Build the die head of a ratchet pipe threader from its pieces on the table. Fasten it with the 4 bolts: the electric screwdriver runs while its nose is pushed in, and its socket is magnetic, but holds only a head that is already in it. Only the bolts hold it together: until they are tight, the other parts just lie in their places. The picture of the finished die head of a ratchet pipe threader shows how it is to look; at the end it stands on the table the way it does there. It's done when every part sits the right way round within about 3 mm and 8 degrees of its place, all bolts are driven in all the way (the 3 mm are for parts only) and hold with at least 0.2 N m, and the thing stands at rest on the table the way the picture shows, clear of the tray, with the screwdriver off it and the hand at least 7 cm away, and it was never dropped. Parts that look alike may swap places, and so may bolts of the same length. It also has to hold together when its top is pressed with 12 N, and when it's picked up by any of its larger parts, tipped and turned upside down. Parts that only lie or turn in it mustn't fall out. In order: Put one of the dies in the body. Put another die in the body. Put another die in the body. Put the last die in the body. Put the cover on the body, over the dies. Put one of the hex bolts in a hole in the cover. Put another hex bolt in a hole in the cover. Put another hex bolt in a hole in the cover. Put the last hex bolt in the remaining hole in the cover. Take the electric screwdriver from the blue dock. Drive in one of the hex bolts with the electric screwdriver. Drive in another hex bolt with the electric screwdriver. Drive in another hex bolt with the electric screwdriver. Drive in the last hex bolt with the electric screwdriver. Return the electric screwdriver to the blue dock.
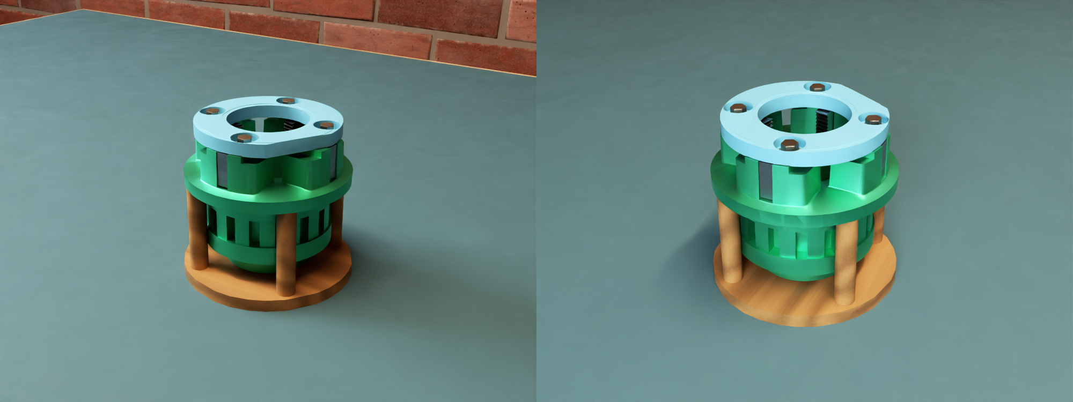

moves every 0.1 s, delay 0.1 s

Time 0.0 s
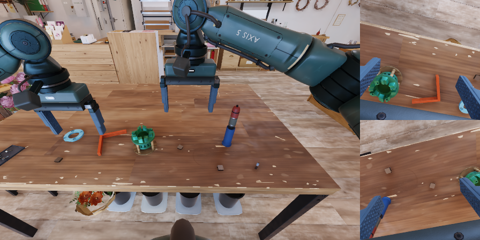C537 R509553337501600499400501500110e576522311 L437563325500600500400500501110e383539282

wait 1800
R500498500
R501491500500501500500e501489497
R505481500501503500500e505478493
R516472499505511502500e518467485
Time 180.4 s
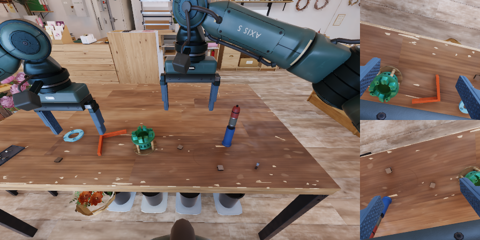C537 R509551337501600499400501501110e576520310 L437563325500600500400500501110e383539282

R526469498508520504500e532463477
R534476496509525506500
R538485495510528507500
R541494496510529508500e547499474
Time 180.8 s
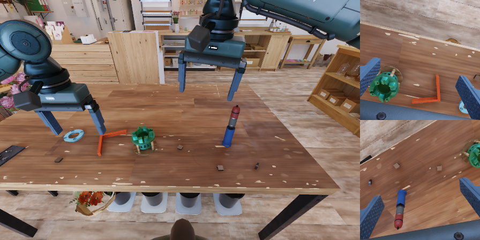C537 R521540336496599512405492531110e588508302 L437563325500600500400500501110e383539282

R541498496510528509500
R543501496509529511500
R545503497508528512500
R545505496508527513500
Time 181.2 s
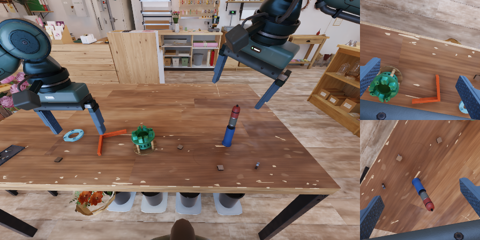C537 R540539334490595529430472566110e609509290 L437563325500600500400500501110e383539282

R545506496508528515500
R545507496508527516500
R545507496507526517500
R543507496506524517500
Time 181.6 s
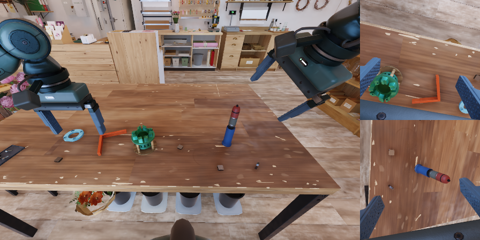C537 R560541333484587546470451582110e627519273 L437563325500600500400500501110e383539282

R539507497506521516500
R530505498504515512500
R520503498502509507500
R509502499501504503500
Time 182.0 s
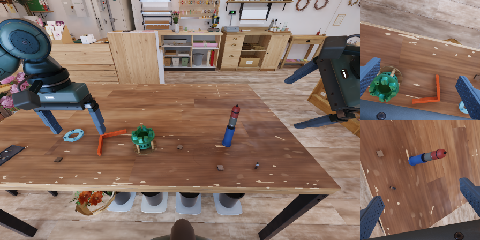C537 R575543332481580557504443582110e636530255 L437563325500600500400500501110e383539282

hold
R500500500
hold
hold
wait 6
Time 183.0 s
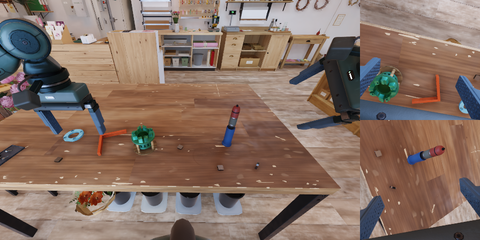C537 R577544331481579558506442581110e637532252 L437563325500600500400500501110e383539282

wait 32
L502501503501500500500
L504504507502500500500
L508507512504501499500
L511509517507501499500
L515512522509502499500e505502507
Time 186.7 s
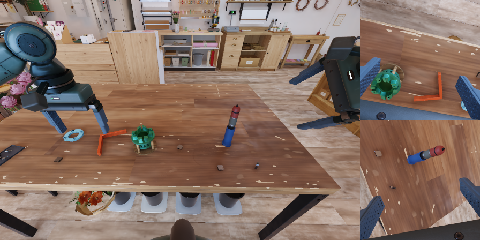C537 R577544331481579558506442581110e637532252 L439565328501600503400501502110e384540284

L518514527510503499500
L521514532513503498500
L526516536515505498500e510506512
L530516538517507498500
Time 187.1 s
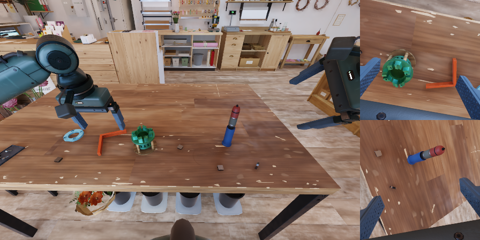C537 R577544331481579558506442581110e637532252 L446570339503598518400502505110e387542288

L534514540519509498500
L539513541522511498500e515508514
L544511541524514499500
L549506539526517499500e518509514
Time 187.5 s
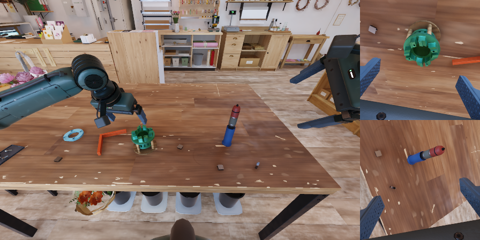C537 R577543331481579558506442581110e637531252 L461577356509590543402501519110e394545294

L553500535527520499500
L557493530529523500500e519510513
L560487524532525502500
L561479518534527504500e519509512
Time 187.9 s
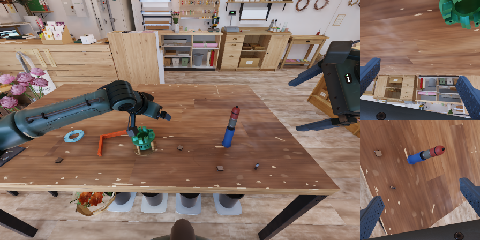C537 R577545331481579558506442581110e637532252 L483578372526567569411489544110e402550300

L562473511536529506500
L560467503539529509500
L559465494541529512500
L555467486542529514500e517501508
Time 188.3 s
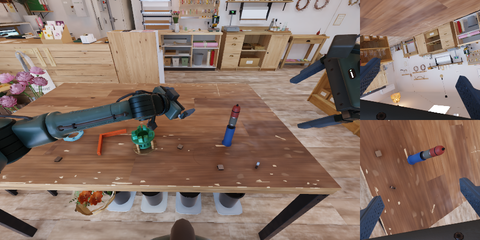C537 R577543331481579558506442581110e637531252 L509566377553530579437452561110e411552305

L552470479544529516500
L548477472545527519500
L544487468544526520500
L540497465544525521500
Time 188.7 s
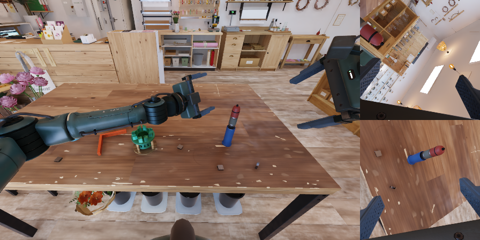C537 R577543331481579558506442581110e637531252 L532554369580502560477408533110e418553309

L534508464542524521500
L529518464540523522500
L522525468538522522500e514499504
L517532472537522523500
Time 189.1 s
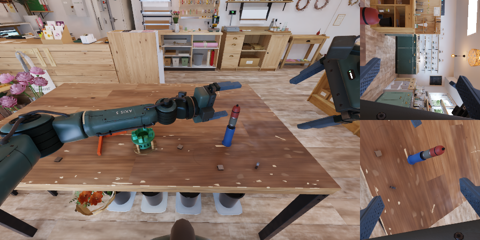C537 R577543331481579558506442581110e637531252 L548557353596503527511404473110e425553311

L511537478534520522500e514501503
L506538483531518522500e513502503
L501538488529517521500
L497537494526516520500e512498502
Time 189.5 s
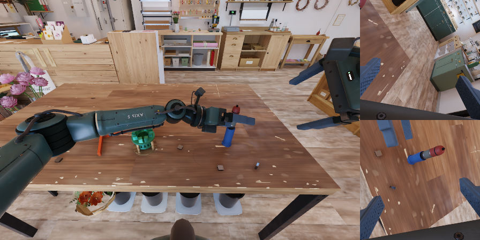C537 R577544331481579558506442581110e637532252 L553572343596528505522438425110e431554313

L495533498523514519500e511499502
L493530500520512518500e510500502
L491527503518511516500
L491520504515509513500e507498501
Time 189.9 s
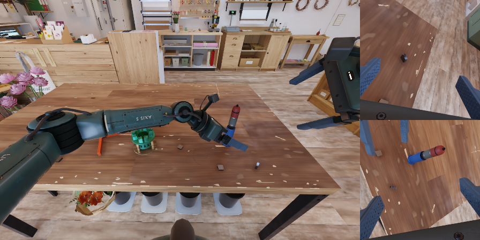C537 R577544331481579558506442581110e637531252 L551587341584554500515476404110e436553314

L492517504512507512500
L493514504509505510500e506500501
L495510504506504507500
L497506502503503504500
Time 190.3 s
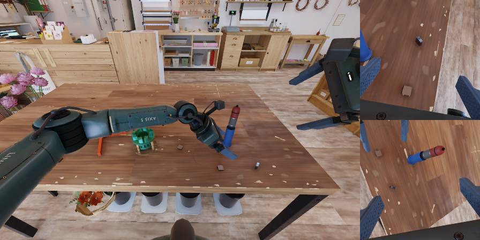C537 R577544331481579558506442581110e637532252 L548595343573568502506496400110e438553314

L499502501502501502500
hold
hold
hold
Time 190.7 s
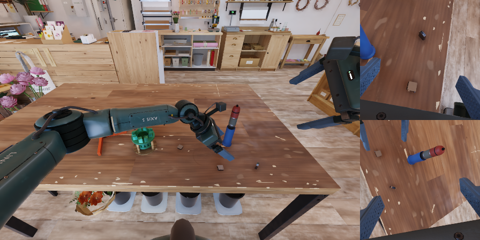C537 R577544331481579558506442581110e637532252 L547597344570571503504500400110e439552314

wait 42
L500503500500500500460
L500511499500500500460
L500522499500500499460
L500533500500500499460
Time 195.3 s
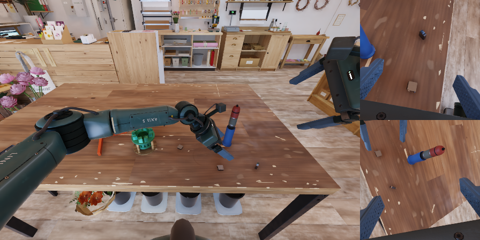C537 R577544331481579558506442581110e637532252 L547599344571571503504500400097e439553314

L500540500500500500460
L500542499500500500460
L499537500500500500468
L499526500
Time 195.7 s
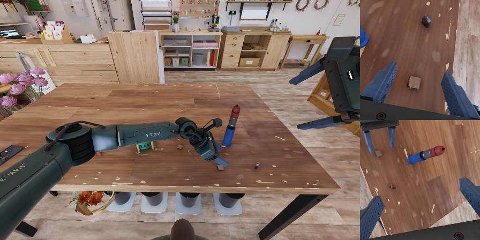C537 R577544331481579558506442581110e637531252 L547615343571570503504500400061e441563312

L500515500
hold
hold
hold
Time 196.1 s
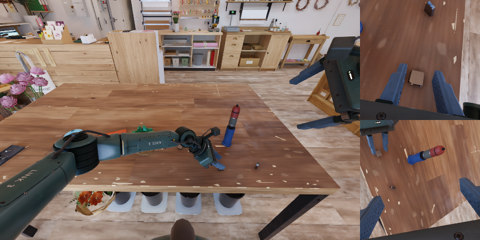C537 R577544331481579558506442581110e637532252 L547622343571570503504500400038e442567310

hold
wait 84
L500503500
L500509500
L501513500
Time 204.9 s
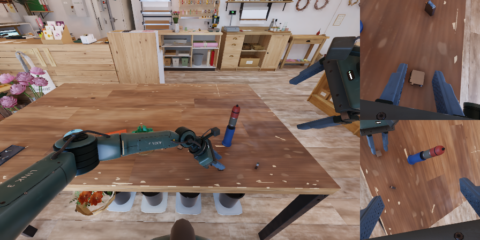C537 R577544331481579558506442581110e637532252 L547623344571570503504500400038e442567310

L501514500
L501512501
L500509500
L500506500
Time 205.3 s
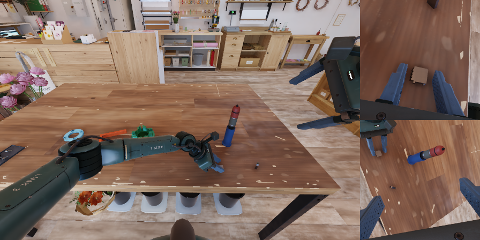C537 R577544331481579558506442581110e637531252 L547629344571570503504500400038e444571309

hold
hold
L500500500500500500462
hold
hold
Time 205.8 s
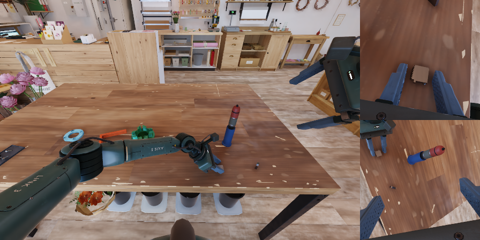C537 R577544331481579558506442581110e637531252 L547630344571570503504500400037e444571309

hold
hold
hold
L499500500
L499495500
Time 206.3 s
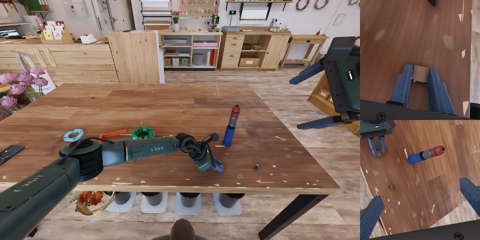C537 R577544331481579558506442581110e637532252 L547630344571570503504500400023e444571309

L500489500
L501485500
L500487500
L500491500
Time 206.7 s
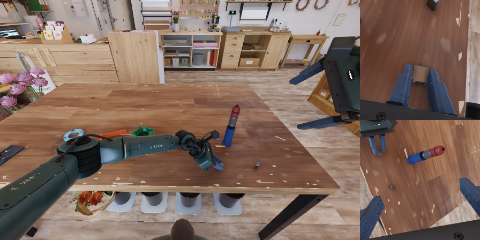C537 R577544331481579558506442581110e637532252 L547627344571570503504500400023e443569310

hold
hold
hold
hold
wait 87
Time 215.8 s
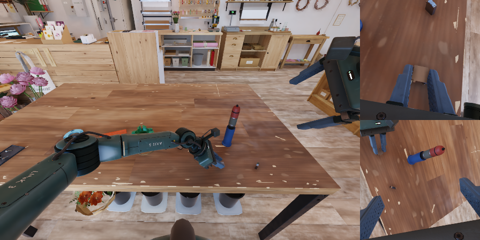C537 R577544331481579558506442581110e637531252 L547624344571570503504500400023e442568310

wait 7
L500498500
L499490500
L496480502498498500500
L490469505492491499500
L484462508486484498500
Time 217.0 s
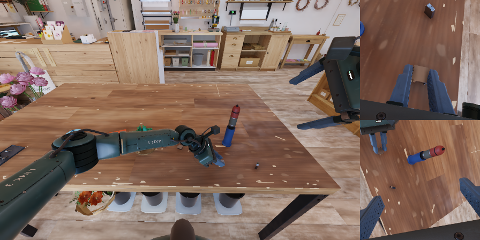C537 R577544331481579558506442581110e637531252 L546619344571570503505499400023e441566311

R500500500 L477464511481480497500
L473471512479478497500
L471478512478477496500
L471482512478477496500
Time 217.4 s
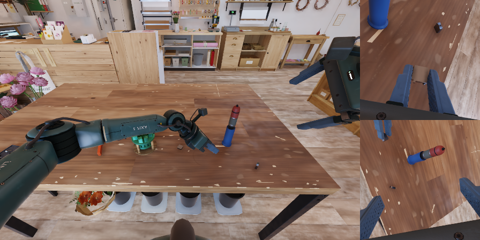C537 R577544331481579558506442581110e637532252 L537604348572569506532473409023e431558312

L471486513478477496500
L472488513478478496500
L472489513478478496500
L471490513478478495500
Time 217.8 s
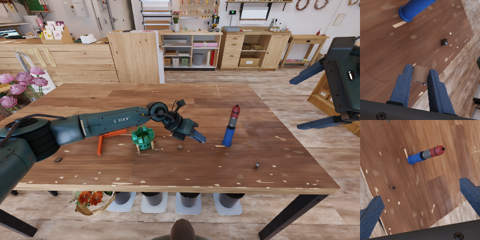C537 R577544331481579558506442581110e637532252 L524598354574566508557444439023e420555309

L470491513478478495500
L470492513478478495500
L470492513477478494500
L470494513477479494500
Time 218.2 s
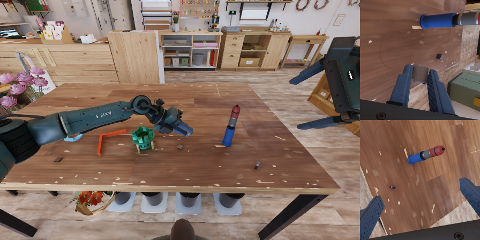C537 R577544331481579558506442581110e637532252 L511594360576564512565426482023e412553306

L470496514477480494500e486494492
L470496514478480494500
L469497513478479494500
L469498513477479494500
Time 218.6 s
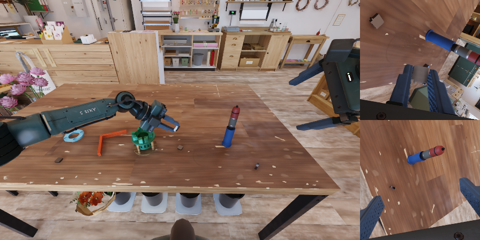C537 R577545331481579558506442581110e637532252 L498592366578561514556422529023e405552302

L468498514476480493500
L469499514477480493500
L468500514476480493500
L468501515476480492500
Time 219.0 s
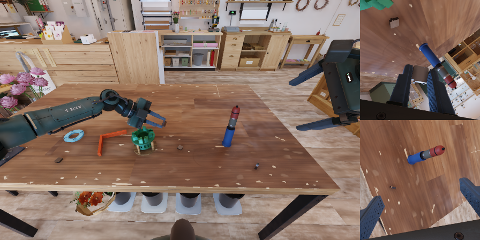C537 R577545331481579558506442581110e637532252 L484591371579559518533435569023e400551299

L468503514477481492500
L468506513476481492500
L469508513476481492500
L471510513477482492500
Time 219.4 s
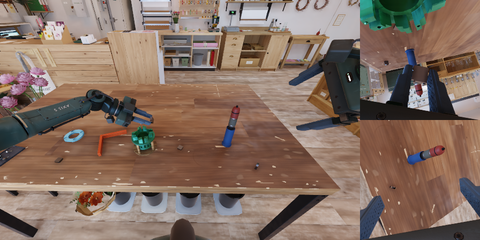C537 R577545331481579558506442581110e637532252 L470593378580556520502463593023e398551297

L472515512478483492500
L477519510481486493500
L485520507489492496500
L493517504
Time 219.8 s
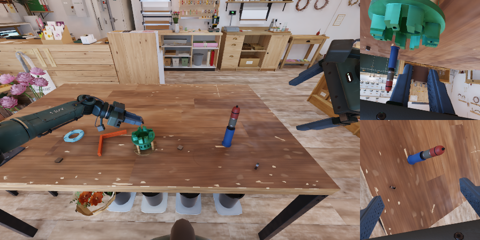C537 R577545331481579558506442581110e637532252 L458599383582553522476496597023e400554298

L498510502
hold
L500500500
hold
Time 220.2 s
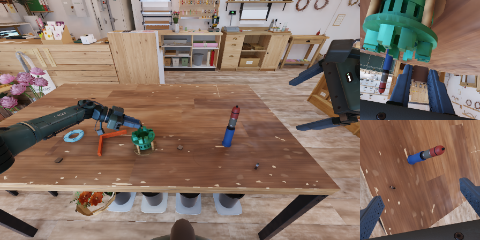C537 R577545331481579558506442581110e637532252 L456604384582553523474499597023e402557299

hold
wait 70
L500503500
L501507501500502500500
L501508502
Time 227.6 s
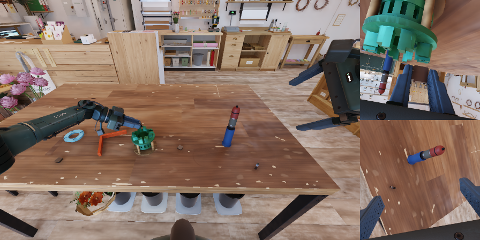C537 R577545331481579558506442581110e637532252 L456605384582553522474499597023e402557299

L500506501
L498503500
L497502499
L497502500499501501500
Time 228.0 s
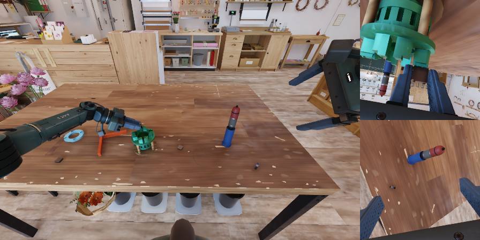C537 R577545331481579558506442581110e637532252 L456607384582553521476499597023e404558300

L498501500499501502500
L500501500498500508500
L501501500496499514500
L502501501495500516500
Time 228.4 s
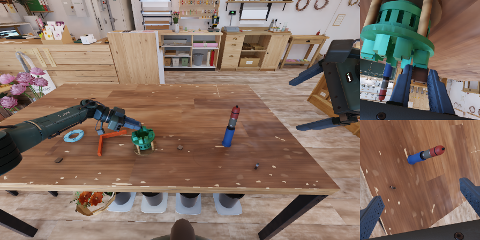C537 R577545331481579558506442581110e637532252 L456607384578560519476499597023e404557301

L502501501495500515500
L501502501497500509500
L501504500500500502500
L500504500501500498500
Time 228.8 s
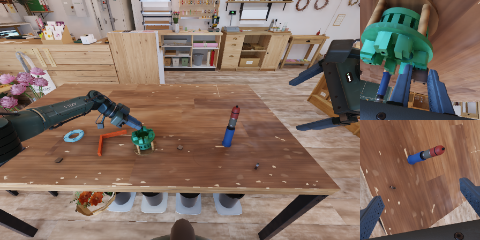C537 R577545331481579558506442581110e637532252 L456608384566574516476500597023e407550304

hold
hold
hold
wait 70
L500500500500500500507
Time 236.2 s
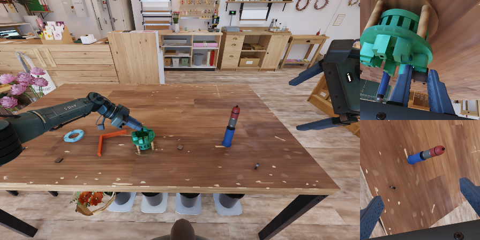C537 R577545331481579558506442581110e637532252 L456608384567572516476500597023e407551303

L500501500499500505500
L499502500497500512500
L499502500495499517500
L499503499495498517500
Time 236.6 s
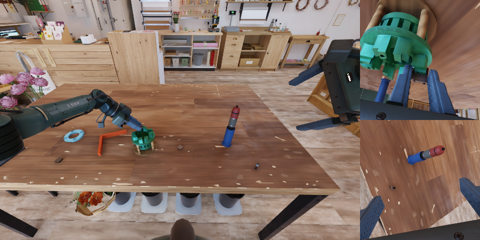C537 R577545331481579558506442581110e637532252 L456609384558580514476500597023e408549304

L499503499496498517500
L499503499496498516500
L499503500496498516500
L499503500496499516500
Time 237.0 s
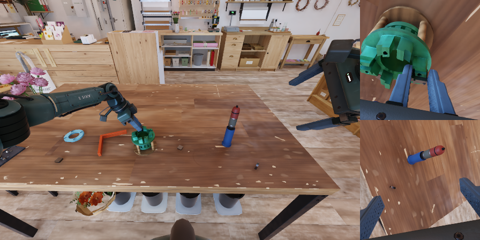C537 R577545331481579558506442581110e637532252 L456610384536593510473500596023e413542308

L499503500497499512500
L499502501499499505514
L499502501500500501504
L500501501500500500500
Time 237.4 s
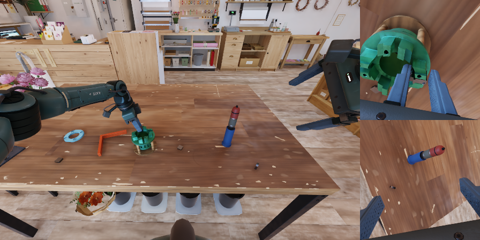C537 R577545331481579558506442581110e637532252 L455610384523597507472500596026e420539311

L503500500
L506499499
L507500498
L505500498
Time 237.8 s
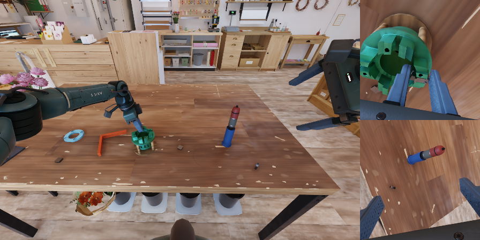C537 R577545331481579558506442581110e637532252 L457611384522597507472500596027e420539311

L503500498
hold
hold
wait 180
R500502500499502502500 L501495499500500499510
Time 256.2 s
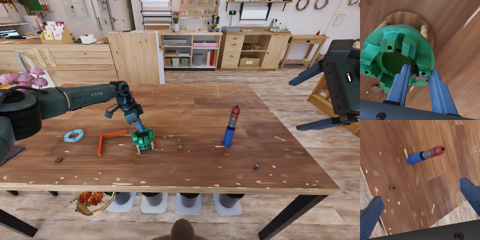C537 R577545331481579558506442581110e637532252 L458611383522597507472499596028e420539311

R501505501496505504500 L501487499
R502510502491509508460 L500479499
R503516503487514511460 L499475500
R504521504484519513460 L498469497501503501500
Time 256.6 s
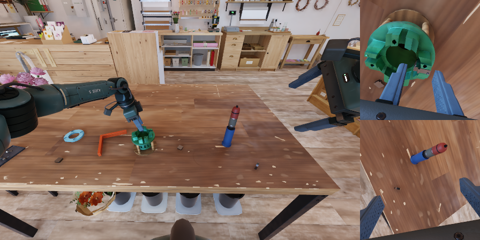C537 R577547332480582554516448584107e637532253 L458606383523597507472499596038e419536310

R504523505482521513460 L496460492504507501500
R504523505482522513460 L492456485508512501500e472470482
R503524506481522512460 L488456478512517502500
R504524506481523510460 L486458472514520504500
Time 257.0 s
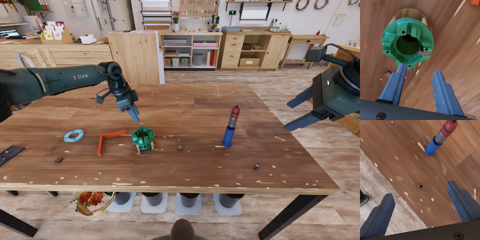C537 R579557334477589538550477584071e636532257 L456590380523597511482493598038e412526306

R504525506481523509460 L485460468515522505500
R504526507481524508500 L484461466516524506500
R504527507481524506500 L484463464516525507500
R505527507480524505500 L483466464517525509500
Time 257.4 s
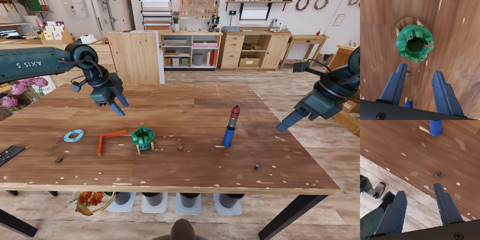C537 R581568337474594520577508563035e634533264 L450572366522594527514470594038e394517290

R505527507480524504500 L483469464517525510500
R505527506480524503500e491500518 L483470463517524511500
R505528506480524502500 L483470462517524513500e476510456
R505528506480524500500 L483471463517523514500
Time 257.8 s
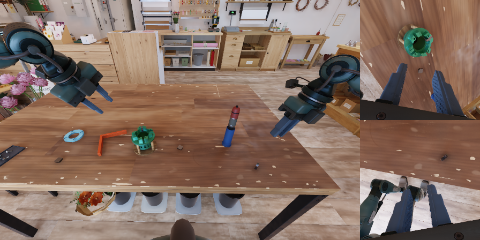C537 R583580339471596500592528526022e630533272 L443557351521588543551453572038e381518272

R503529506480523498500 L484474467516521513500
R503531507480523497500 L486480473513517511500
R504533507480523496500 L489486480508511508500
R505537507479523495500 L493492488503506505500
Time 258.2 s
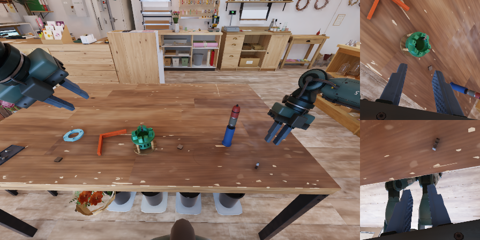C537 R585592342470593482595528483022e625535282 L436545336521580557578451540038e373525255

R505540507479523494500 L497497496501502502500
R504542505481520494500
R503543504485516494500
R502537503490511495500
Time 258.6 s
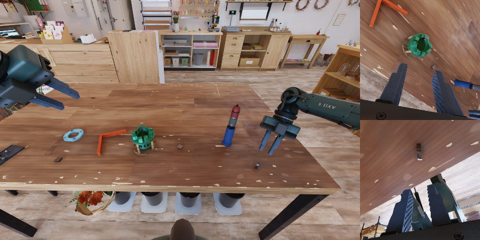C537 R587609344468587463584509447022e615543293 L434543333520578559582454534038e372527252

R501528501
R501516500
R501507500
hold
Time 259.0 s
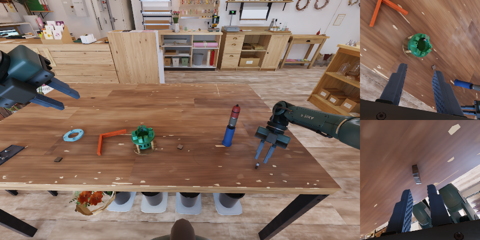C537 R587621345467585458579500438022e609550297 L434543333520579558582454534038e372527253

hold
hold
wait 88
R500501500
R500506500
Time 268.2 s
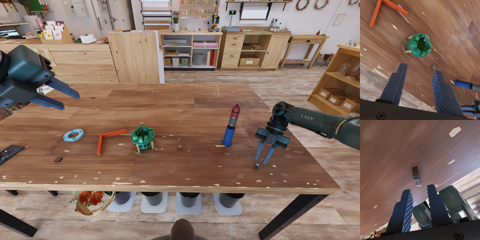C537 R587621345468585459579500438022e609550297 L434543333520579558582454534038e372527253

R500511500
R499514500
R499513500
R499510500
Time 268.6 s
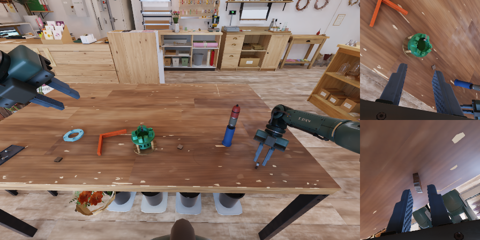C537 R587625345468585459579500438022e607552298 L434543333520579558582454534038e372527253

R500507500
hold
R500501500
R500500500500500500477
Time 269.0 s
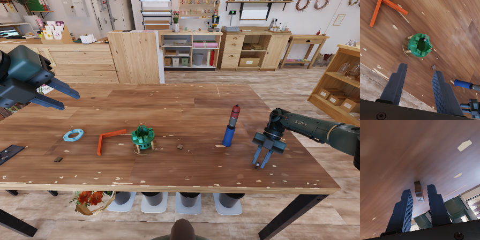C537 R587629345468585459579500438022e606554298 L434543333520579558582454534038e372527253

hold
hold
hold
hold
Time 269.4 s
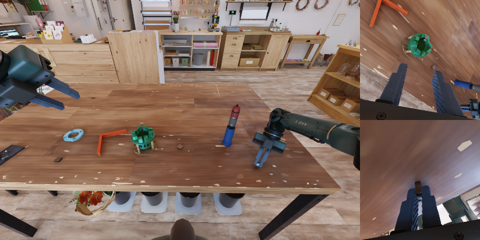C537 R587629345468585459579500438007e606554298 L434543333520579558582454534038e372527253

hold
R500499500
R500494501
R501488501
R501486500
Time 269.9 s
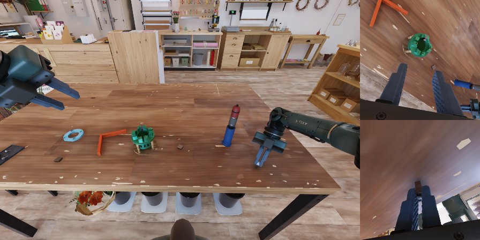C537 R587627345468585459579500439007e606554298 L434543333520579558582454534038e372527253

R500488500
R499493500
hold
hold
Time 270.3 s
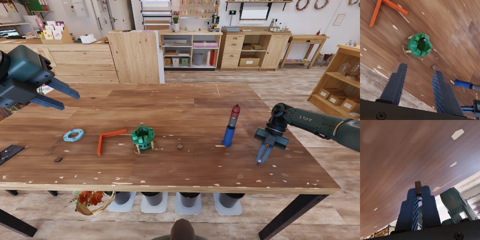C537 R587623345468585459579500438007e608551298 L434543333520579558582454534038e372527253

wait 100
R500499500
R499495500502499502500
R498491500505496504500
R497489500511491508500
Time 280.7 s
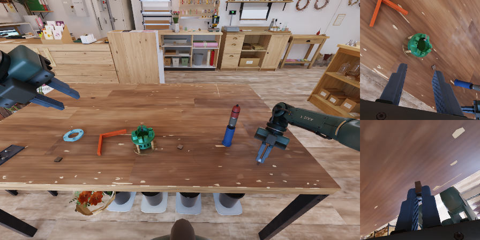C537 R587621345467585460580503440007e609551297 L434543333520579558582454534038e372527252

R495490501517487512500e521491483
R493493501520485514500
R492495500522483514500
R492497500524482513500
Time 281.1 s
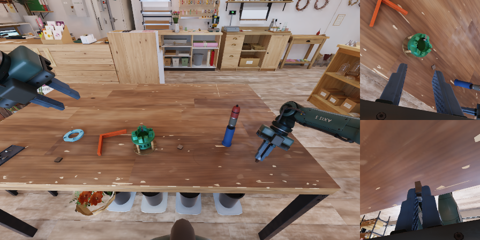C537 R584618345458587475587530461007e617548290 L434544333520579558582454534038e372527253

R492497500524483512500
R491498500525483511500
R491499501526483510500
R492500501526483508500
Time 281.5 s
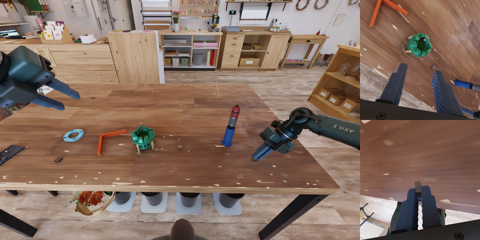C537 R580617346447585495585553500007e625549280 L434544333520579558582454534038e372527253

R492501500526484507500
R491502500527484506500
R491502500527485505500
R492503500527485504500
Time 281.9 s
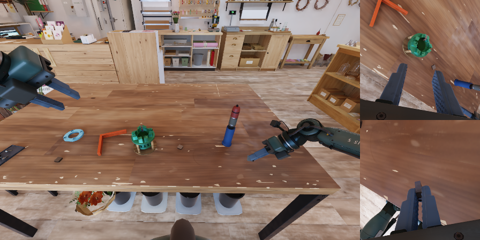C537 R577618346438577513574552542007e630551271 L434544333520579558582454534038e372527253

R492504500528486503500
R492505500529487502500
R492505500530487501500
R492508500529488500500
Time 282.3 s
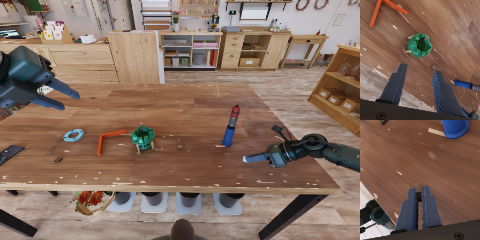C537 R573620346431565530560530574007e633555264 L434544333520579558582454534038e372527253

R492511500527490500500
R494513500519493499500
R496513500511496499500
R498509501
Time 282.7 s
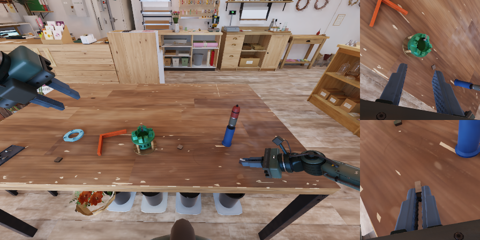C537 R570624347426554541550502587007e633561260 L434544333520579558582454534038e372527253

hold
R500500500
hold
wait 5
R500502500
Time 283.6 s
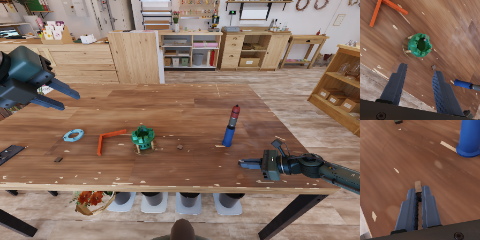C537 R569626347426553542549500587007e632563260 L434544333520579558582454534038e372527253

R500505500e499500503
R499507500
R500507500501500500515
R500505500
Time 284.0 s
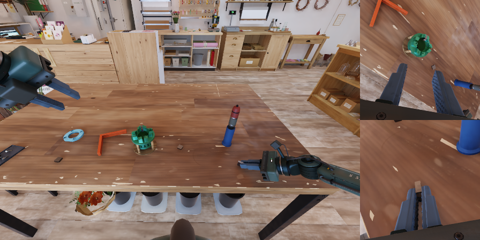C537 R569628347426553542549500587007e632563260 L434544333520579558582454534038e372527252

hold
hold
hold
R501495500
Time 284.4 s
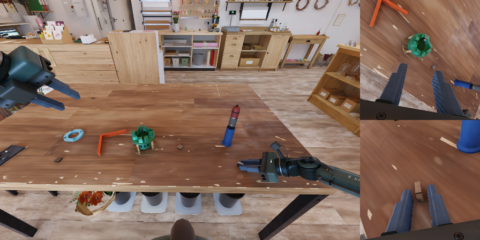C537 R569629347426552542549500587022e631564260 L434544333520579558582454534038e372527253

R501488500500500499516
R500487500500498498500
R499490500501495496500
R499494500502490490500
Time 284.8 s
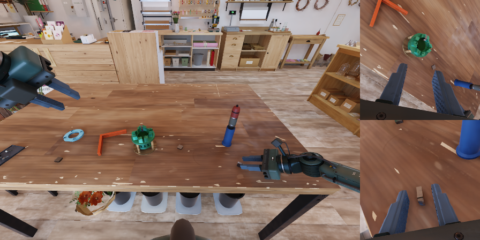C537 R570625347426554541547498588038e632561260 L434544333520579558582454534038e372527253

R500498500504484484500
R500499500505480481500
R500500500505480480500
R500500501505479479500
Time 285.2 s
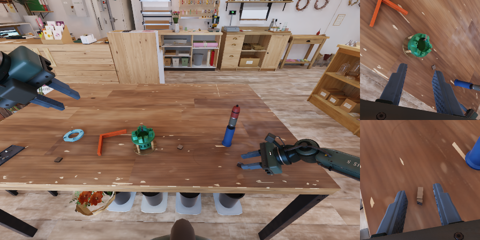C537 R569623347433569527523484596038e631558265 L434544333520579558582454534038e372527253

R499500500505479479500
R500500500505479478500
R500500500505479479500
R500500501506479479500
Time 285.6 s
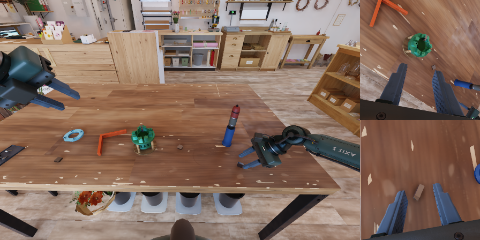C537 R569623347451586515485475596038e629556272 L434544333520579558582454534038e372527253

R500500500506479479500e491491518
R499500499505479479500
R499499500505479479500
R500500500505479479500
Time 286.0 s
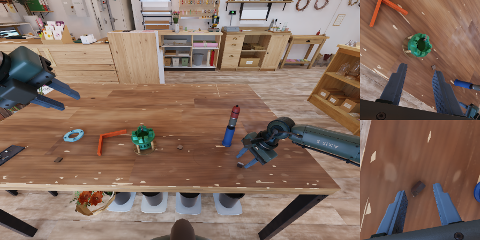C537 R569624347476597511448478583038e625552279 L434544333520579558582454534038e372527253

R500500500505479479500
R499500500505480480500
R500499500505482481500
R500500500504486486500
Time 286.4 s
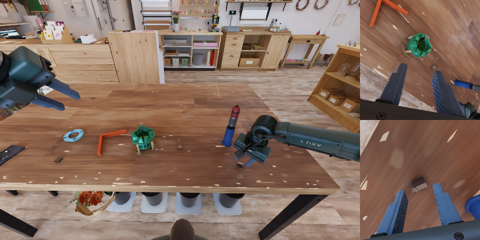C537 R568624346503599515421493561038e620551286 L434544333520579558582454534038e372527252

R500500500502490491500
R500500500501495495500
hold
hold
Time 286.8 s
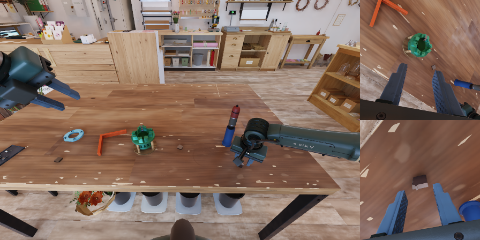C537 R568623347513597520414501550038e618550289 L434544333520579558582454534038e372527252

hold
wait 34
R500501500
R500507499500500499500
R499513499
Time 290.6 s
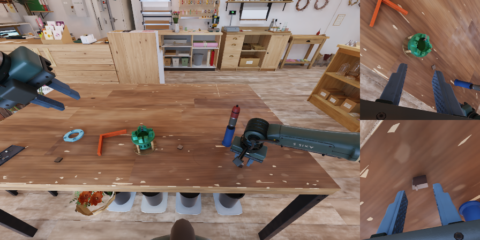C537 R568624347513597520414501551038e618550289 L434544333520579558582454534038e372527253

R499512499
R499508500
R499504500500501500500
R500501500
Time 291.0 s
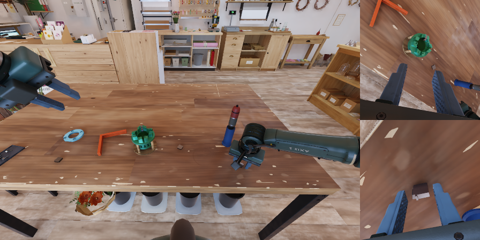C537 R568628346514597520414502551038e617552290 L434544333520579558582454534038e372527253

hold
R500500500500500500462
hold
R500500500
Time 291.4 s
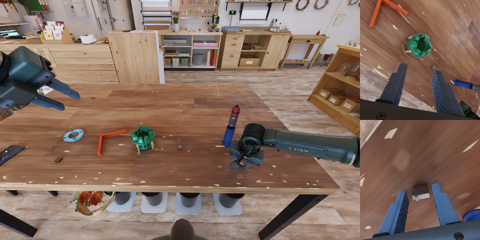C537 R568629346514597520414502551030e617552290 L434544333520579558582454534038e372527253

hold
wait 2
R500499500
R500494500
R500488500
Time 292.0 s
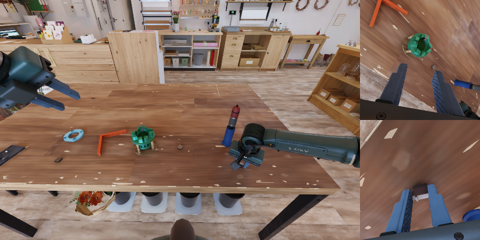C537 R568628346514597519414502551023e617552290 L434544333520579558582454534038e372527252

R500486500
R500488500
R500493500
hold
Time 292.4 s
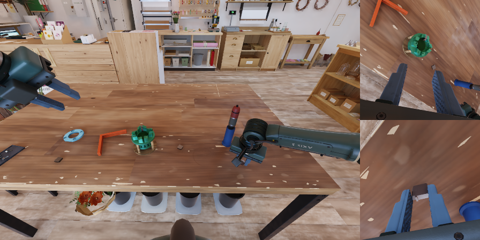C537 R568623346514597520414502551023e618550289 L434544333520579558582454534038e372527252

hold
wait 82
R500498500
R500491500
R500482501
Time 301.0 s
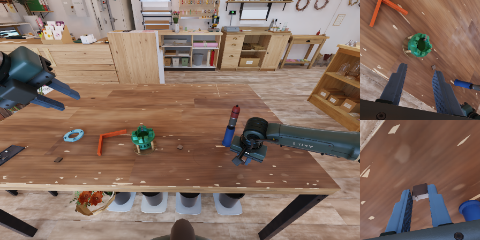C537 R568623346514597519414502551023e618550289 L434544333520579558582454534038e372527252

R500471501
R500464501e503482499
R500468501
R500478500
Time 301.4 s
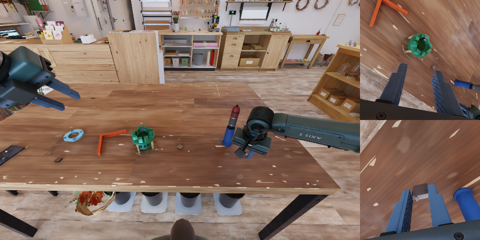C537 R568611346514597520414502551023e619545289 L434544333520579558582454534038e372527252

R500489500
hold
R500500500
hold
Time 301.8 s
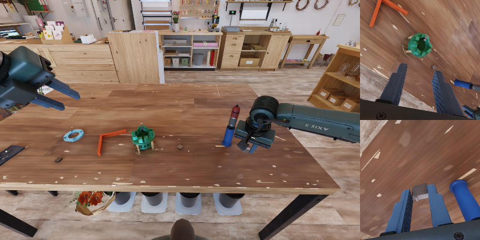C537 R568605347514597519414502551023e619542288 L434544333520579558582454534038e372527252

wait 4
B500501500
B501504500
L500500500 B503508500
B504513500
B505518500
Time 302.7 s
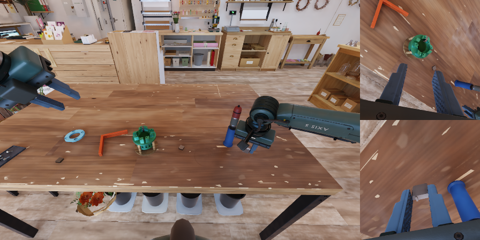C537 R568605347514597520414502551023e620542288 L434544333520579558582454534038e372527252

B506522500
B508526500
B509529500
B510532500
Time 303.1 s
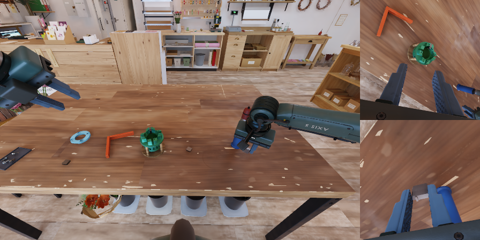C537 R568605347514597519414502551023e621542288 L434544333520579558582454534038e373527252

B510534500
B510536499
B511537499
B511538500
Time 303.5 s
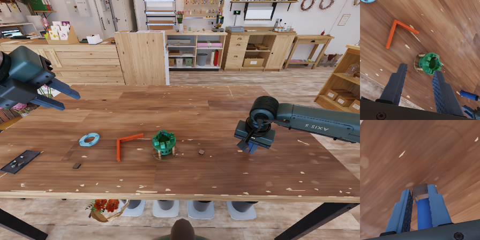C537 R568605347514597519414502551023e621542288 L434544333520579558582454534038e374527252

B511537500
B511537500
B511535500
B510533500
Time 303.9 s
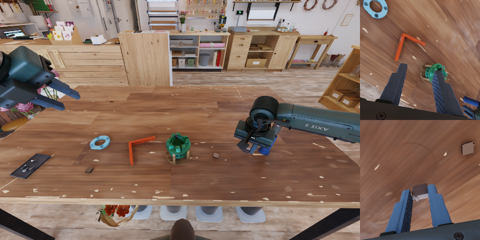C537 R568605347514597519414502551023e621542288 L435544333520579558582454534038e374527252

B509531500
B508528500
B507524500
B506520500
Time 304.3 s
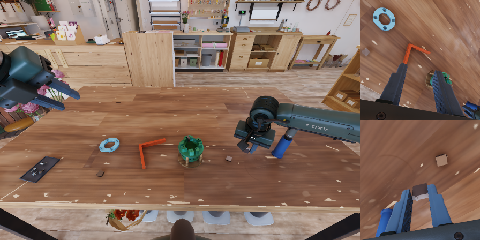C537 R568605347514597519414502551023e621542288 L435544333520579558582454534038e373527252

B505516500
B503511500
B502507500
hold
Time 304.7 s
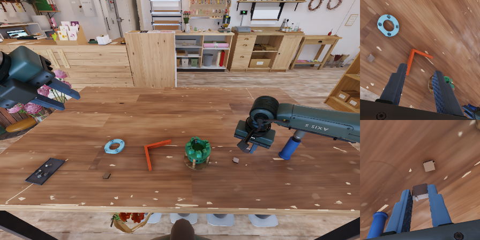C537 R568605346514597519414502551023e620542288 L435544333520579558582454534038e372527252

hold
hold
hold
hold
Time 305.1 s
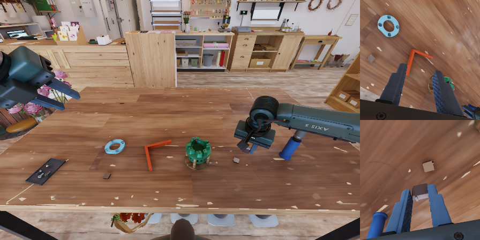C537 R568605347514597519414502551023e619542288 L434544333520579558582454534038e372527253

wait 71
R500499500
R500492500
R498482500
R492469501501497500500
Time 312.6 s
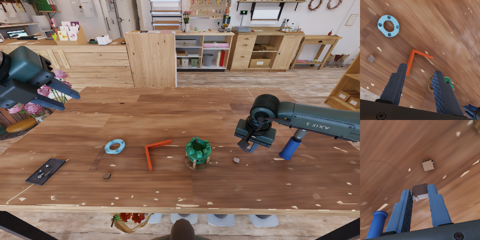C537 R568603346514597519414502551023e619542288 L434544333520579558582454534038e372527253

R485460502501492501500
R474461504502487501500
R463469505504482501500
R454479506505479501500
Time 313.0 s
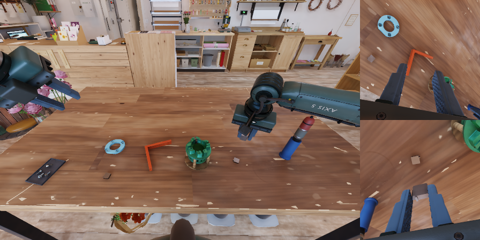C537 R559587348509597524408500538023e617536290 L434544333520579558582454534038e372527253

R448488506506477501500
R447500506507477500500
R446508506508477500500e474501519
R448515506508479500500
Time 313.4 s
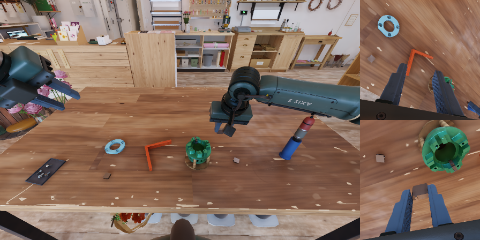C537 R537584350499594534400497505023e608534298 L434543333520579558582454534038e372527253

R451520506508480499500
R460527505507483499500
R470531504506488499500
R482529502503493500500
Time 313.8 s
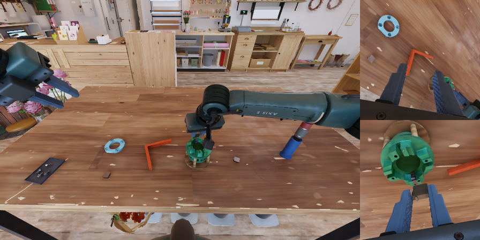C537 R518592352490590543403500477023e597537306 L435542333520579558582454534038e372526253

R493521501
R499512501
R500504500
hold
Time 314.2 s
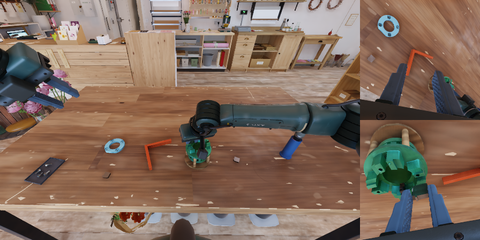C537 R514600352488589544404500473023e593542307 L435542333520579558582454534038e372526253

hold
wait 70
R500501500501500500500
R499504500
R498507499501501500500
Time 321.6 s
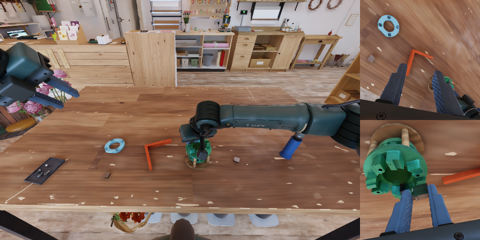C537 R514600352488589544404501473023e593542307 L435542333520579558582454534038e372526253

R499507499
R500506499
R501504498
R501502497
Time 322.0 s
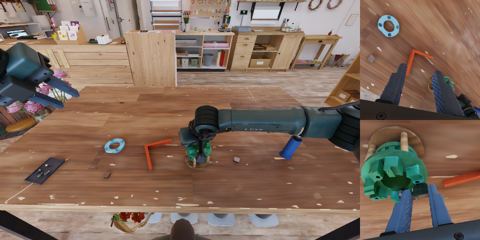C537 R514603352489589545403501474023e593543308 L434542333520579558582454534038e372526253

R500501498499500500500
R500501498497500499500
R500502500491500497500
R500503501485500495500
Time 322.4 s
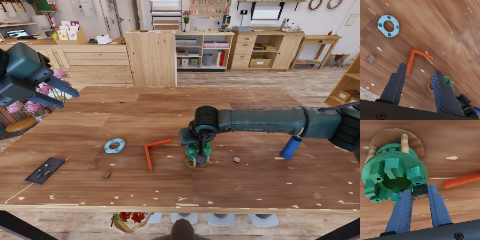C537 R514603352489590543403501475023e593543307 L435542333520579558582454534038e372526253

R499502502483500495500
R499502503485499496500
R499503501
R500504500501500501500
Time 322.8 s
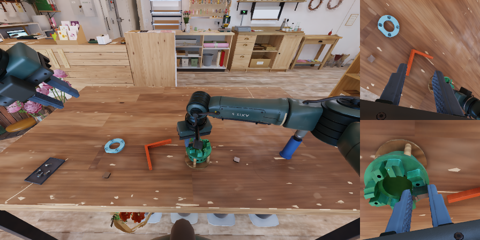C537 R514604352495598521404501473023e586542310 L434542333520579558582454534038e372526253

hold
hold
hold
hold
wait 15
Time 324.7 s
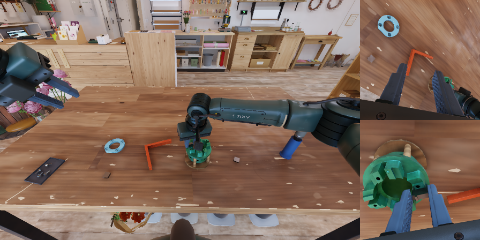C537 R514605352494597523404501474023e586543310 L434542333520579558582454534038e372526253

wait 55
R500501500
R500503500497500499500
R500505500495499498500
R500506500
R500505500499499500500
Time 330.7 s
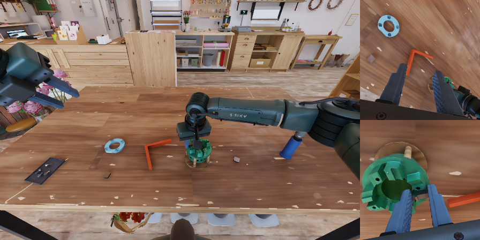C537 R514607352496598519404501473023e585543310 L435542333520579558582454534038e372526253

R501504500
R501504500500499500500
hold
R500501500499500500515
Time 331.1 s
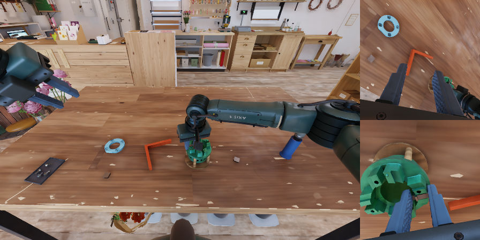C537 R514608353495598519404501472023e585544310 L435542333520579558582454534038e372526253

R500501500499500500504
hold
R501499500
R502499500
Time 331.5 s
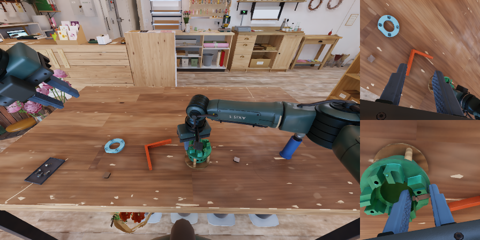C537 R514609352495598518404501472027e585545310 L435542333520579558582454534038e372526253

R503499501
R503500501
R502500501
hold
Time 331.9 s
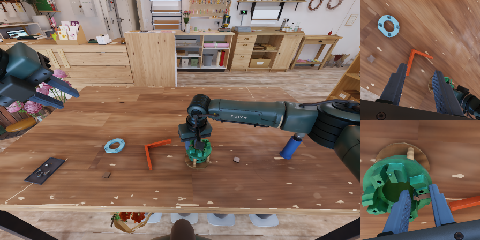C537 R515608353495598518404500471028e585545310 L435542333520579558582454534038e372526253

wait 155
R502498501500500500510 L500502500499499499500
R501491501 L500508500496498496500
R501483501 L499516500492496492500
R499478500 L497526501487493486500
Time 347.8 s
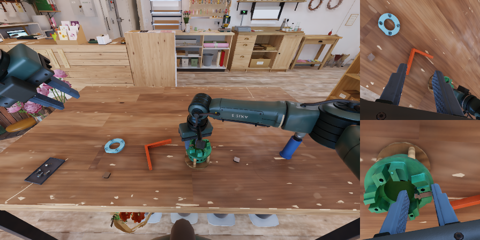C537 R515607353495598518404500472038e586544310 L434544333521580557580452537038e372527253

R500474499501501500500 L497536501482491482500
R505468498502505501500 L497541501480490481500
R512461496502509502500 L497546501478488481500
R521459494503513504500 L496548501477488482500
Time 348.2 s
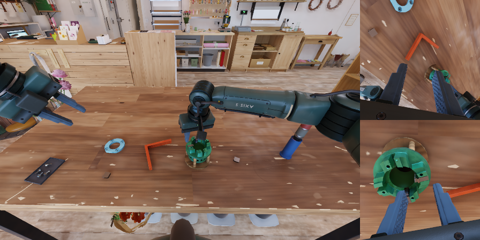C537 R516596352495598519403500474038e588538310 L433558333535585540562447558038e371531252

R527461491504517506500 L496549500476489484500
R531463488505520508500 L497549500476489485500
R533465487505522509500 L498549501476489486500e504500517
R535468487505522510500 L497550502477490488500
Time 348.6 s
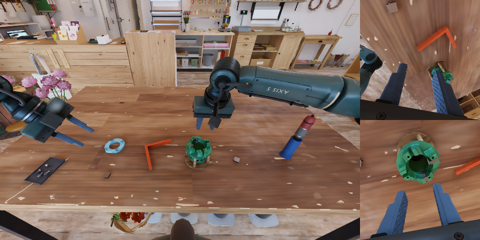C537 R527578349492596527400492498038e601531303 L432579334552584517537460584038e372534256

R537470486505522510500 L497551503478491489500
R539472485505522511500 L497551501480492491500
R540472484505523512500 L497551501482493492500e512510530
R540474485504522513500 L499548501486495494500
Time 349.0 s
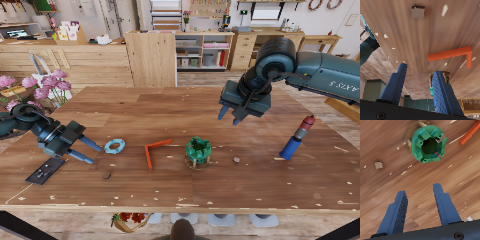C537 R543565343488592538408476530038e617529290 L430602334565576498519486597038e375536267

R540475486504522514500 L499543501491497497500
R540476486504522514500 L499532499496498499500
R540476486504521515500 L499519499499499500500
R537478486504519514500 L499508500
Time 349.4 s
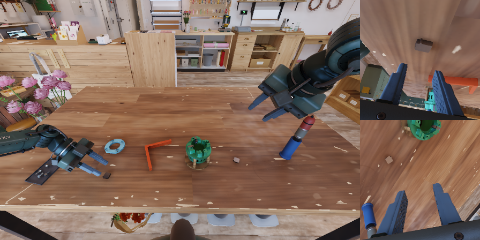C537 R561554337484586549430455555038e630531271 L430621334570571490514500599038e380543277

R533481487503516513500 L500502500
R524487491501511509500
R516492495501506505500 L500500500
R507497498
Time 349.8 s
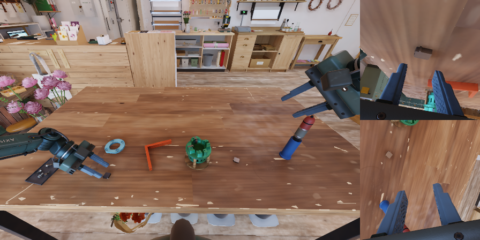C537 R574546332481580557454442567038e637534255 L430623335570571491513500599038e380544277

R502499499
hold
hold
hold
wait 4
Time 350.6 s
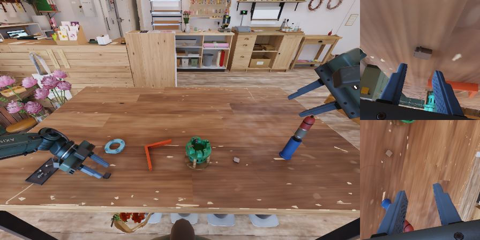C537 R576545331481579558456440567038e637534252 L430623335570571491513500599038e380543277

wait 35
L500502500
L500508499
L500512499500501500500
L500513500
L501511500
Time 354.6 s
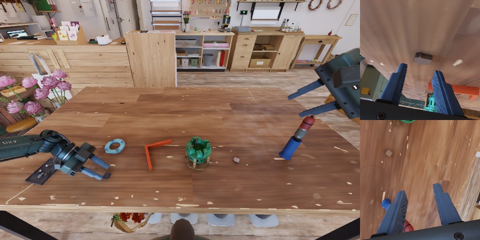C537 R576545331481579558456440567038e637534252 L430626334570571490514500599038e381545278

L501508500
L501505499
L500502500
hold
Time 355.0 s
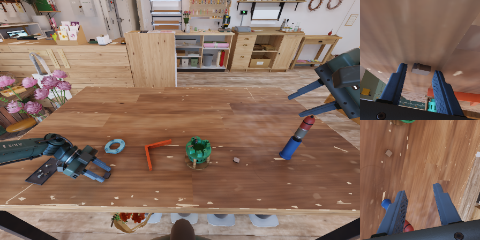C537 R576545331481579558456440567038e637534252 L430630334570571490514500599038e382547279

L500500500
L500500500500500500462
hold
L500500500
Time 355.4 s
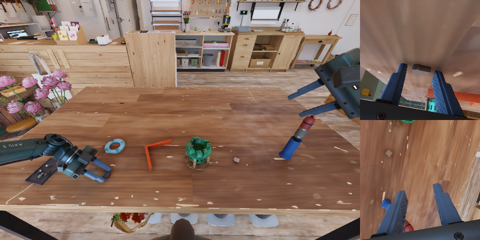C537 R576545331481579558456440567038e637534252 L430630334570571490514500599035e382547279

hold
hold
hold
L500498500
L500492500
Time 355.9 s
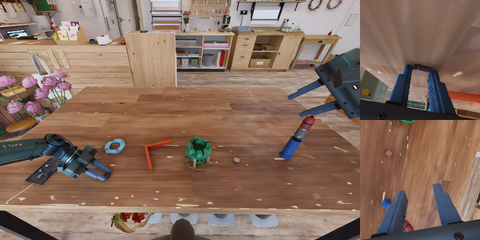C537 R576545331481579558456440567038e637534252 L430630334570571490514500599024e382547279

L500487500
L500486500
L500489500
hold
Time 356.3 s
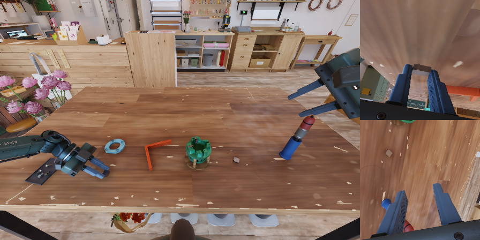C537 R576545331481579558456440567038e637534252 L430625334570571490514500599024e381545278

hold
L500500500
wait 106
L500499500
L500493500
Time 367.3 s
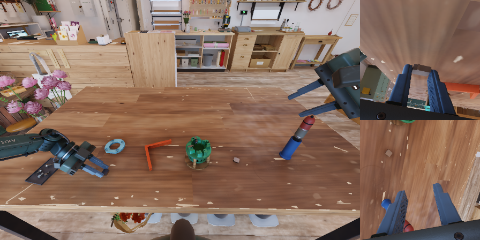C537 R576545331481579558456440567038e637534252 L430624334570571490514500599024e380544277

L501484500501501500500
L508473500506505499500
L515464501512510497500
L523464502518514496500e496488493
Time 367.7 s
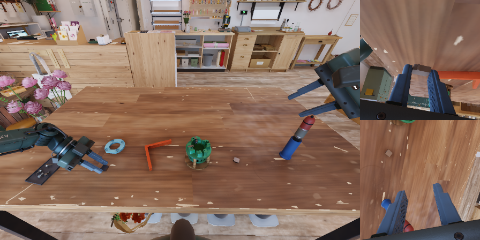C537 R577545331481579558456441567038e637534252 L432617334570571491517496598024e379542275

L528469504522517496500
L532476504524518496500
L533480504524518496500
L533483504524518496500
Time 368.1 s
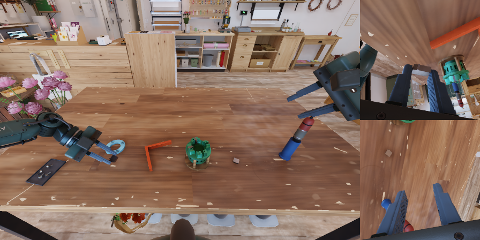C537 R577546331481579558456440567038e637534252 L445604336572569496541462583024e378539273

L533485503525518497500
L534487504525518497500
L534488505525517498500
L534490506525517498500
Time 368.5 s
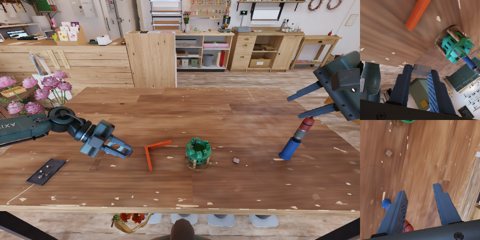C537 R577546331481579558456440567038e637534252 L460597338575566501557435549024e379539276

L535491506525517498500e509499514
Re499503502 L535493506526517499500
L535494506526516499500e511502516
L535495505526516500500
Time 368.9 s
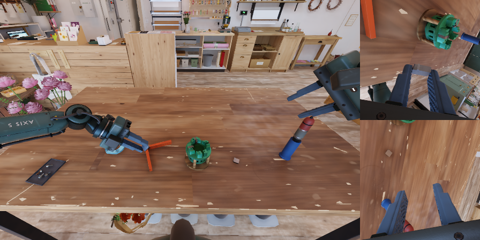C537 R576545331481579558456441567038e637533252 L475593340577564507564423505024e383539282

L535494505526516500500
L534497504526516500500
L534496504526516501500
L535498504526515501500
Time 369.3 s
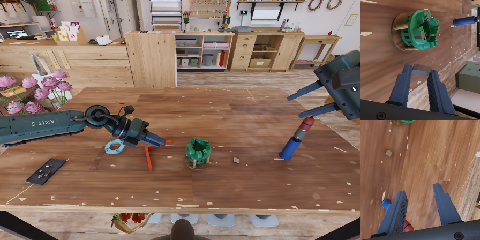C537 R576546331481579558456441567038e637534252 L490592342579560512560430460024e389541289

L536499505527515501500
L535502505527515502500
L534504504526514502500
L535506504527514503500e525500519
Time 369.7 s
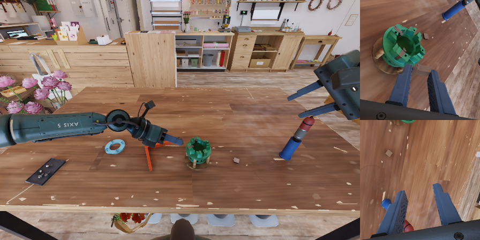C537 R577546331481579558456441567038e637534252 L505592344581557517547456424024e397543297

Re499503502 L535508506527514503500
L533513506525513503500e528501518
L529520504521511503500
L521518503514507502500
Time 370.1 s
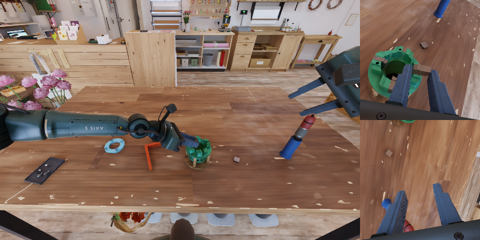C537 R577544331481579558456441567038e637533252 L520595346582553522531491405024e408543305

L511518501
L503511501501500500500
hold
hold
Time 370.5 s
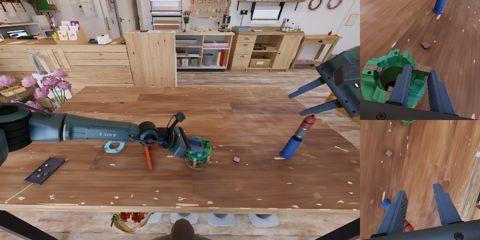C537 R576544331481579558456441567038e637533252 L525601347582552523527500404024e415545308

L500500500
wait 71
L500502500
L501505499
L502507498
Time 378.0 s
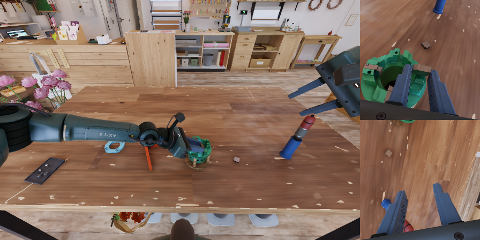C537 R576544331481579558456440567038e637533252 L525602347582552523527499404024e415545308

L501507499
L499505499
L498502499
L497500500
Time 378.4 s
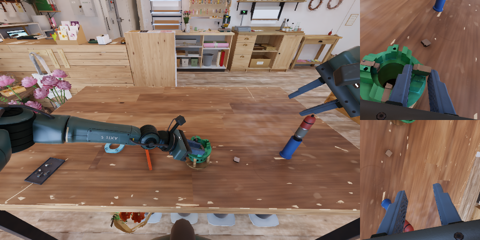C537 R577544331481579558456441567038e637533252 L525604346582552523527499404024e416546309

L498500500499500501500
L499501499498500505500
L500501500496500511500
L501501500495500516500
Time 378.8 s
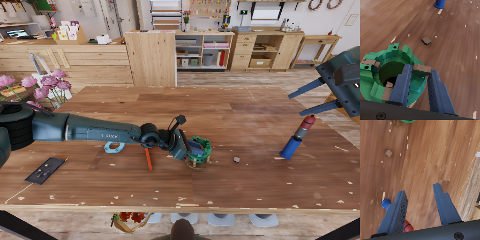C537 R576544331481579558456440567038e637533252 L525604346580556522527499404024e416544309

L501501500496500517500
L501502501497500512500
L501504501499500504500
L500504500500500498500
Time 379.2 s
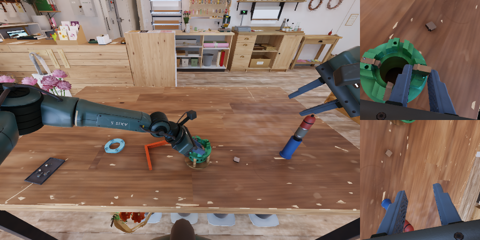C537 R576544331481579558456440567038e637533252 L525605346567572518528499404024e423536312

hold
hold
hold
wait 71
L500500500500500501507
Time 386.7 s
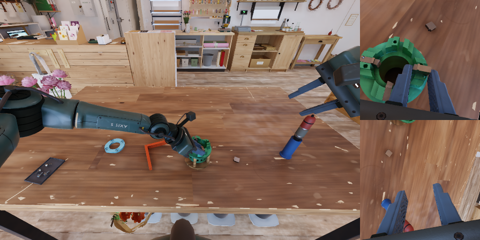C537 R576544331481579558456440567038e637533252 L525606346568571518528498404024e423537312

L500500500499500506500
L499501500497500513500
L498503501496500517500
L498504500495500518500
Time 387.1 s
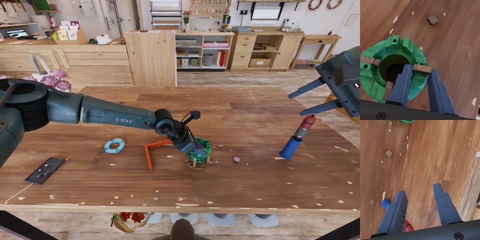C537 R576544331481579558456440567038e637533252 L525606346559579516527499404024e427534313

L499504500495500518500
L499503500496500517500
L499503500497499516500
L499503500496499517500
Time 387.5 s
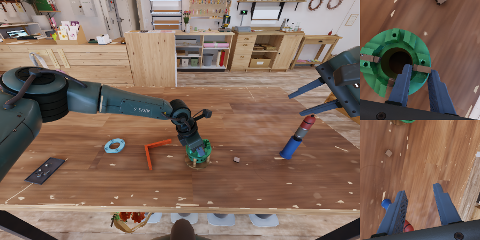C537 R576544331481579558456441567038e637533252 L524607346536593510527500404025e438530314

L500503500497500512500
L501502500499500504515
L501501500500500500503
hold
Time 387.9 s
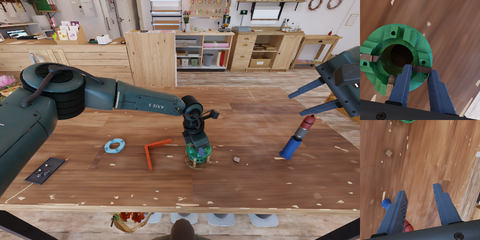C537 R576544331481579558456441567038e637533252 L524608346523597507528500404029e447528315

L503500501
L505500503
L504500504
L501501504
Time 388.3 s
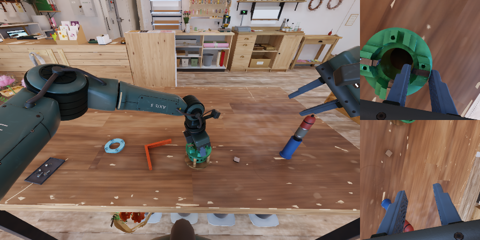C537 R576544331481579558456440567038e637533252 L526608347523597507528500404028e448529315

hold
hold
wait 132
L499496502500499500510
L499488502
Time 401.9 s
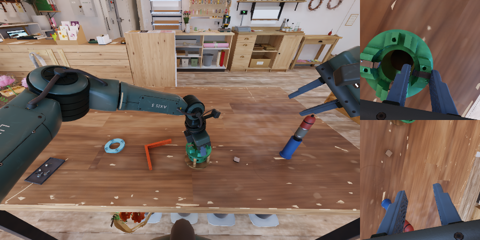C537 R576544331481579558456440567038e637533252 L526609347523597506528500404028e449529315

L499475502501500500500
L501464499e498478496
L502456500
L501452500
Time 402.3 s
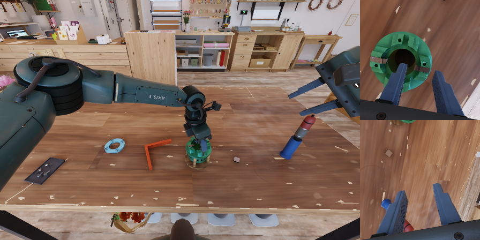C537 R577544331481579558456441567038e637533252 L526599348524597507528500404038e447524314

L500451500
L500454500
L500463500
L500476500
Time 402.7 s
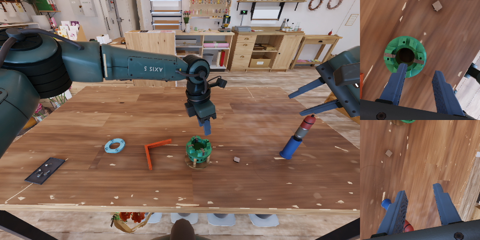C537 R577544331481579558456440567038e637533252 L526578348523597507528500404038e446514311

L500486500
hold
L500499500
hold
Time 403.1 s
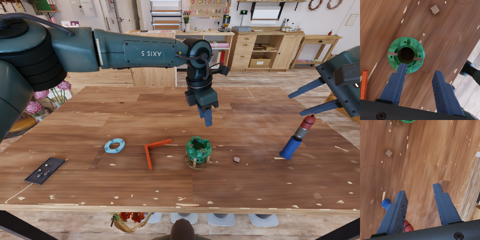C537 R576544331481579558456440567038e637533252 L526571348523597507528500404038e446511310

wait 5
R500503500 L500503500
R500509500e500508500 L500509500
R500517500e500517501 L500517500e501515499
R500523500e500524501 L500523500e501522499
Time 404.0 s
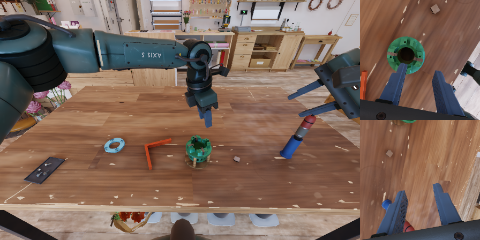C537 R576545331481579558456441567038e637533252 L526572348523597507528500404038e446511310

R500526500e500528501 L500527500e500527499
R500529500e500530501 L500530500e500531499
R500531500e499532500 L500531500e500533498
R500530500e499530500 L500529500e501531497
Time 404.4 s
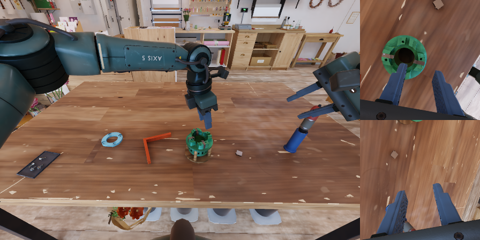C537 R576547331481579558456440567038e637534252 L526574348523597507528500404038e446511311

R500526500e499526500 L500525500e501527496
R500520500e499521500 L500521500e502523495
R500513500 L500513500e502516495
Re499506500 L500505499
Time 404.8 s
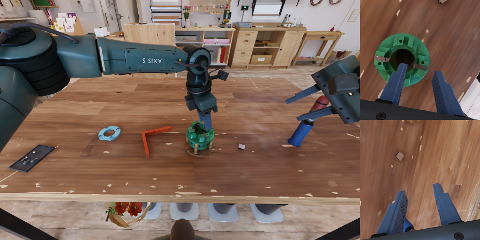C537 R577547331481579558456440567038e637535252 L526574348523597507528500404038e446513311

hold
hold
R500502500
hold
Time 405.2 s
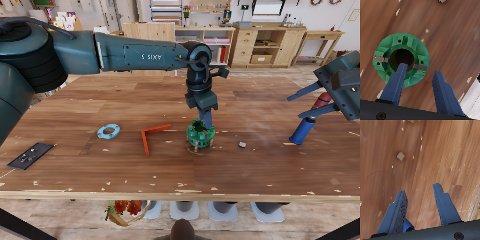C537 R576546331481579558456440567038e637535253 L526573348523597507528500404038e446512311

hold
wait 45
R499502502498502501500 L499496500
R498506504495505503500 L498489500
R496513508491509504500 L492479500501499500500
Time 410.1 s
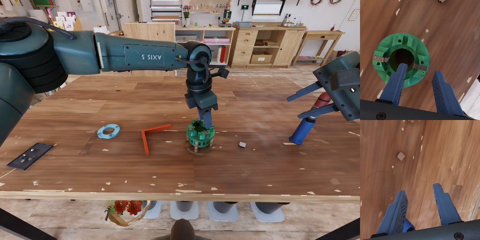C537 R576546331481580557457441568038e637535253 L526572348523597507528500404038e446512311

R495521513486514505500 L483471499503498500500
R493526517483519506500 L473469496505497500500
R493528518482522506500 L464472494506496500500
R493530519482523505500 L458476492507496500500
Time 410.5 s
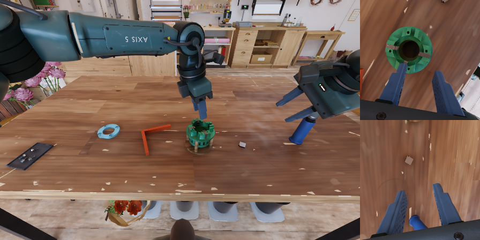C537 R574555337485588544477453585038e634535264 L519561347523597512530504405038e438506307

R493533519482523504500 L455481491507496500500
R492536519483523502500 L453485491507496499500e454489475
R491539519483524500500 L452487492507496499500
R492541519484523499500e477506531 L451489492507496500500
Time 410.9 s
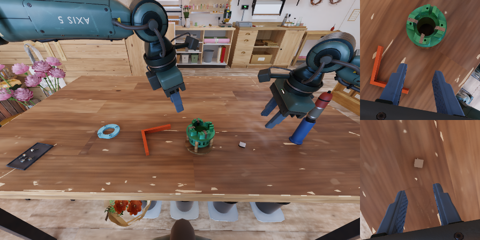C537 R571569345491597523511478597038e626537279 L500553343523594524536514408038e419499298

R494543517486521499500 L450491493507496500500
R495544513489517498500 L450492493507495499500
R495542509493512498500 L451493493507495499500
R496535505496507499500 L451494492507496499500
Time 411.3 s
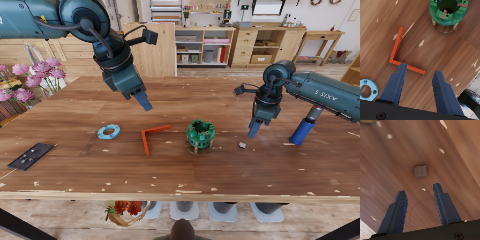C537 R569589352498600503541499591038e616542292 L478549340522591536543524413038e399501285

R498525503 L451495492508496499500
R499514501 L450495492508496499500
L451496492507496499500
R500501500 L452496493507496499500
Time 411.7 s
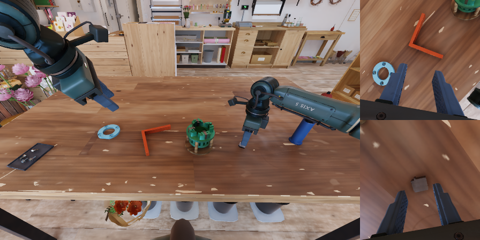C537 R568600354498600499547502588038e613546294 L457547336522585548548533419038e382511270

L456497493506496499500
L465498494505497499500
L476499496
L486499498501499500500
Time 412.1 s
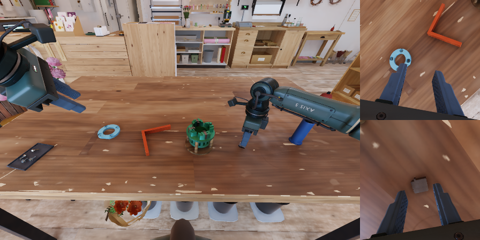C537 R568600354498600499547502588038e614546294 L438545333521580557554540425038e373525255

hold
L499500500
hold
hold
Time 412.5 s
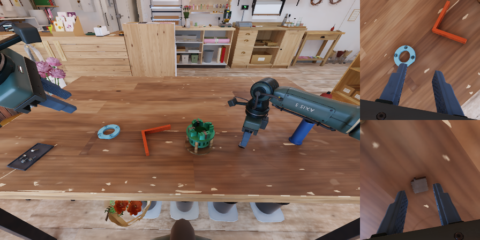C537 R568600354498600499547501588038e614546294 L434545333520579558554540426038e372527252

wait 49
R500503500
R499509500500501500500
R499513500
R499513500
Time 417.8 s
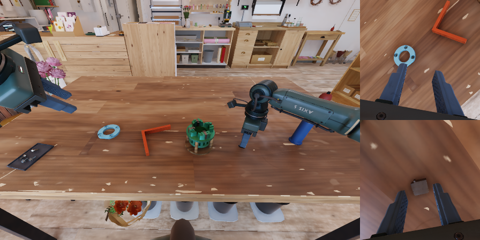C537 R567603354499600499547502588038e613547294 L434545333520579558554540426038e372527253

R499511500
R500508500
R500505500
hold
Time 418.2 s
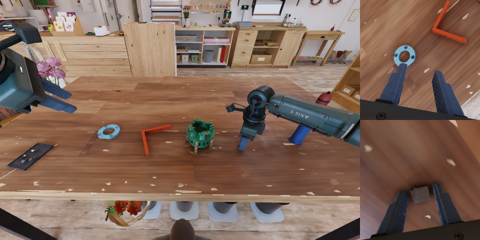C537 R567607354498600499547502588038e613549294 L434545333520579558554540426038e372527252

hold
R500500500500501500462
hold
hold
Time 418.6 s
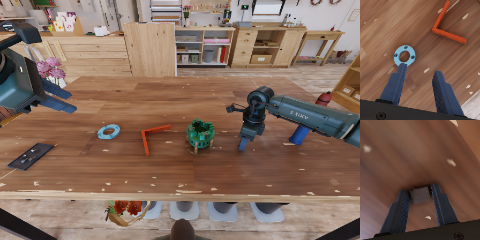C537 R567607354498600499548502588028e613549294 L434545333520579558554540426038e372527253

hold
R500499500
R500494500
R500488500
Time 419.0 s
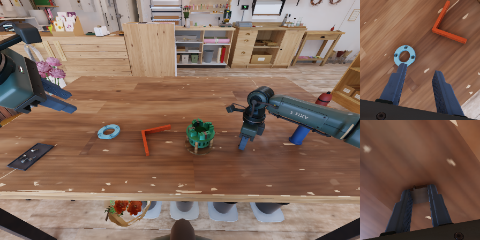C537 R567607354498600499548502588023e613549294 L434545333520579558554540426038e372527252

R499486500
R499487500
R500492500
hold
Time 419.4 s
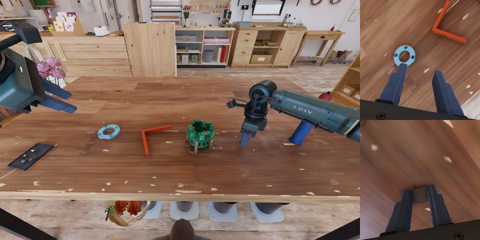C537 R567601354498600499548501588023e613547294 L434545333520579558554540426038e372527252

hold
hold
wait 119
R501497500500499500500
R503490500500497500500
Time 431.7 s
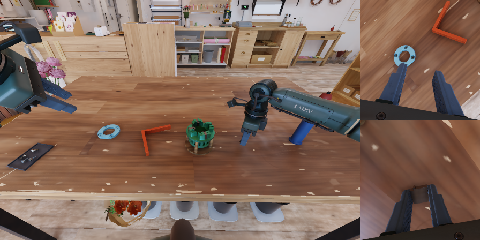C537 R567601354498600499548502588023e613547294 L434545333520579558554540426038e372527253

R509484501500492500500
R518483503500484499500
R526487505500477500500
R530492506500473500500
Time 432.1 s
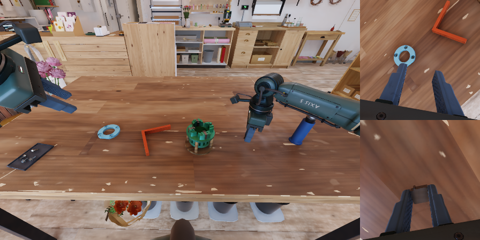C537 R570597354499600499540501592023e615545293 L434545333520579558554540426038e372527252

R532497507501472500500
R533499507501472500500
R534502507500471499500
R534506507500471499500
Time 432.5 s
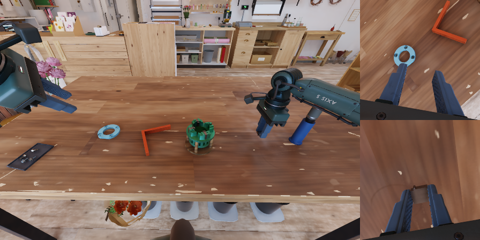C537 R584594357499600499496501600023e618543289 L434545333520579558554540426038e372527252

R533512506500472500500
R530519504500476500500
R523522503501482499500
R512519503501490499500
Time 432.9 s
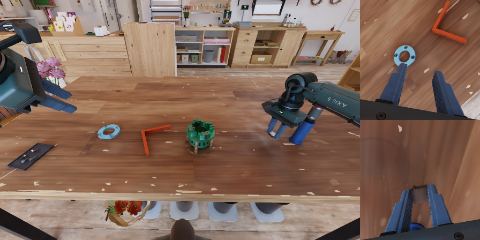C537 R598599359499600499457501590023e620545287 L434545333520579558554540426038e372527253

R504513501
R500506501
hold
hold
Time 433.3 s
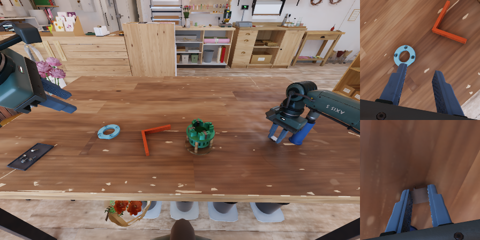C537 R601605360500600500449500586023e620547287 L434545333520579558554540426038e372527252

hold
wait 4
R500502500
R500504500
R500506500
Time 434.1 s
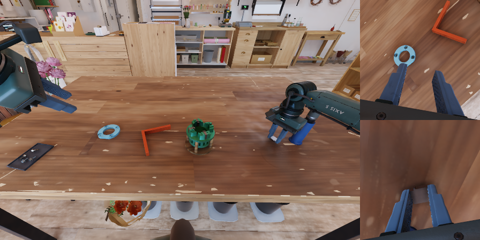C537 R601605360500600500450500586023e620547287 L434545333520579558554540426038e372527253

R499507500500500500514
R499505500
hold
hold
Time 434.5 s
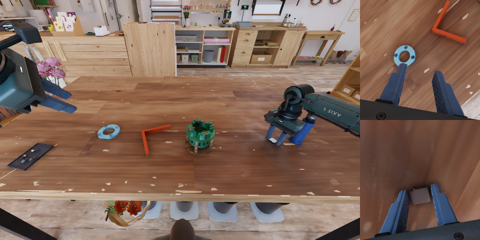C537 R601607360500600499450501586036e620548287 L434545333520579558554540426038e372527252

hold
R500499501501500497500
R500499500504500493500
R500498500508500487500
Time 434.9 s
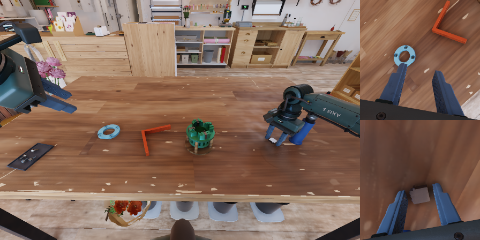C537 R601607360503600501450501586037e620548287 L434545333520579558554540426038e372527252

R501497499511501480500
R501497500513501477500
R501497500514500476500e499496502
R501498500514500475500
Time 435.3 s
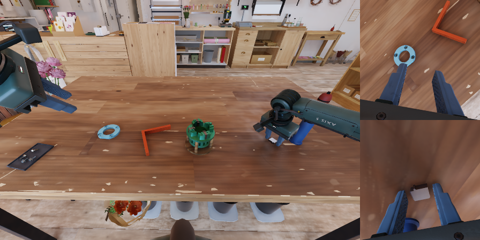C537 R601606360532593517451501587037e622547285 L434545333520579558554540426038e372527253

R500499500513501476500
R500500501511501481500
R500499501508500487500
R500500500504500492500
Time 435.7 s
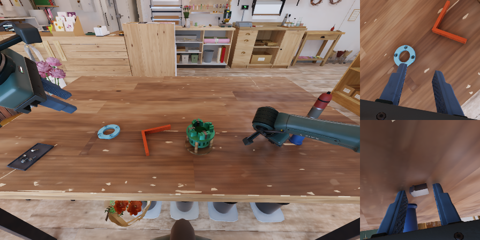C537 R601606360557576531451501587037e619547288 L434545333520579558554540426038e372527252

hold
R500500500
hold
R500499500500500500500
R500500500
hold
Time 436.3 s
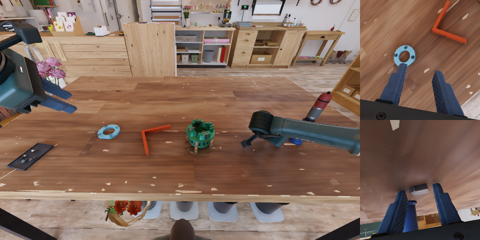C537 R601606360563570534451501587037e618548289 L434545333520579558554540426038e372527252

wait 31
R499500499500500500462
hold
hold
hold
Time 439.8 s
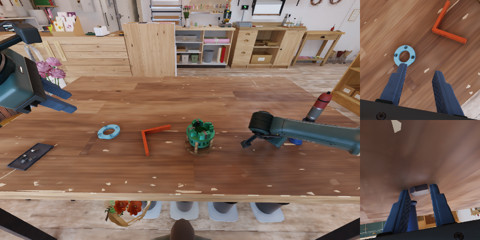C537 R601606360563570534451501587025e618548289 L434545333520579558554540426038e372527252

hold
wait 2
R500495500
R500489501
R500486501
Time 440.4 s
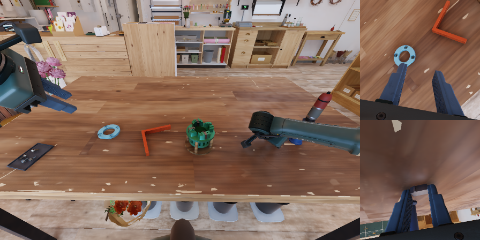C537 R601605360563570534451501587024e618548289 L434545333520579558554540426038e372527252

R500487500
R500491500
hold
R500499500
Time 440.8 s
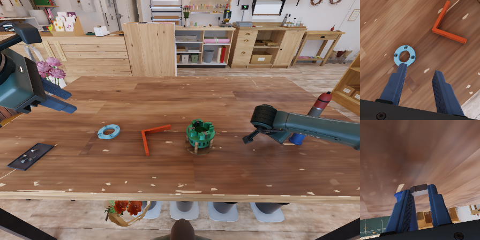C537 R601600360563570534451501587024e619546288 L434545333520579558554540426038e372527252

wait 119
R500499500
R499492500
R498482500501500501500
R493470500505503506500
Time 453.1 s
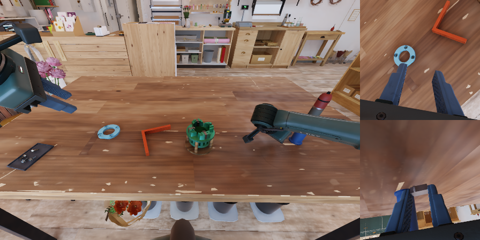C537 R601598360563570534451501587024e619545288 L434545333520579558554540426038e372527252

R487461500510506511500
R480460499514509515500
R475465498517511519500
R473472499518513521500
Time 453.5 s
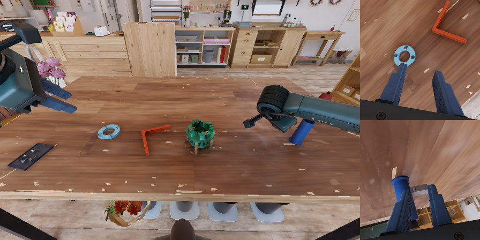C537 R595583360555574539460482590024e621541287 L434545333520579558554540426038e372527253

R472478500517513522500
R471484500516512523500
R471486499516513523500
R470488499515513524500
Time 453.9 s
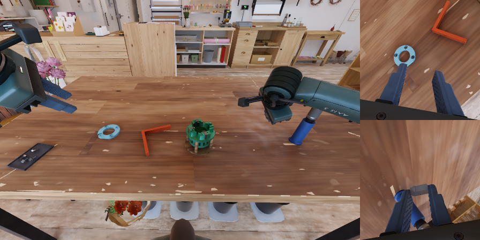C537 R584573360538578550488450586024e622540286 L434545333520579558554540426038e372527252

R469491499513512524500e500502500
R469492499513513525500
R469494499512513526500
R469496499511512526500
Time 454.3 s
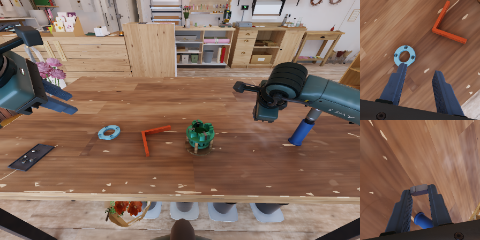C537 R571569359521577561526436572024e621543286 L434546333520579558554540426038e372528252

R469496499510512526500
R468497498509512527500
R468498498508512528500
R469499498507511528500
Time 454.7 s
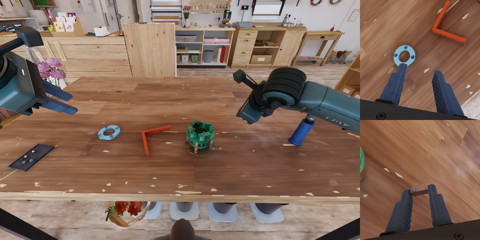C537 R557567358503571570562444555024e620548287 L434546333520579558554540426038e372528252

R469501498506510528500e496514503
R469505499506510529500 Le501501499
R470508500505510529500
R472515499504508527500
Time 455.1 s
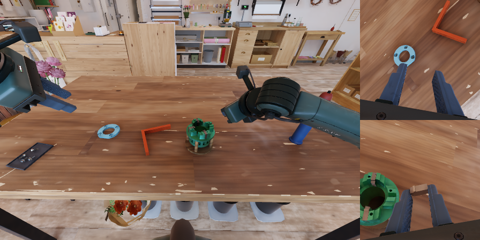C537 R544566358487562577588472538024e618552289 L434544333520579558554540426038e372526252

R475522498503506522500
R484522499501504513500
R493518499
R499510500
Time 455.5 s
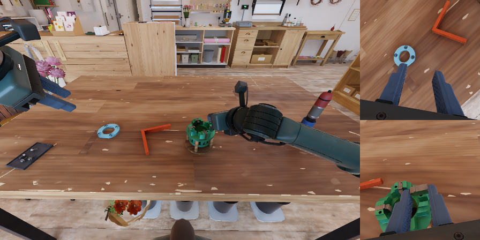C537 R534574357476553581596500528024e615564288 L434544333520579558554540426038e372526252

R500503500
hold
hold
hold
R500500500
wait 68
R500501500
R500503500501500501500
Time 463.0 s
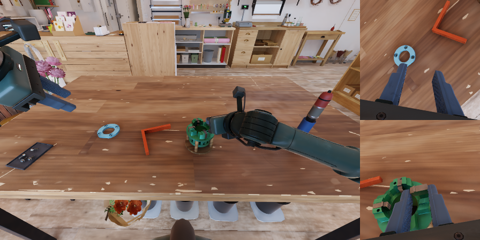C537 R533577357476553581596500528024e614565288 L434544333520579558554540426038e372526252

R500506501
R500507501
R500505501
R500502499
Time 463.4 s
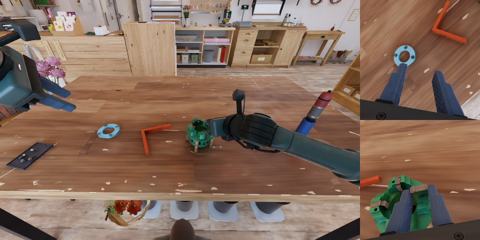C537 R533579357476552582596501528024e615566287 L434544333520579558554540426038e372526252

R500501498
R500501498
R500501498497500499500
R500501500491500497500
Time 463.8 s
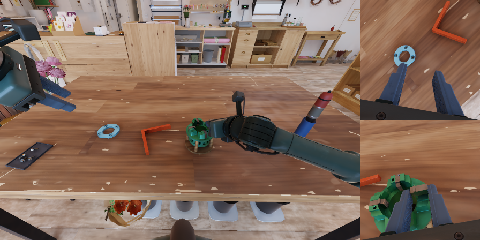C537 R533580357475552582596501528024e615567286 L434544333520579558554540426038e372526252

R500501501485500496500e492484515
R499500502483500495500
R499500503486499495500
R500502502
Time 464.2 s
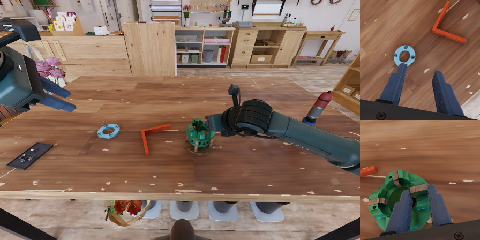C537 R533580357479568571596501528024e612562292 L434544333520579558554540426038e372526252

R500504500500500500500
R500504500
R500501500501500501500
hold
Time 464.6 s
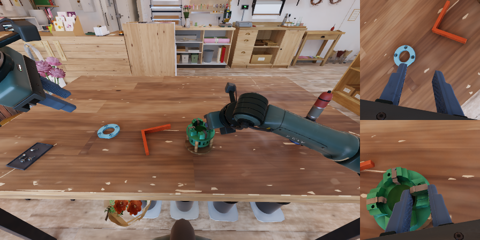C537 R533582357480572567596500529024e610561293 L434544333520579558554540426038e372526252

hold
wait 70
R500500500500500500507
R500501500495500498500
R500502499487500496500
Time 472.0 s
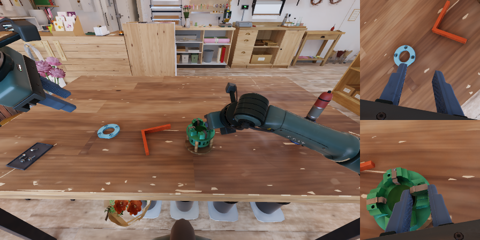C537 R533582357479571567596501529024e611561293 L434544333520579558554540426038e372526252

R500502499483500495500
R500503499484500495500
R500504499484500495500
R500504500484500495500
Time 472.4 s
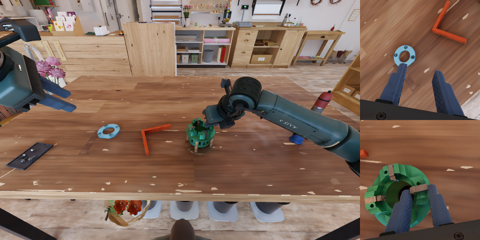C537 R533582357485585550596501528024e605558298 L434544333520579558554540426038e372526252

R500504500484500495500
R500504500484499495500
R500503500489499497500
R500502500496500499514
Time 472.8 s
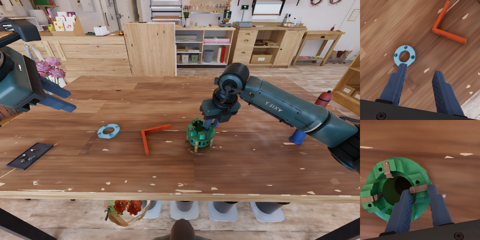C537 R533584357491596528596500529024e598554304 L434544333520579558554540426038e372526252

R500501501500500500503
hold
R498499502
R496499504
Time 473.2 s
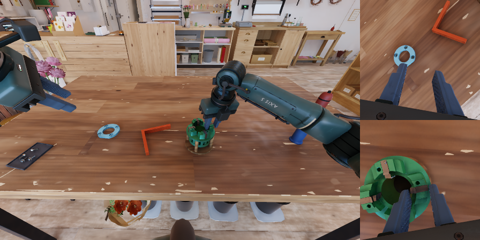C537 R533584357492597524596501529027e597554304 L434544333520579558554540426038e372526252

R496499504
R496500502
hold
R497500500
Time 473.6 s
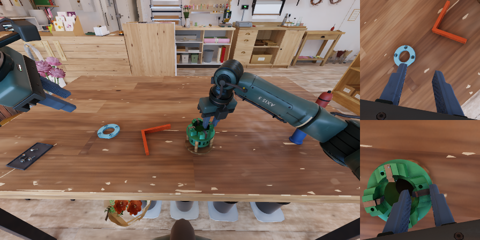C537 R532584358493597524596500529028e595553305 L434544333520579558554540426038e372526252

hold
hold
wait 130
R497499500500500501510 L499501500500500500540
R497494500 L498505504497498500540
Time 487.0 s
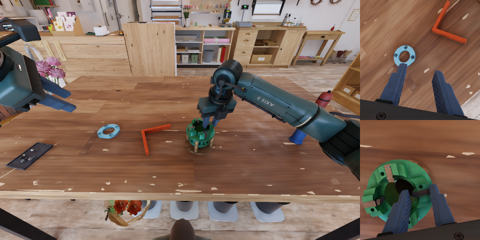C537 R532584358493597524596500529028e595553305 L434544333520579558554540426038e372526252

R498486500 L497510511493495499540
R501480500 L495518520489491498540
R501477500 L493525528485488497540
R504471499501498500500 L491530533482485497540
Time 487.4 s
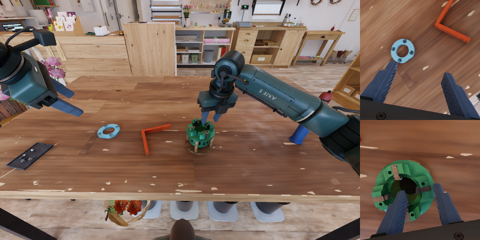C537 R532577358492597524596501529038e594551306 L432550339517585549562530427070e374523257

R509464496503495500500e510474497 L491532534482484498535
R517461490506491499500 L492534535483484500500e524486541
R525464485508487498500e529480485 L493534535484484501500
R532470481509485497500 L493537535485484501500
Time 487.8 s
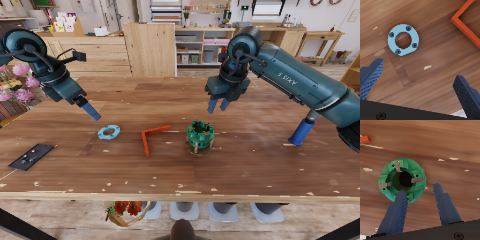C537 R537563355490595530592497538038e598543305 L429565354510596527578510439106e382515273

R537473478511484497500 L493536532486485502500
R540480476511483497500 L492541529487486503500
R541483477511483496500 L493542527489488503500
R541485476512483495500 L494543520492490503500
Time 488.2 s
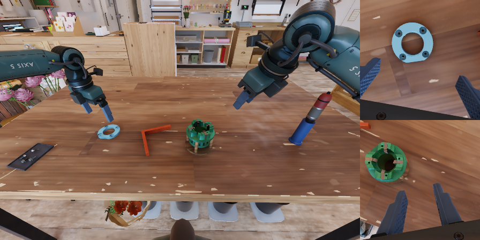C537 R553552346486590542580485558038e615539293 L426582368503600508590501456110e396518292

R541487474513483494500 L495542515494492502500
R540490475512484494500 L497533509497496501500
R537491478511486494500 L499523504
R528493483508490495500e517501457 L499511502
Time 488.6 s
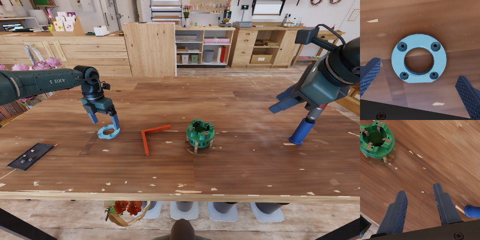C537 R570547335481582555562467571038e631540270 L424598373501600499594499465110e405527302

R519496489505494496500 L500504501
R510498495502497498500
L500499500
hold
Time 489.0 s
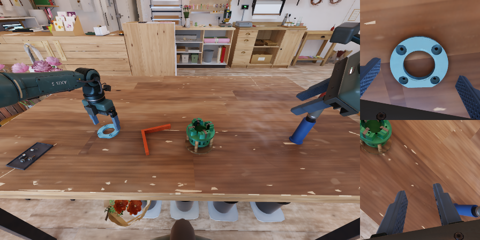C537 R577544331480579558554459573038e637539256 L424599374500600500594500465110e406528303

hold
hold
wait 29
L500502500
L500508500
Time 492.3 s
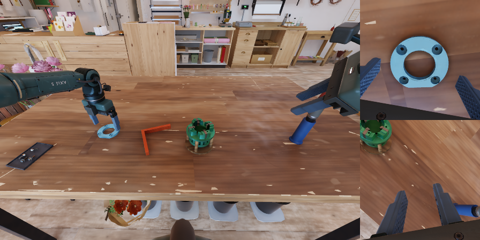C537 R577544331480579558555459573038e637539256 L424599374500600500594500465110e406528303

L499513500
L499515500
L500514500
L500510500
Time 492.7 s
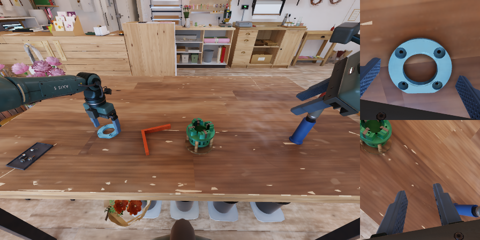C537 R577544331480579558555459573038e637539256 L424603374500600500594500465110e406530303

L500506500e502499501
hold
hold
hold
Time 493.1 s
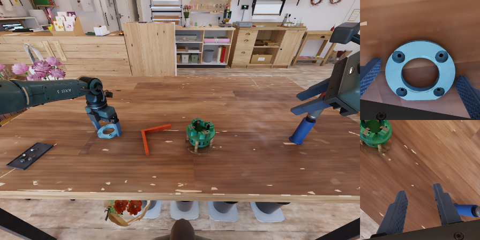C537 R577544331480579558555459573038e637539256 L424606374500600500594500465110e406531304

L500500500500500500460
L500500500500500500460
L500500500500500500460
L500500500500500500460
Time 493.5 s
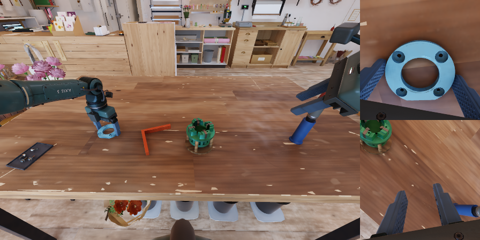C537 R577544331480579558555459573038e637539256 L424606374500600500594500465093e406531304

L500500500500500500490
L500500500500500500490
L500499500500500500490
L500493500
L500487500
L500484501
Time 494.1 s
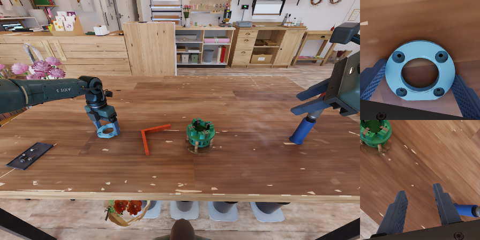C537 R577544331480579558555459573038e637539256 L424605373500600500594500465093e406530303

L500487500
L500492500
hold
hold
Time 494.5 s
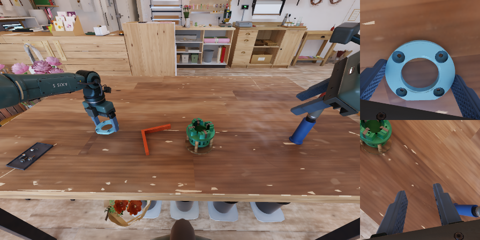C537 R577544331480579558555459573038e637539256 L424601374500600500594500465093e406528303

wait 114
L500494500
L501485500
L507474499500497500500
L515464498501493500500
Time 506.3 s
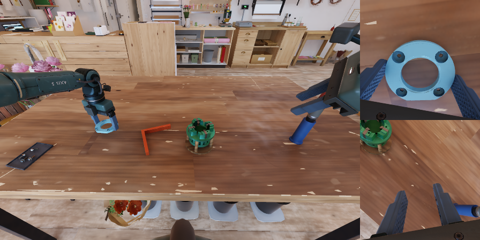C537 R577544331480579558555459573038e637539256 L424598374500600500594500465093e406527302

L526461496501488500500
L535464494501484500500
L541471492501482500500
L545476491502481500500
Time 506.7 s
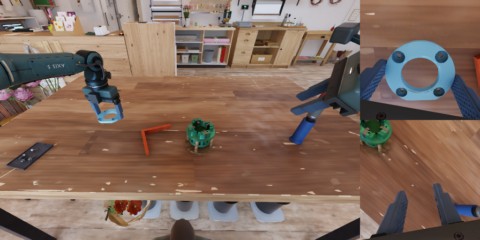C537 R577544331480579558555459573038e637539256 L434583372500600501598500481093e408519302

L548480491502480500500e518480503
L549482491502480499500
L549484491502480499500
L549488491502479499500
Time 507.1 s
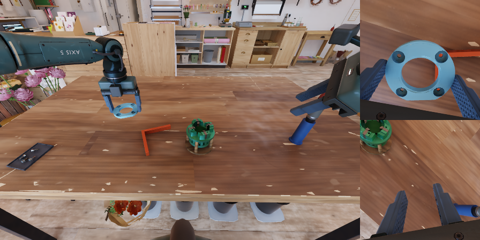C537 R577545331480579558555459573038e637539256 L455574368499600504599500511093e415511303

L549490491502479499500
L550493491502479499500
L551495491502479498500e535490504
L551496490502479498500
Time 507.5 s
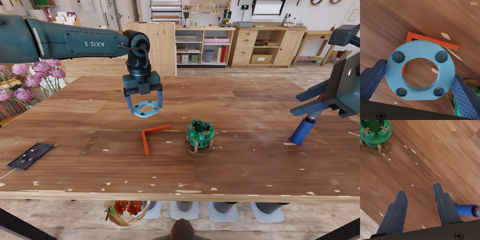C537 R577545331480579558555459573038e637539256 L473571365499600507593499537093e427506305

L550498490502480498500
L551499491502480498500
L551502492502479498500
L552505491502479498500
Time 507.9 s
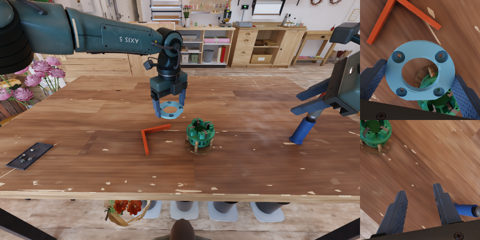C537 R577544331480579558555459573038e637539256 L498569361499600509574495567093e443503306

L548510492502481498500
L542515492502483498500
L530518494502488499500
L517517496
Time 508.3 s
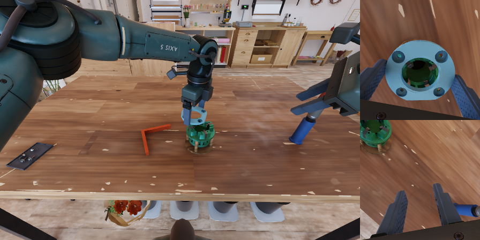C537 R577544331480579558555459573038e637539256 L519573357498599512552491585093e460506306

L506511499
hold
L500500500
hold
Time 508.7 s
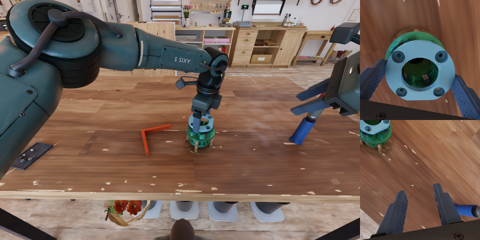C537 R577544331480579558555459573038e637539256 L524579356498599513548490587093e465508307

hold
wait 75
L500500500
L499502500500500499500
L499503500
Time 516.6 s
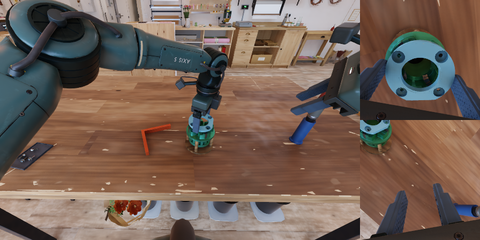C537 R577544331480579558555459573038e637539256 L524579356498599513548490587093e465508307

L500503500
L501503499
L501503499
hold
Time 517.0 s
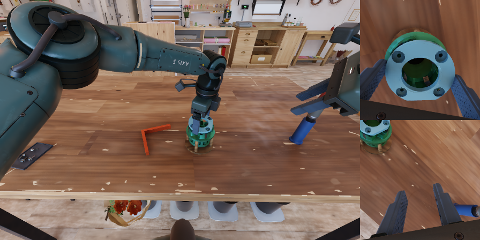C537 R577544331480579558555459573038e637539256 L523581356499599512548490587093e464509307

L500501500
hold
L499500499
hold
L499501500
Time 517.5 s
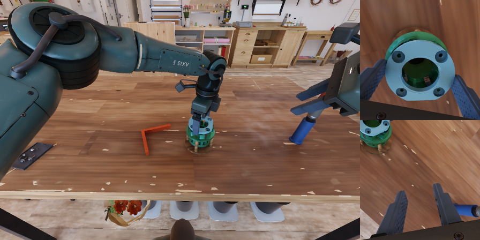C537 R577544331480579558555459573038e637539256 L523581356499599512548490587093e464509307

hold
hold
hold
hold
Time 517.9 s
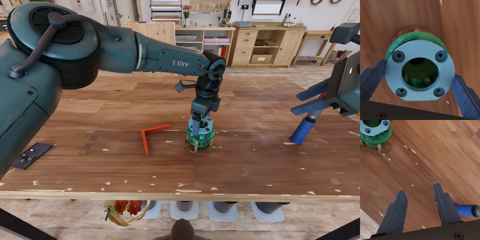C537 R577544331480579558555459573038e637539256 L523581356499599512548490587093e464509307

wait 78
L500500500500500501500
L500501500499500502500
L500501500498500503500
L500502500497500502500
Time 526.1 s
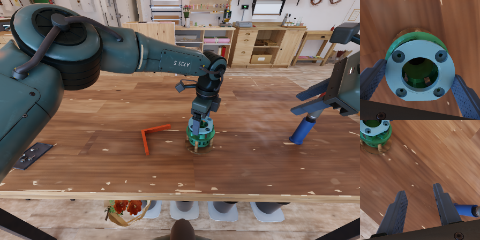C537 R577544331480579558555459573038e637539256 L523581356498599511548491587093e465510307

L499503500497500500500
L500503500496500499500
L500502500496500500500
L500502500496500500500
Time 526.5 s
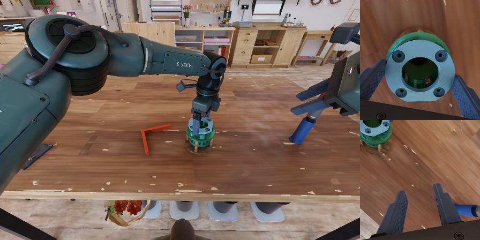C537 R577544331480579558555459573038e637539256 L523582356497600507548496588093e466512308

L500502500
L500502500499500499500
hold
hold
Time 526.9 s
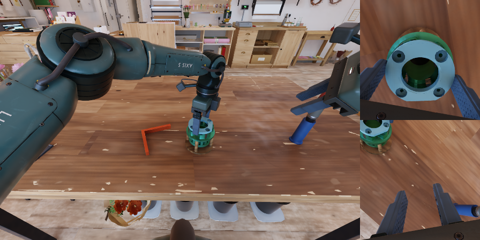C537 R577544331480579558555459573038e637539256 L523582356497600502548500588093e467514308

hold
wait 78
L500503500500500500515
hold
L500502500
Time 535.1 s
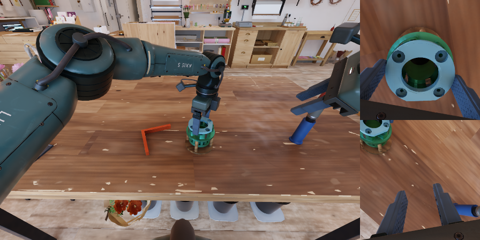C537 R577544331480579558555459573038e637539256 L523583356497600502548500588098e467514309

hold
hold
hold
hold
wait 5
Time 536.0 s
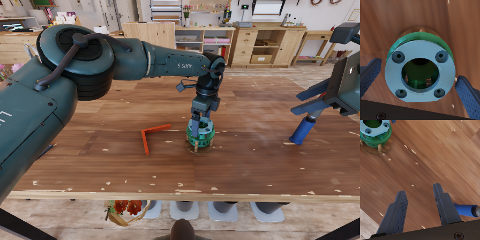C537 R577544331480579558555459573038e637539256 L523583356497600502548500588108e467514309

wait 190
L500497500
L500489500
L499481500
L493476499500503500500
L484476499499507500460
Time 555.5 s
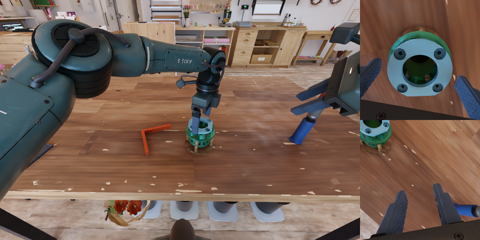C537 R577544331480579558555459573038e637539256 L523578356497600502548500588108e467513308

L468482497499514500460
L454488497499519500460e454480498
L447493497499521500460
L445496497499522500460
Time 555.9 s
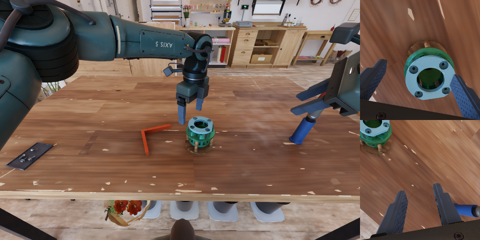C537 R577544331480579558555459573038e637539256 L511570355497600502564500577088e454505307

L446499497499522500460
L445500498499521501460
L445502498499521501460
L446503497499521500467
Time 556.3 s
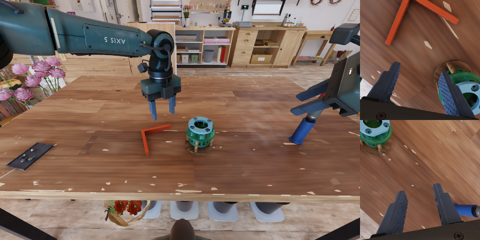C537 R577544331480579558555459573038e637539256 L487570354498600502585501553052e431503304

L448505495499520500500
L448506495499520501500e461506484
L447505495499520501500
L447505495499520500500
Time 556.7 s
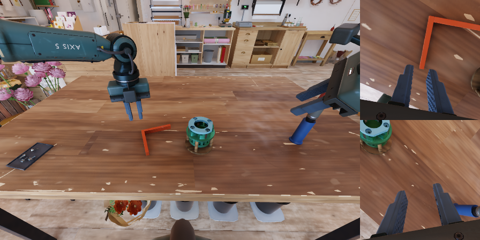C537 R577544331480579558555459573038e637539256 L464572352498600501597501524019e412505298

L446505496499520500500
L446506497499520500500
L446507497500520500500e471511478
L446508496500520500500
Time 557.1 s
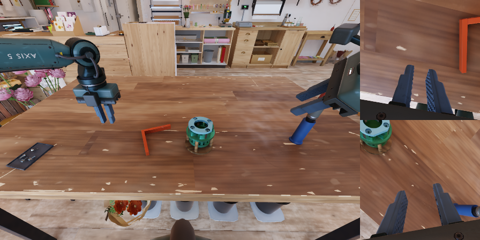C537 R577544331480579558555459573038e637539256 L440574350499600501600501494019e396511289

L446508496500520501500
L446509497499520501500
L446510498499520500500
L446511497500520500500
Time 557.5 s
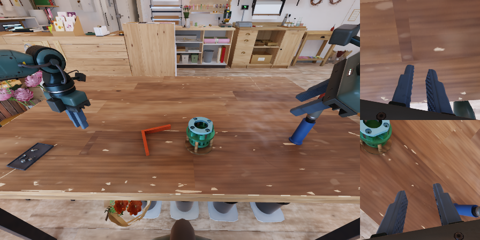C537 R577545331480579558555459573038e637539256 L417578348499600501593501464019e386517280

L449511496500520500500
L450511496500520500500
L449513497500519500500
L449515497499519500500
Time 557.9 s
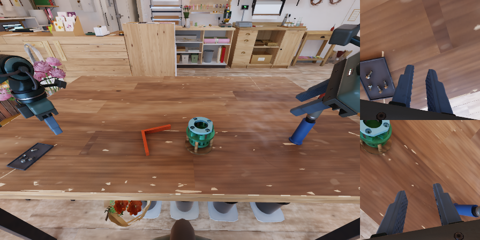C537 R577545331480579558555459573038e637539256 L394583346500600501579500439019e379524273

L448517497500519501500
L450519497500518501500
L455524498500516500500
L464526498500512500500
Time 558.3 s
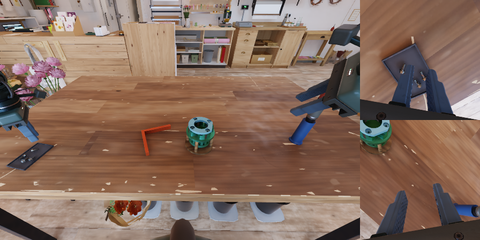C537 R577545331480579558555459573038e637539256 L371590345500600500559500419019e377529271

L478523498500507501500
L491516499
hold
L500502501
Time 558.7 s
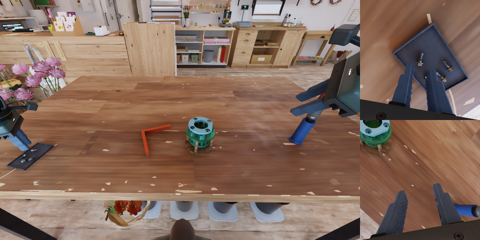C537 R577545331480579558555459573038e637539256 L361600344500600500549500413019e378532272

hold
L500500500
hold
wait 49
L500505500
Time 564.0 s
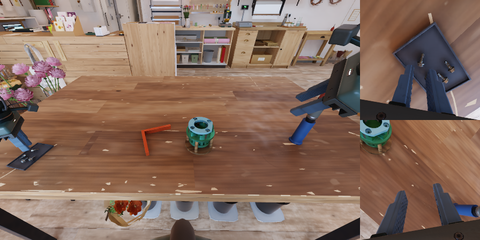C537 R577545331480579558555459573038e637539256 L361600344500600500549500413019e378533272

L501511500
L501513500
L500510501
L500507501
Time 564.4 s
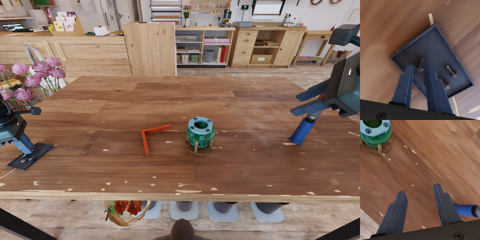C537 R577545331480579558555459573038e637539256 L361604344500600500549500413019e378534273

L500505501
L500503500
hold
L500503500500500499481
hold
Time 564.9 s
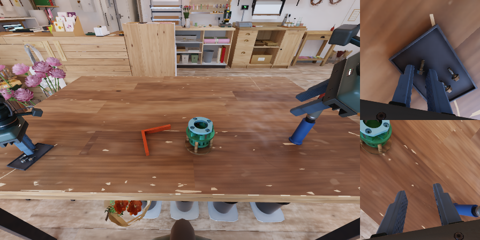C537 R577545331480579558555459573038e637539256 L361606344500600500549500413019e378534273

hold
hold
L500498500
L500493500
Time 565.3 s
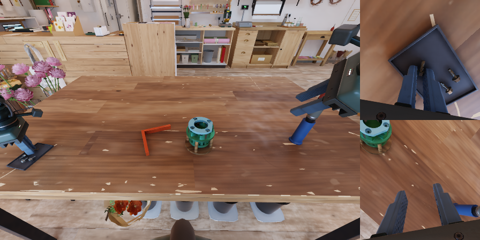C537 R577545331480579558555459573038e637539256 L361606344500600500549500413011e378535273

L500488499
L500487499
L500490500
L500495501
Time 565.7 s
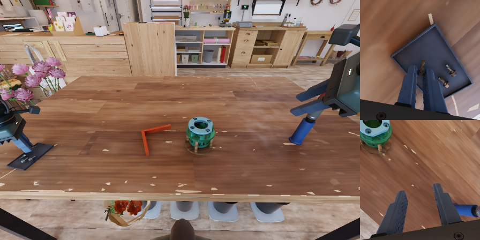C537 R577545331480579558555459573038e637539256 L361602344500600500549500413011e378534272

hold
hold
hold
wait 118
L501495500
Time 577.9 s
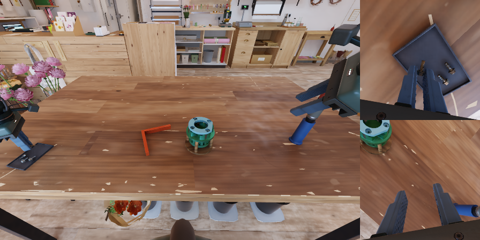C537 R577545331480579558555459573038e637539256 L361601344500600500549500413011e378533273

L502486500
L508476501499497498500
L518468502497492495500
L529464503495487493500e506485508
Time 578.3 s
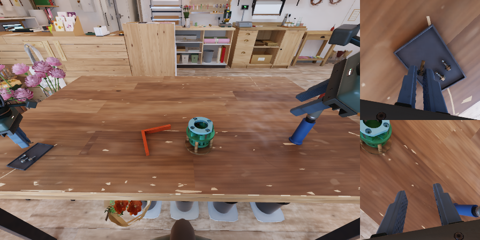C537 R577545331480579558555459573038e637539256 L362595344501600500551499414011e378532272

Re500502501 L539467502493484491500
L546472502492482490500
L550477502490482490500
L553480502489482490500e510490513
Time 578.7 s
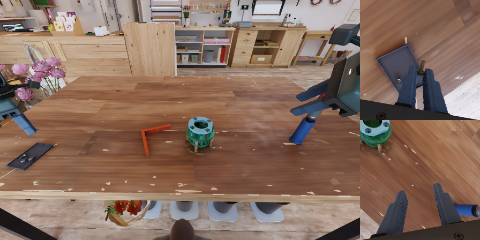C537 R577545331480579558555459573038e637540256 L376582346513599493566487426011e380527276

L554484501489481490500
L555485501488481490500
L554487501487481491500
L553489501486482492500
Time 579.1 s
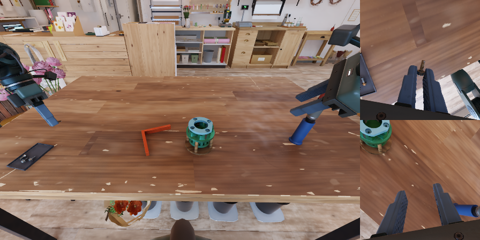C537 R577545331480579558555459573038e637540256 L402573346532593483581463454011e384524281

L554490501485483492500e512496513
L555491501485483492500
L554492501484483493500
L554493501483484493500
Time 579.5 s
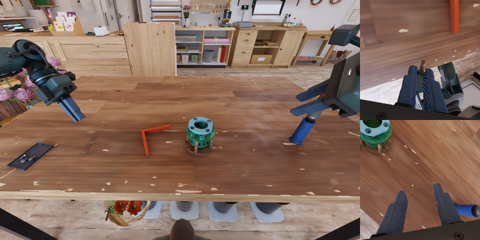C537 R577545331480579558555459573038e637539256 L425569347548584474584447486011e389522287

L554494502483485494500
L554494502483486494500e517499515
L554494502482486495500
L554495502481487495500
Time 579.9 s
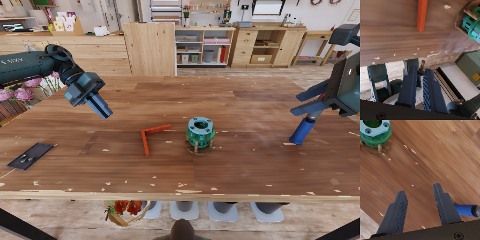C537 R577545331480579558555459573038e637540256 L446566348561572467579441515011e396523294

L554497501481488495500
L554499500480488495500
L553499501480489496500
L553499502480490496500
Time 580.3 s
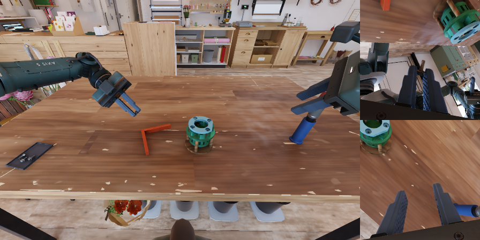C537 R577544331480579558555459573038e636539257 L473563348574555460567446550011e404524301

L552500503479491496500e528509517
Re500498499 L551503503479492497500
L551505502479493497500
L549509501481494497500
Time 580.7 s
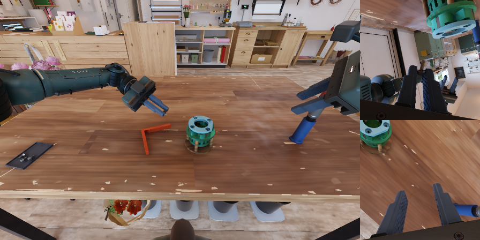C537 R577544331480579558555459573038e636539257 L495564349582538456557462573011e416528308

L543515501483495497500
L533517501488497498500
L519518501
L508513500499499500500
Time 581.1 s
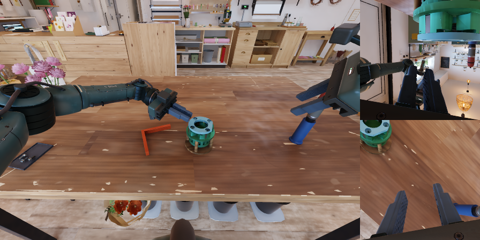C537 R577544331480579558555459573038e637539256 L514570350586523454551480584011e428538313

hold
L500501500
hold
hold
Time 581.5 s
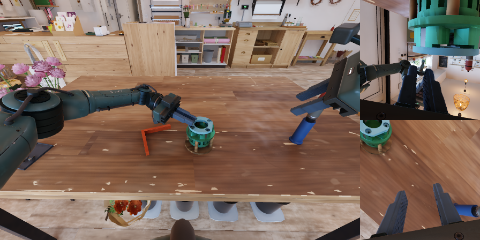C537 R577544331480579558555459573038e637539256 L516573350586522454550481585011e430540314

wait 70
L500501500
L500504500
L500507500
L501507499499500499500
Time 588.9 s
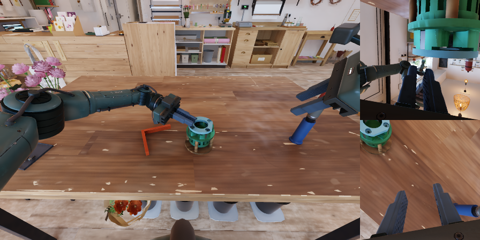C537 R577544331480579558555459573038e637539256 L516574350586522454550481585011e430541314

L501506499
L501505500
L500504500
L499502499
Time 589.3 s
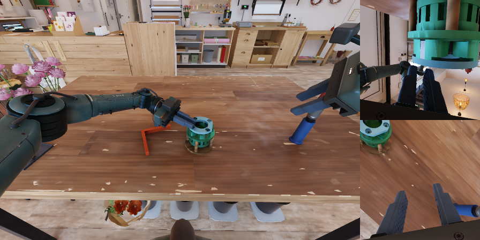C537 R577544331480579558555459573038e637539256 L516577350586521454550481585011e431543314

L499502498
L499502498
L499500498498501501500
L500500499494501504500
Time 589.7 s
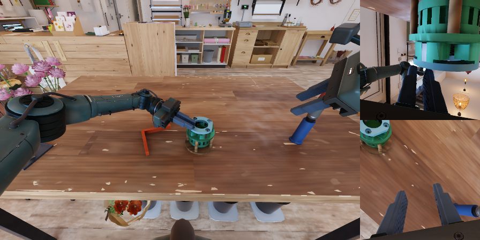C537 R577544331480579558555459573038e637539256 L516577349587521455549481585011e430543314

L501500500490501506500
L501501501489501507500
L501501501490500506500
hold
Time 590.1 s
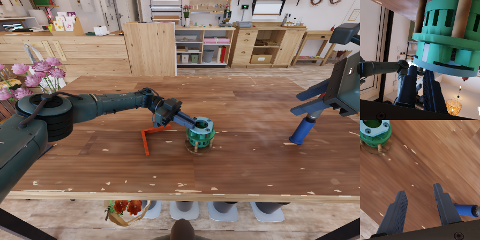C537 R577544331480579558555459573038e637539256 L516577350584522451551497586011e434543314

hold
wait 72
L500501499
hold
L500502499500500500514
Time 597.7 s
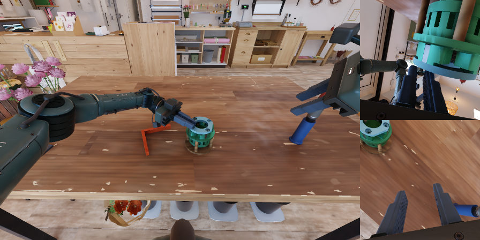C537 R577544331480579558555459573038e637539256 L517578350584522451551500586011e435543315

hold
hold
hold
hold
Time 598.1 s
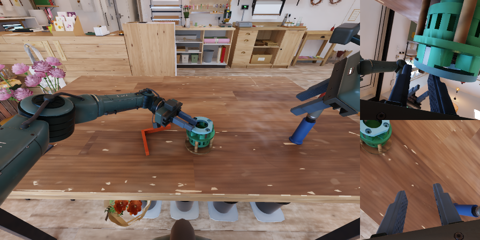C537 R577544331480579558555459573038e637539256 L517578350584522451551500586025e435543315

hold
hold
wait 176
L500499501
L500493500
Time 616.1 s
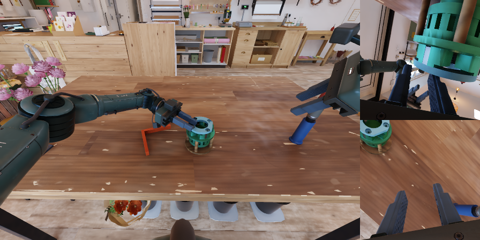C537 R577544331480579558555459573038e637539256 L517578350584522451551500586025e435543315

L499484500
L494478500503500501500
L487476500507500502494
L473480498514499504500
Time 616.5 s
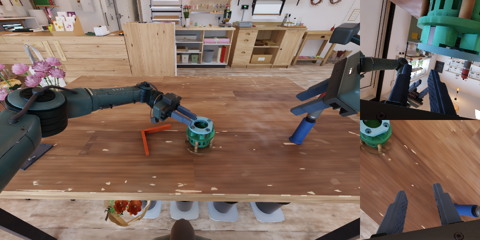C537 R577544331480579558555459573038e637539256 L515571350584524451551498586023e432539314

L458486497522499505500e455464483
L450492496526499506500
L448496496526500507500
L447499496526501508500
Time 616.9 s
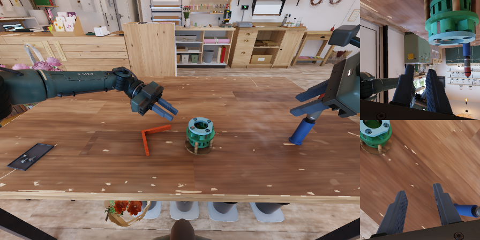C537 R577545331480579558555459573038e637539256 L497566348582545464550474582019e415526308

L446501495526501509500
L447503495525501509500
L446504495525502509500e465489462
L445505495524503510500
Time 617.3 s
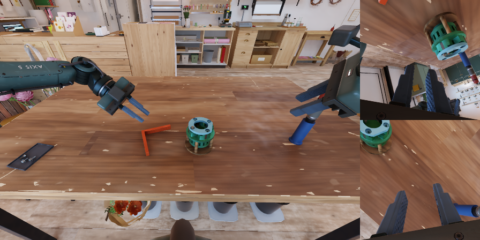C537 R577545331480579558555459573038e637539256 L474567346575565485556451567019e396519293

L445505496524503511500e467506460
L446506496523503511500
L447508495523503512500
L448509495523504512500e475522459
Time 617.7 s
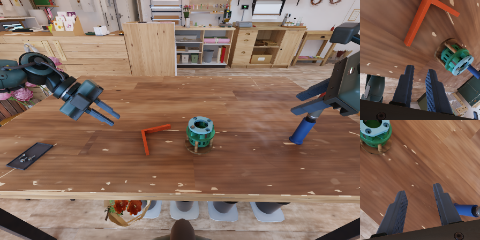C537 R577544331480579558555459573038e637539256 L450568344563577509567441544019e382519275

L448509495522504513500
L447510495522504513500
L448508495522504514500
L448510495521503514500
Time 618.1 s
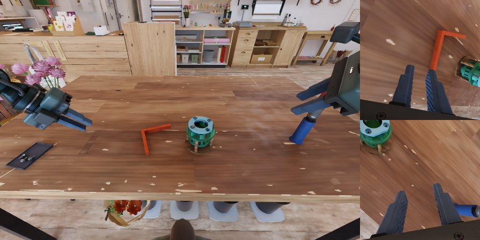C537 R577544331480579558555459573038e636539257 L427572342549581533580444519019e372530257

L449511495520503515500
L448513495520503515500
L448514495519503515500
L447516495519503516500
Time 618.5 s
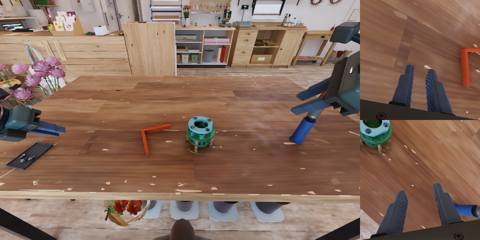C537 R577544331480579558555459573038e636539257 L404577339533576556592460500019e369543238

L448516496518502516500e507525466
L448519495518502516500
L451522495517502516500
L456526494514501514500e510520478
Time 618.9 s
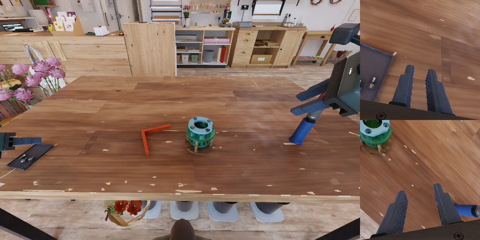C537 R577544331480579558555459573038e637539256 L382585337519565574598484489019e372555223

L464526495511501511500
L477524497507500507500
L488519499
L496510500
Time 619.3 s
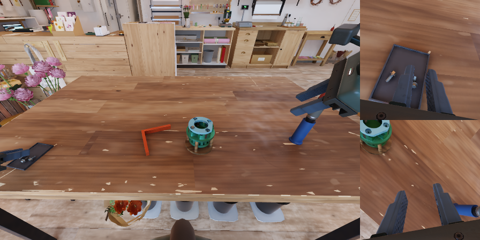C537 R577545331480579558555459573038e637539256 L369596335511556582599500487019e376561216

hold
L500500500
L500500500
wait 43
L500503500
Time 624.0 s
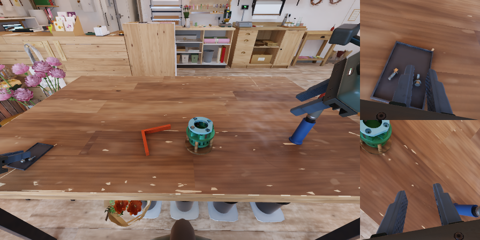C537 R577545331480579558555459573038e637539256 L368598335511556582599500487019e376562217

L501509501e501504501
L501512501
L501511501
L501508501
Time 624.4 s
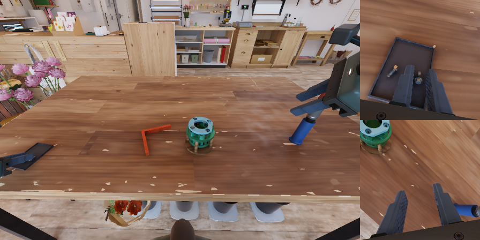C537 R577545331480579558555459573038e637539256 L368602336511556582599500487019e376563217

L501506501
L500504500
L500504499
hold
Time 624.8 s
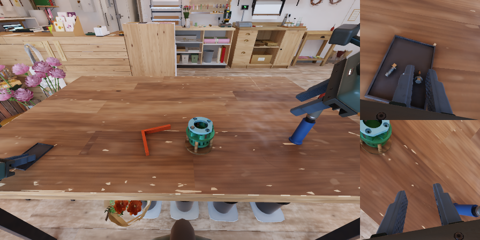C537 R577545331480579558555459573038e636539256 L369603336511555583599500487019e376563218

L500504499499500500481
hold
hold
hold
hold
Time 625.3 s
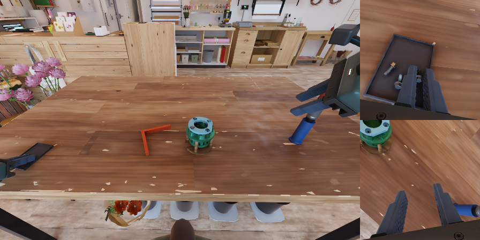C537 R577545331480579558555459573038e636539256 L369603336511555582599500487011e376563218

L498498500
L498492500
L499488500
L500488500
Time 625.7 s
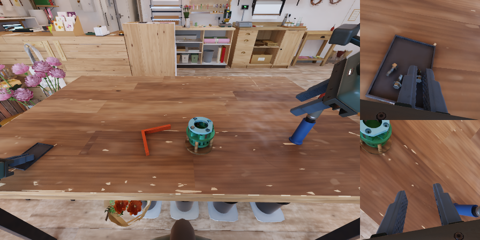C537 R577545331480579558555459573038e637539256 L369603336511556582599500487011e376562217

L500492500
L500496500
hold
hold
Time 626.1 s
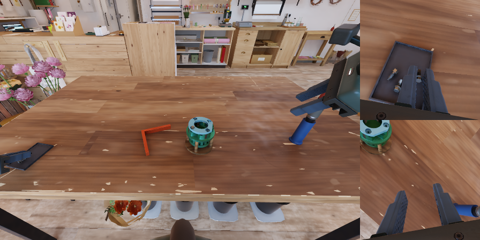C537 R577545331480579558555459573038e637539256 L369598336511556582599500487011e375561217

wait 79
L501497500
L502489500e500502500
L507479501499500498500
L517471503497498495500
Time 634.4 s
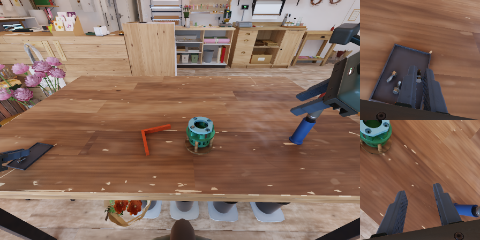C537 R577544331480579558555459573038e637539256 L369595336511556582599500487011e375561217

L527468505494496491500
L536471505492494489500e494488512
L542474506491493488500
L546477507491492487500
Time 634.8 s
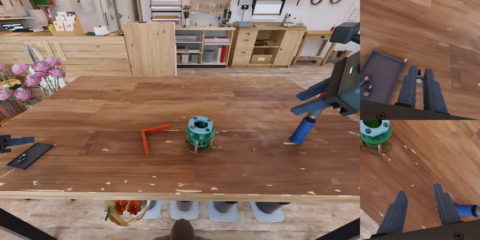C537 R577544331480579558555459573038e637539257 L382582338513562577599485495011e373556220

L548480508491492487500
L550483508490492487500
L551485507490491487500
L552487507490491487500
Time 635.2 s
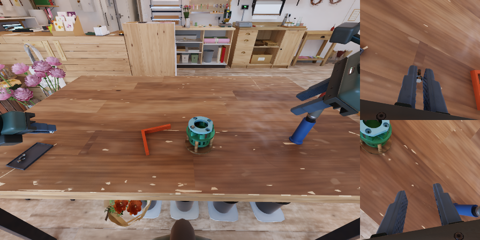C537 R577544331480579558555459573038e637539257 L403573341517570570594468510011e370548231

L553489508490491488500
L553491508490491488500e504468543
Re500499499 L553492508490490488500
L553493508490490489500e513465545
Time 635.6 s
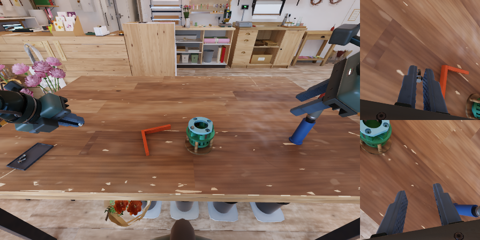C537 R577545331480579558555459573038e637540256 L426570345520576562584454528011e370537248

L553494508489490489500
L551493508490490490500
L551496507490490490500e526472541
L551495507489489490500
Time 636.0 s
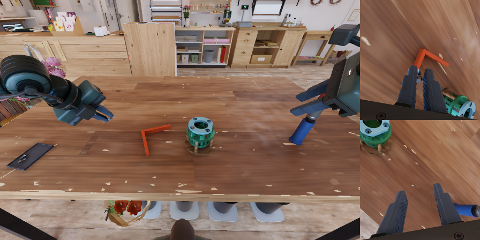C537 R577545331480579558555459573038e637539256 L449567348524582553571448548011e377522268

L551495508489489490500
L552496508489489491500
L551498508489489491500e537484534
L552498508489489492500
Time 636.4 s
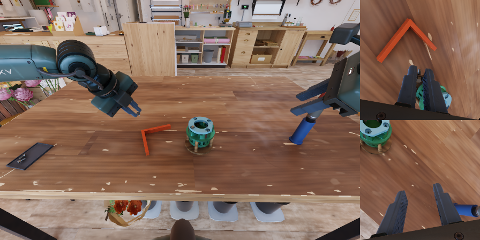C537 R577544331480579558555459573038e637539256 L471565352527586543554450567011e392512285

L552499508489489492500
L553501508489489492500
L553502508489489492500
L552503507489489493500
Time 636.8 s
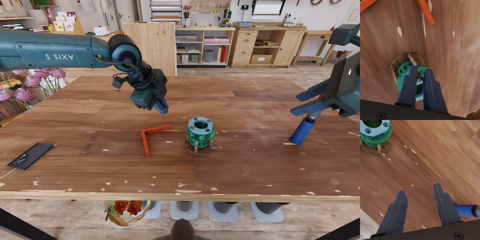C537 R577545331481579558555459573038e637539256 L494565355531589532536458583011e410509298

L551505507489489494500e546502519
L551507507489489494500
L549510507489489494500
L544515507491490495500
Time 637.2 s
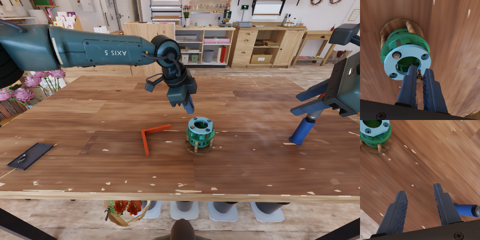C537 R577545331480579558555459573038e636539256 L516568358535591522517471594011e430510308

L535518505493493497500
L521517503
L509513502500499499500
L502507501
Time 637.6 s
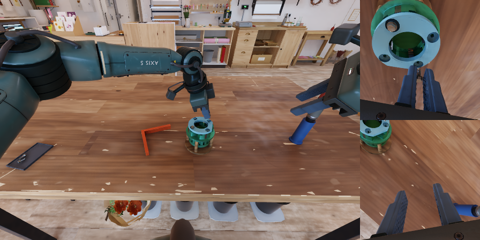C537 R577545331480579558555459573038e636539256 L529575360536592517508479597011e445516312

L500502500500500500500
hold
hold
hold
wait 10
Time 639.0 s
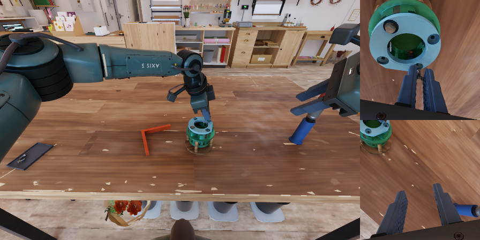C537 R577545331480579558555459573038e637539256 L529576360537591517508478597011e445517312

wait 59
L500502500
L501505500501500500500
L501506500
L501506501501500500500
L500505501501500500500
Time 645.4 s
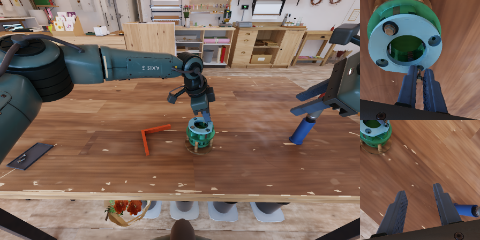C537 R577545331480579558555459573038e637539256 L530577360537591518508478597011e446517312

L500504500
L499503500
L499502499
L499501498
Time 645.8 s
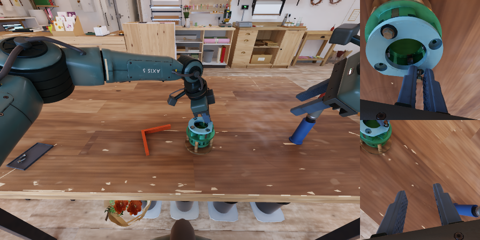C537 R577545331480579558555459573038e637539256 L530579361537591519508477597011e446518313

L500502497
L500501499496500501500
L500501501490500501500
L500501502487500501500
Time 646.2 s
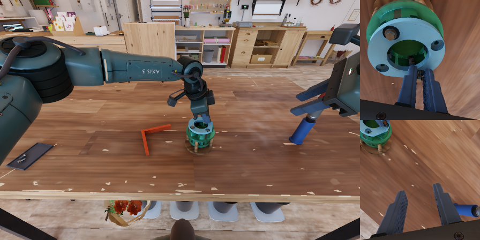C537 R577545331480579558555459573038e637539256 L530579360537591517508479597011e446518313

L500501502488500501500
L500501502492500501500
L500500501
hold
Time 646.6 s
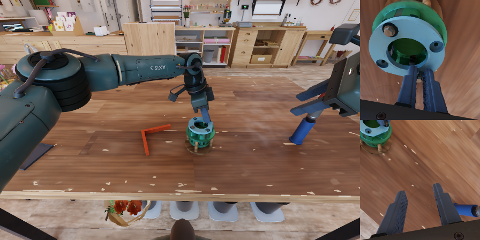C537 R577545331480579558555459573038e637539256 L530580361535594502508495600011e451523314

hold
hold
hold
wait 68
L500500500500500500514
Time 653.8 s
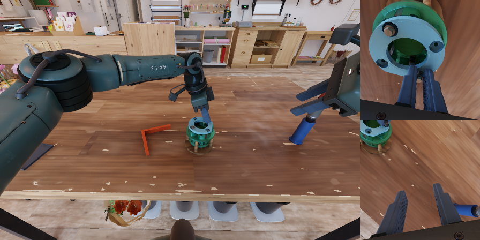C537 R577545331480579558555459573038e637539256 L530580361535594501508496600011e451523314

hold
L499500500
hold
hold
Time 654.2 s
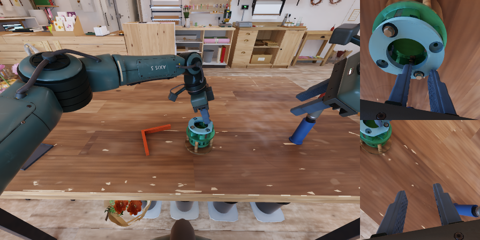C537 R577545331480579558555459573038e637539256 L530580361535594501508496600025e451523314

hold
hold
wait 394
L500498500
L500491500
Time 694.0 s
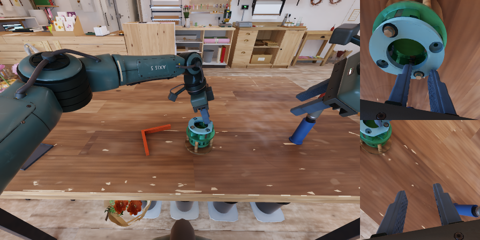C537 R577545331480579558555459573038e637539256 L530580361535594501508496600025e451523314

L498483499
L492478497501502500500
L482478496502506501496
L467482495504511503500
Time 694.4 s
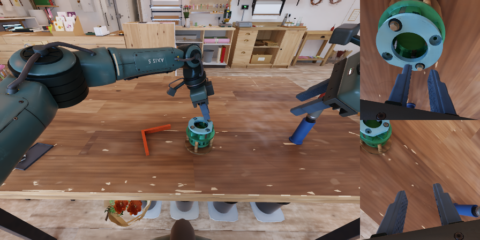C537 R577545331480579558555459573038e637539256 L528574360535594501509495599025e450520313

L455489493505515504500
L448495491505517504500
L446498490505516504500
L448500490504516504500
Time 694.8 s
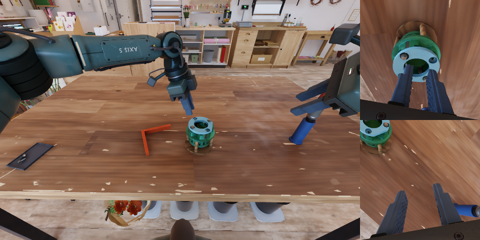C537 R577545331480579558555459573038e637539256 L510568357531595501529489595021e434516311

L449501491504516504500
L448503491504516504500
L447503491503515503500
L448503492503515503500
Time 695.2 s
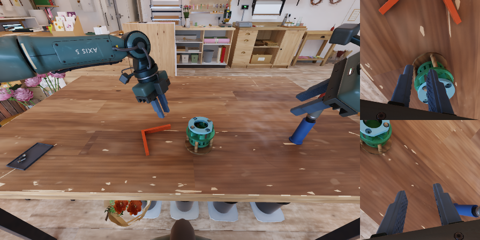C537 R577545331480579558555459573038e637539256 L488568353526597502552485584021e415516305

L448503492503515504500e468502480
L448505492503515504500
L449506491503515504500
L448507490503515504500
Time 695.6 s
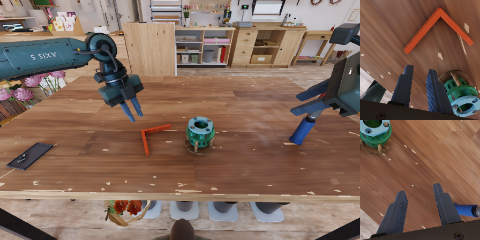C537 R577544331480579558555459573038e637539256 L465570349522598501570484570021e400518296

L448506490502516504500
L447506490502515503500
L446507491502515503500
L447509492502515504500
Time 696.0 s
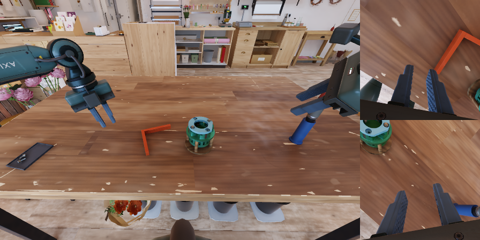C537 R577544331480579558555459573038e637539256 L442573345517599501585485551021e387523285

L448509492502515504500e483507476
L450509492502515504500
L448509491502515504500
L447510491501515503500
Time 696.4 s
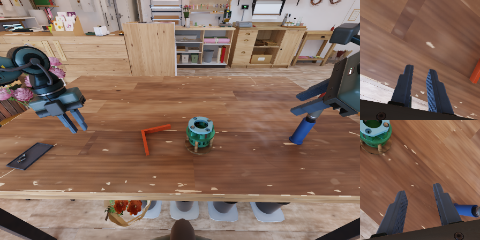C537 R577544331480579558555459573038e637539256 L420576341512599501595488530021e379527274

L448510492501515503500
L449511492501515504500
L449512492501515504500
L449513492501515503500
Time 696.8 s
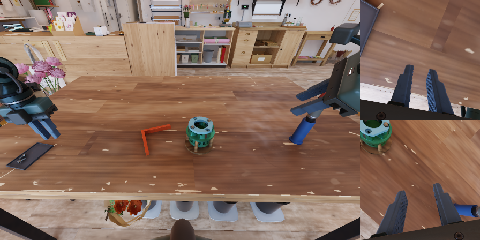C537 R577544331480579558555459573038e637539256 L397581337508600500599492508021e375531265

L450515492501515503500
L450516492500515504500
L452519493500514504500
L459523493500512503500
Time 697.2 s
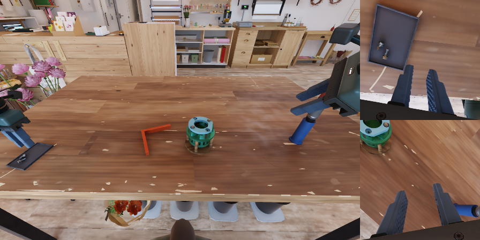C537 R577544331480579558555459573038e637539256 L375587334503600500599497486021e372535259

L468525494500509502500e499502496
L481522496
L491516498
L497508499
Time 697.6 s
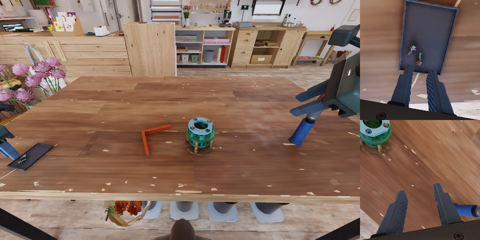C537 R577545331480579558555459573038e637540256 L361598331500600500596499473021e372537257

L500502500
hold
hold
hold
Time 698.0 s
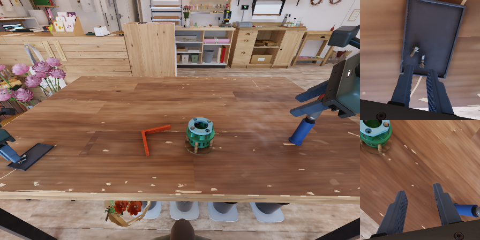C537 R577545331480579558555459573038e637540256 L360600331500600500596500473021e372538257

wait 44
L500505500
L500511501500499500500
L500513500
L501511500
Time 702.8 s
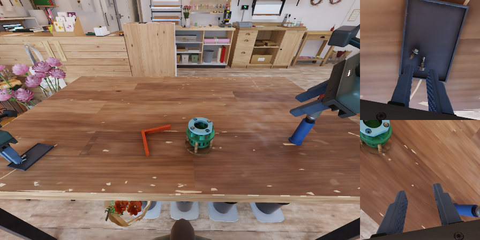C537 R577545331480579558555459573038e637540256 L361603331500600500596500474021e372538258

L501508500501499500500
L500506500
L500503499500500500500
hold
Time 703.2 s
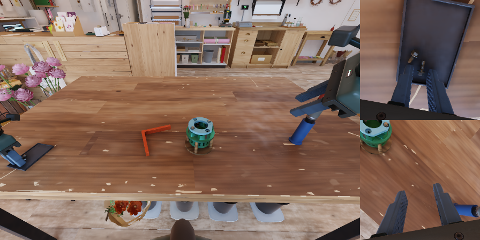C537 R577545331480579558555459573038e637540256 L361606331500600500597500474021e372539258

L500500500
L500500500500500500479
hold
L500500500
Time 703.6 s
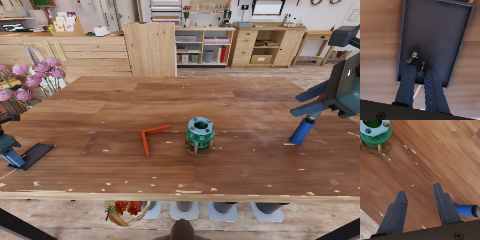C537 R577545331480579558555459573038e637540256 L361606331500600500597500474011e372539258

hold
hold
L500495500
L500490500
L499488500
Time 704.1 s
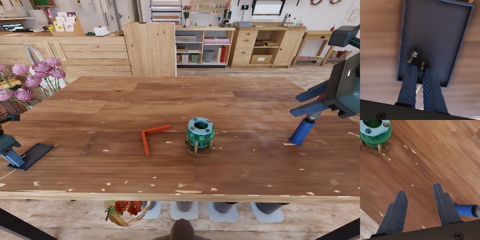C537 R577545331480579558555459573038e637540256 L361606331500600500597500474011e372539258

L499489499
L500493499
L500497500
hold
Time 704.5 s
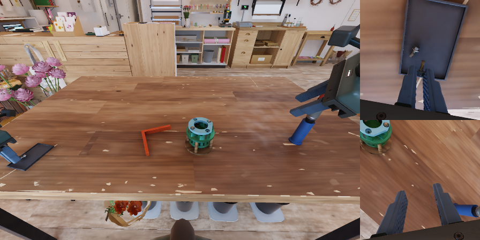C537 R577545331480579558555459573038e637540256 L361601331500600500597500474011e372538257

L500500500
hold
hold
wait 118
L501494500
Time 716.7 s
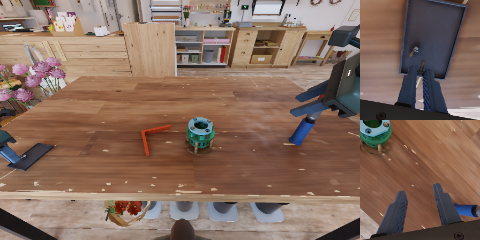C537 R577545331480579558555459573038e637540256 L361601331500600500597500474011e372538257

L503485501
L511475502500497498500
L522467504500492494500
L534464507499488490500
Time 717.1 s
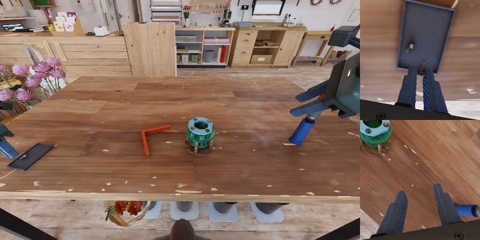C537 R577545331480579558555459573038e637540256 L364593331502600500597498477011e372537257

L543467509498485488500
L548473510498484487500e504490510
L552477511497484486500
L553480511497484486500
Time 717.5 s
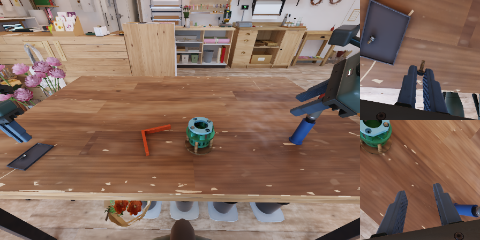C537 R577545331480579558555459573038e637539256 L383579335520598501598480500011e373533260

L555484510496484486500
L556486510495484486500
L556486511494484485500
L556488511493485485500
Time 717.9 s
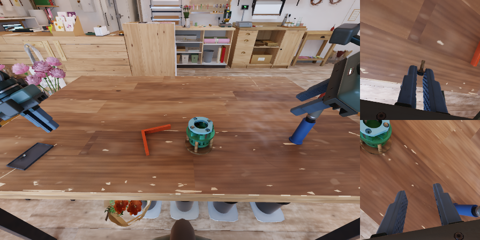C537 R577545331480579558555459573038e637539256 L407572340539592501589461524011e375531265

L556490510492485486500e507495514
L555492511492485486500
L554492512492486486500
L555493512491487486500
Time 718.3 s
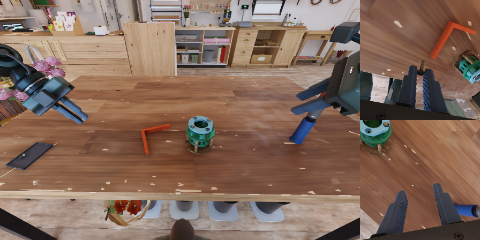C537 R577544331480579558555459573038e636539257 L431567345558582502571449548011e377529271

L555493512490487486500
L555494512489487486500e512498520
L554495512489488486500
L554496513489489486500
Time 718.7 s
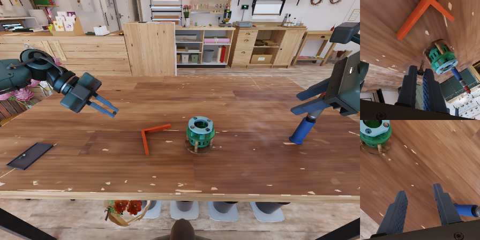C537 R577544331480579558555459573038e637540257 L455564350573569502549446568011e382529279

L554497513488490486500
L556498512487490486500
L555498511487491487500
L554499511487492487500
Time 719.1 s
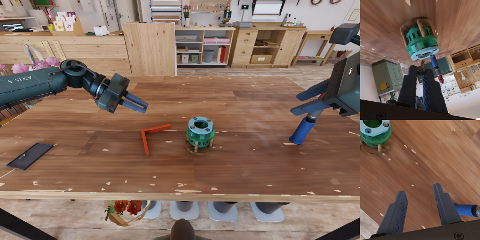C537 R577544331480579558555459573038e637539256 L479563355585553502527453584011e390531290

L554501512487492486500e525510524
L554504513487493486500
L552506513486493487500
L548511512487494488500
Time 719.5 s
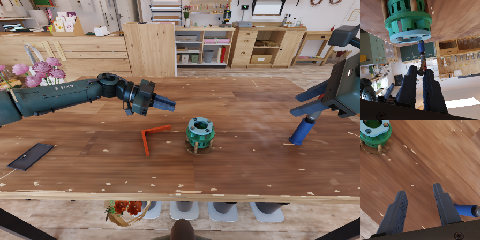C537 R577545331480579558555459573038e637540256 L502565360594535502510468594011e401537300

L544516511489496489500
L533519508492497492500
L518518504
L507512501
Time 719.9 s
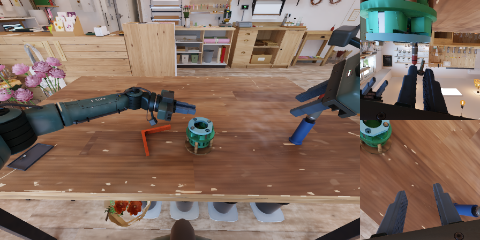C537 R577545331480579558555459573038e637540256 L519571364597523503501482598011e413547308

L502506501
hold
L500500500
hold
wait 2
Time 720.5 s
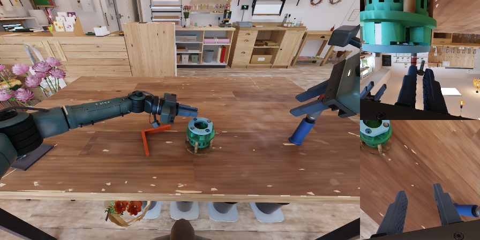C537 R577545331480579558555459573038e637540256 L520574364597523503501481598011e415549308

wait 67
L500501500
L500504500
L500507500
L500507499
L500507499
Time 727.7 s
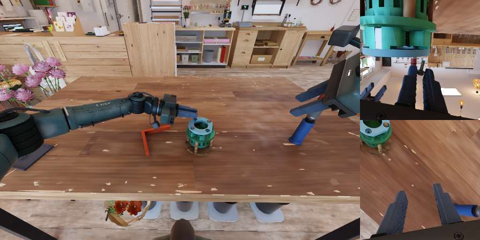C537 R577545331480579558555459573038e637540256 L520575364597523504501481598011e415550308

L500506499499500501500
L500505499
L500503498500500500500
L500502498
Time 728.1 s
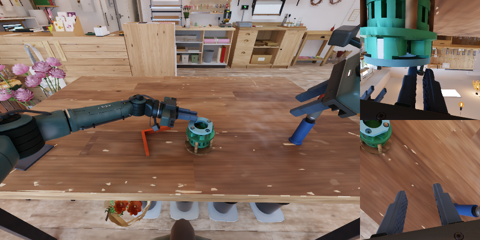C537 R577545331480579558555459573038e637540256 L520578364597523503501482598011e416551308

L500502498
L500500498499500500500
L500500499494500500500
L500501501489501500500
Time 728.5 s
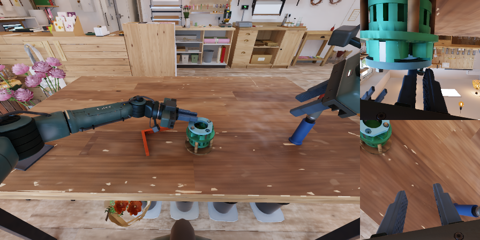C537 R577545331480579558555459573038e637540256 L520578363597523504500482598011e415552308

L500501501487501500500
L500501502488500501500
hold
L500500500498500500500
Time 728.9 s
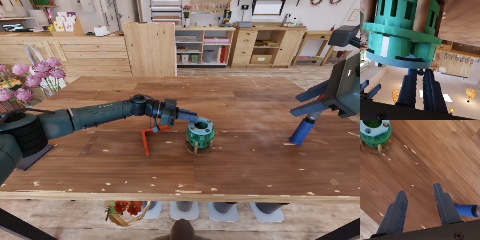C537 R577545331480579558555459573038e637540256 L520579364597524499501499600011e418550309

hold
hold
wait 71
L500500500
L500501500500500500514
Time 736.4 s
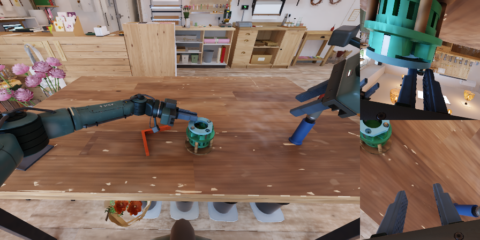C537 R577545331480579558555459573038e637540256 L520579364597524499501501600011e418550309

hold
hold
hold
hold
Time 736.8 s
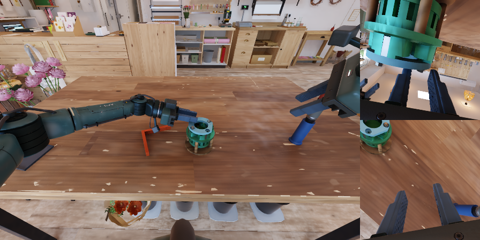C537 R577545331480579558555459573038e637540256 L520579364597524499501501600025e418551309

hold
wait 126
L500495500
L500488500
L496481499502501501500
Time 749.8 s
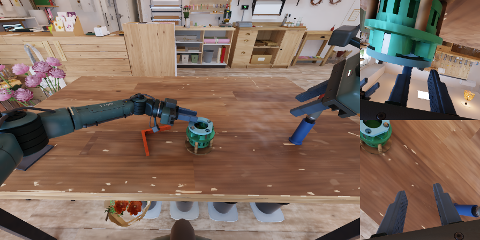C537 R577545331480579558555459573038e637540256 L520577364597524499501501600025e418550309

L490478497504501503493
L477481496510503506500
L462486495517506510500
L452491494521508513500
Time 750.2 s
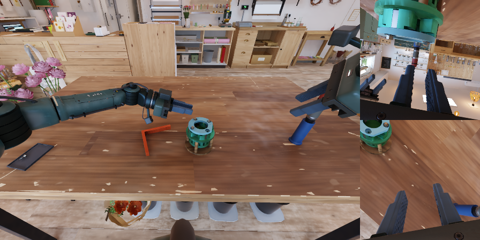C537 R577545331480579558555459573038e637540256 L513569363595530499504490599018e413543308

L448494492521509514500
L447498491520510513500
L447501492519511513500
L447503492519511513500
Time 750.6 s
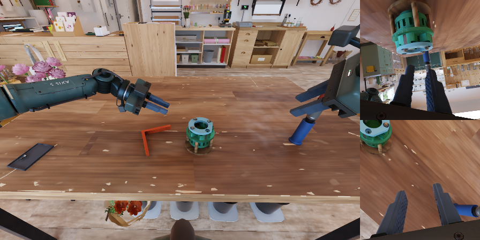C537 R577545331480579558555459573038e637540256 L493567360588547499519465592018e400534300

L448504493518512513500
L447505492517513513500
L445506492516514513500e483492480
L446507492515515513500
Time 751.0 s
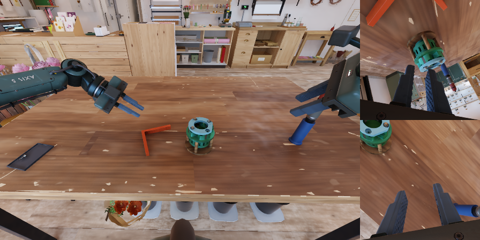C537 R577545331480579558555459573038e637539256 L467569356576565500546447571018e391531291

L448508493515515513500
L448508493514516513500
L447508492513517513500
L446508492512517513500
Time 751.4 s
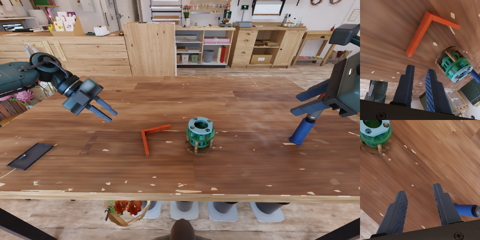C537 R577545331480579558555459573038e637539256 L444571352562578499570445546018e385529283

L446508493512517513500
L447509493511518512500
L447510491510518512500
L448511491508518513500e493499487
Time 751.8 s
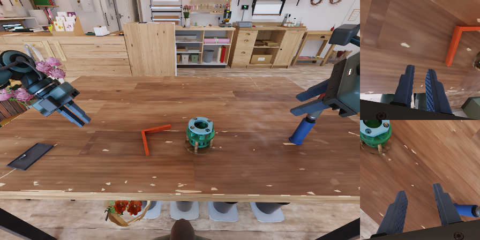C537 R577545331480579558555459573038e637539256 L421575349546589500588454515018e380530276

L448512492508519513500
L449513493507519512500
L448514492506519513500
L447514493505520513500
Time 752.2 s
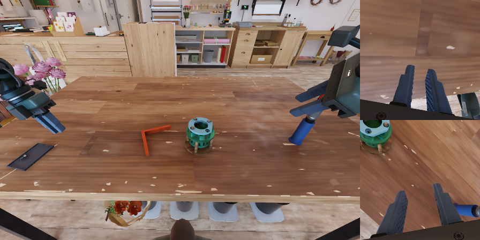C537 R577545331480579558555459573038e637540256 L398581345529596500595471485018e377532271

L447515493504520512500
L448518493504520512500
L450520492503519512500
L455524493502517511500
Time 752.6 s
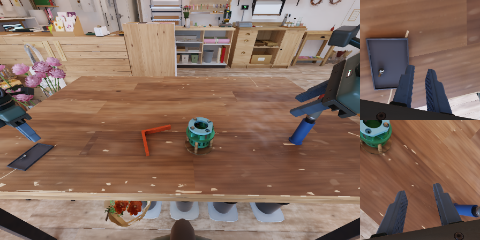C537 R577545331480579558555459573038e637540256 L375588342511599500589490456018e375534267

L462528495501514509500
L474526497500509506500
L486520498
L495512499
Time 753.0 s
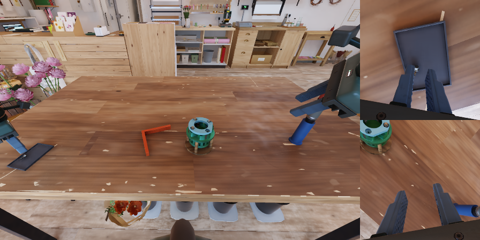C537 R577545331480579558555459573038e637540256 L361599339500600500581500441018e375537266

hold
hold
hold
hold
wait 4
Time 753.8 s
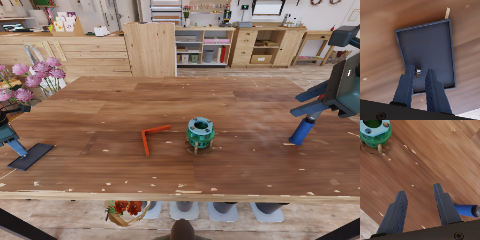C537 R577545331480579558555459573038e637540256 L360601339500600500581500441018e375537266

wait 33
L500503500
L500508501
L500511501e501499502
Re500503502 L500510500
L500508500e500500500
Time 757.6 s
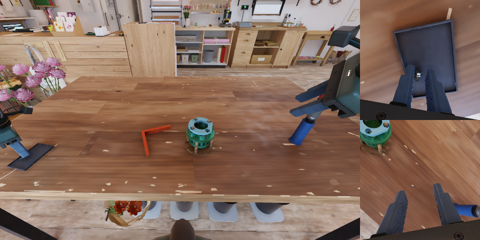C537 R577546331480579558555459573038e637540256 L360605339500600500581500441018e375538267

Re499504502 L500506500500499500500
L500502501e500497500
Re499504502 L499502499500500500500
Le500497500
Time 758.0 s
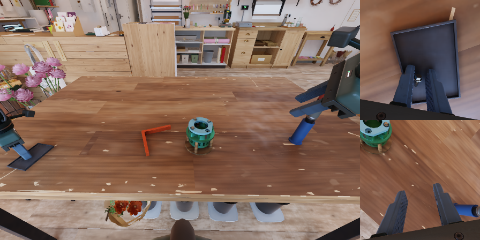C537 R577546331480579558555459573038e637540256 L360607339500600500582500442018e375539267

Re499504502
L500500500500500500482
L500500500
hold
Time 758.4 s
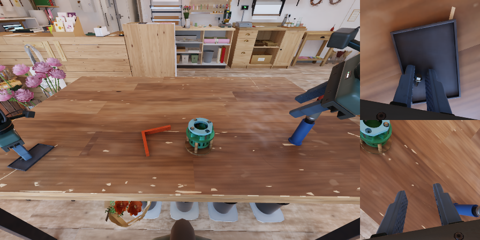C537 R577546331480579558555460573038e636541256 L360607339500600500581500442013e375539267

hold
L500497500
L500492500
L500488500
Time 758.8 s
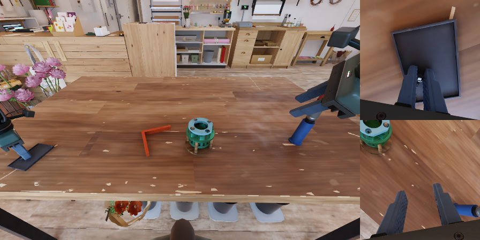C537 R577546331480579558555459573038e637541256 L360607339500600500581500442011e375539267

L500488500
L500491500
L500495500
hold
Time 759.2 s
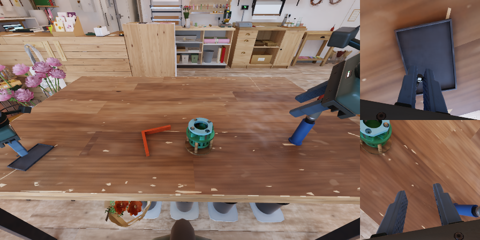C537 R577546331480579558555459573038e637541256 L360602339500600500581500442011e375538266

hold
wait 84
L500499500
L501491501
L505481501
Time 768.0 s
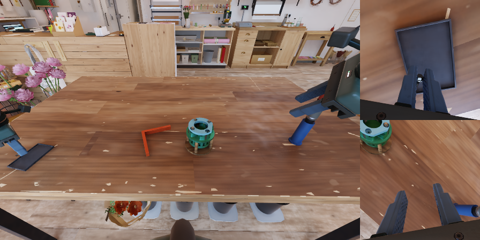C537 R577546331480579558555459573038e637541256 L360601339500600500581500442011e375538266

L514471501500503496500
L525465502500506492500
L537467501501508490500
L545472501501509489500
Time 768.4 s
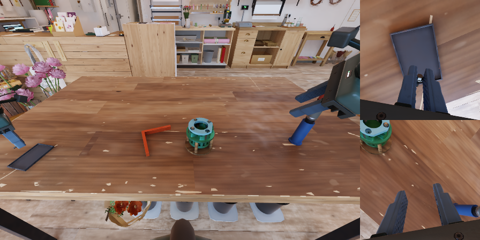C537 R577546331480579558555459573038e637541256 L366590340506600501579496438011e375535266

L550475501502510487500
L552479503502510487500
L553482502502510487500
L555485502503510486500e502496503
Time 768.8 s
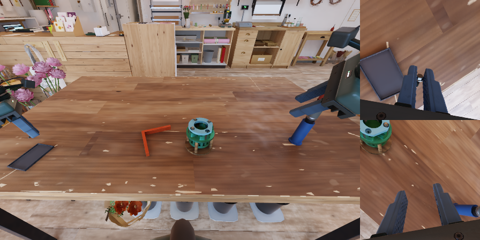C537 R577546331480579558555459573038e637541256 L387579340523597501567485428011e375534265

L556487501504510486500
L555487501504509487500
L555489502504509487500
L554490503505509487500
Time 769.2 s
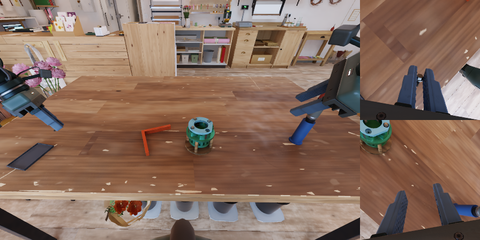C537 R577545331480579558555459573038e636541257 L411572341542591501552477418011e375533267

L555492502506509487500
L555492503506508487500
L556492503506508487500e505500512
Re501498498 L556493503507508487500
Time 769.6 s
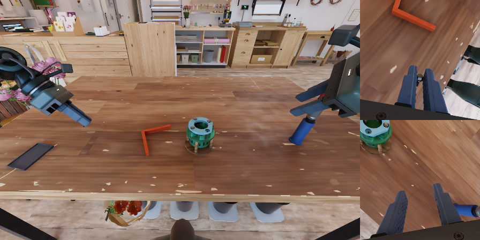C537 R577545331480579558555459573038e636541257 L435568342558581502536476410011e377534271

L555495502508507487500e507503513
L553497502507506487500
L552495503508506487500
L554497502508506487500
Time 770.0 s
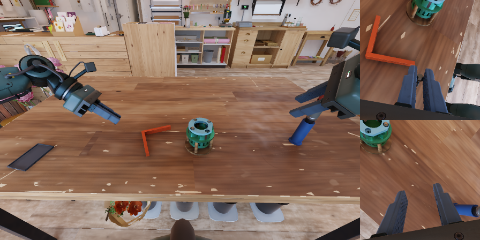C537 R577546331480579558555459573038e637541256 L458566343573569502522480404011e380535278

L555497502508506488500
L554497502509506488500e516508521
L553498503509505487500
L552500503509504487500
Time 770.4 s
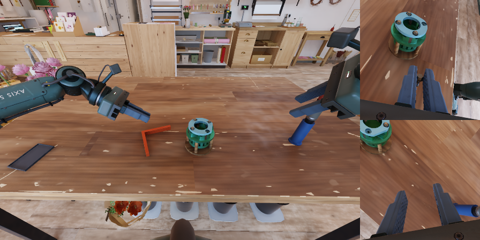C537 R577546331480579558555459573038e637541256 L482565344584554502509489401011e386539287

L553501502509504488500
L553502502510504488500
L552505502510503488500e527521520
Re500502501 L551508501510502488500
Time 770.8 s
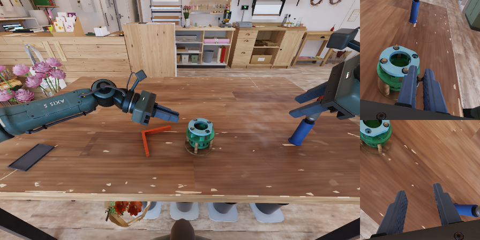C537 R577546331480579558555459573038e637541256 L505565345593537502501502400011e396547296

L547513502509502490500
L541518503507501492500
L527518503504500495500
L513516502
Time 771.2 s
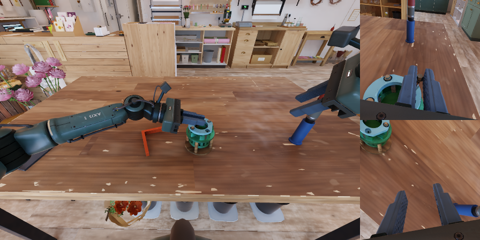C537 R577545331480579558555459573038e636541256 L526570345597522503499514401011e409559303

L504510502
hold
hold
hold
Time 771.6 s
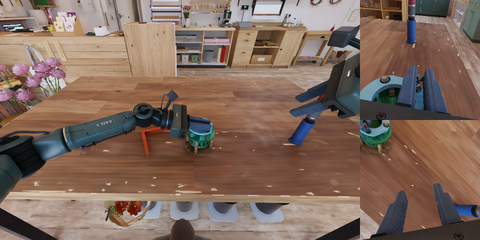C537 R577546331480579558555459573038e637541256 L529574346598521503500516401011e413563304

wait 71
L500502500
L501506501
L502507501
L501507501
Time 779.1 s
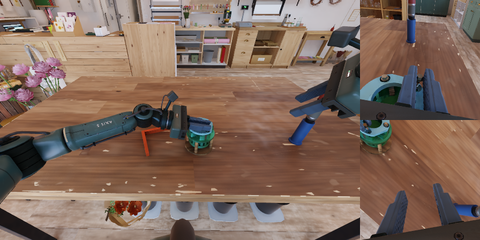C537 R577546331480579558555459573038e637541256 L529576346598521503500516401011e413564304

L500506501
L500504501
L500502500
L500502499
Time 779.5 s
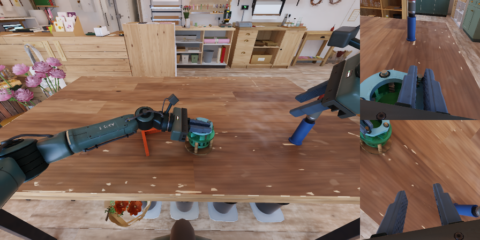C537 R577546331480579558555459573038e637541256 L530578347598521503500516401011e414565303

L500502498
L500502497
L500502499496500500500
L500501500491500500500
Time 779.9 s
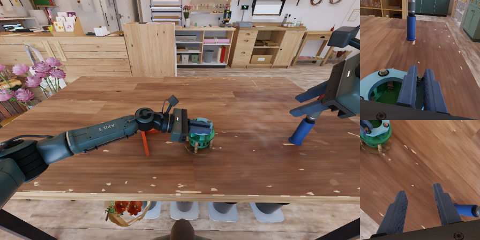C537 R577546331480579558555459573038e637541256 L530579346598521504500516401011e413566303

L500501501488501500500
L501501502487501500500
L501500502490500500500
hold
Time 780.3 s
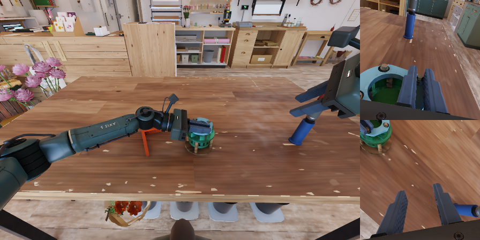C537 R577546331480579558555459573038e637541256 L530579347598521500500503400011e415565304

hold
hold
hold
hold
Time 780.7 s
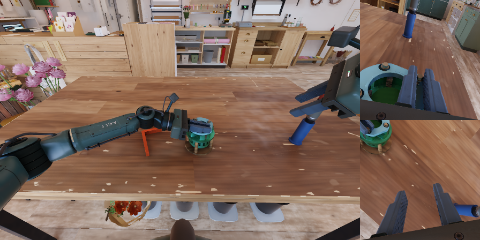C537 R577545331480579558555459573038e637541256 L530579347598521499500496400011e415565304

hold
hold
hold
hold
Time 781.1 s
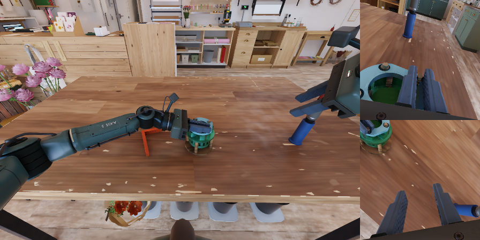C537 R577545331480579558555459573038e637541256 L530579347598521499500496400011e415565304

hold
hold
hold
hold
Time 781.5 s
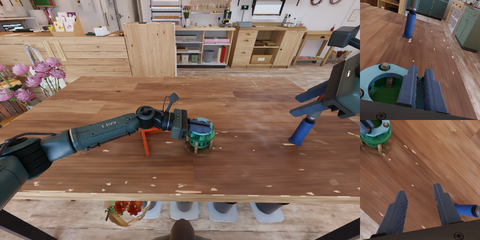C537 R577545331480579558555459573038e637541256 L530579347598521499500496400011e415565304

hold
hold
hold
hold
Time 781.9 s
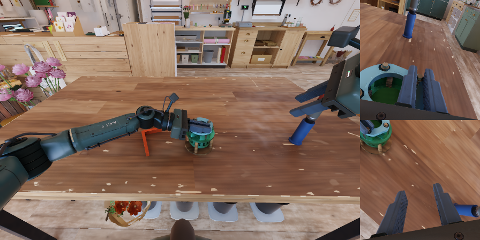C537 R577545331480579558555459573038e637541256 L530579347598521499500496400011e415565304

hold
hold
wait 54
L500500500500500500515
L500500500500500500513
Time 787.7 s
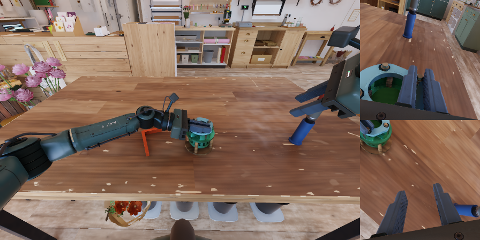C537 R577546331480579558555459573038e637541256 L530579347598521499500496400011e415565304

hold
L500501500
hold
hold
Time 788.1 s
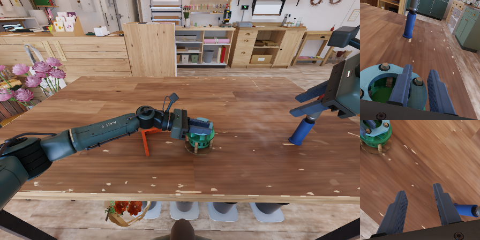C537 R577546331480579558555459573038e637541256 L530579347598521499500496400024e415565304

hold
hold
hold
hold
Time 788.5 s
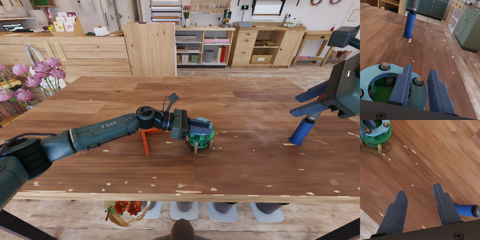C537 R577546331480579558555459573038e637541256 L530579347598521499500497400024e415565304

hold
hold
hold
L500500500
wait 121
R505501501501502502518 L500496500
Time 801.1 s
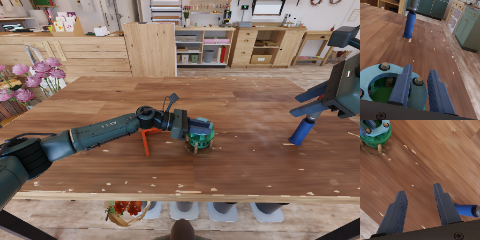C537 R577546331480579558555459573038e637541256 L530579347598521499500496400024e415565304

R513503504502504504500 L500488501
R525507506503507508500 L499479500e496482504
R537511509504510512500 L496471498500500502500
R544514511505512515500 L487466496500498505500
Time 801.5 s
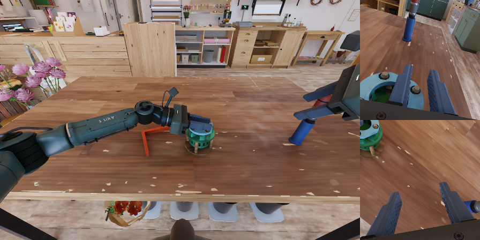C537 R585548333478575562564463567056e638540248 L529573347598521499500496400024e414561305

R547516513505513516500 L473464496500495510500
R548517514505513516500 L461467495500493514500
R549519514506512517500 L454473495501492516500
R548520516505511517500 L450480494501492517500
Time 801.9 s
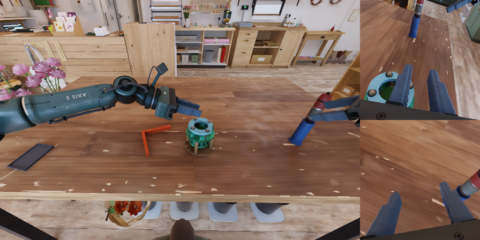C537 R605555339474564572582476551056e638533229 L517558345593537507509497400024e404541303

R547520519505510516500 L448485492501491517500
R541521523504509515500 L447488491501490517500
R534522528503508514500 L446490491501489517500
R522520528502506510500 L445491492502489517500
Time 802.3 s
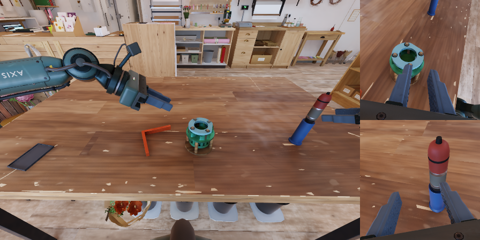C537 R625564348471553580592495538056e638533227 L494551341579558521523503403024e391524289

R508515523 L446492491503488517500e480484464
R499509515 L445492491504488517500
L444494491504488517500
L443496492504487516500
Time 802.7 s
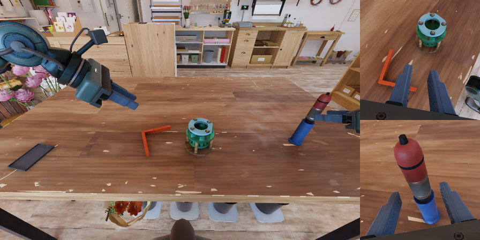C537 R628571356470550581594500534056e639538236 L470548337558573537538516409024e381518273

R499499500501500500500 L443494492505487515500
L444494492506487515500
L447496492506487514500
L456497494505490511500
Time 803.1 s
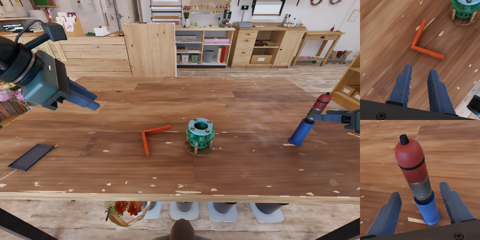C537 R628570356470549582594500534056e639538236 L446545334533579552551532420024e374522259

L469498497503494508500
L481500499502497505500
hold
L498500500
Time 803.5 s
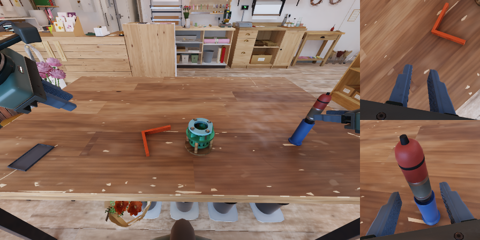C537 R628570356470549582594500534056e639538236 L435545332521578558554541426024e372528253

hold
hold
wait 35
R500502503
R498504507
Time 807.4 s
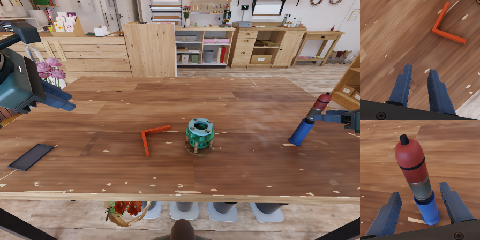C537 R628570356470549582594500534056e639538236 L434545332521579558553541426024e372528252

R497506511
R497507513
R496508513
R495509513
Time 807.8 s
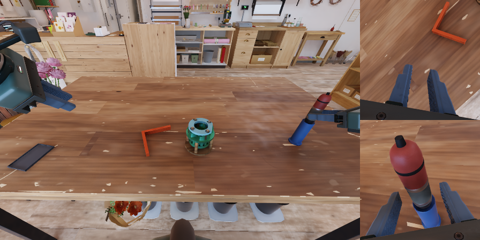C537 R627573361470549582594500534056e639540240 L434545332521579558553541426024e372528252

R496508512
R497505509
R498503505
hold
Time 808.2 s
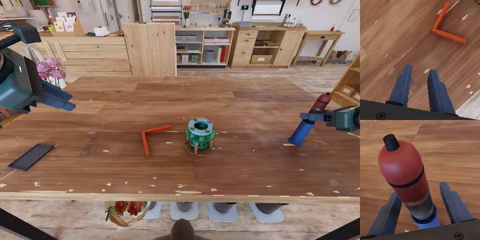C537 R625576365470549582594500534056e639543245 L434545332521579558553541426024e372528252

hold
R500500500500500500460
R500500500500500500460
R500500500500500500460
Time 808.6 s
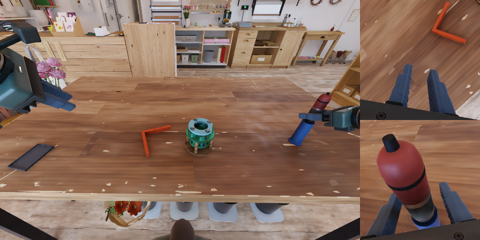C537 R625576366470549582594500534051e639543246 L434545332521579558553541426024e372528252

R500500500500500500460
R500500500500500500467
hold
R501499500
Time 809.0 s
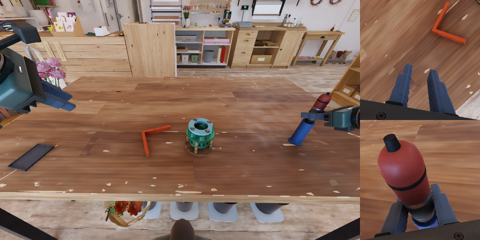C537 R625576366470549582594500534032e639543246 L434545332521579558553541426024e372528252

R500492500
R500484500
R500472500
R500465500500500500500
R499462501
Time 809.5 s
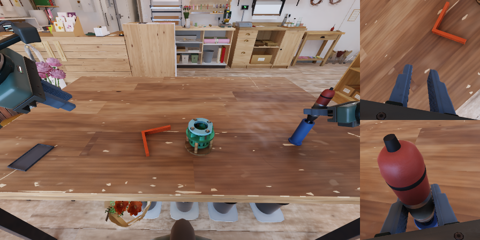C537 R625572366470549582594500534032e638542246 L434545332521579558553541426024e372528252

R499464501
R500464500
R500464500
R499473500
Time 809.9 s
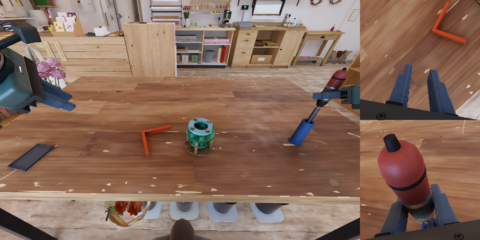C537 R625554366470550582594500534032e638541247 L434545332521579558553541426024e372528252

R499482500
R500491499
hold
hold
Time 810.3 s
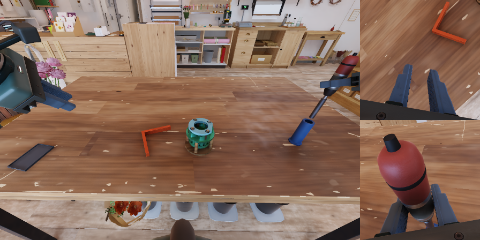C537 R625546366470549582594500534032e638541249 L434545332521579558553541426024e372528252

hold
R500499500
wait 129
R497493500500499500500
R493486499499498499500
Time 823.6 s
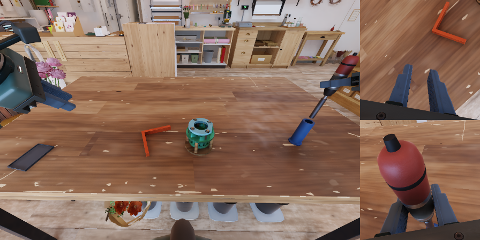C537 R625546366470549582594500534032e638541249 L434545332521579558553541426024e372528252

R481482499497494498500
R467480498496489497500
R456482498495486497500e494495523
R450485497495484497500
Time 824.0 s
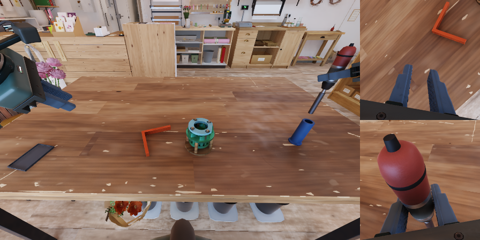C537 R617539366464553577590499543032e637541255 L434545332520579558553541426024e372528252

R447489497496483497500
R448493497497484498500
R447494497498483499500e490497524
R446496497498483500500 Le501501500
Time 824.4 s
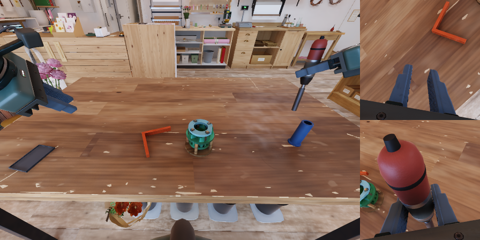C537 R597536365452559565579498561032e633541266 L434547332521579558553541426024e371529252

R447499498498483501500e488498525
R449500498499484501500
R451498498501484502500
R450503498500484503500
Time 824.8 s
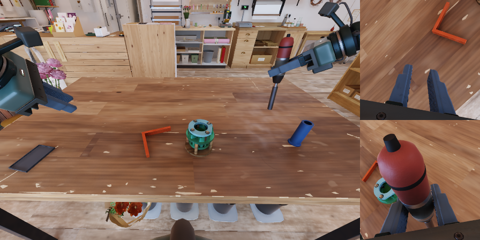C537 R571535364436561547559500581032e628540277 L434546332520579558553541426024e371528252

R450503498501484504500
R448503497502485504500 L500500500
R449506497502485504500
R450509497502485505500
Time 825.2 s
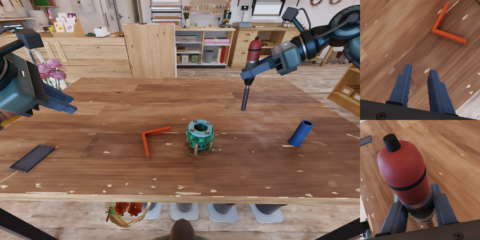C537 R549537363424557531538501592032e620543287 L434547332520579558553541426024e371528252

R456514497503487506500e484511516
R464519497503490505500
R477519498502494503500
R489514498
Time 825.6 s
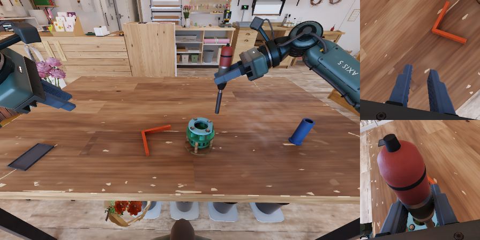C537 R530541362415550517519500598032e613545294 L434544332521579558553541426024e372527252

R497510499
hold
hold
hold
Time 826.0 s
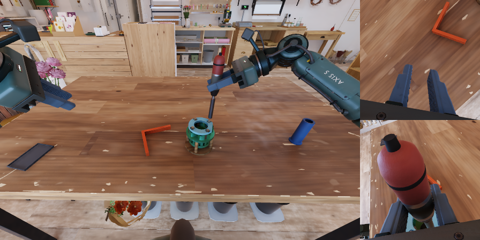C537 R526546361414549515517499598032e612548295 L434544332521579558553541426024e372527252

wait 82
R500501500
R500504500
R500505500
R499505501
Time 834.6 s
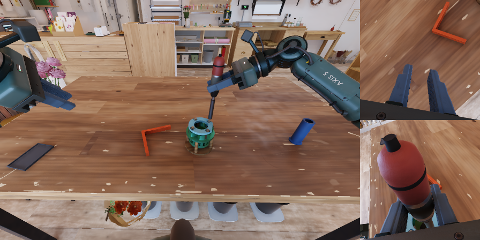C537 R526547361414549515517500598032e612549295 L434544332521579558553541426024e372527252

R499504501
R499504501
R500504500499500500500
R501504500
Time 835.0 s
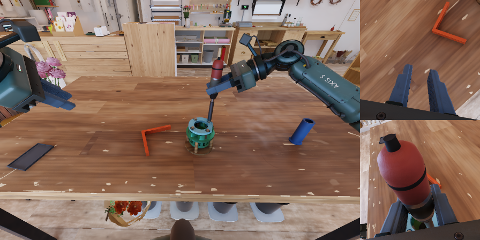C537 R526549362414549515517500598032e612550295 L434544332521579558553541426024e372527252

R501503501
R500505501
R500506501
R499506501500500499500
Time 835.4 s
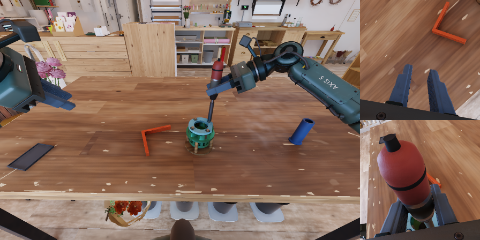C537 R526549362414549515517500598032e612550295 L434544332521579558553541426024e372527252

R499506501
R499507500
R500508500
R500508501
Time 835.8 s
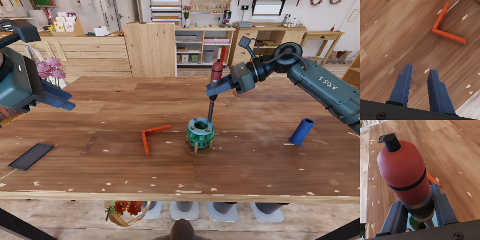C537 R526550362414549515517500598032e612550295 L434544332521579558553541426024e372527252

R500507501
hold
hold
hold
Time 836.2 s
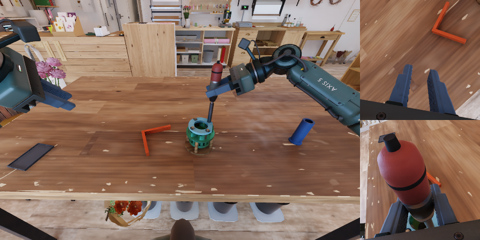C537 R526551362414549515517500598032e612551295 L434544332521579558553541426024e372527252

hold
hold
hold
hold
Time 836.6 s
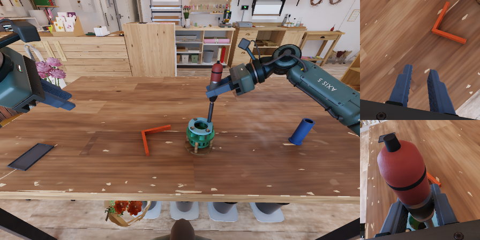C537 R526551362414549515517500598032e612551295 L434544332521579558553541426024e372527252

hold
R500505501
hold
hold
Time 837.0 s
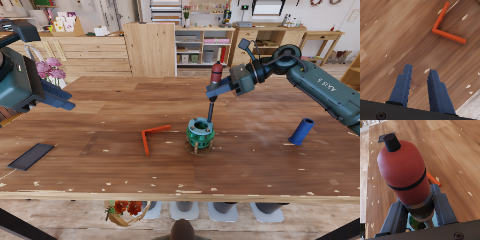C537 R526551362414549515517500598032e612551295 L434544332521579558553541426024e372527252

hold
R500505501
hold
hold
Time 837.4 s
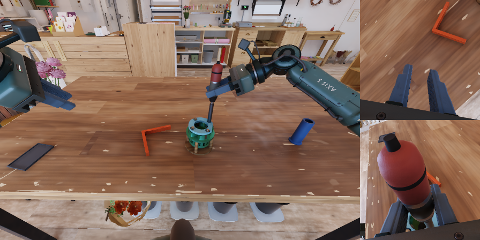C537 R526552362414549515517500598032e612551295 L434544332521579558553541426024e372527252

R500505501
hold
R500505501
hold
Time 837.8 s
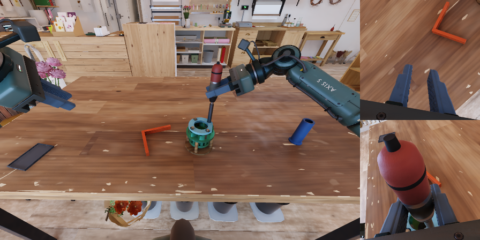C537 R526552362414549515517500598032e612551295 L434544332521579558553541426024e372527252

R500505501
hold
R500505501
hold
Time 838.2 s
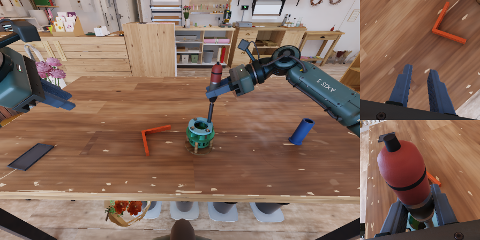C537 R526552363414549515517500598032e612551295 L434544332521579558553541426024e372527252

R500505501
hold
R500506501
hold
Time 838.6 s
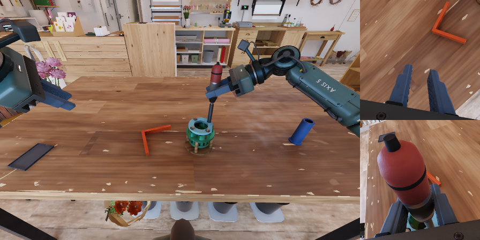C537 R526552363414549515517500598032e612551295 L434544332521579558553541426024e372527252

hold
hold
hold
hold
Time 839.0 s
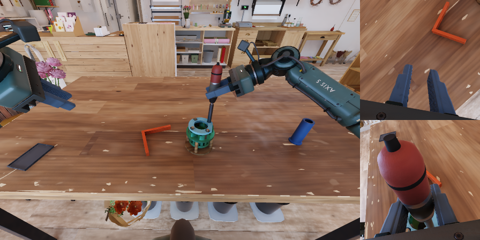C537 R526552362414549514516500599032e612551295 L434544332521579558553541426024e372527252

hold
R500506501
hold
hold
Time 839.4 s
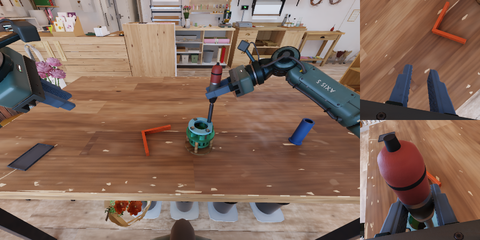C537 R526552362414549515517500598032e612551295 L434544332521579558553541426024e372527252

hold
hold
hold
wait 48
R500502501
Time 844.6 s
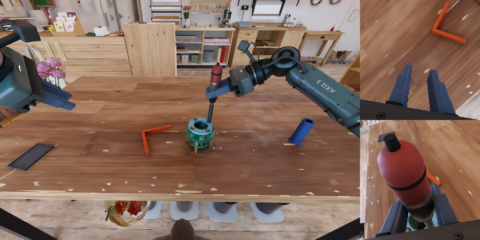C537 R526552362414549515517500598032e612552295 L434544332521579558553541426024e372527253

R501495500
R500489500
R499482500
R491477495
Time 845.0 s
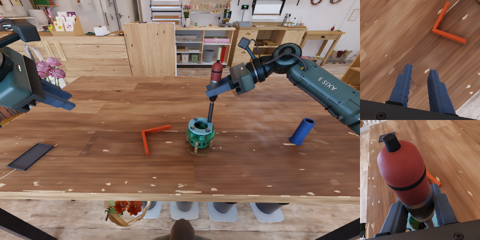C537 R526550362414550515517500598032e612551294 L434544332521579558553541426024e372527252

R480483488
R470490482
R466497479
R472504482
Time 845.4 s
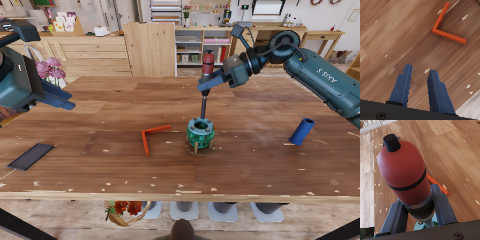C537 R517544357415550515517500598032e610547297 L434544332521579558553541426024e372527252

R483509489
R493509495
R498504498
hold
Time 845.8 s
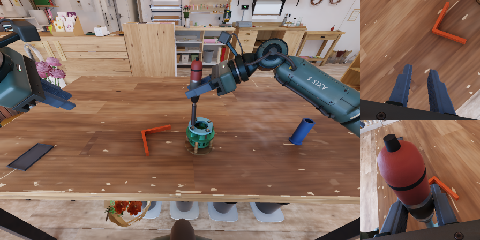C537 R510547352415550515517500598032e609548298 L434544332521579558553541426024e372527252

hold
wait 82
R500501500
R500503499
R500505499
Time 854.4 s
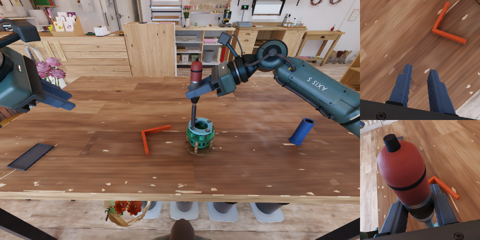C537 R510547352415550515517500598032e609549297 L434544332521579558553541426024e372527252

R500504500
R500503500
R500503500
R500504500
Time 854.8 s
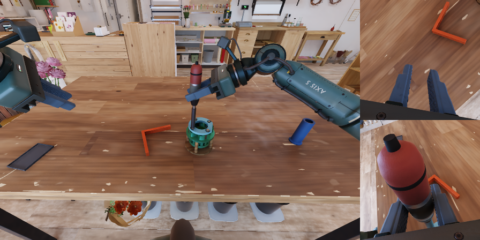C537 R510549352415550515517500598032e609550297 L434544332521579558553541426024e372527252

R500504500
R500503500
R500503500
R500504501
R499505501
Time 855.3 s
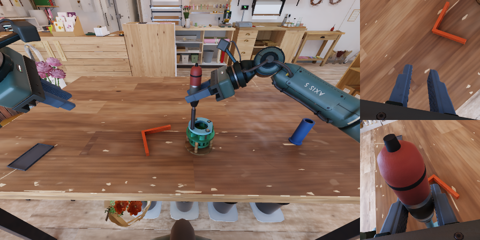C537 R510550353414549516518499598032e609550297 L434544332521579558553541426024e372527252

R499506501
R499506500
R500506500
R500506500
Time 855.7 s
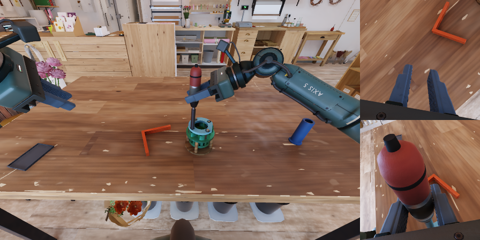C537 R510551353415550515518500598032e609551297 L434544332521579558553541426024e372527252

hold
hold
hold
hold
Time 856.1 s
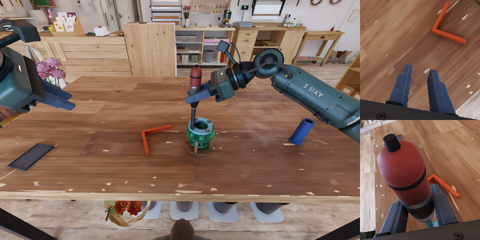C537 R510551353414549516518499598032e609551297 L434544332521579558553541426024e372527252

hold
hold
hold
hold
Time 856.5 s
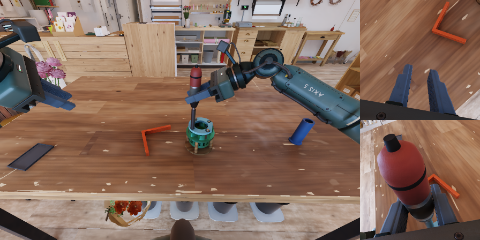C537 R510551353414549516518499598032e609551297 L434544332521579558553541426024e372527252

hold
hold
hold
R500505500
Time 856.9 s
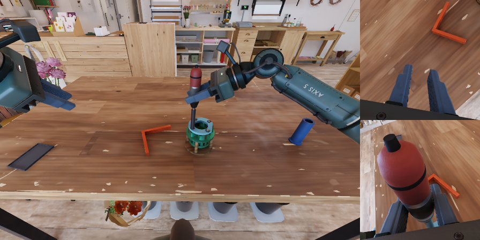C537 R510551353414549516518499598032e609551297 L434544332521579558553541426024e372527252

R499505500
hold
R499505500
hold
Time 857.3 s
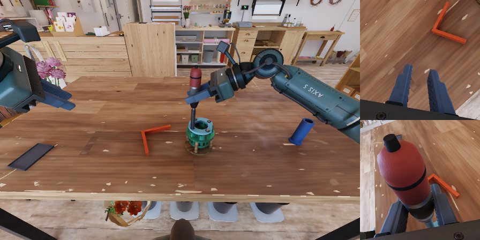C537 R510551353414549516518499598032e609551297 L434544332521579558553541426024e372527252

R499506500
hold
hold
hold
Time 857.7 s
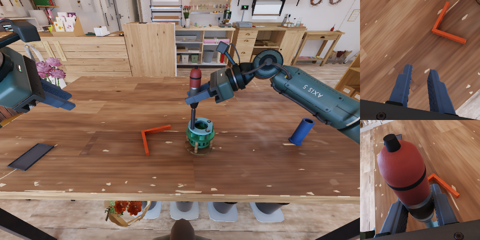C537 R510552353415549516518499598032e609551297 L434544332521579558553541426024e372527252

hold
R500505500
R500506500
hold
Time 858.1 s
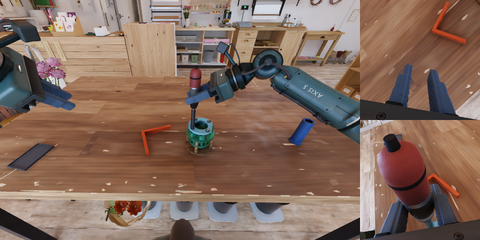C537 R510552353414549516518499598032e609551297 L434544332521579558553541426024e372527252

hold
hold
hold
R499506501
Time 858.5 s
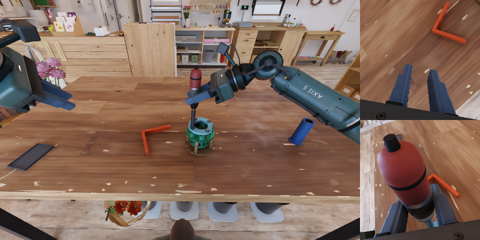C537 R510552353414549516518499598032e609551297 L434544332521579558553541426024e372527252

hold
hold
R500505500
hold
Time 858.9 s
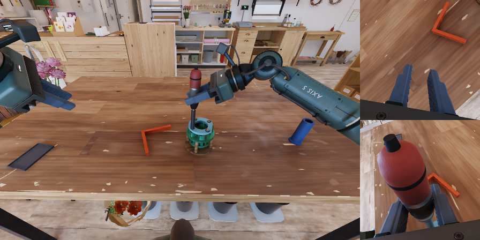C537 R510552353414549515518500598032e609551297 L434544332521579558553541426024e372527252

hold
hold
hold
hold
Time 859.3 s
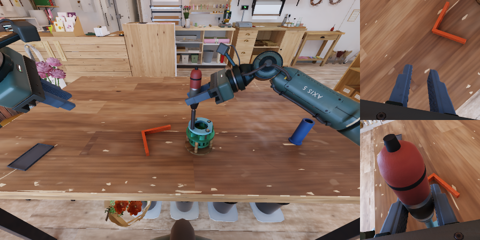C537 R510552353414549516518499598032e609552297 L434544332521579558553541426024e372527252

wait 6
R499499500
R499491500
R500484503
R502476506
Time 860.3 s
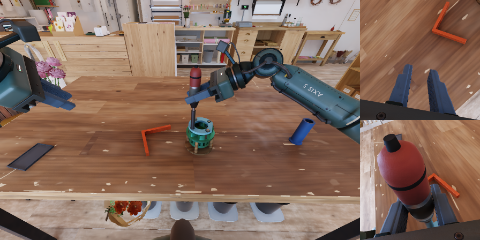C537 R510551353415550515517500598032e609551297 L434544332521579558553541426024e372527252

R506481517
R509490530
R508501528
R505508518
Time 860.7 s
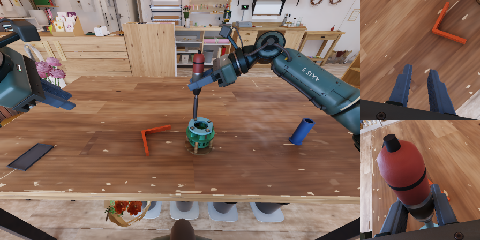C537 R512544362415550515517500599032e605547300 L434544332521579558553541426024e372527252

R502508508
hold
hold
hold
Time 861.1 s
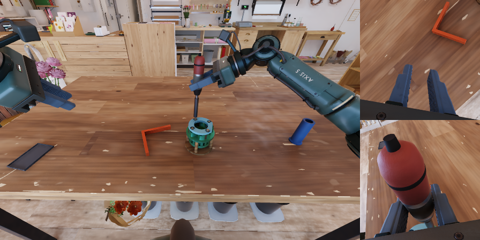C537 R513547365415550515517500598032e603548301 L434544332521579558553541426024e372527252

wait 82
R501501500
R501503502
R501504502
R500503501
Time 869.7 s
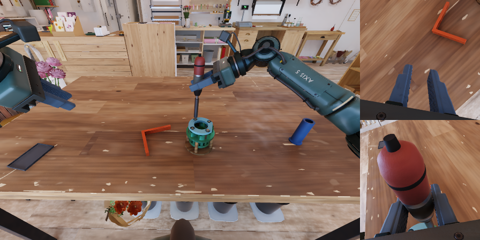C537 R513548365415550515517500598032e603549301 L434544332521579558553541426024e372527252

R500503500
R500504500
R500504500
R500504501
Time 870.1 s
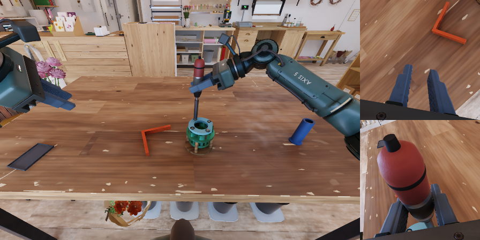C537 R513549366415550515517500598032e603549301 L434544332521579558553541426024e372527252

R500504501
hold
R500503500
R500505500
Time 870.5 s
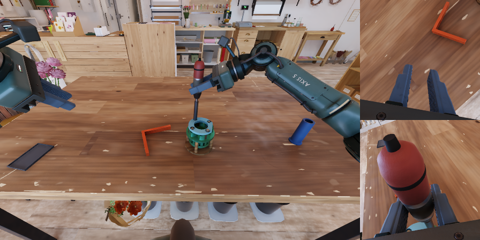C537 R513550366414549515517500598032e603550301 L434544332521579558553541426024e372527252

R500506501
R500506501
R500506501
hold
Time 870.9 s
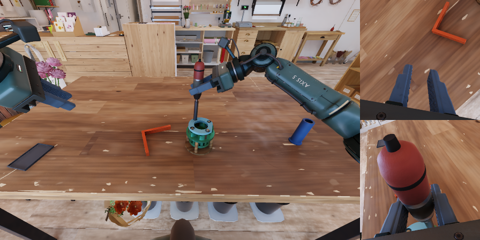C537 R513551366414549515517500598032e603551301 L434544332521579558553541426024e372527252

hold
hold
hold
hold
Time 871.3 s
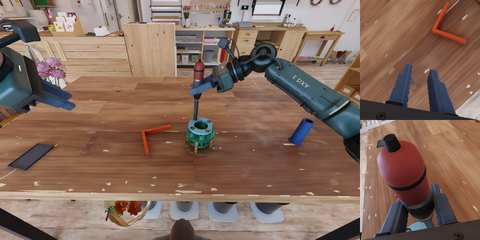C537 R513551366414549515517500598032e603551301 L434544332521579558553541426024e372527252

hold
hold
hold
hold
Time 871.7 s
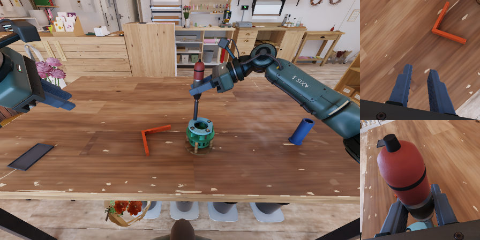C537 R513551366414549515517500598032e603551301 L434544332521579558553541426024e372527252

hold
hold
R500505500
hold
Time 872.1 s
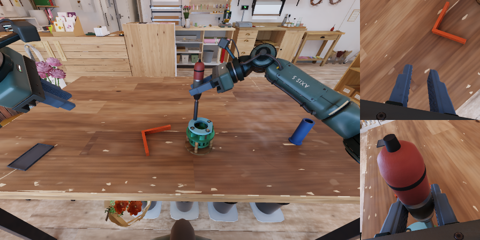C537 R513551366414549515517500598032e603551301 L434544332521579558553541426024e372527252

hold
hold
R499505501
hold
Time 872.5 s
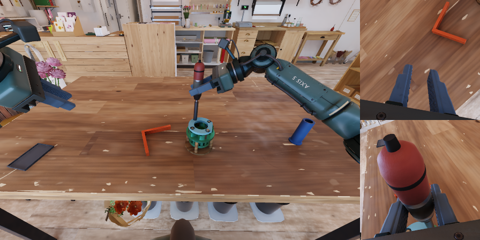C537 R513552366414549515517500598032e603551301 L434544332521579558553541426024e372527252

hold
hold
hold
R500505500
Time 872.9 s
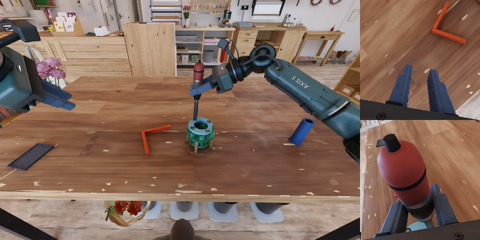C537 R513552366414549515517500598032e603551301 L434544332521579558553541426024e372527252

hold
hold
R500505501
hold
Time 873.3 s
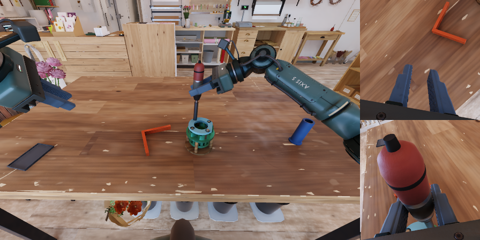C537 R513552366414549515517500598032e603551301 L434544332521579558553541426024e372527252

R500505501
hold
R500505501
hold
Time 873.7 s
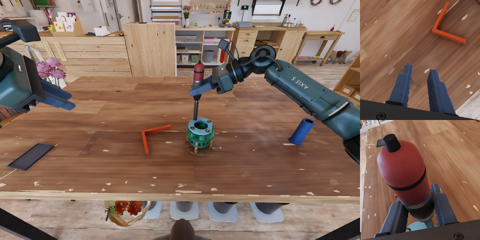C537 R513552366414549515517500598032e603551301 L434544332521579558553541426024e372527252

R500505501
R500506501
hold
hold
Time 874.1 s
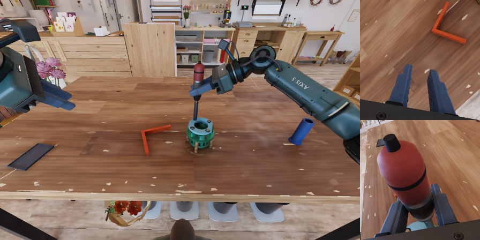C537 R513552366414549515517500598032e603551301 L434544332521579558553541426024e372527252

hold
R500506501
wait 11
R500505501
R500500501
R500493501
R501487499
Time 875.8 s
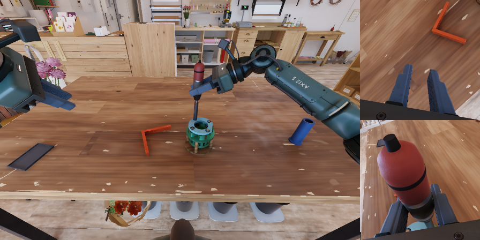C537 R513552366414549515517500598032e603551301 L434544332521579558553541426024e372527252

R503480496
R508480484
R514486473e523493484
R518493468
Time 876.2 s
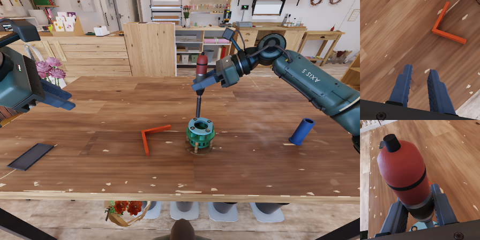C537 R516545361415550515518500598032e605548300 L434544332521579558553541426024e372527252

R518499468
R513506476
R508509486
R503507495
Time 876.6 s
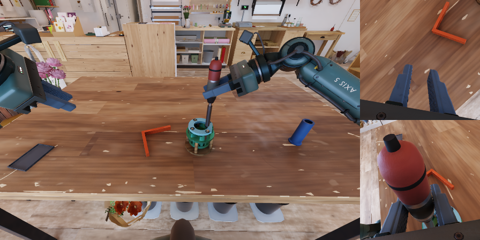C537 R522546350415550516518500598032e616549291 L434545332521579558553541426024e372528252

hold
hold
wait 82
R500500499
R500502498
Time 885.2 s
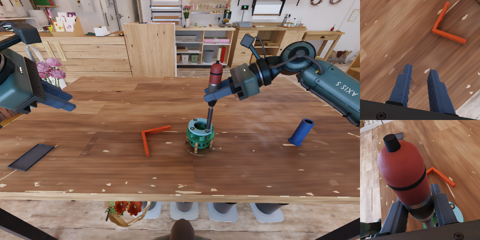C537 R523548349415550515517500598032e617550290 L434545332521579558553541426024e372528252

R500503498
R500504499
R500504500
R500503501
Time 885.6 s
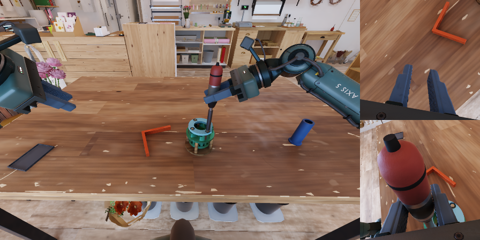C537 R523549349415550515518500598032e617550289 L434545332521579558553541426024e372528252

R500503501
R500504500
R500505500
R500506500
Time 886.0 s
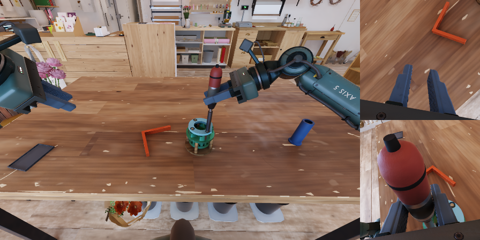C537 R523550349414549515518500598032e617551289 L434545332521579558553541426024e372528252

R500506501
R499506501
R499507501
R499507500
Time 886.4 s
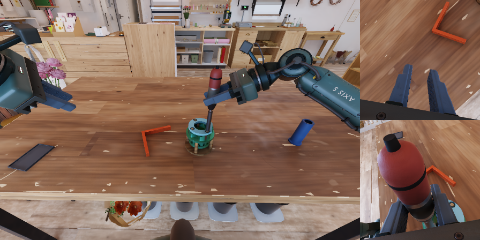C537 R523551349414549515518500598032e617552289 L434545332521579558553541426024e372528252

R499508500
hold
hold
hold
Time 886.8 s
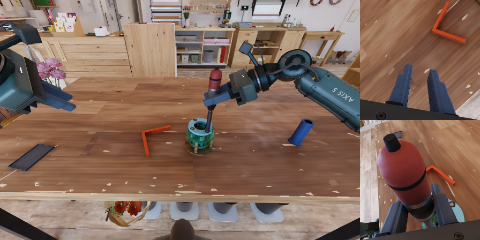C537 R523551349414549516518499598032e618552289 L434545332521579558553541426024e372528252

hold
hold
hold
hold
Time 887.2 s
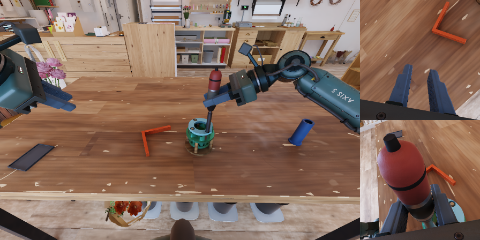C537 R523552349414549515518499598032e617552289 L434545332521579558553541426024e372528252

hold
hold
hold
hold
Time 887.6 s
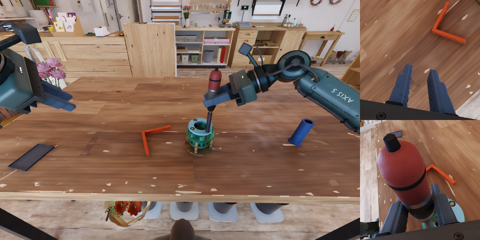C537 R523552349415550515518499598032e617552289 L434545332521579558553541426024e372528252

hold
hold
hold
R500504501
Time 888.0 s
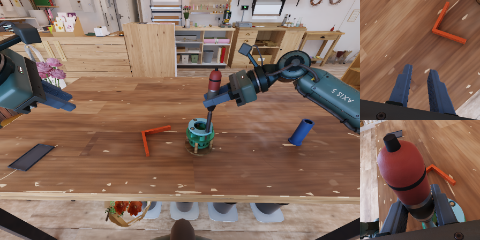C537 R523552349415550515518500598032e617552289 L434545332521579558553541426024e372528252

hold
hold
R499505500
hold
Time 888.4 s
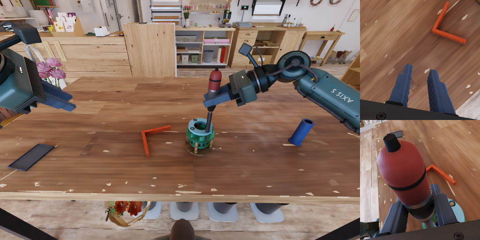C537 R523552349414549515517500598032e617552289 L434545332521579558553541426024e372528252

hold
hold
R500505501
hold
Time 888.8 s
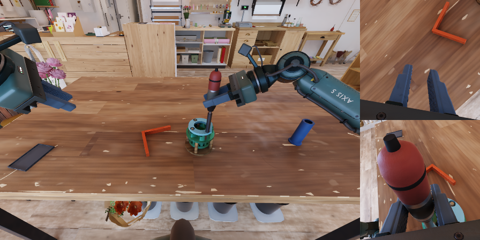C537 R523552349415550515517500598032e617552289 L434545332521579558553541426024e372528252

hold
hold
hold
R500505500
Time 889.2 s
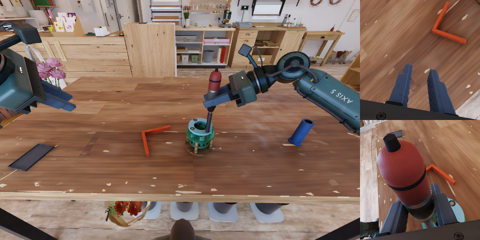C537 R523553349414549515517500598032e617552289 L434545332521579558553541426024e372528252

hold
hold
hold
hold
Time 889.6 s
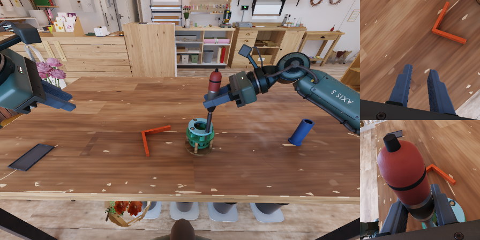C537 R523553349414549515517500598032e618552289 L434545332521579558553541426024e372528252

hold
hold
hold
R500505500
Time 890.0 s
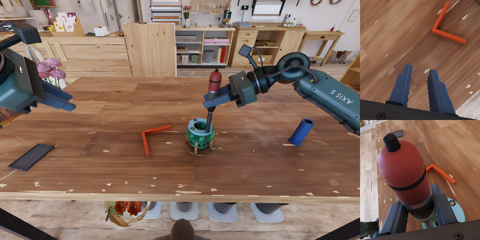C537 R523553349414549515517500599032e618552289 L434545332521579558553541426024e372528252

hold
R500505501
hold
hold
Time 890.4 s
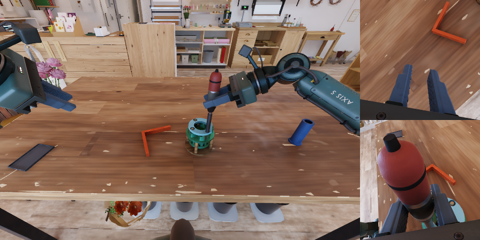C537 R523553349414549515517500598032e618553289 L434545332521579558553541426024e372528252

hold
R499505501
hold
hold
R500505501
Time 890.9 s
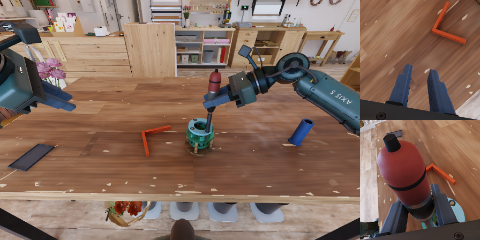C537 R523553349414549515517500598032e618552289 L434545332521579558553541426024e372528252

hold
hold
hold
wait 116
R499499500
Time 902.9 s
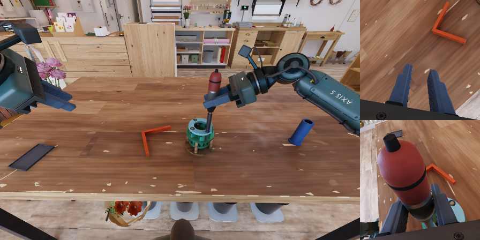C537 R523553349414549515517500598032e618553289 L434545332521579558553541426024e372528252

R499491500
R502483501500501500500
R508473501500502500500
R522474503500504499500
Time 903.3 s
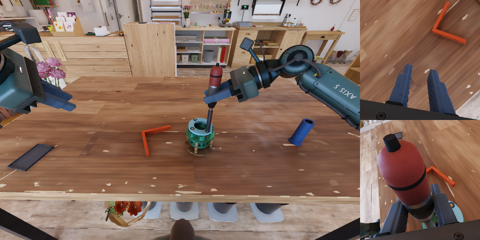C537 R523548349415550516518500598032e617551289 L434545332521579558553541426024e372527252

R537478506499507498500
R547483508499509498500
R549486508500509498500
R550491508500509499500
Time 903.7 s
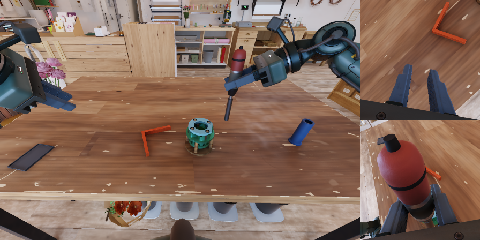C537 R540539352418552524529500596032e622546285 L434545332521579558553541426024e372527252

R551494508499509499500
R552496508499509499500
R552496507500509499500
R552497508500509499500
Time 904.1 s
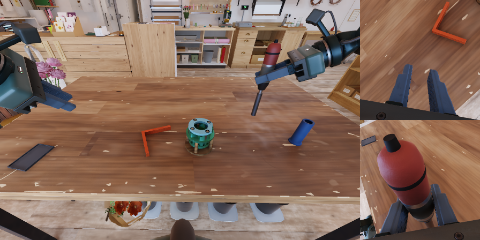C537 R562537356423553535542500591032e628544276 L434545332521579558553541426024e372528252

R552497509500509500500
R551498509501509500500
R551500508501509500500
R552501508501509501500e505496488
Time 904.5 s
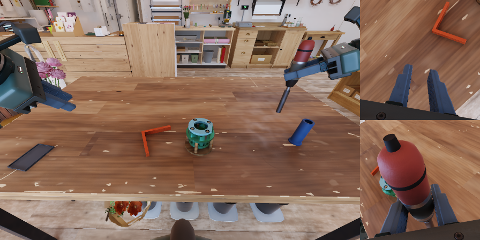C537 R585536359428553545553500585032e632543269 L434545332521579558553541426024e372528252

R551502509501509501500
R550504509501509501500
R548507508501509501500
R545510507501509501500
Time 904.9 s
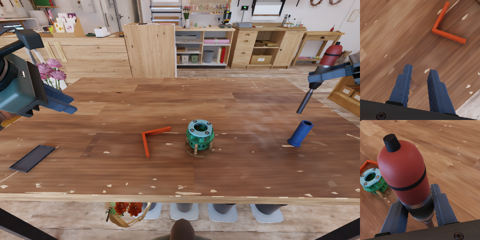C537 R607539363434551555564500577032e633544265 L434547332521579558553541426024e371528252

R540514506501507501500
R529516504501505501500
R515516502
R505510501
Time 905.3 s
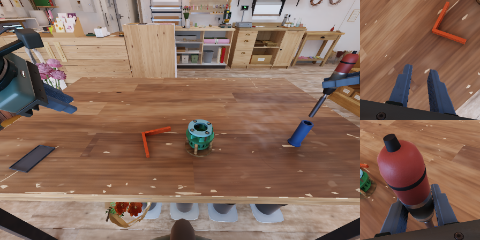C537 R622546365438549562571500571032e634545264 L434547332521579558553541426024e371528252

R501503500
hold
hold
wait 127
R500502500
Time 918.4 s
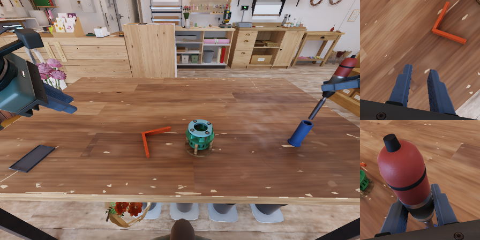C537 R623548365439549562571500571032e634546263 L434547332521579558553541426024e371528252

R499511500
R499519500
R499525500
R499529499
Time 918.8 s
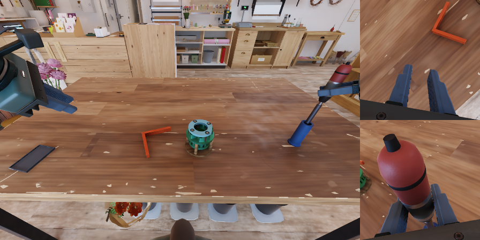C537 R623554366439549562571500571032e634547262 L434547332521579558553541426024e371528252

R499533499500500499500
R500533499
R500528499
R501523500
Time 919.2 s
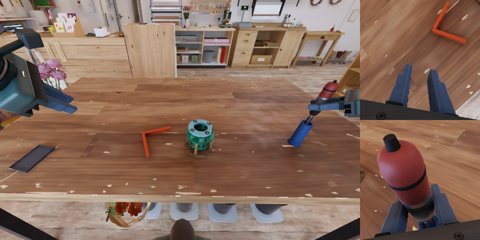C537 R622568365439550562571499571032e635550259 L434547332521579558553541426024e371528252

R501518500
R501514499
R500511499
R500509500
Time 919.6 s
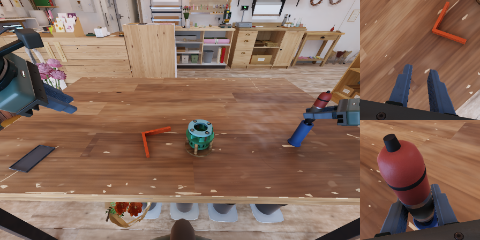C537 R623575365439550562571499571032e635552258 L434547332521579558553541426024e371528252

R500507500
R499506500500500500524
hold
hold
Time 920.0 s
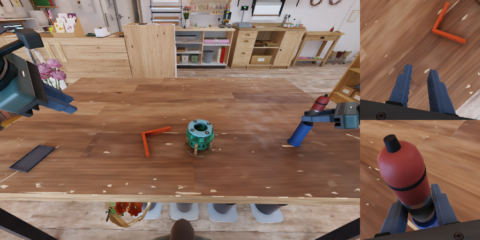C537 R622578365439549562571499570037e635553258 L434547332521579558553541426024e371528252

hold
hold
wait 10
R502499498
R506496494
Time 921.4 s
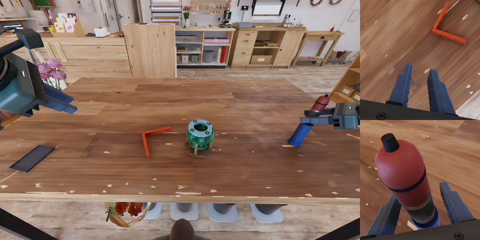C537 R622578365439550562571499571056e635553258 L434547332521579558553541426024e371528252

R510492490
R513488486
R516486483
R517485482
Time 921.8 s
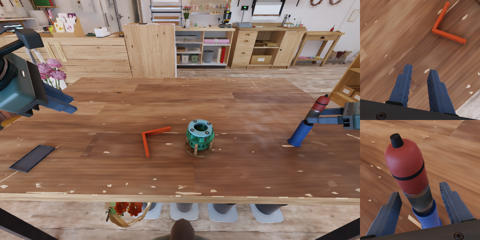C537 R626575361439550562571499570056e636551255 L434547332521579558553541426024e371528252

R516486484
R512490488
R507494493
hold
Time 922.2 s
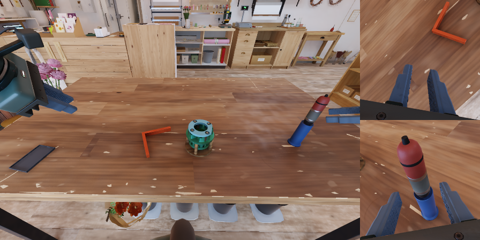C537 R633569355439550562571499571056e638547250 L434547332521579558553541426024e371528252

hold
hold
hold
hold
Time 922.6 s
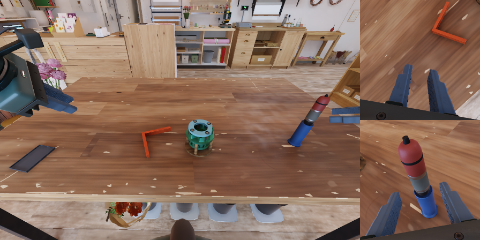C537 R634569354439550562571499571056e638547250 L434547332521579558553541426024e371528252

hold
hold
hold
hold
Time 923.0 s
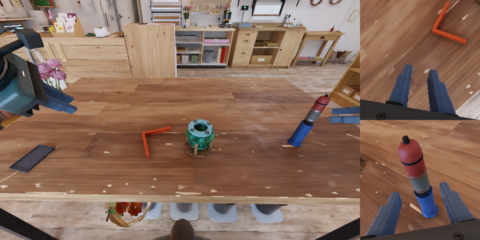C537 R634569354439550562571499571056e638547250 L434547332521579558553541426024e371528252

hold
hold
hold
hold
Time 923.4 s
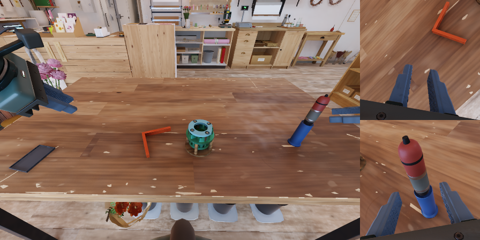C537 R634569354439550562571499571056e638547250 L434547332521579558553541426024e371528252

done
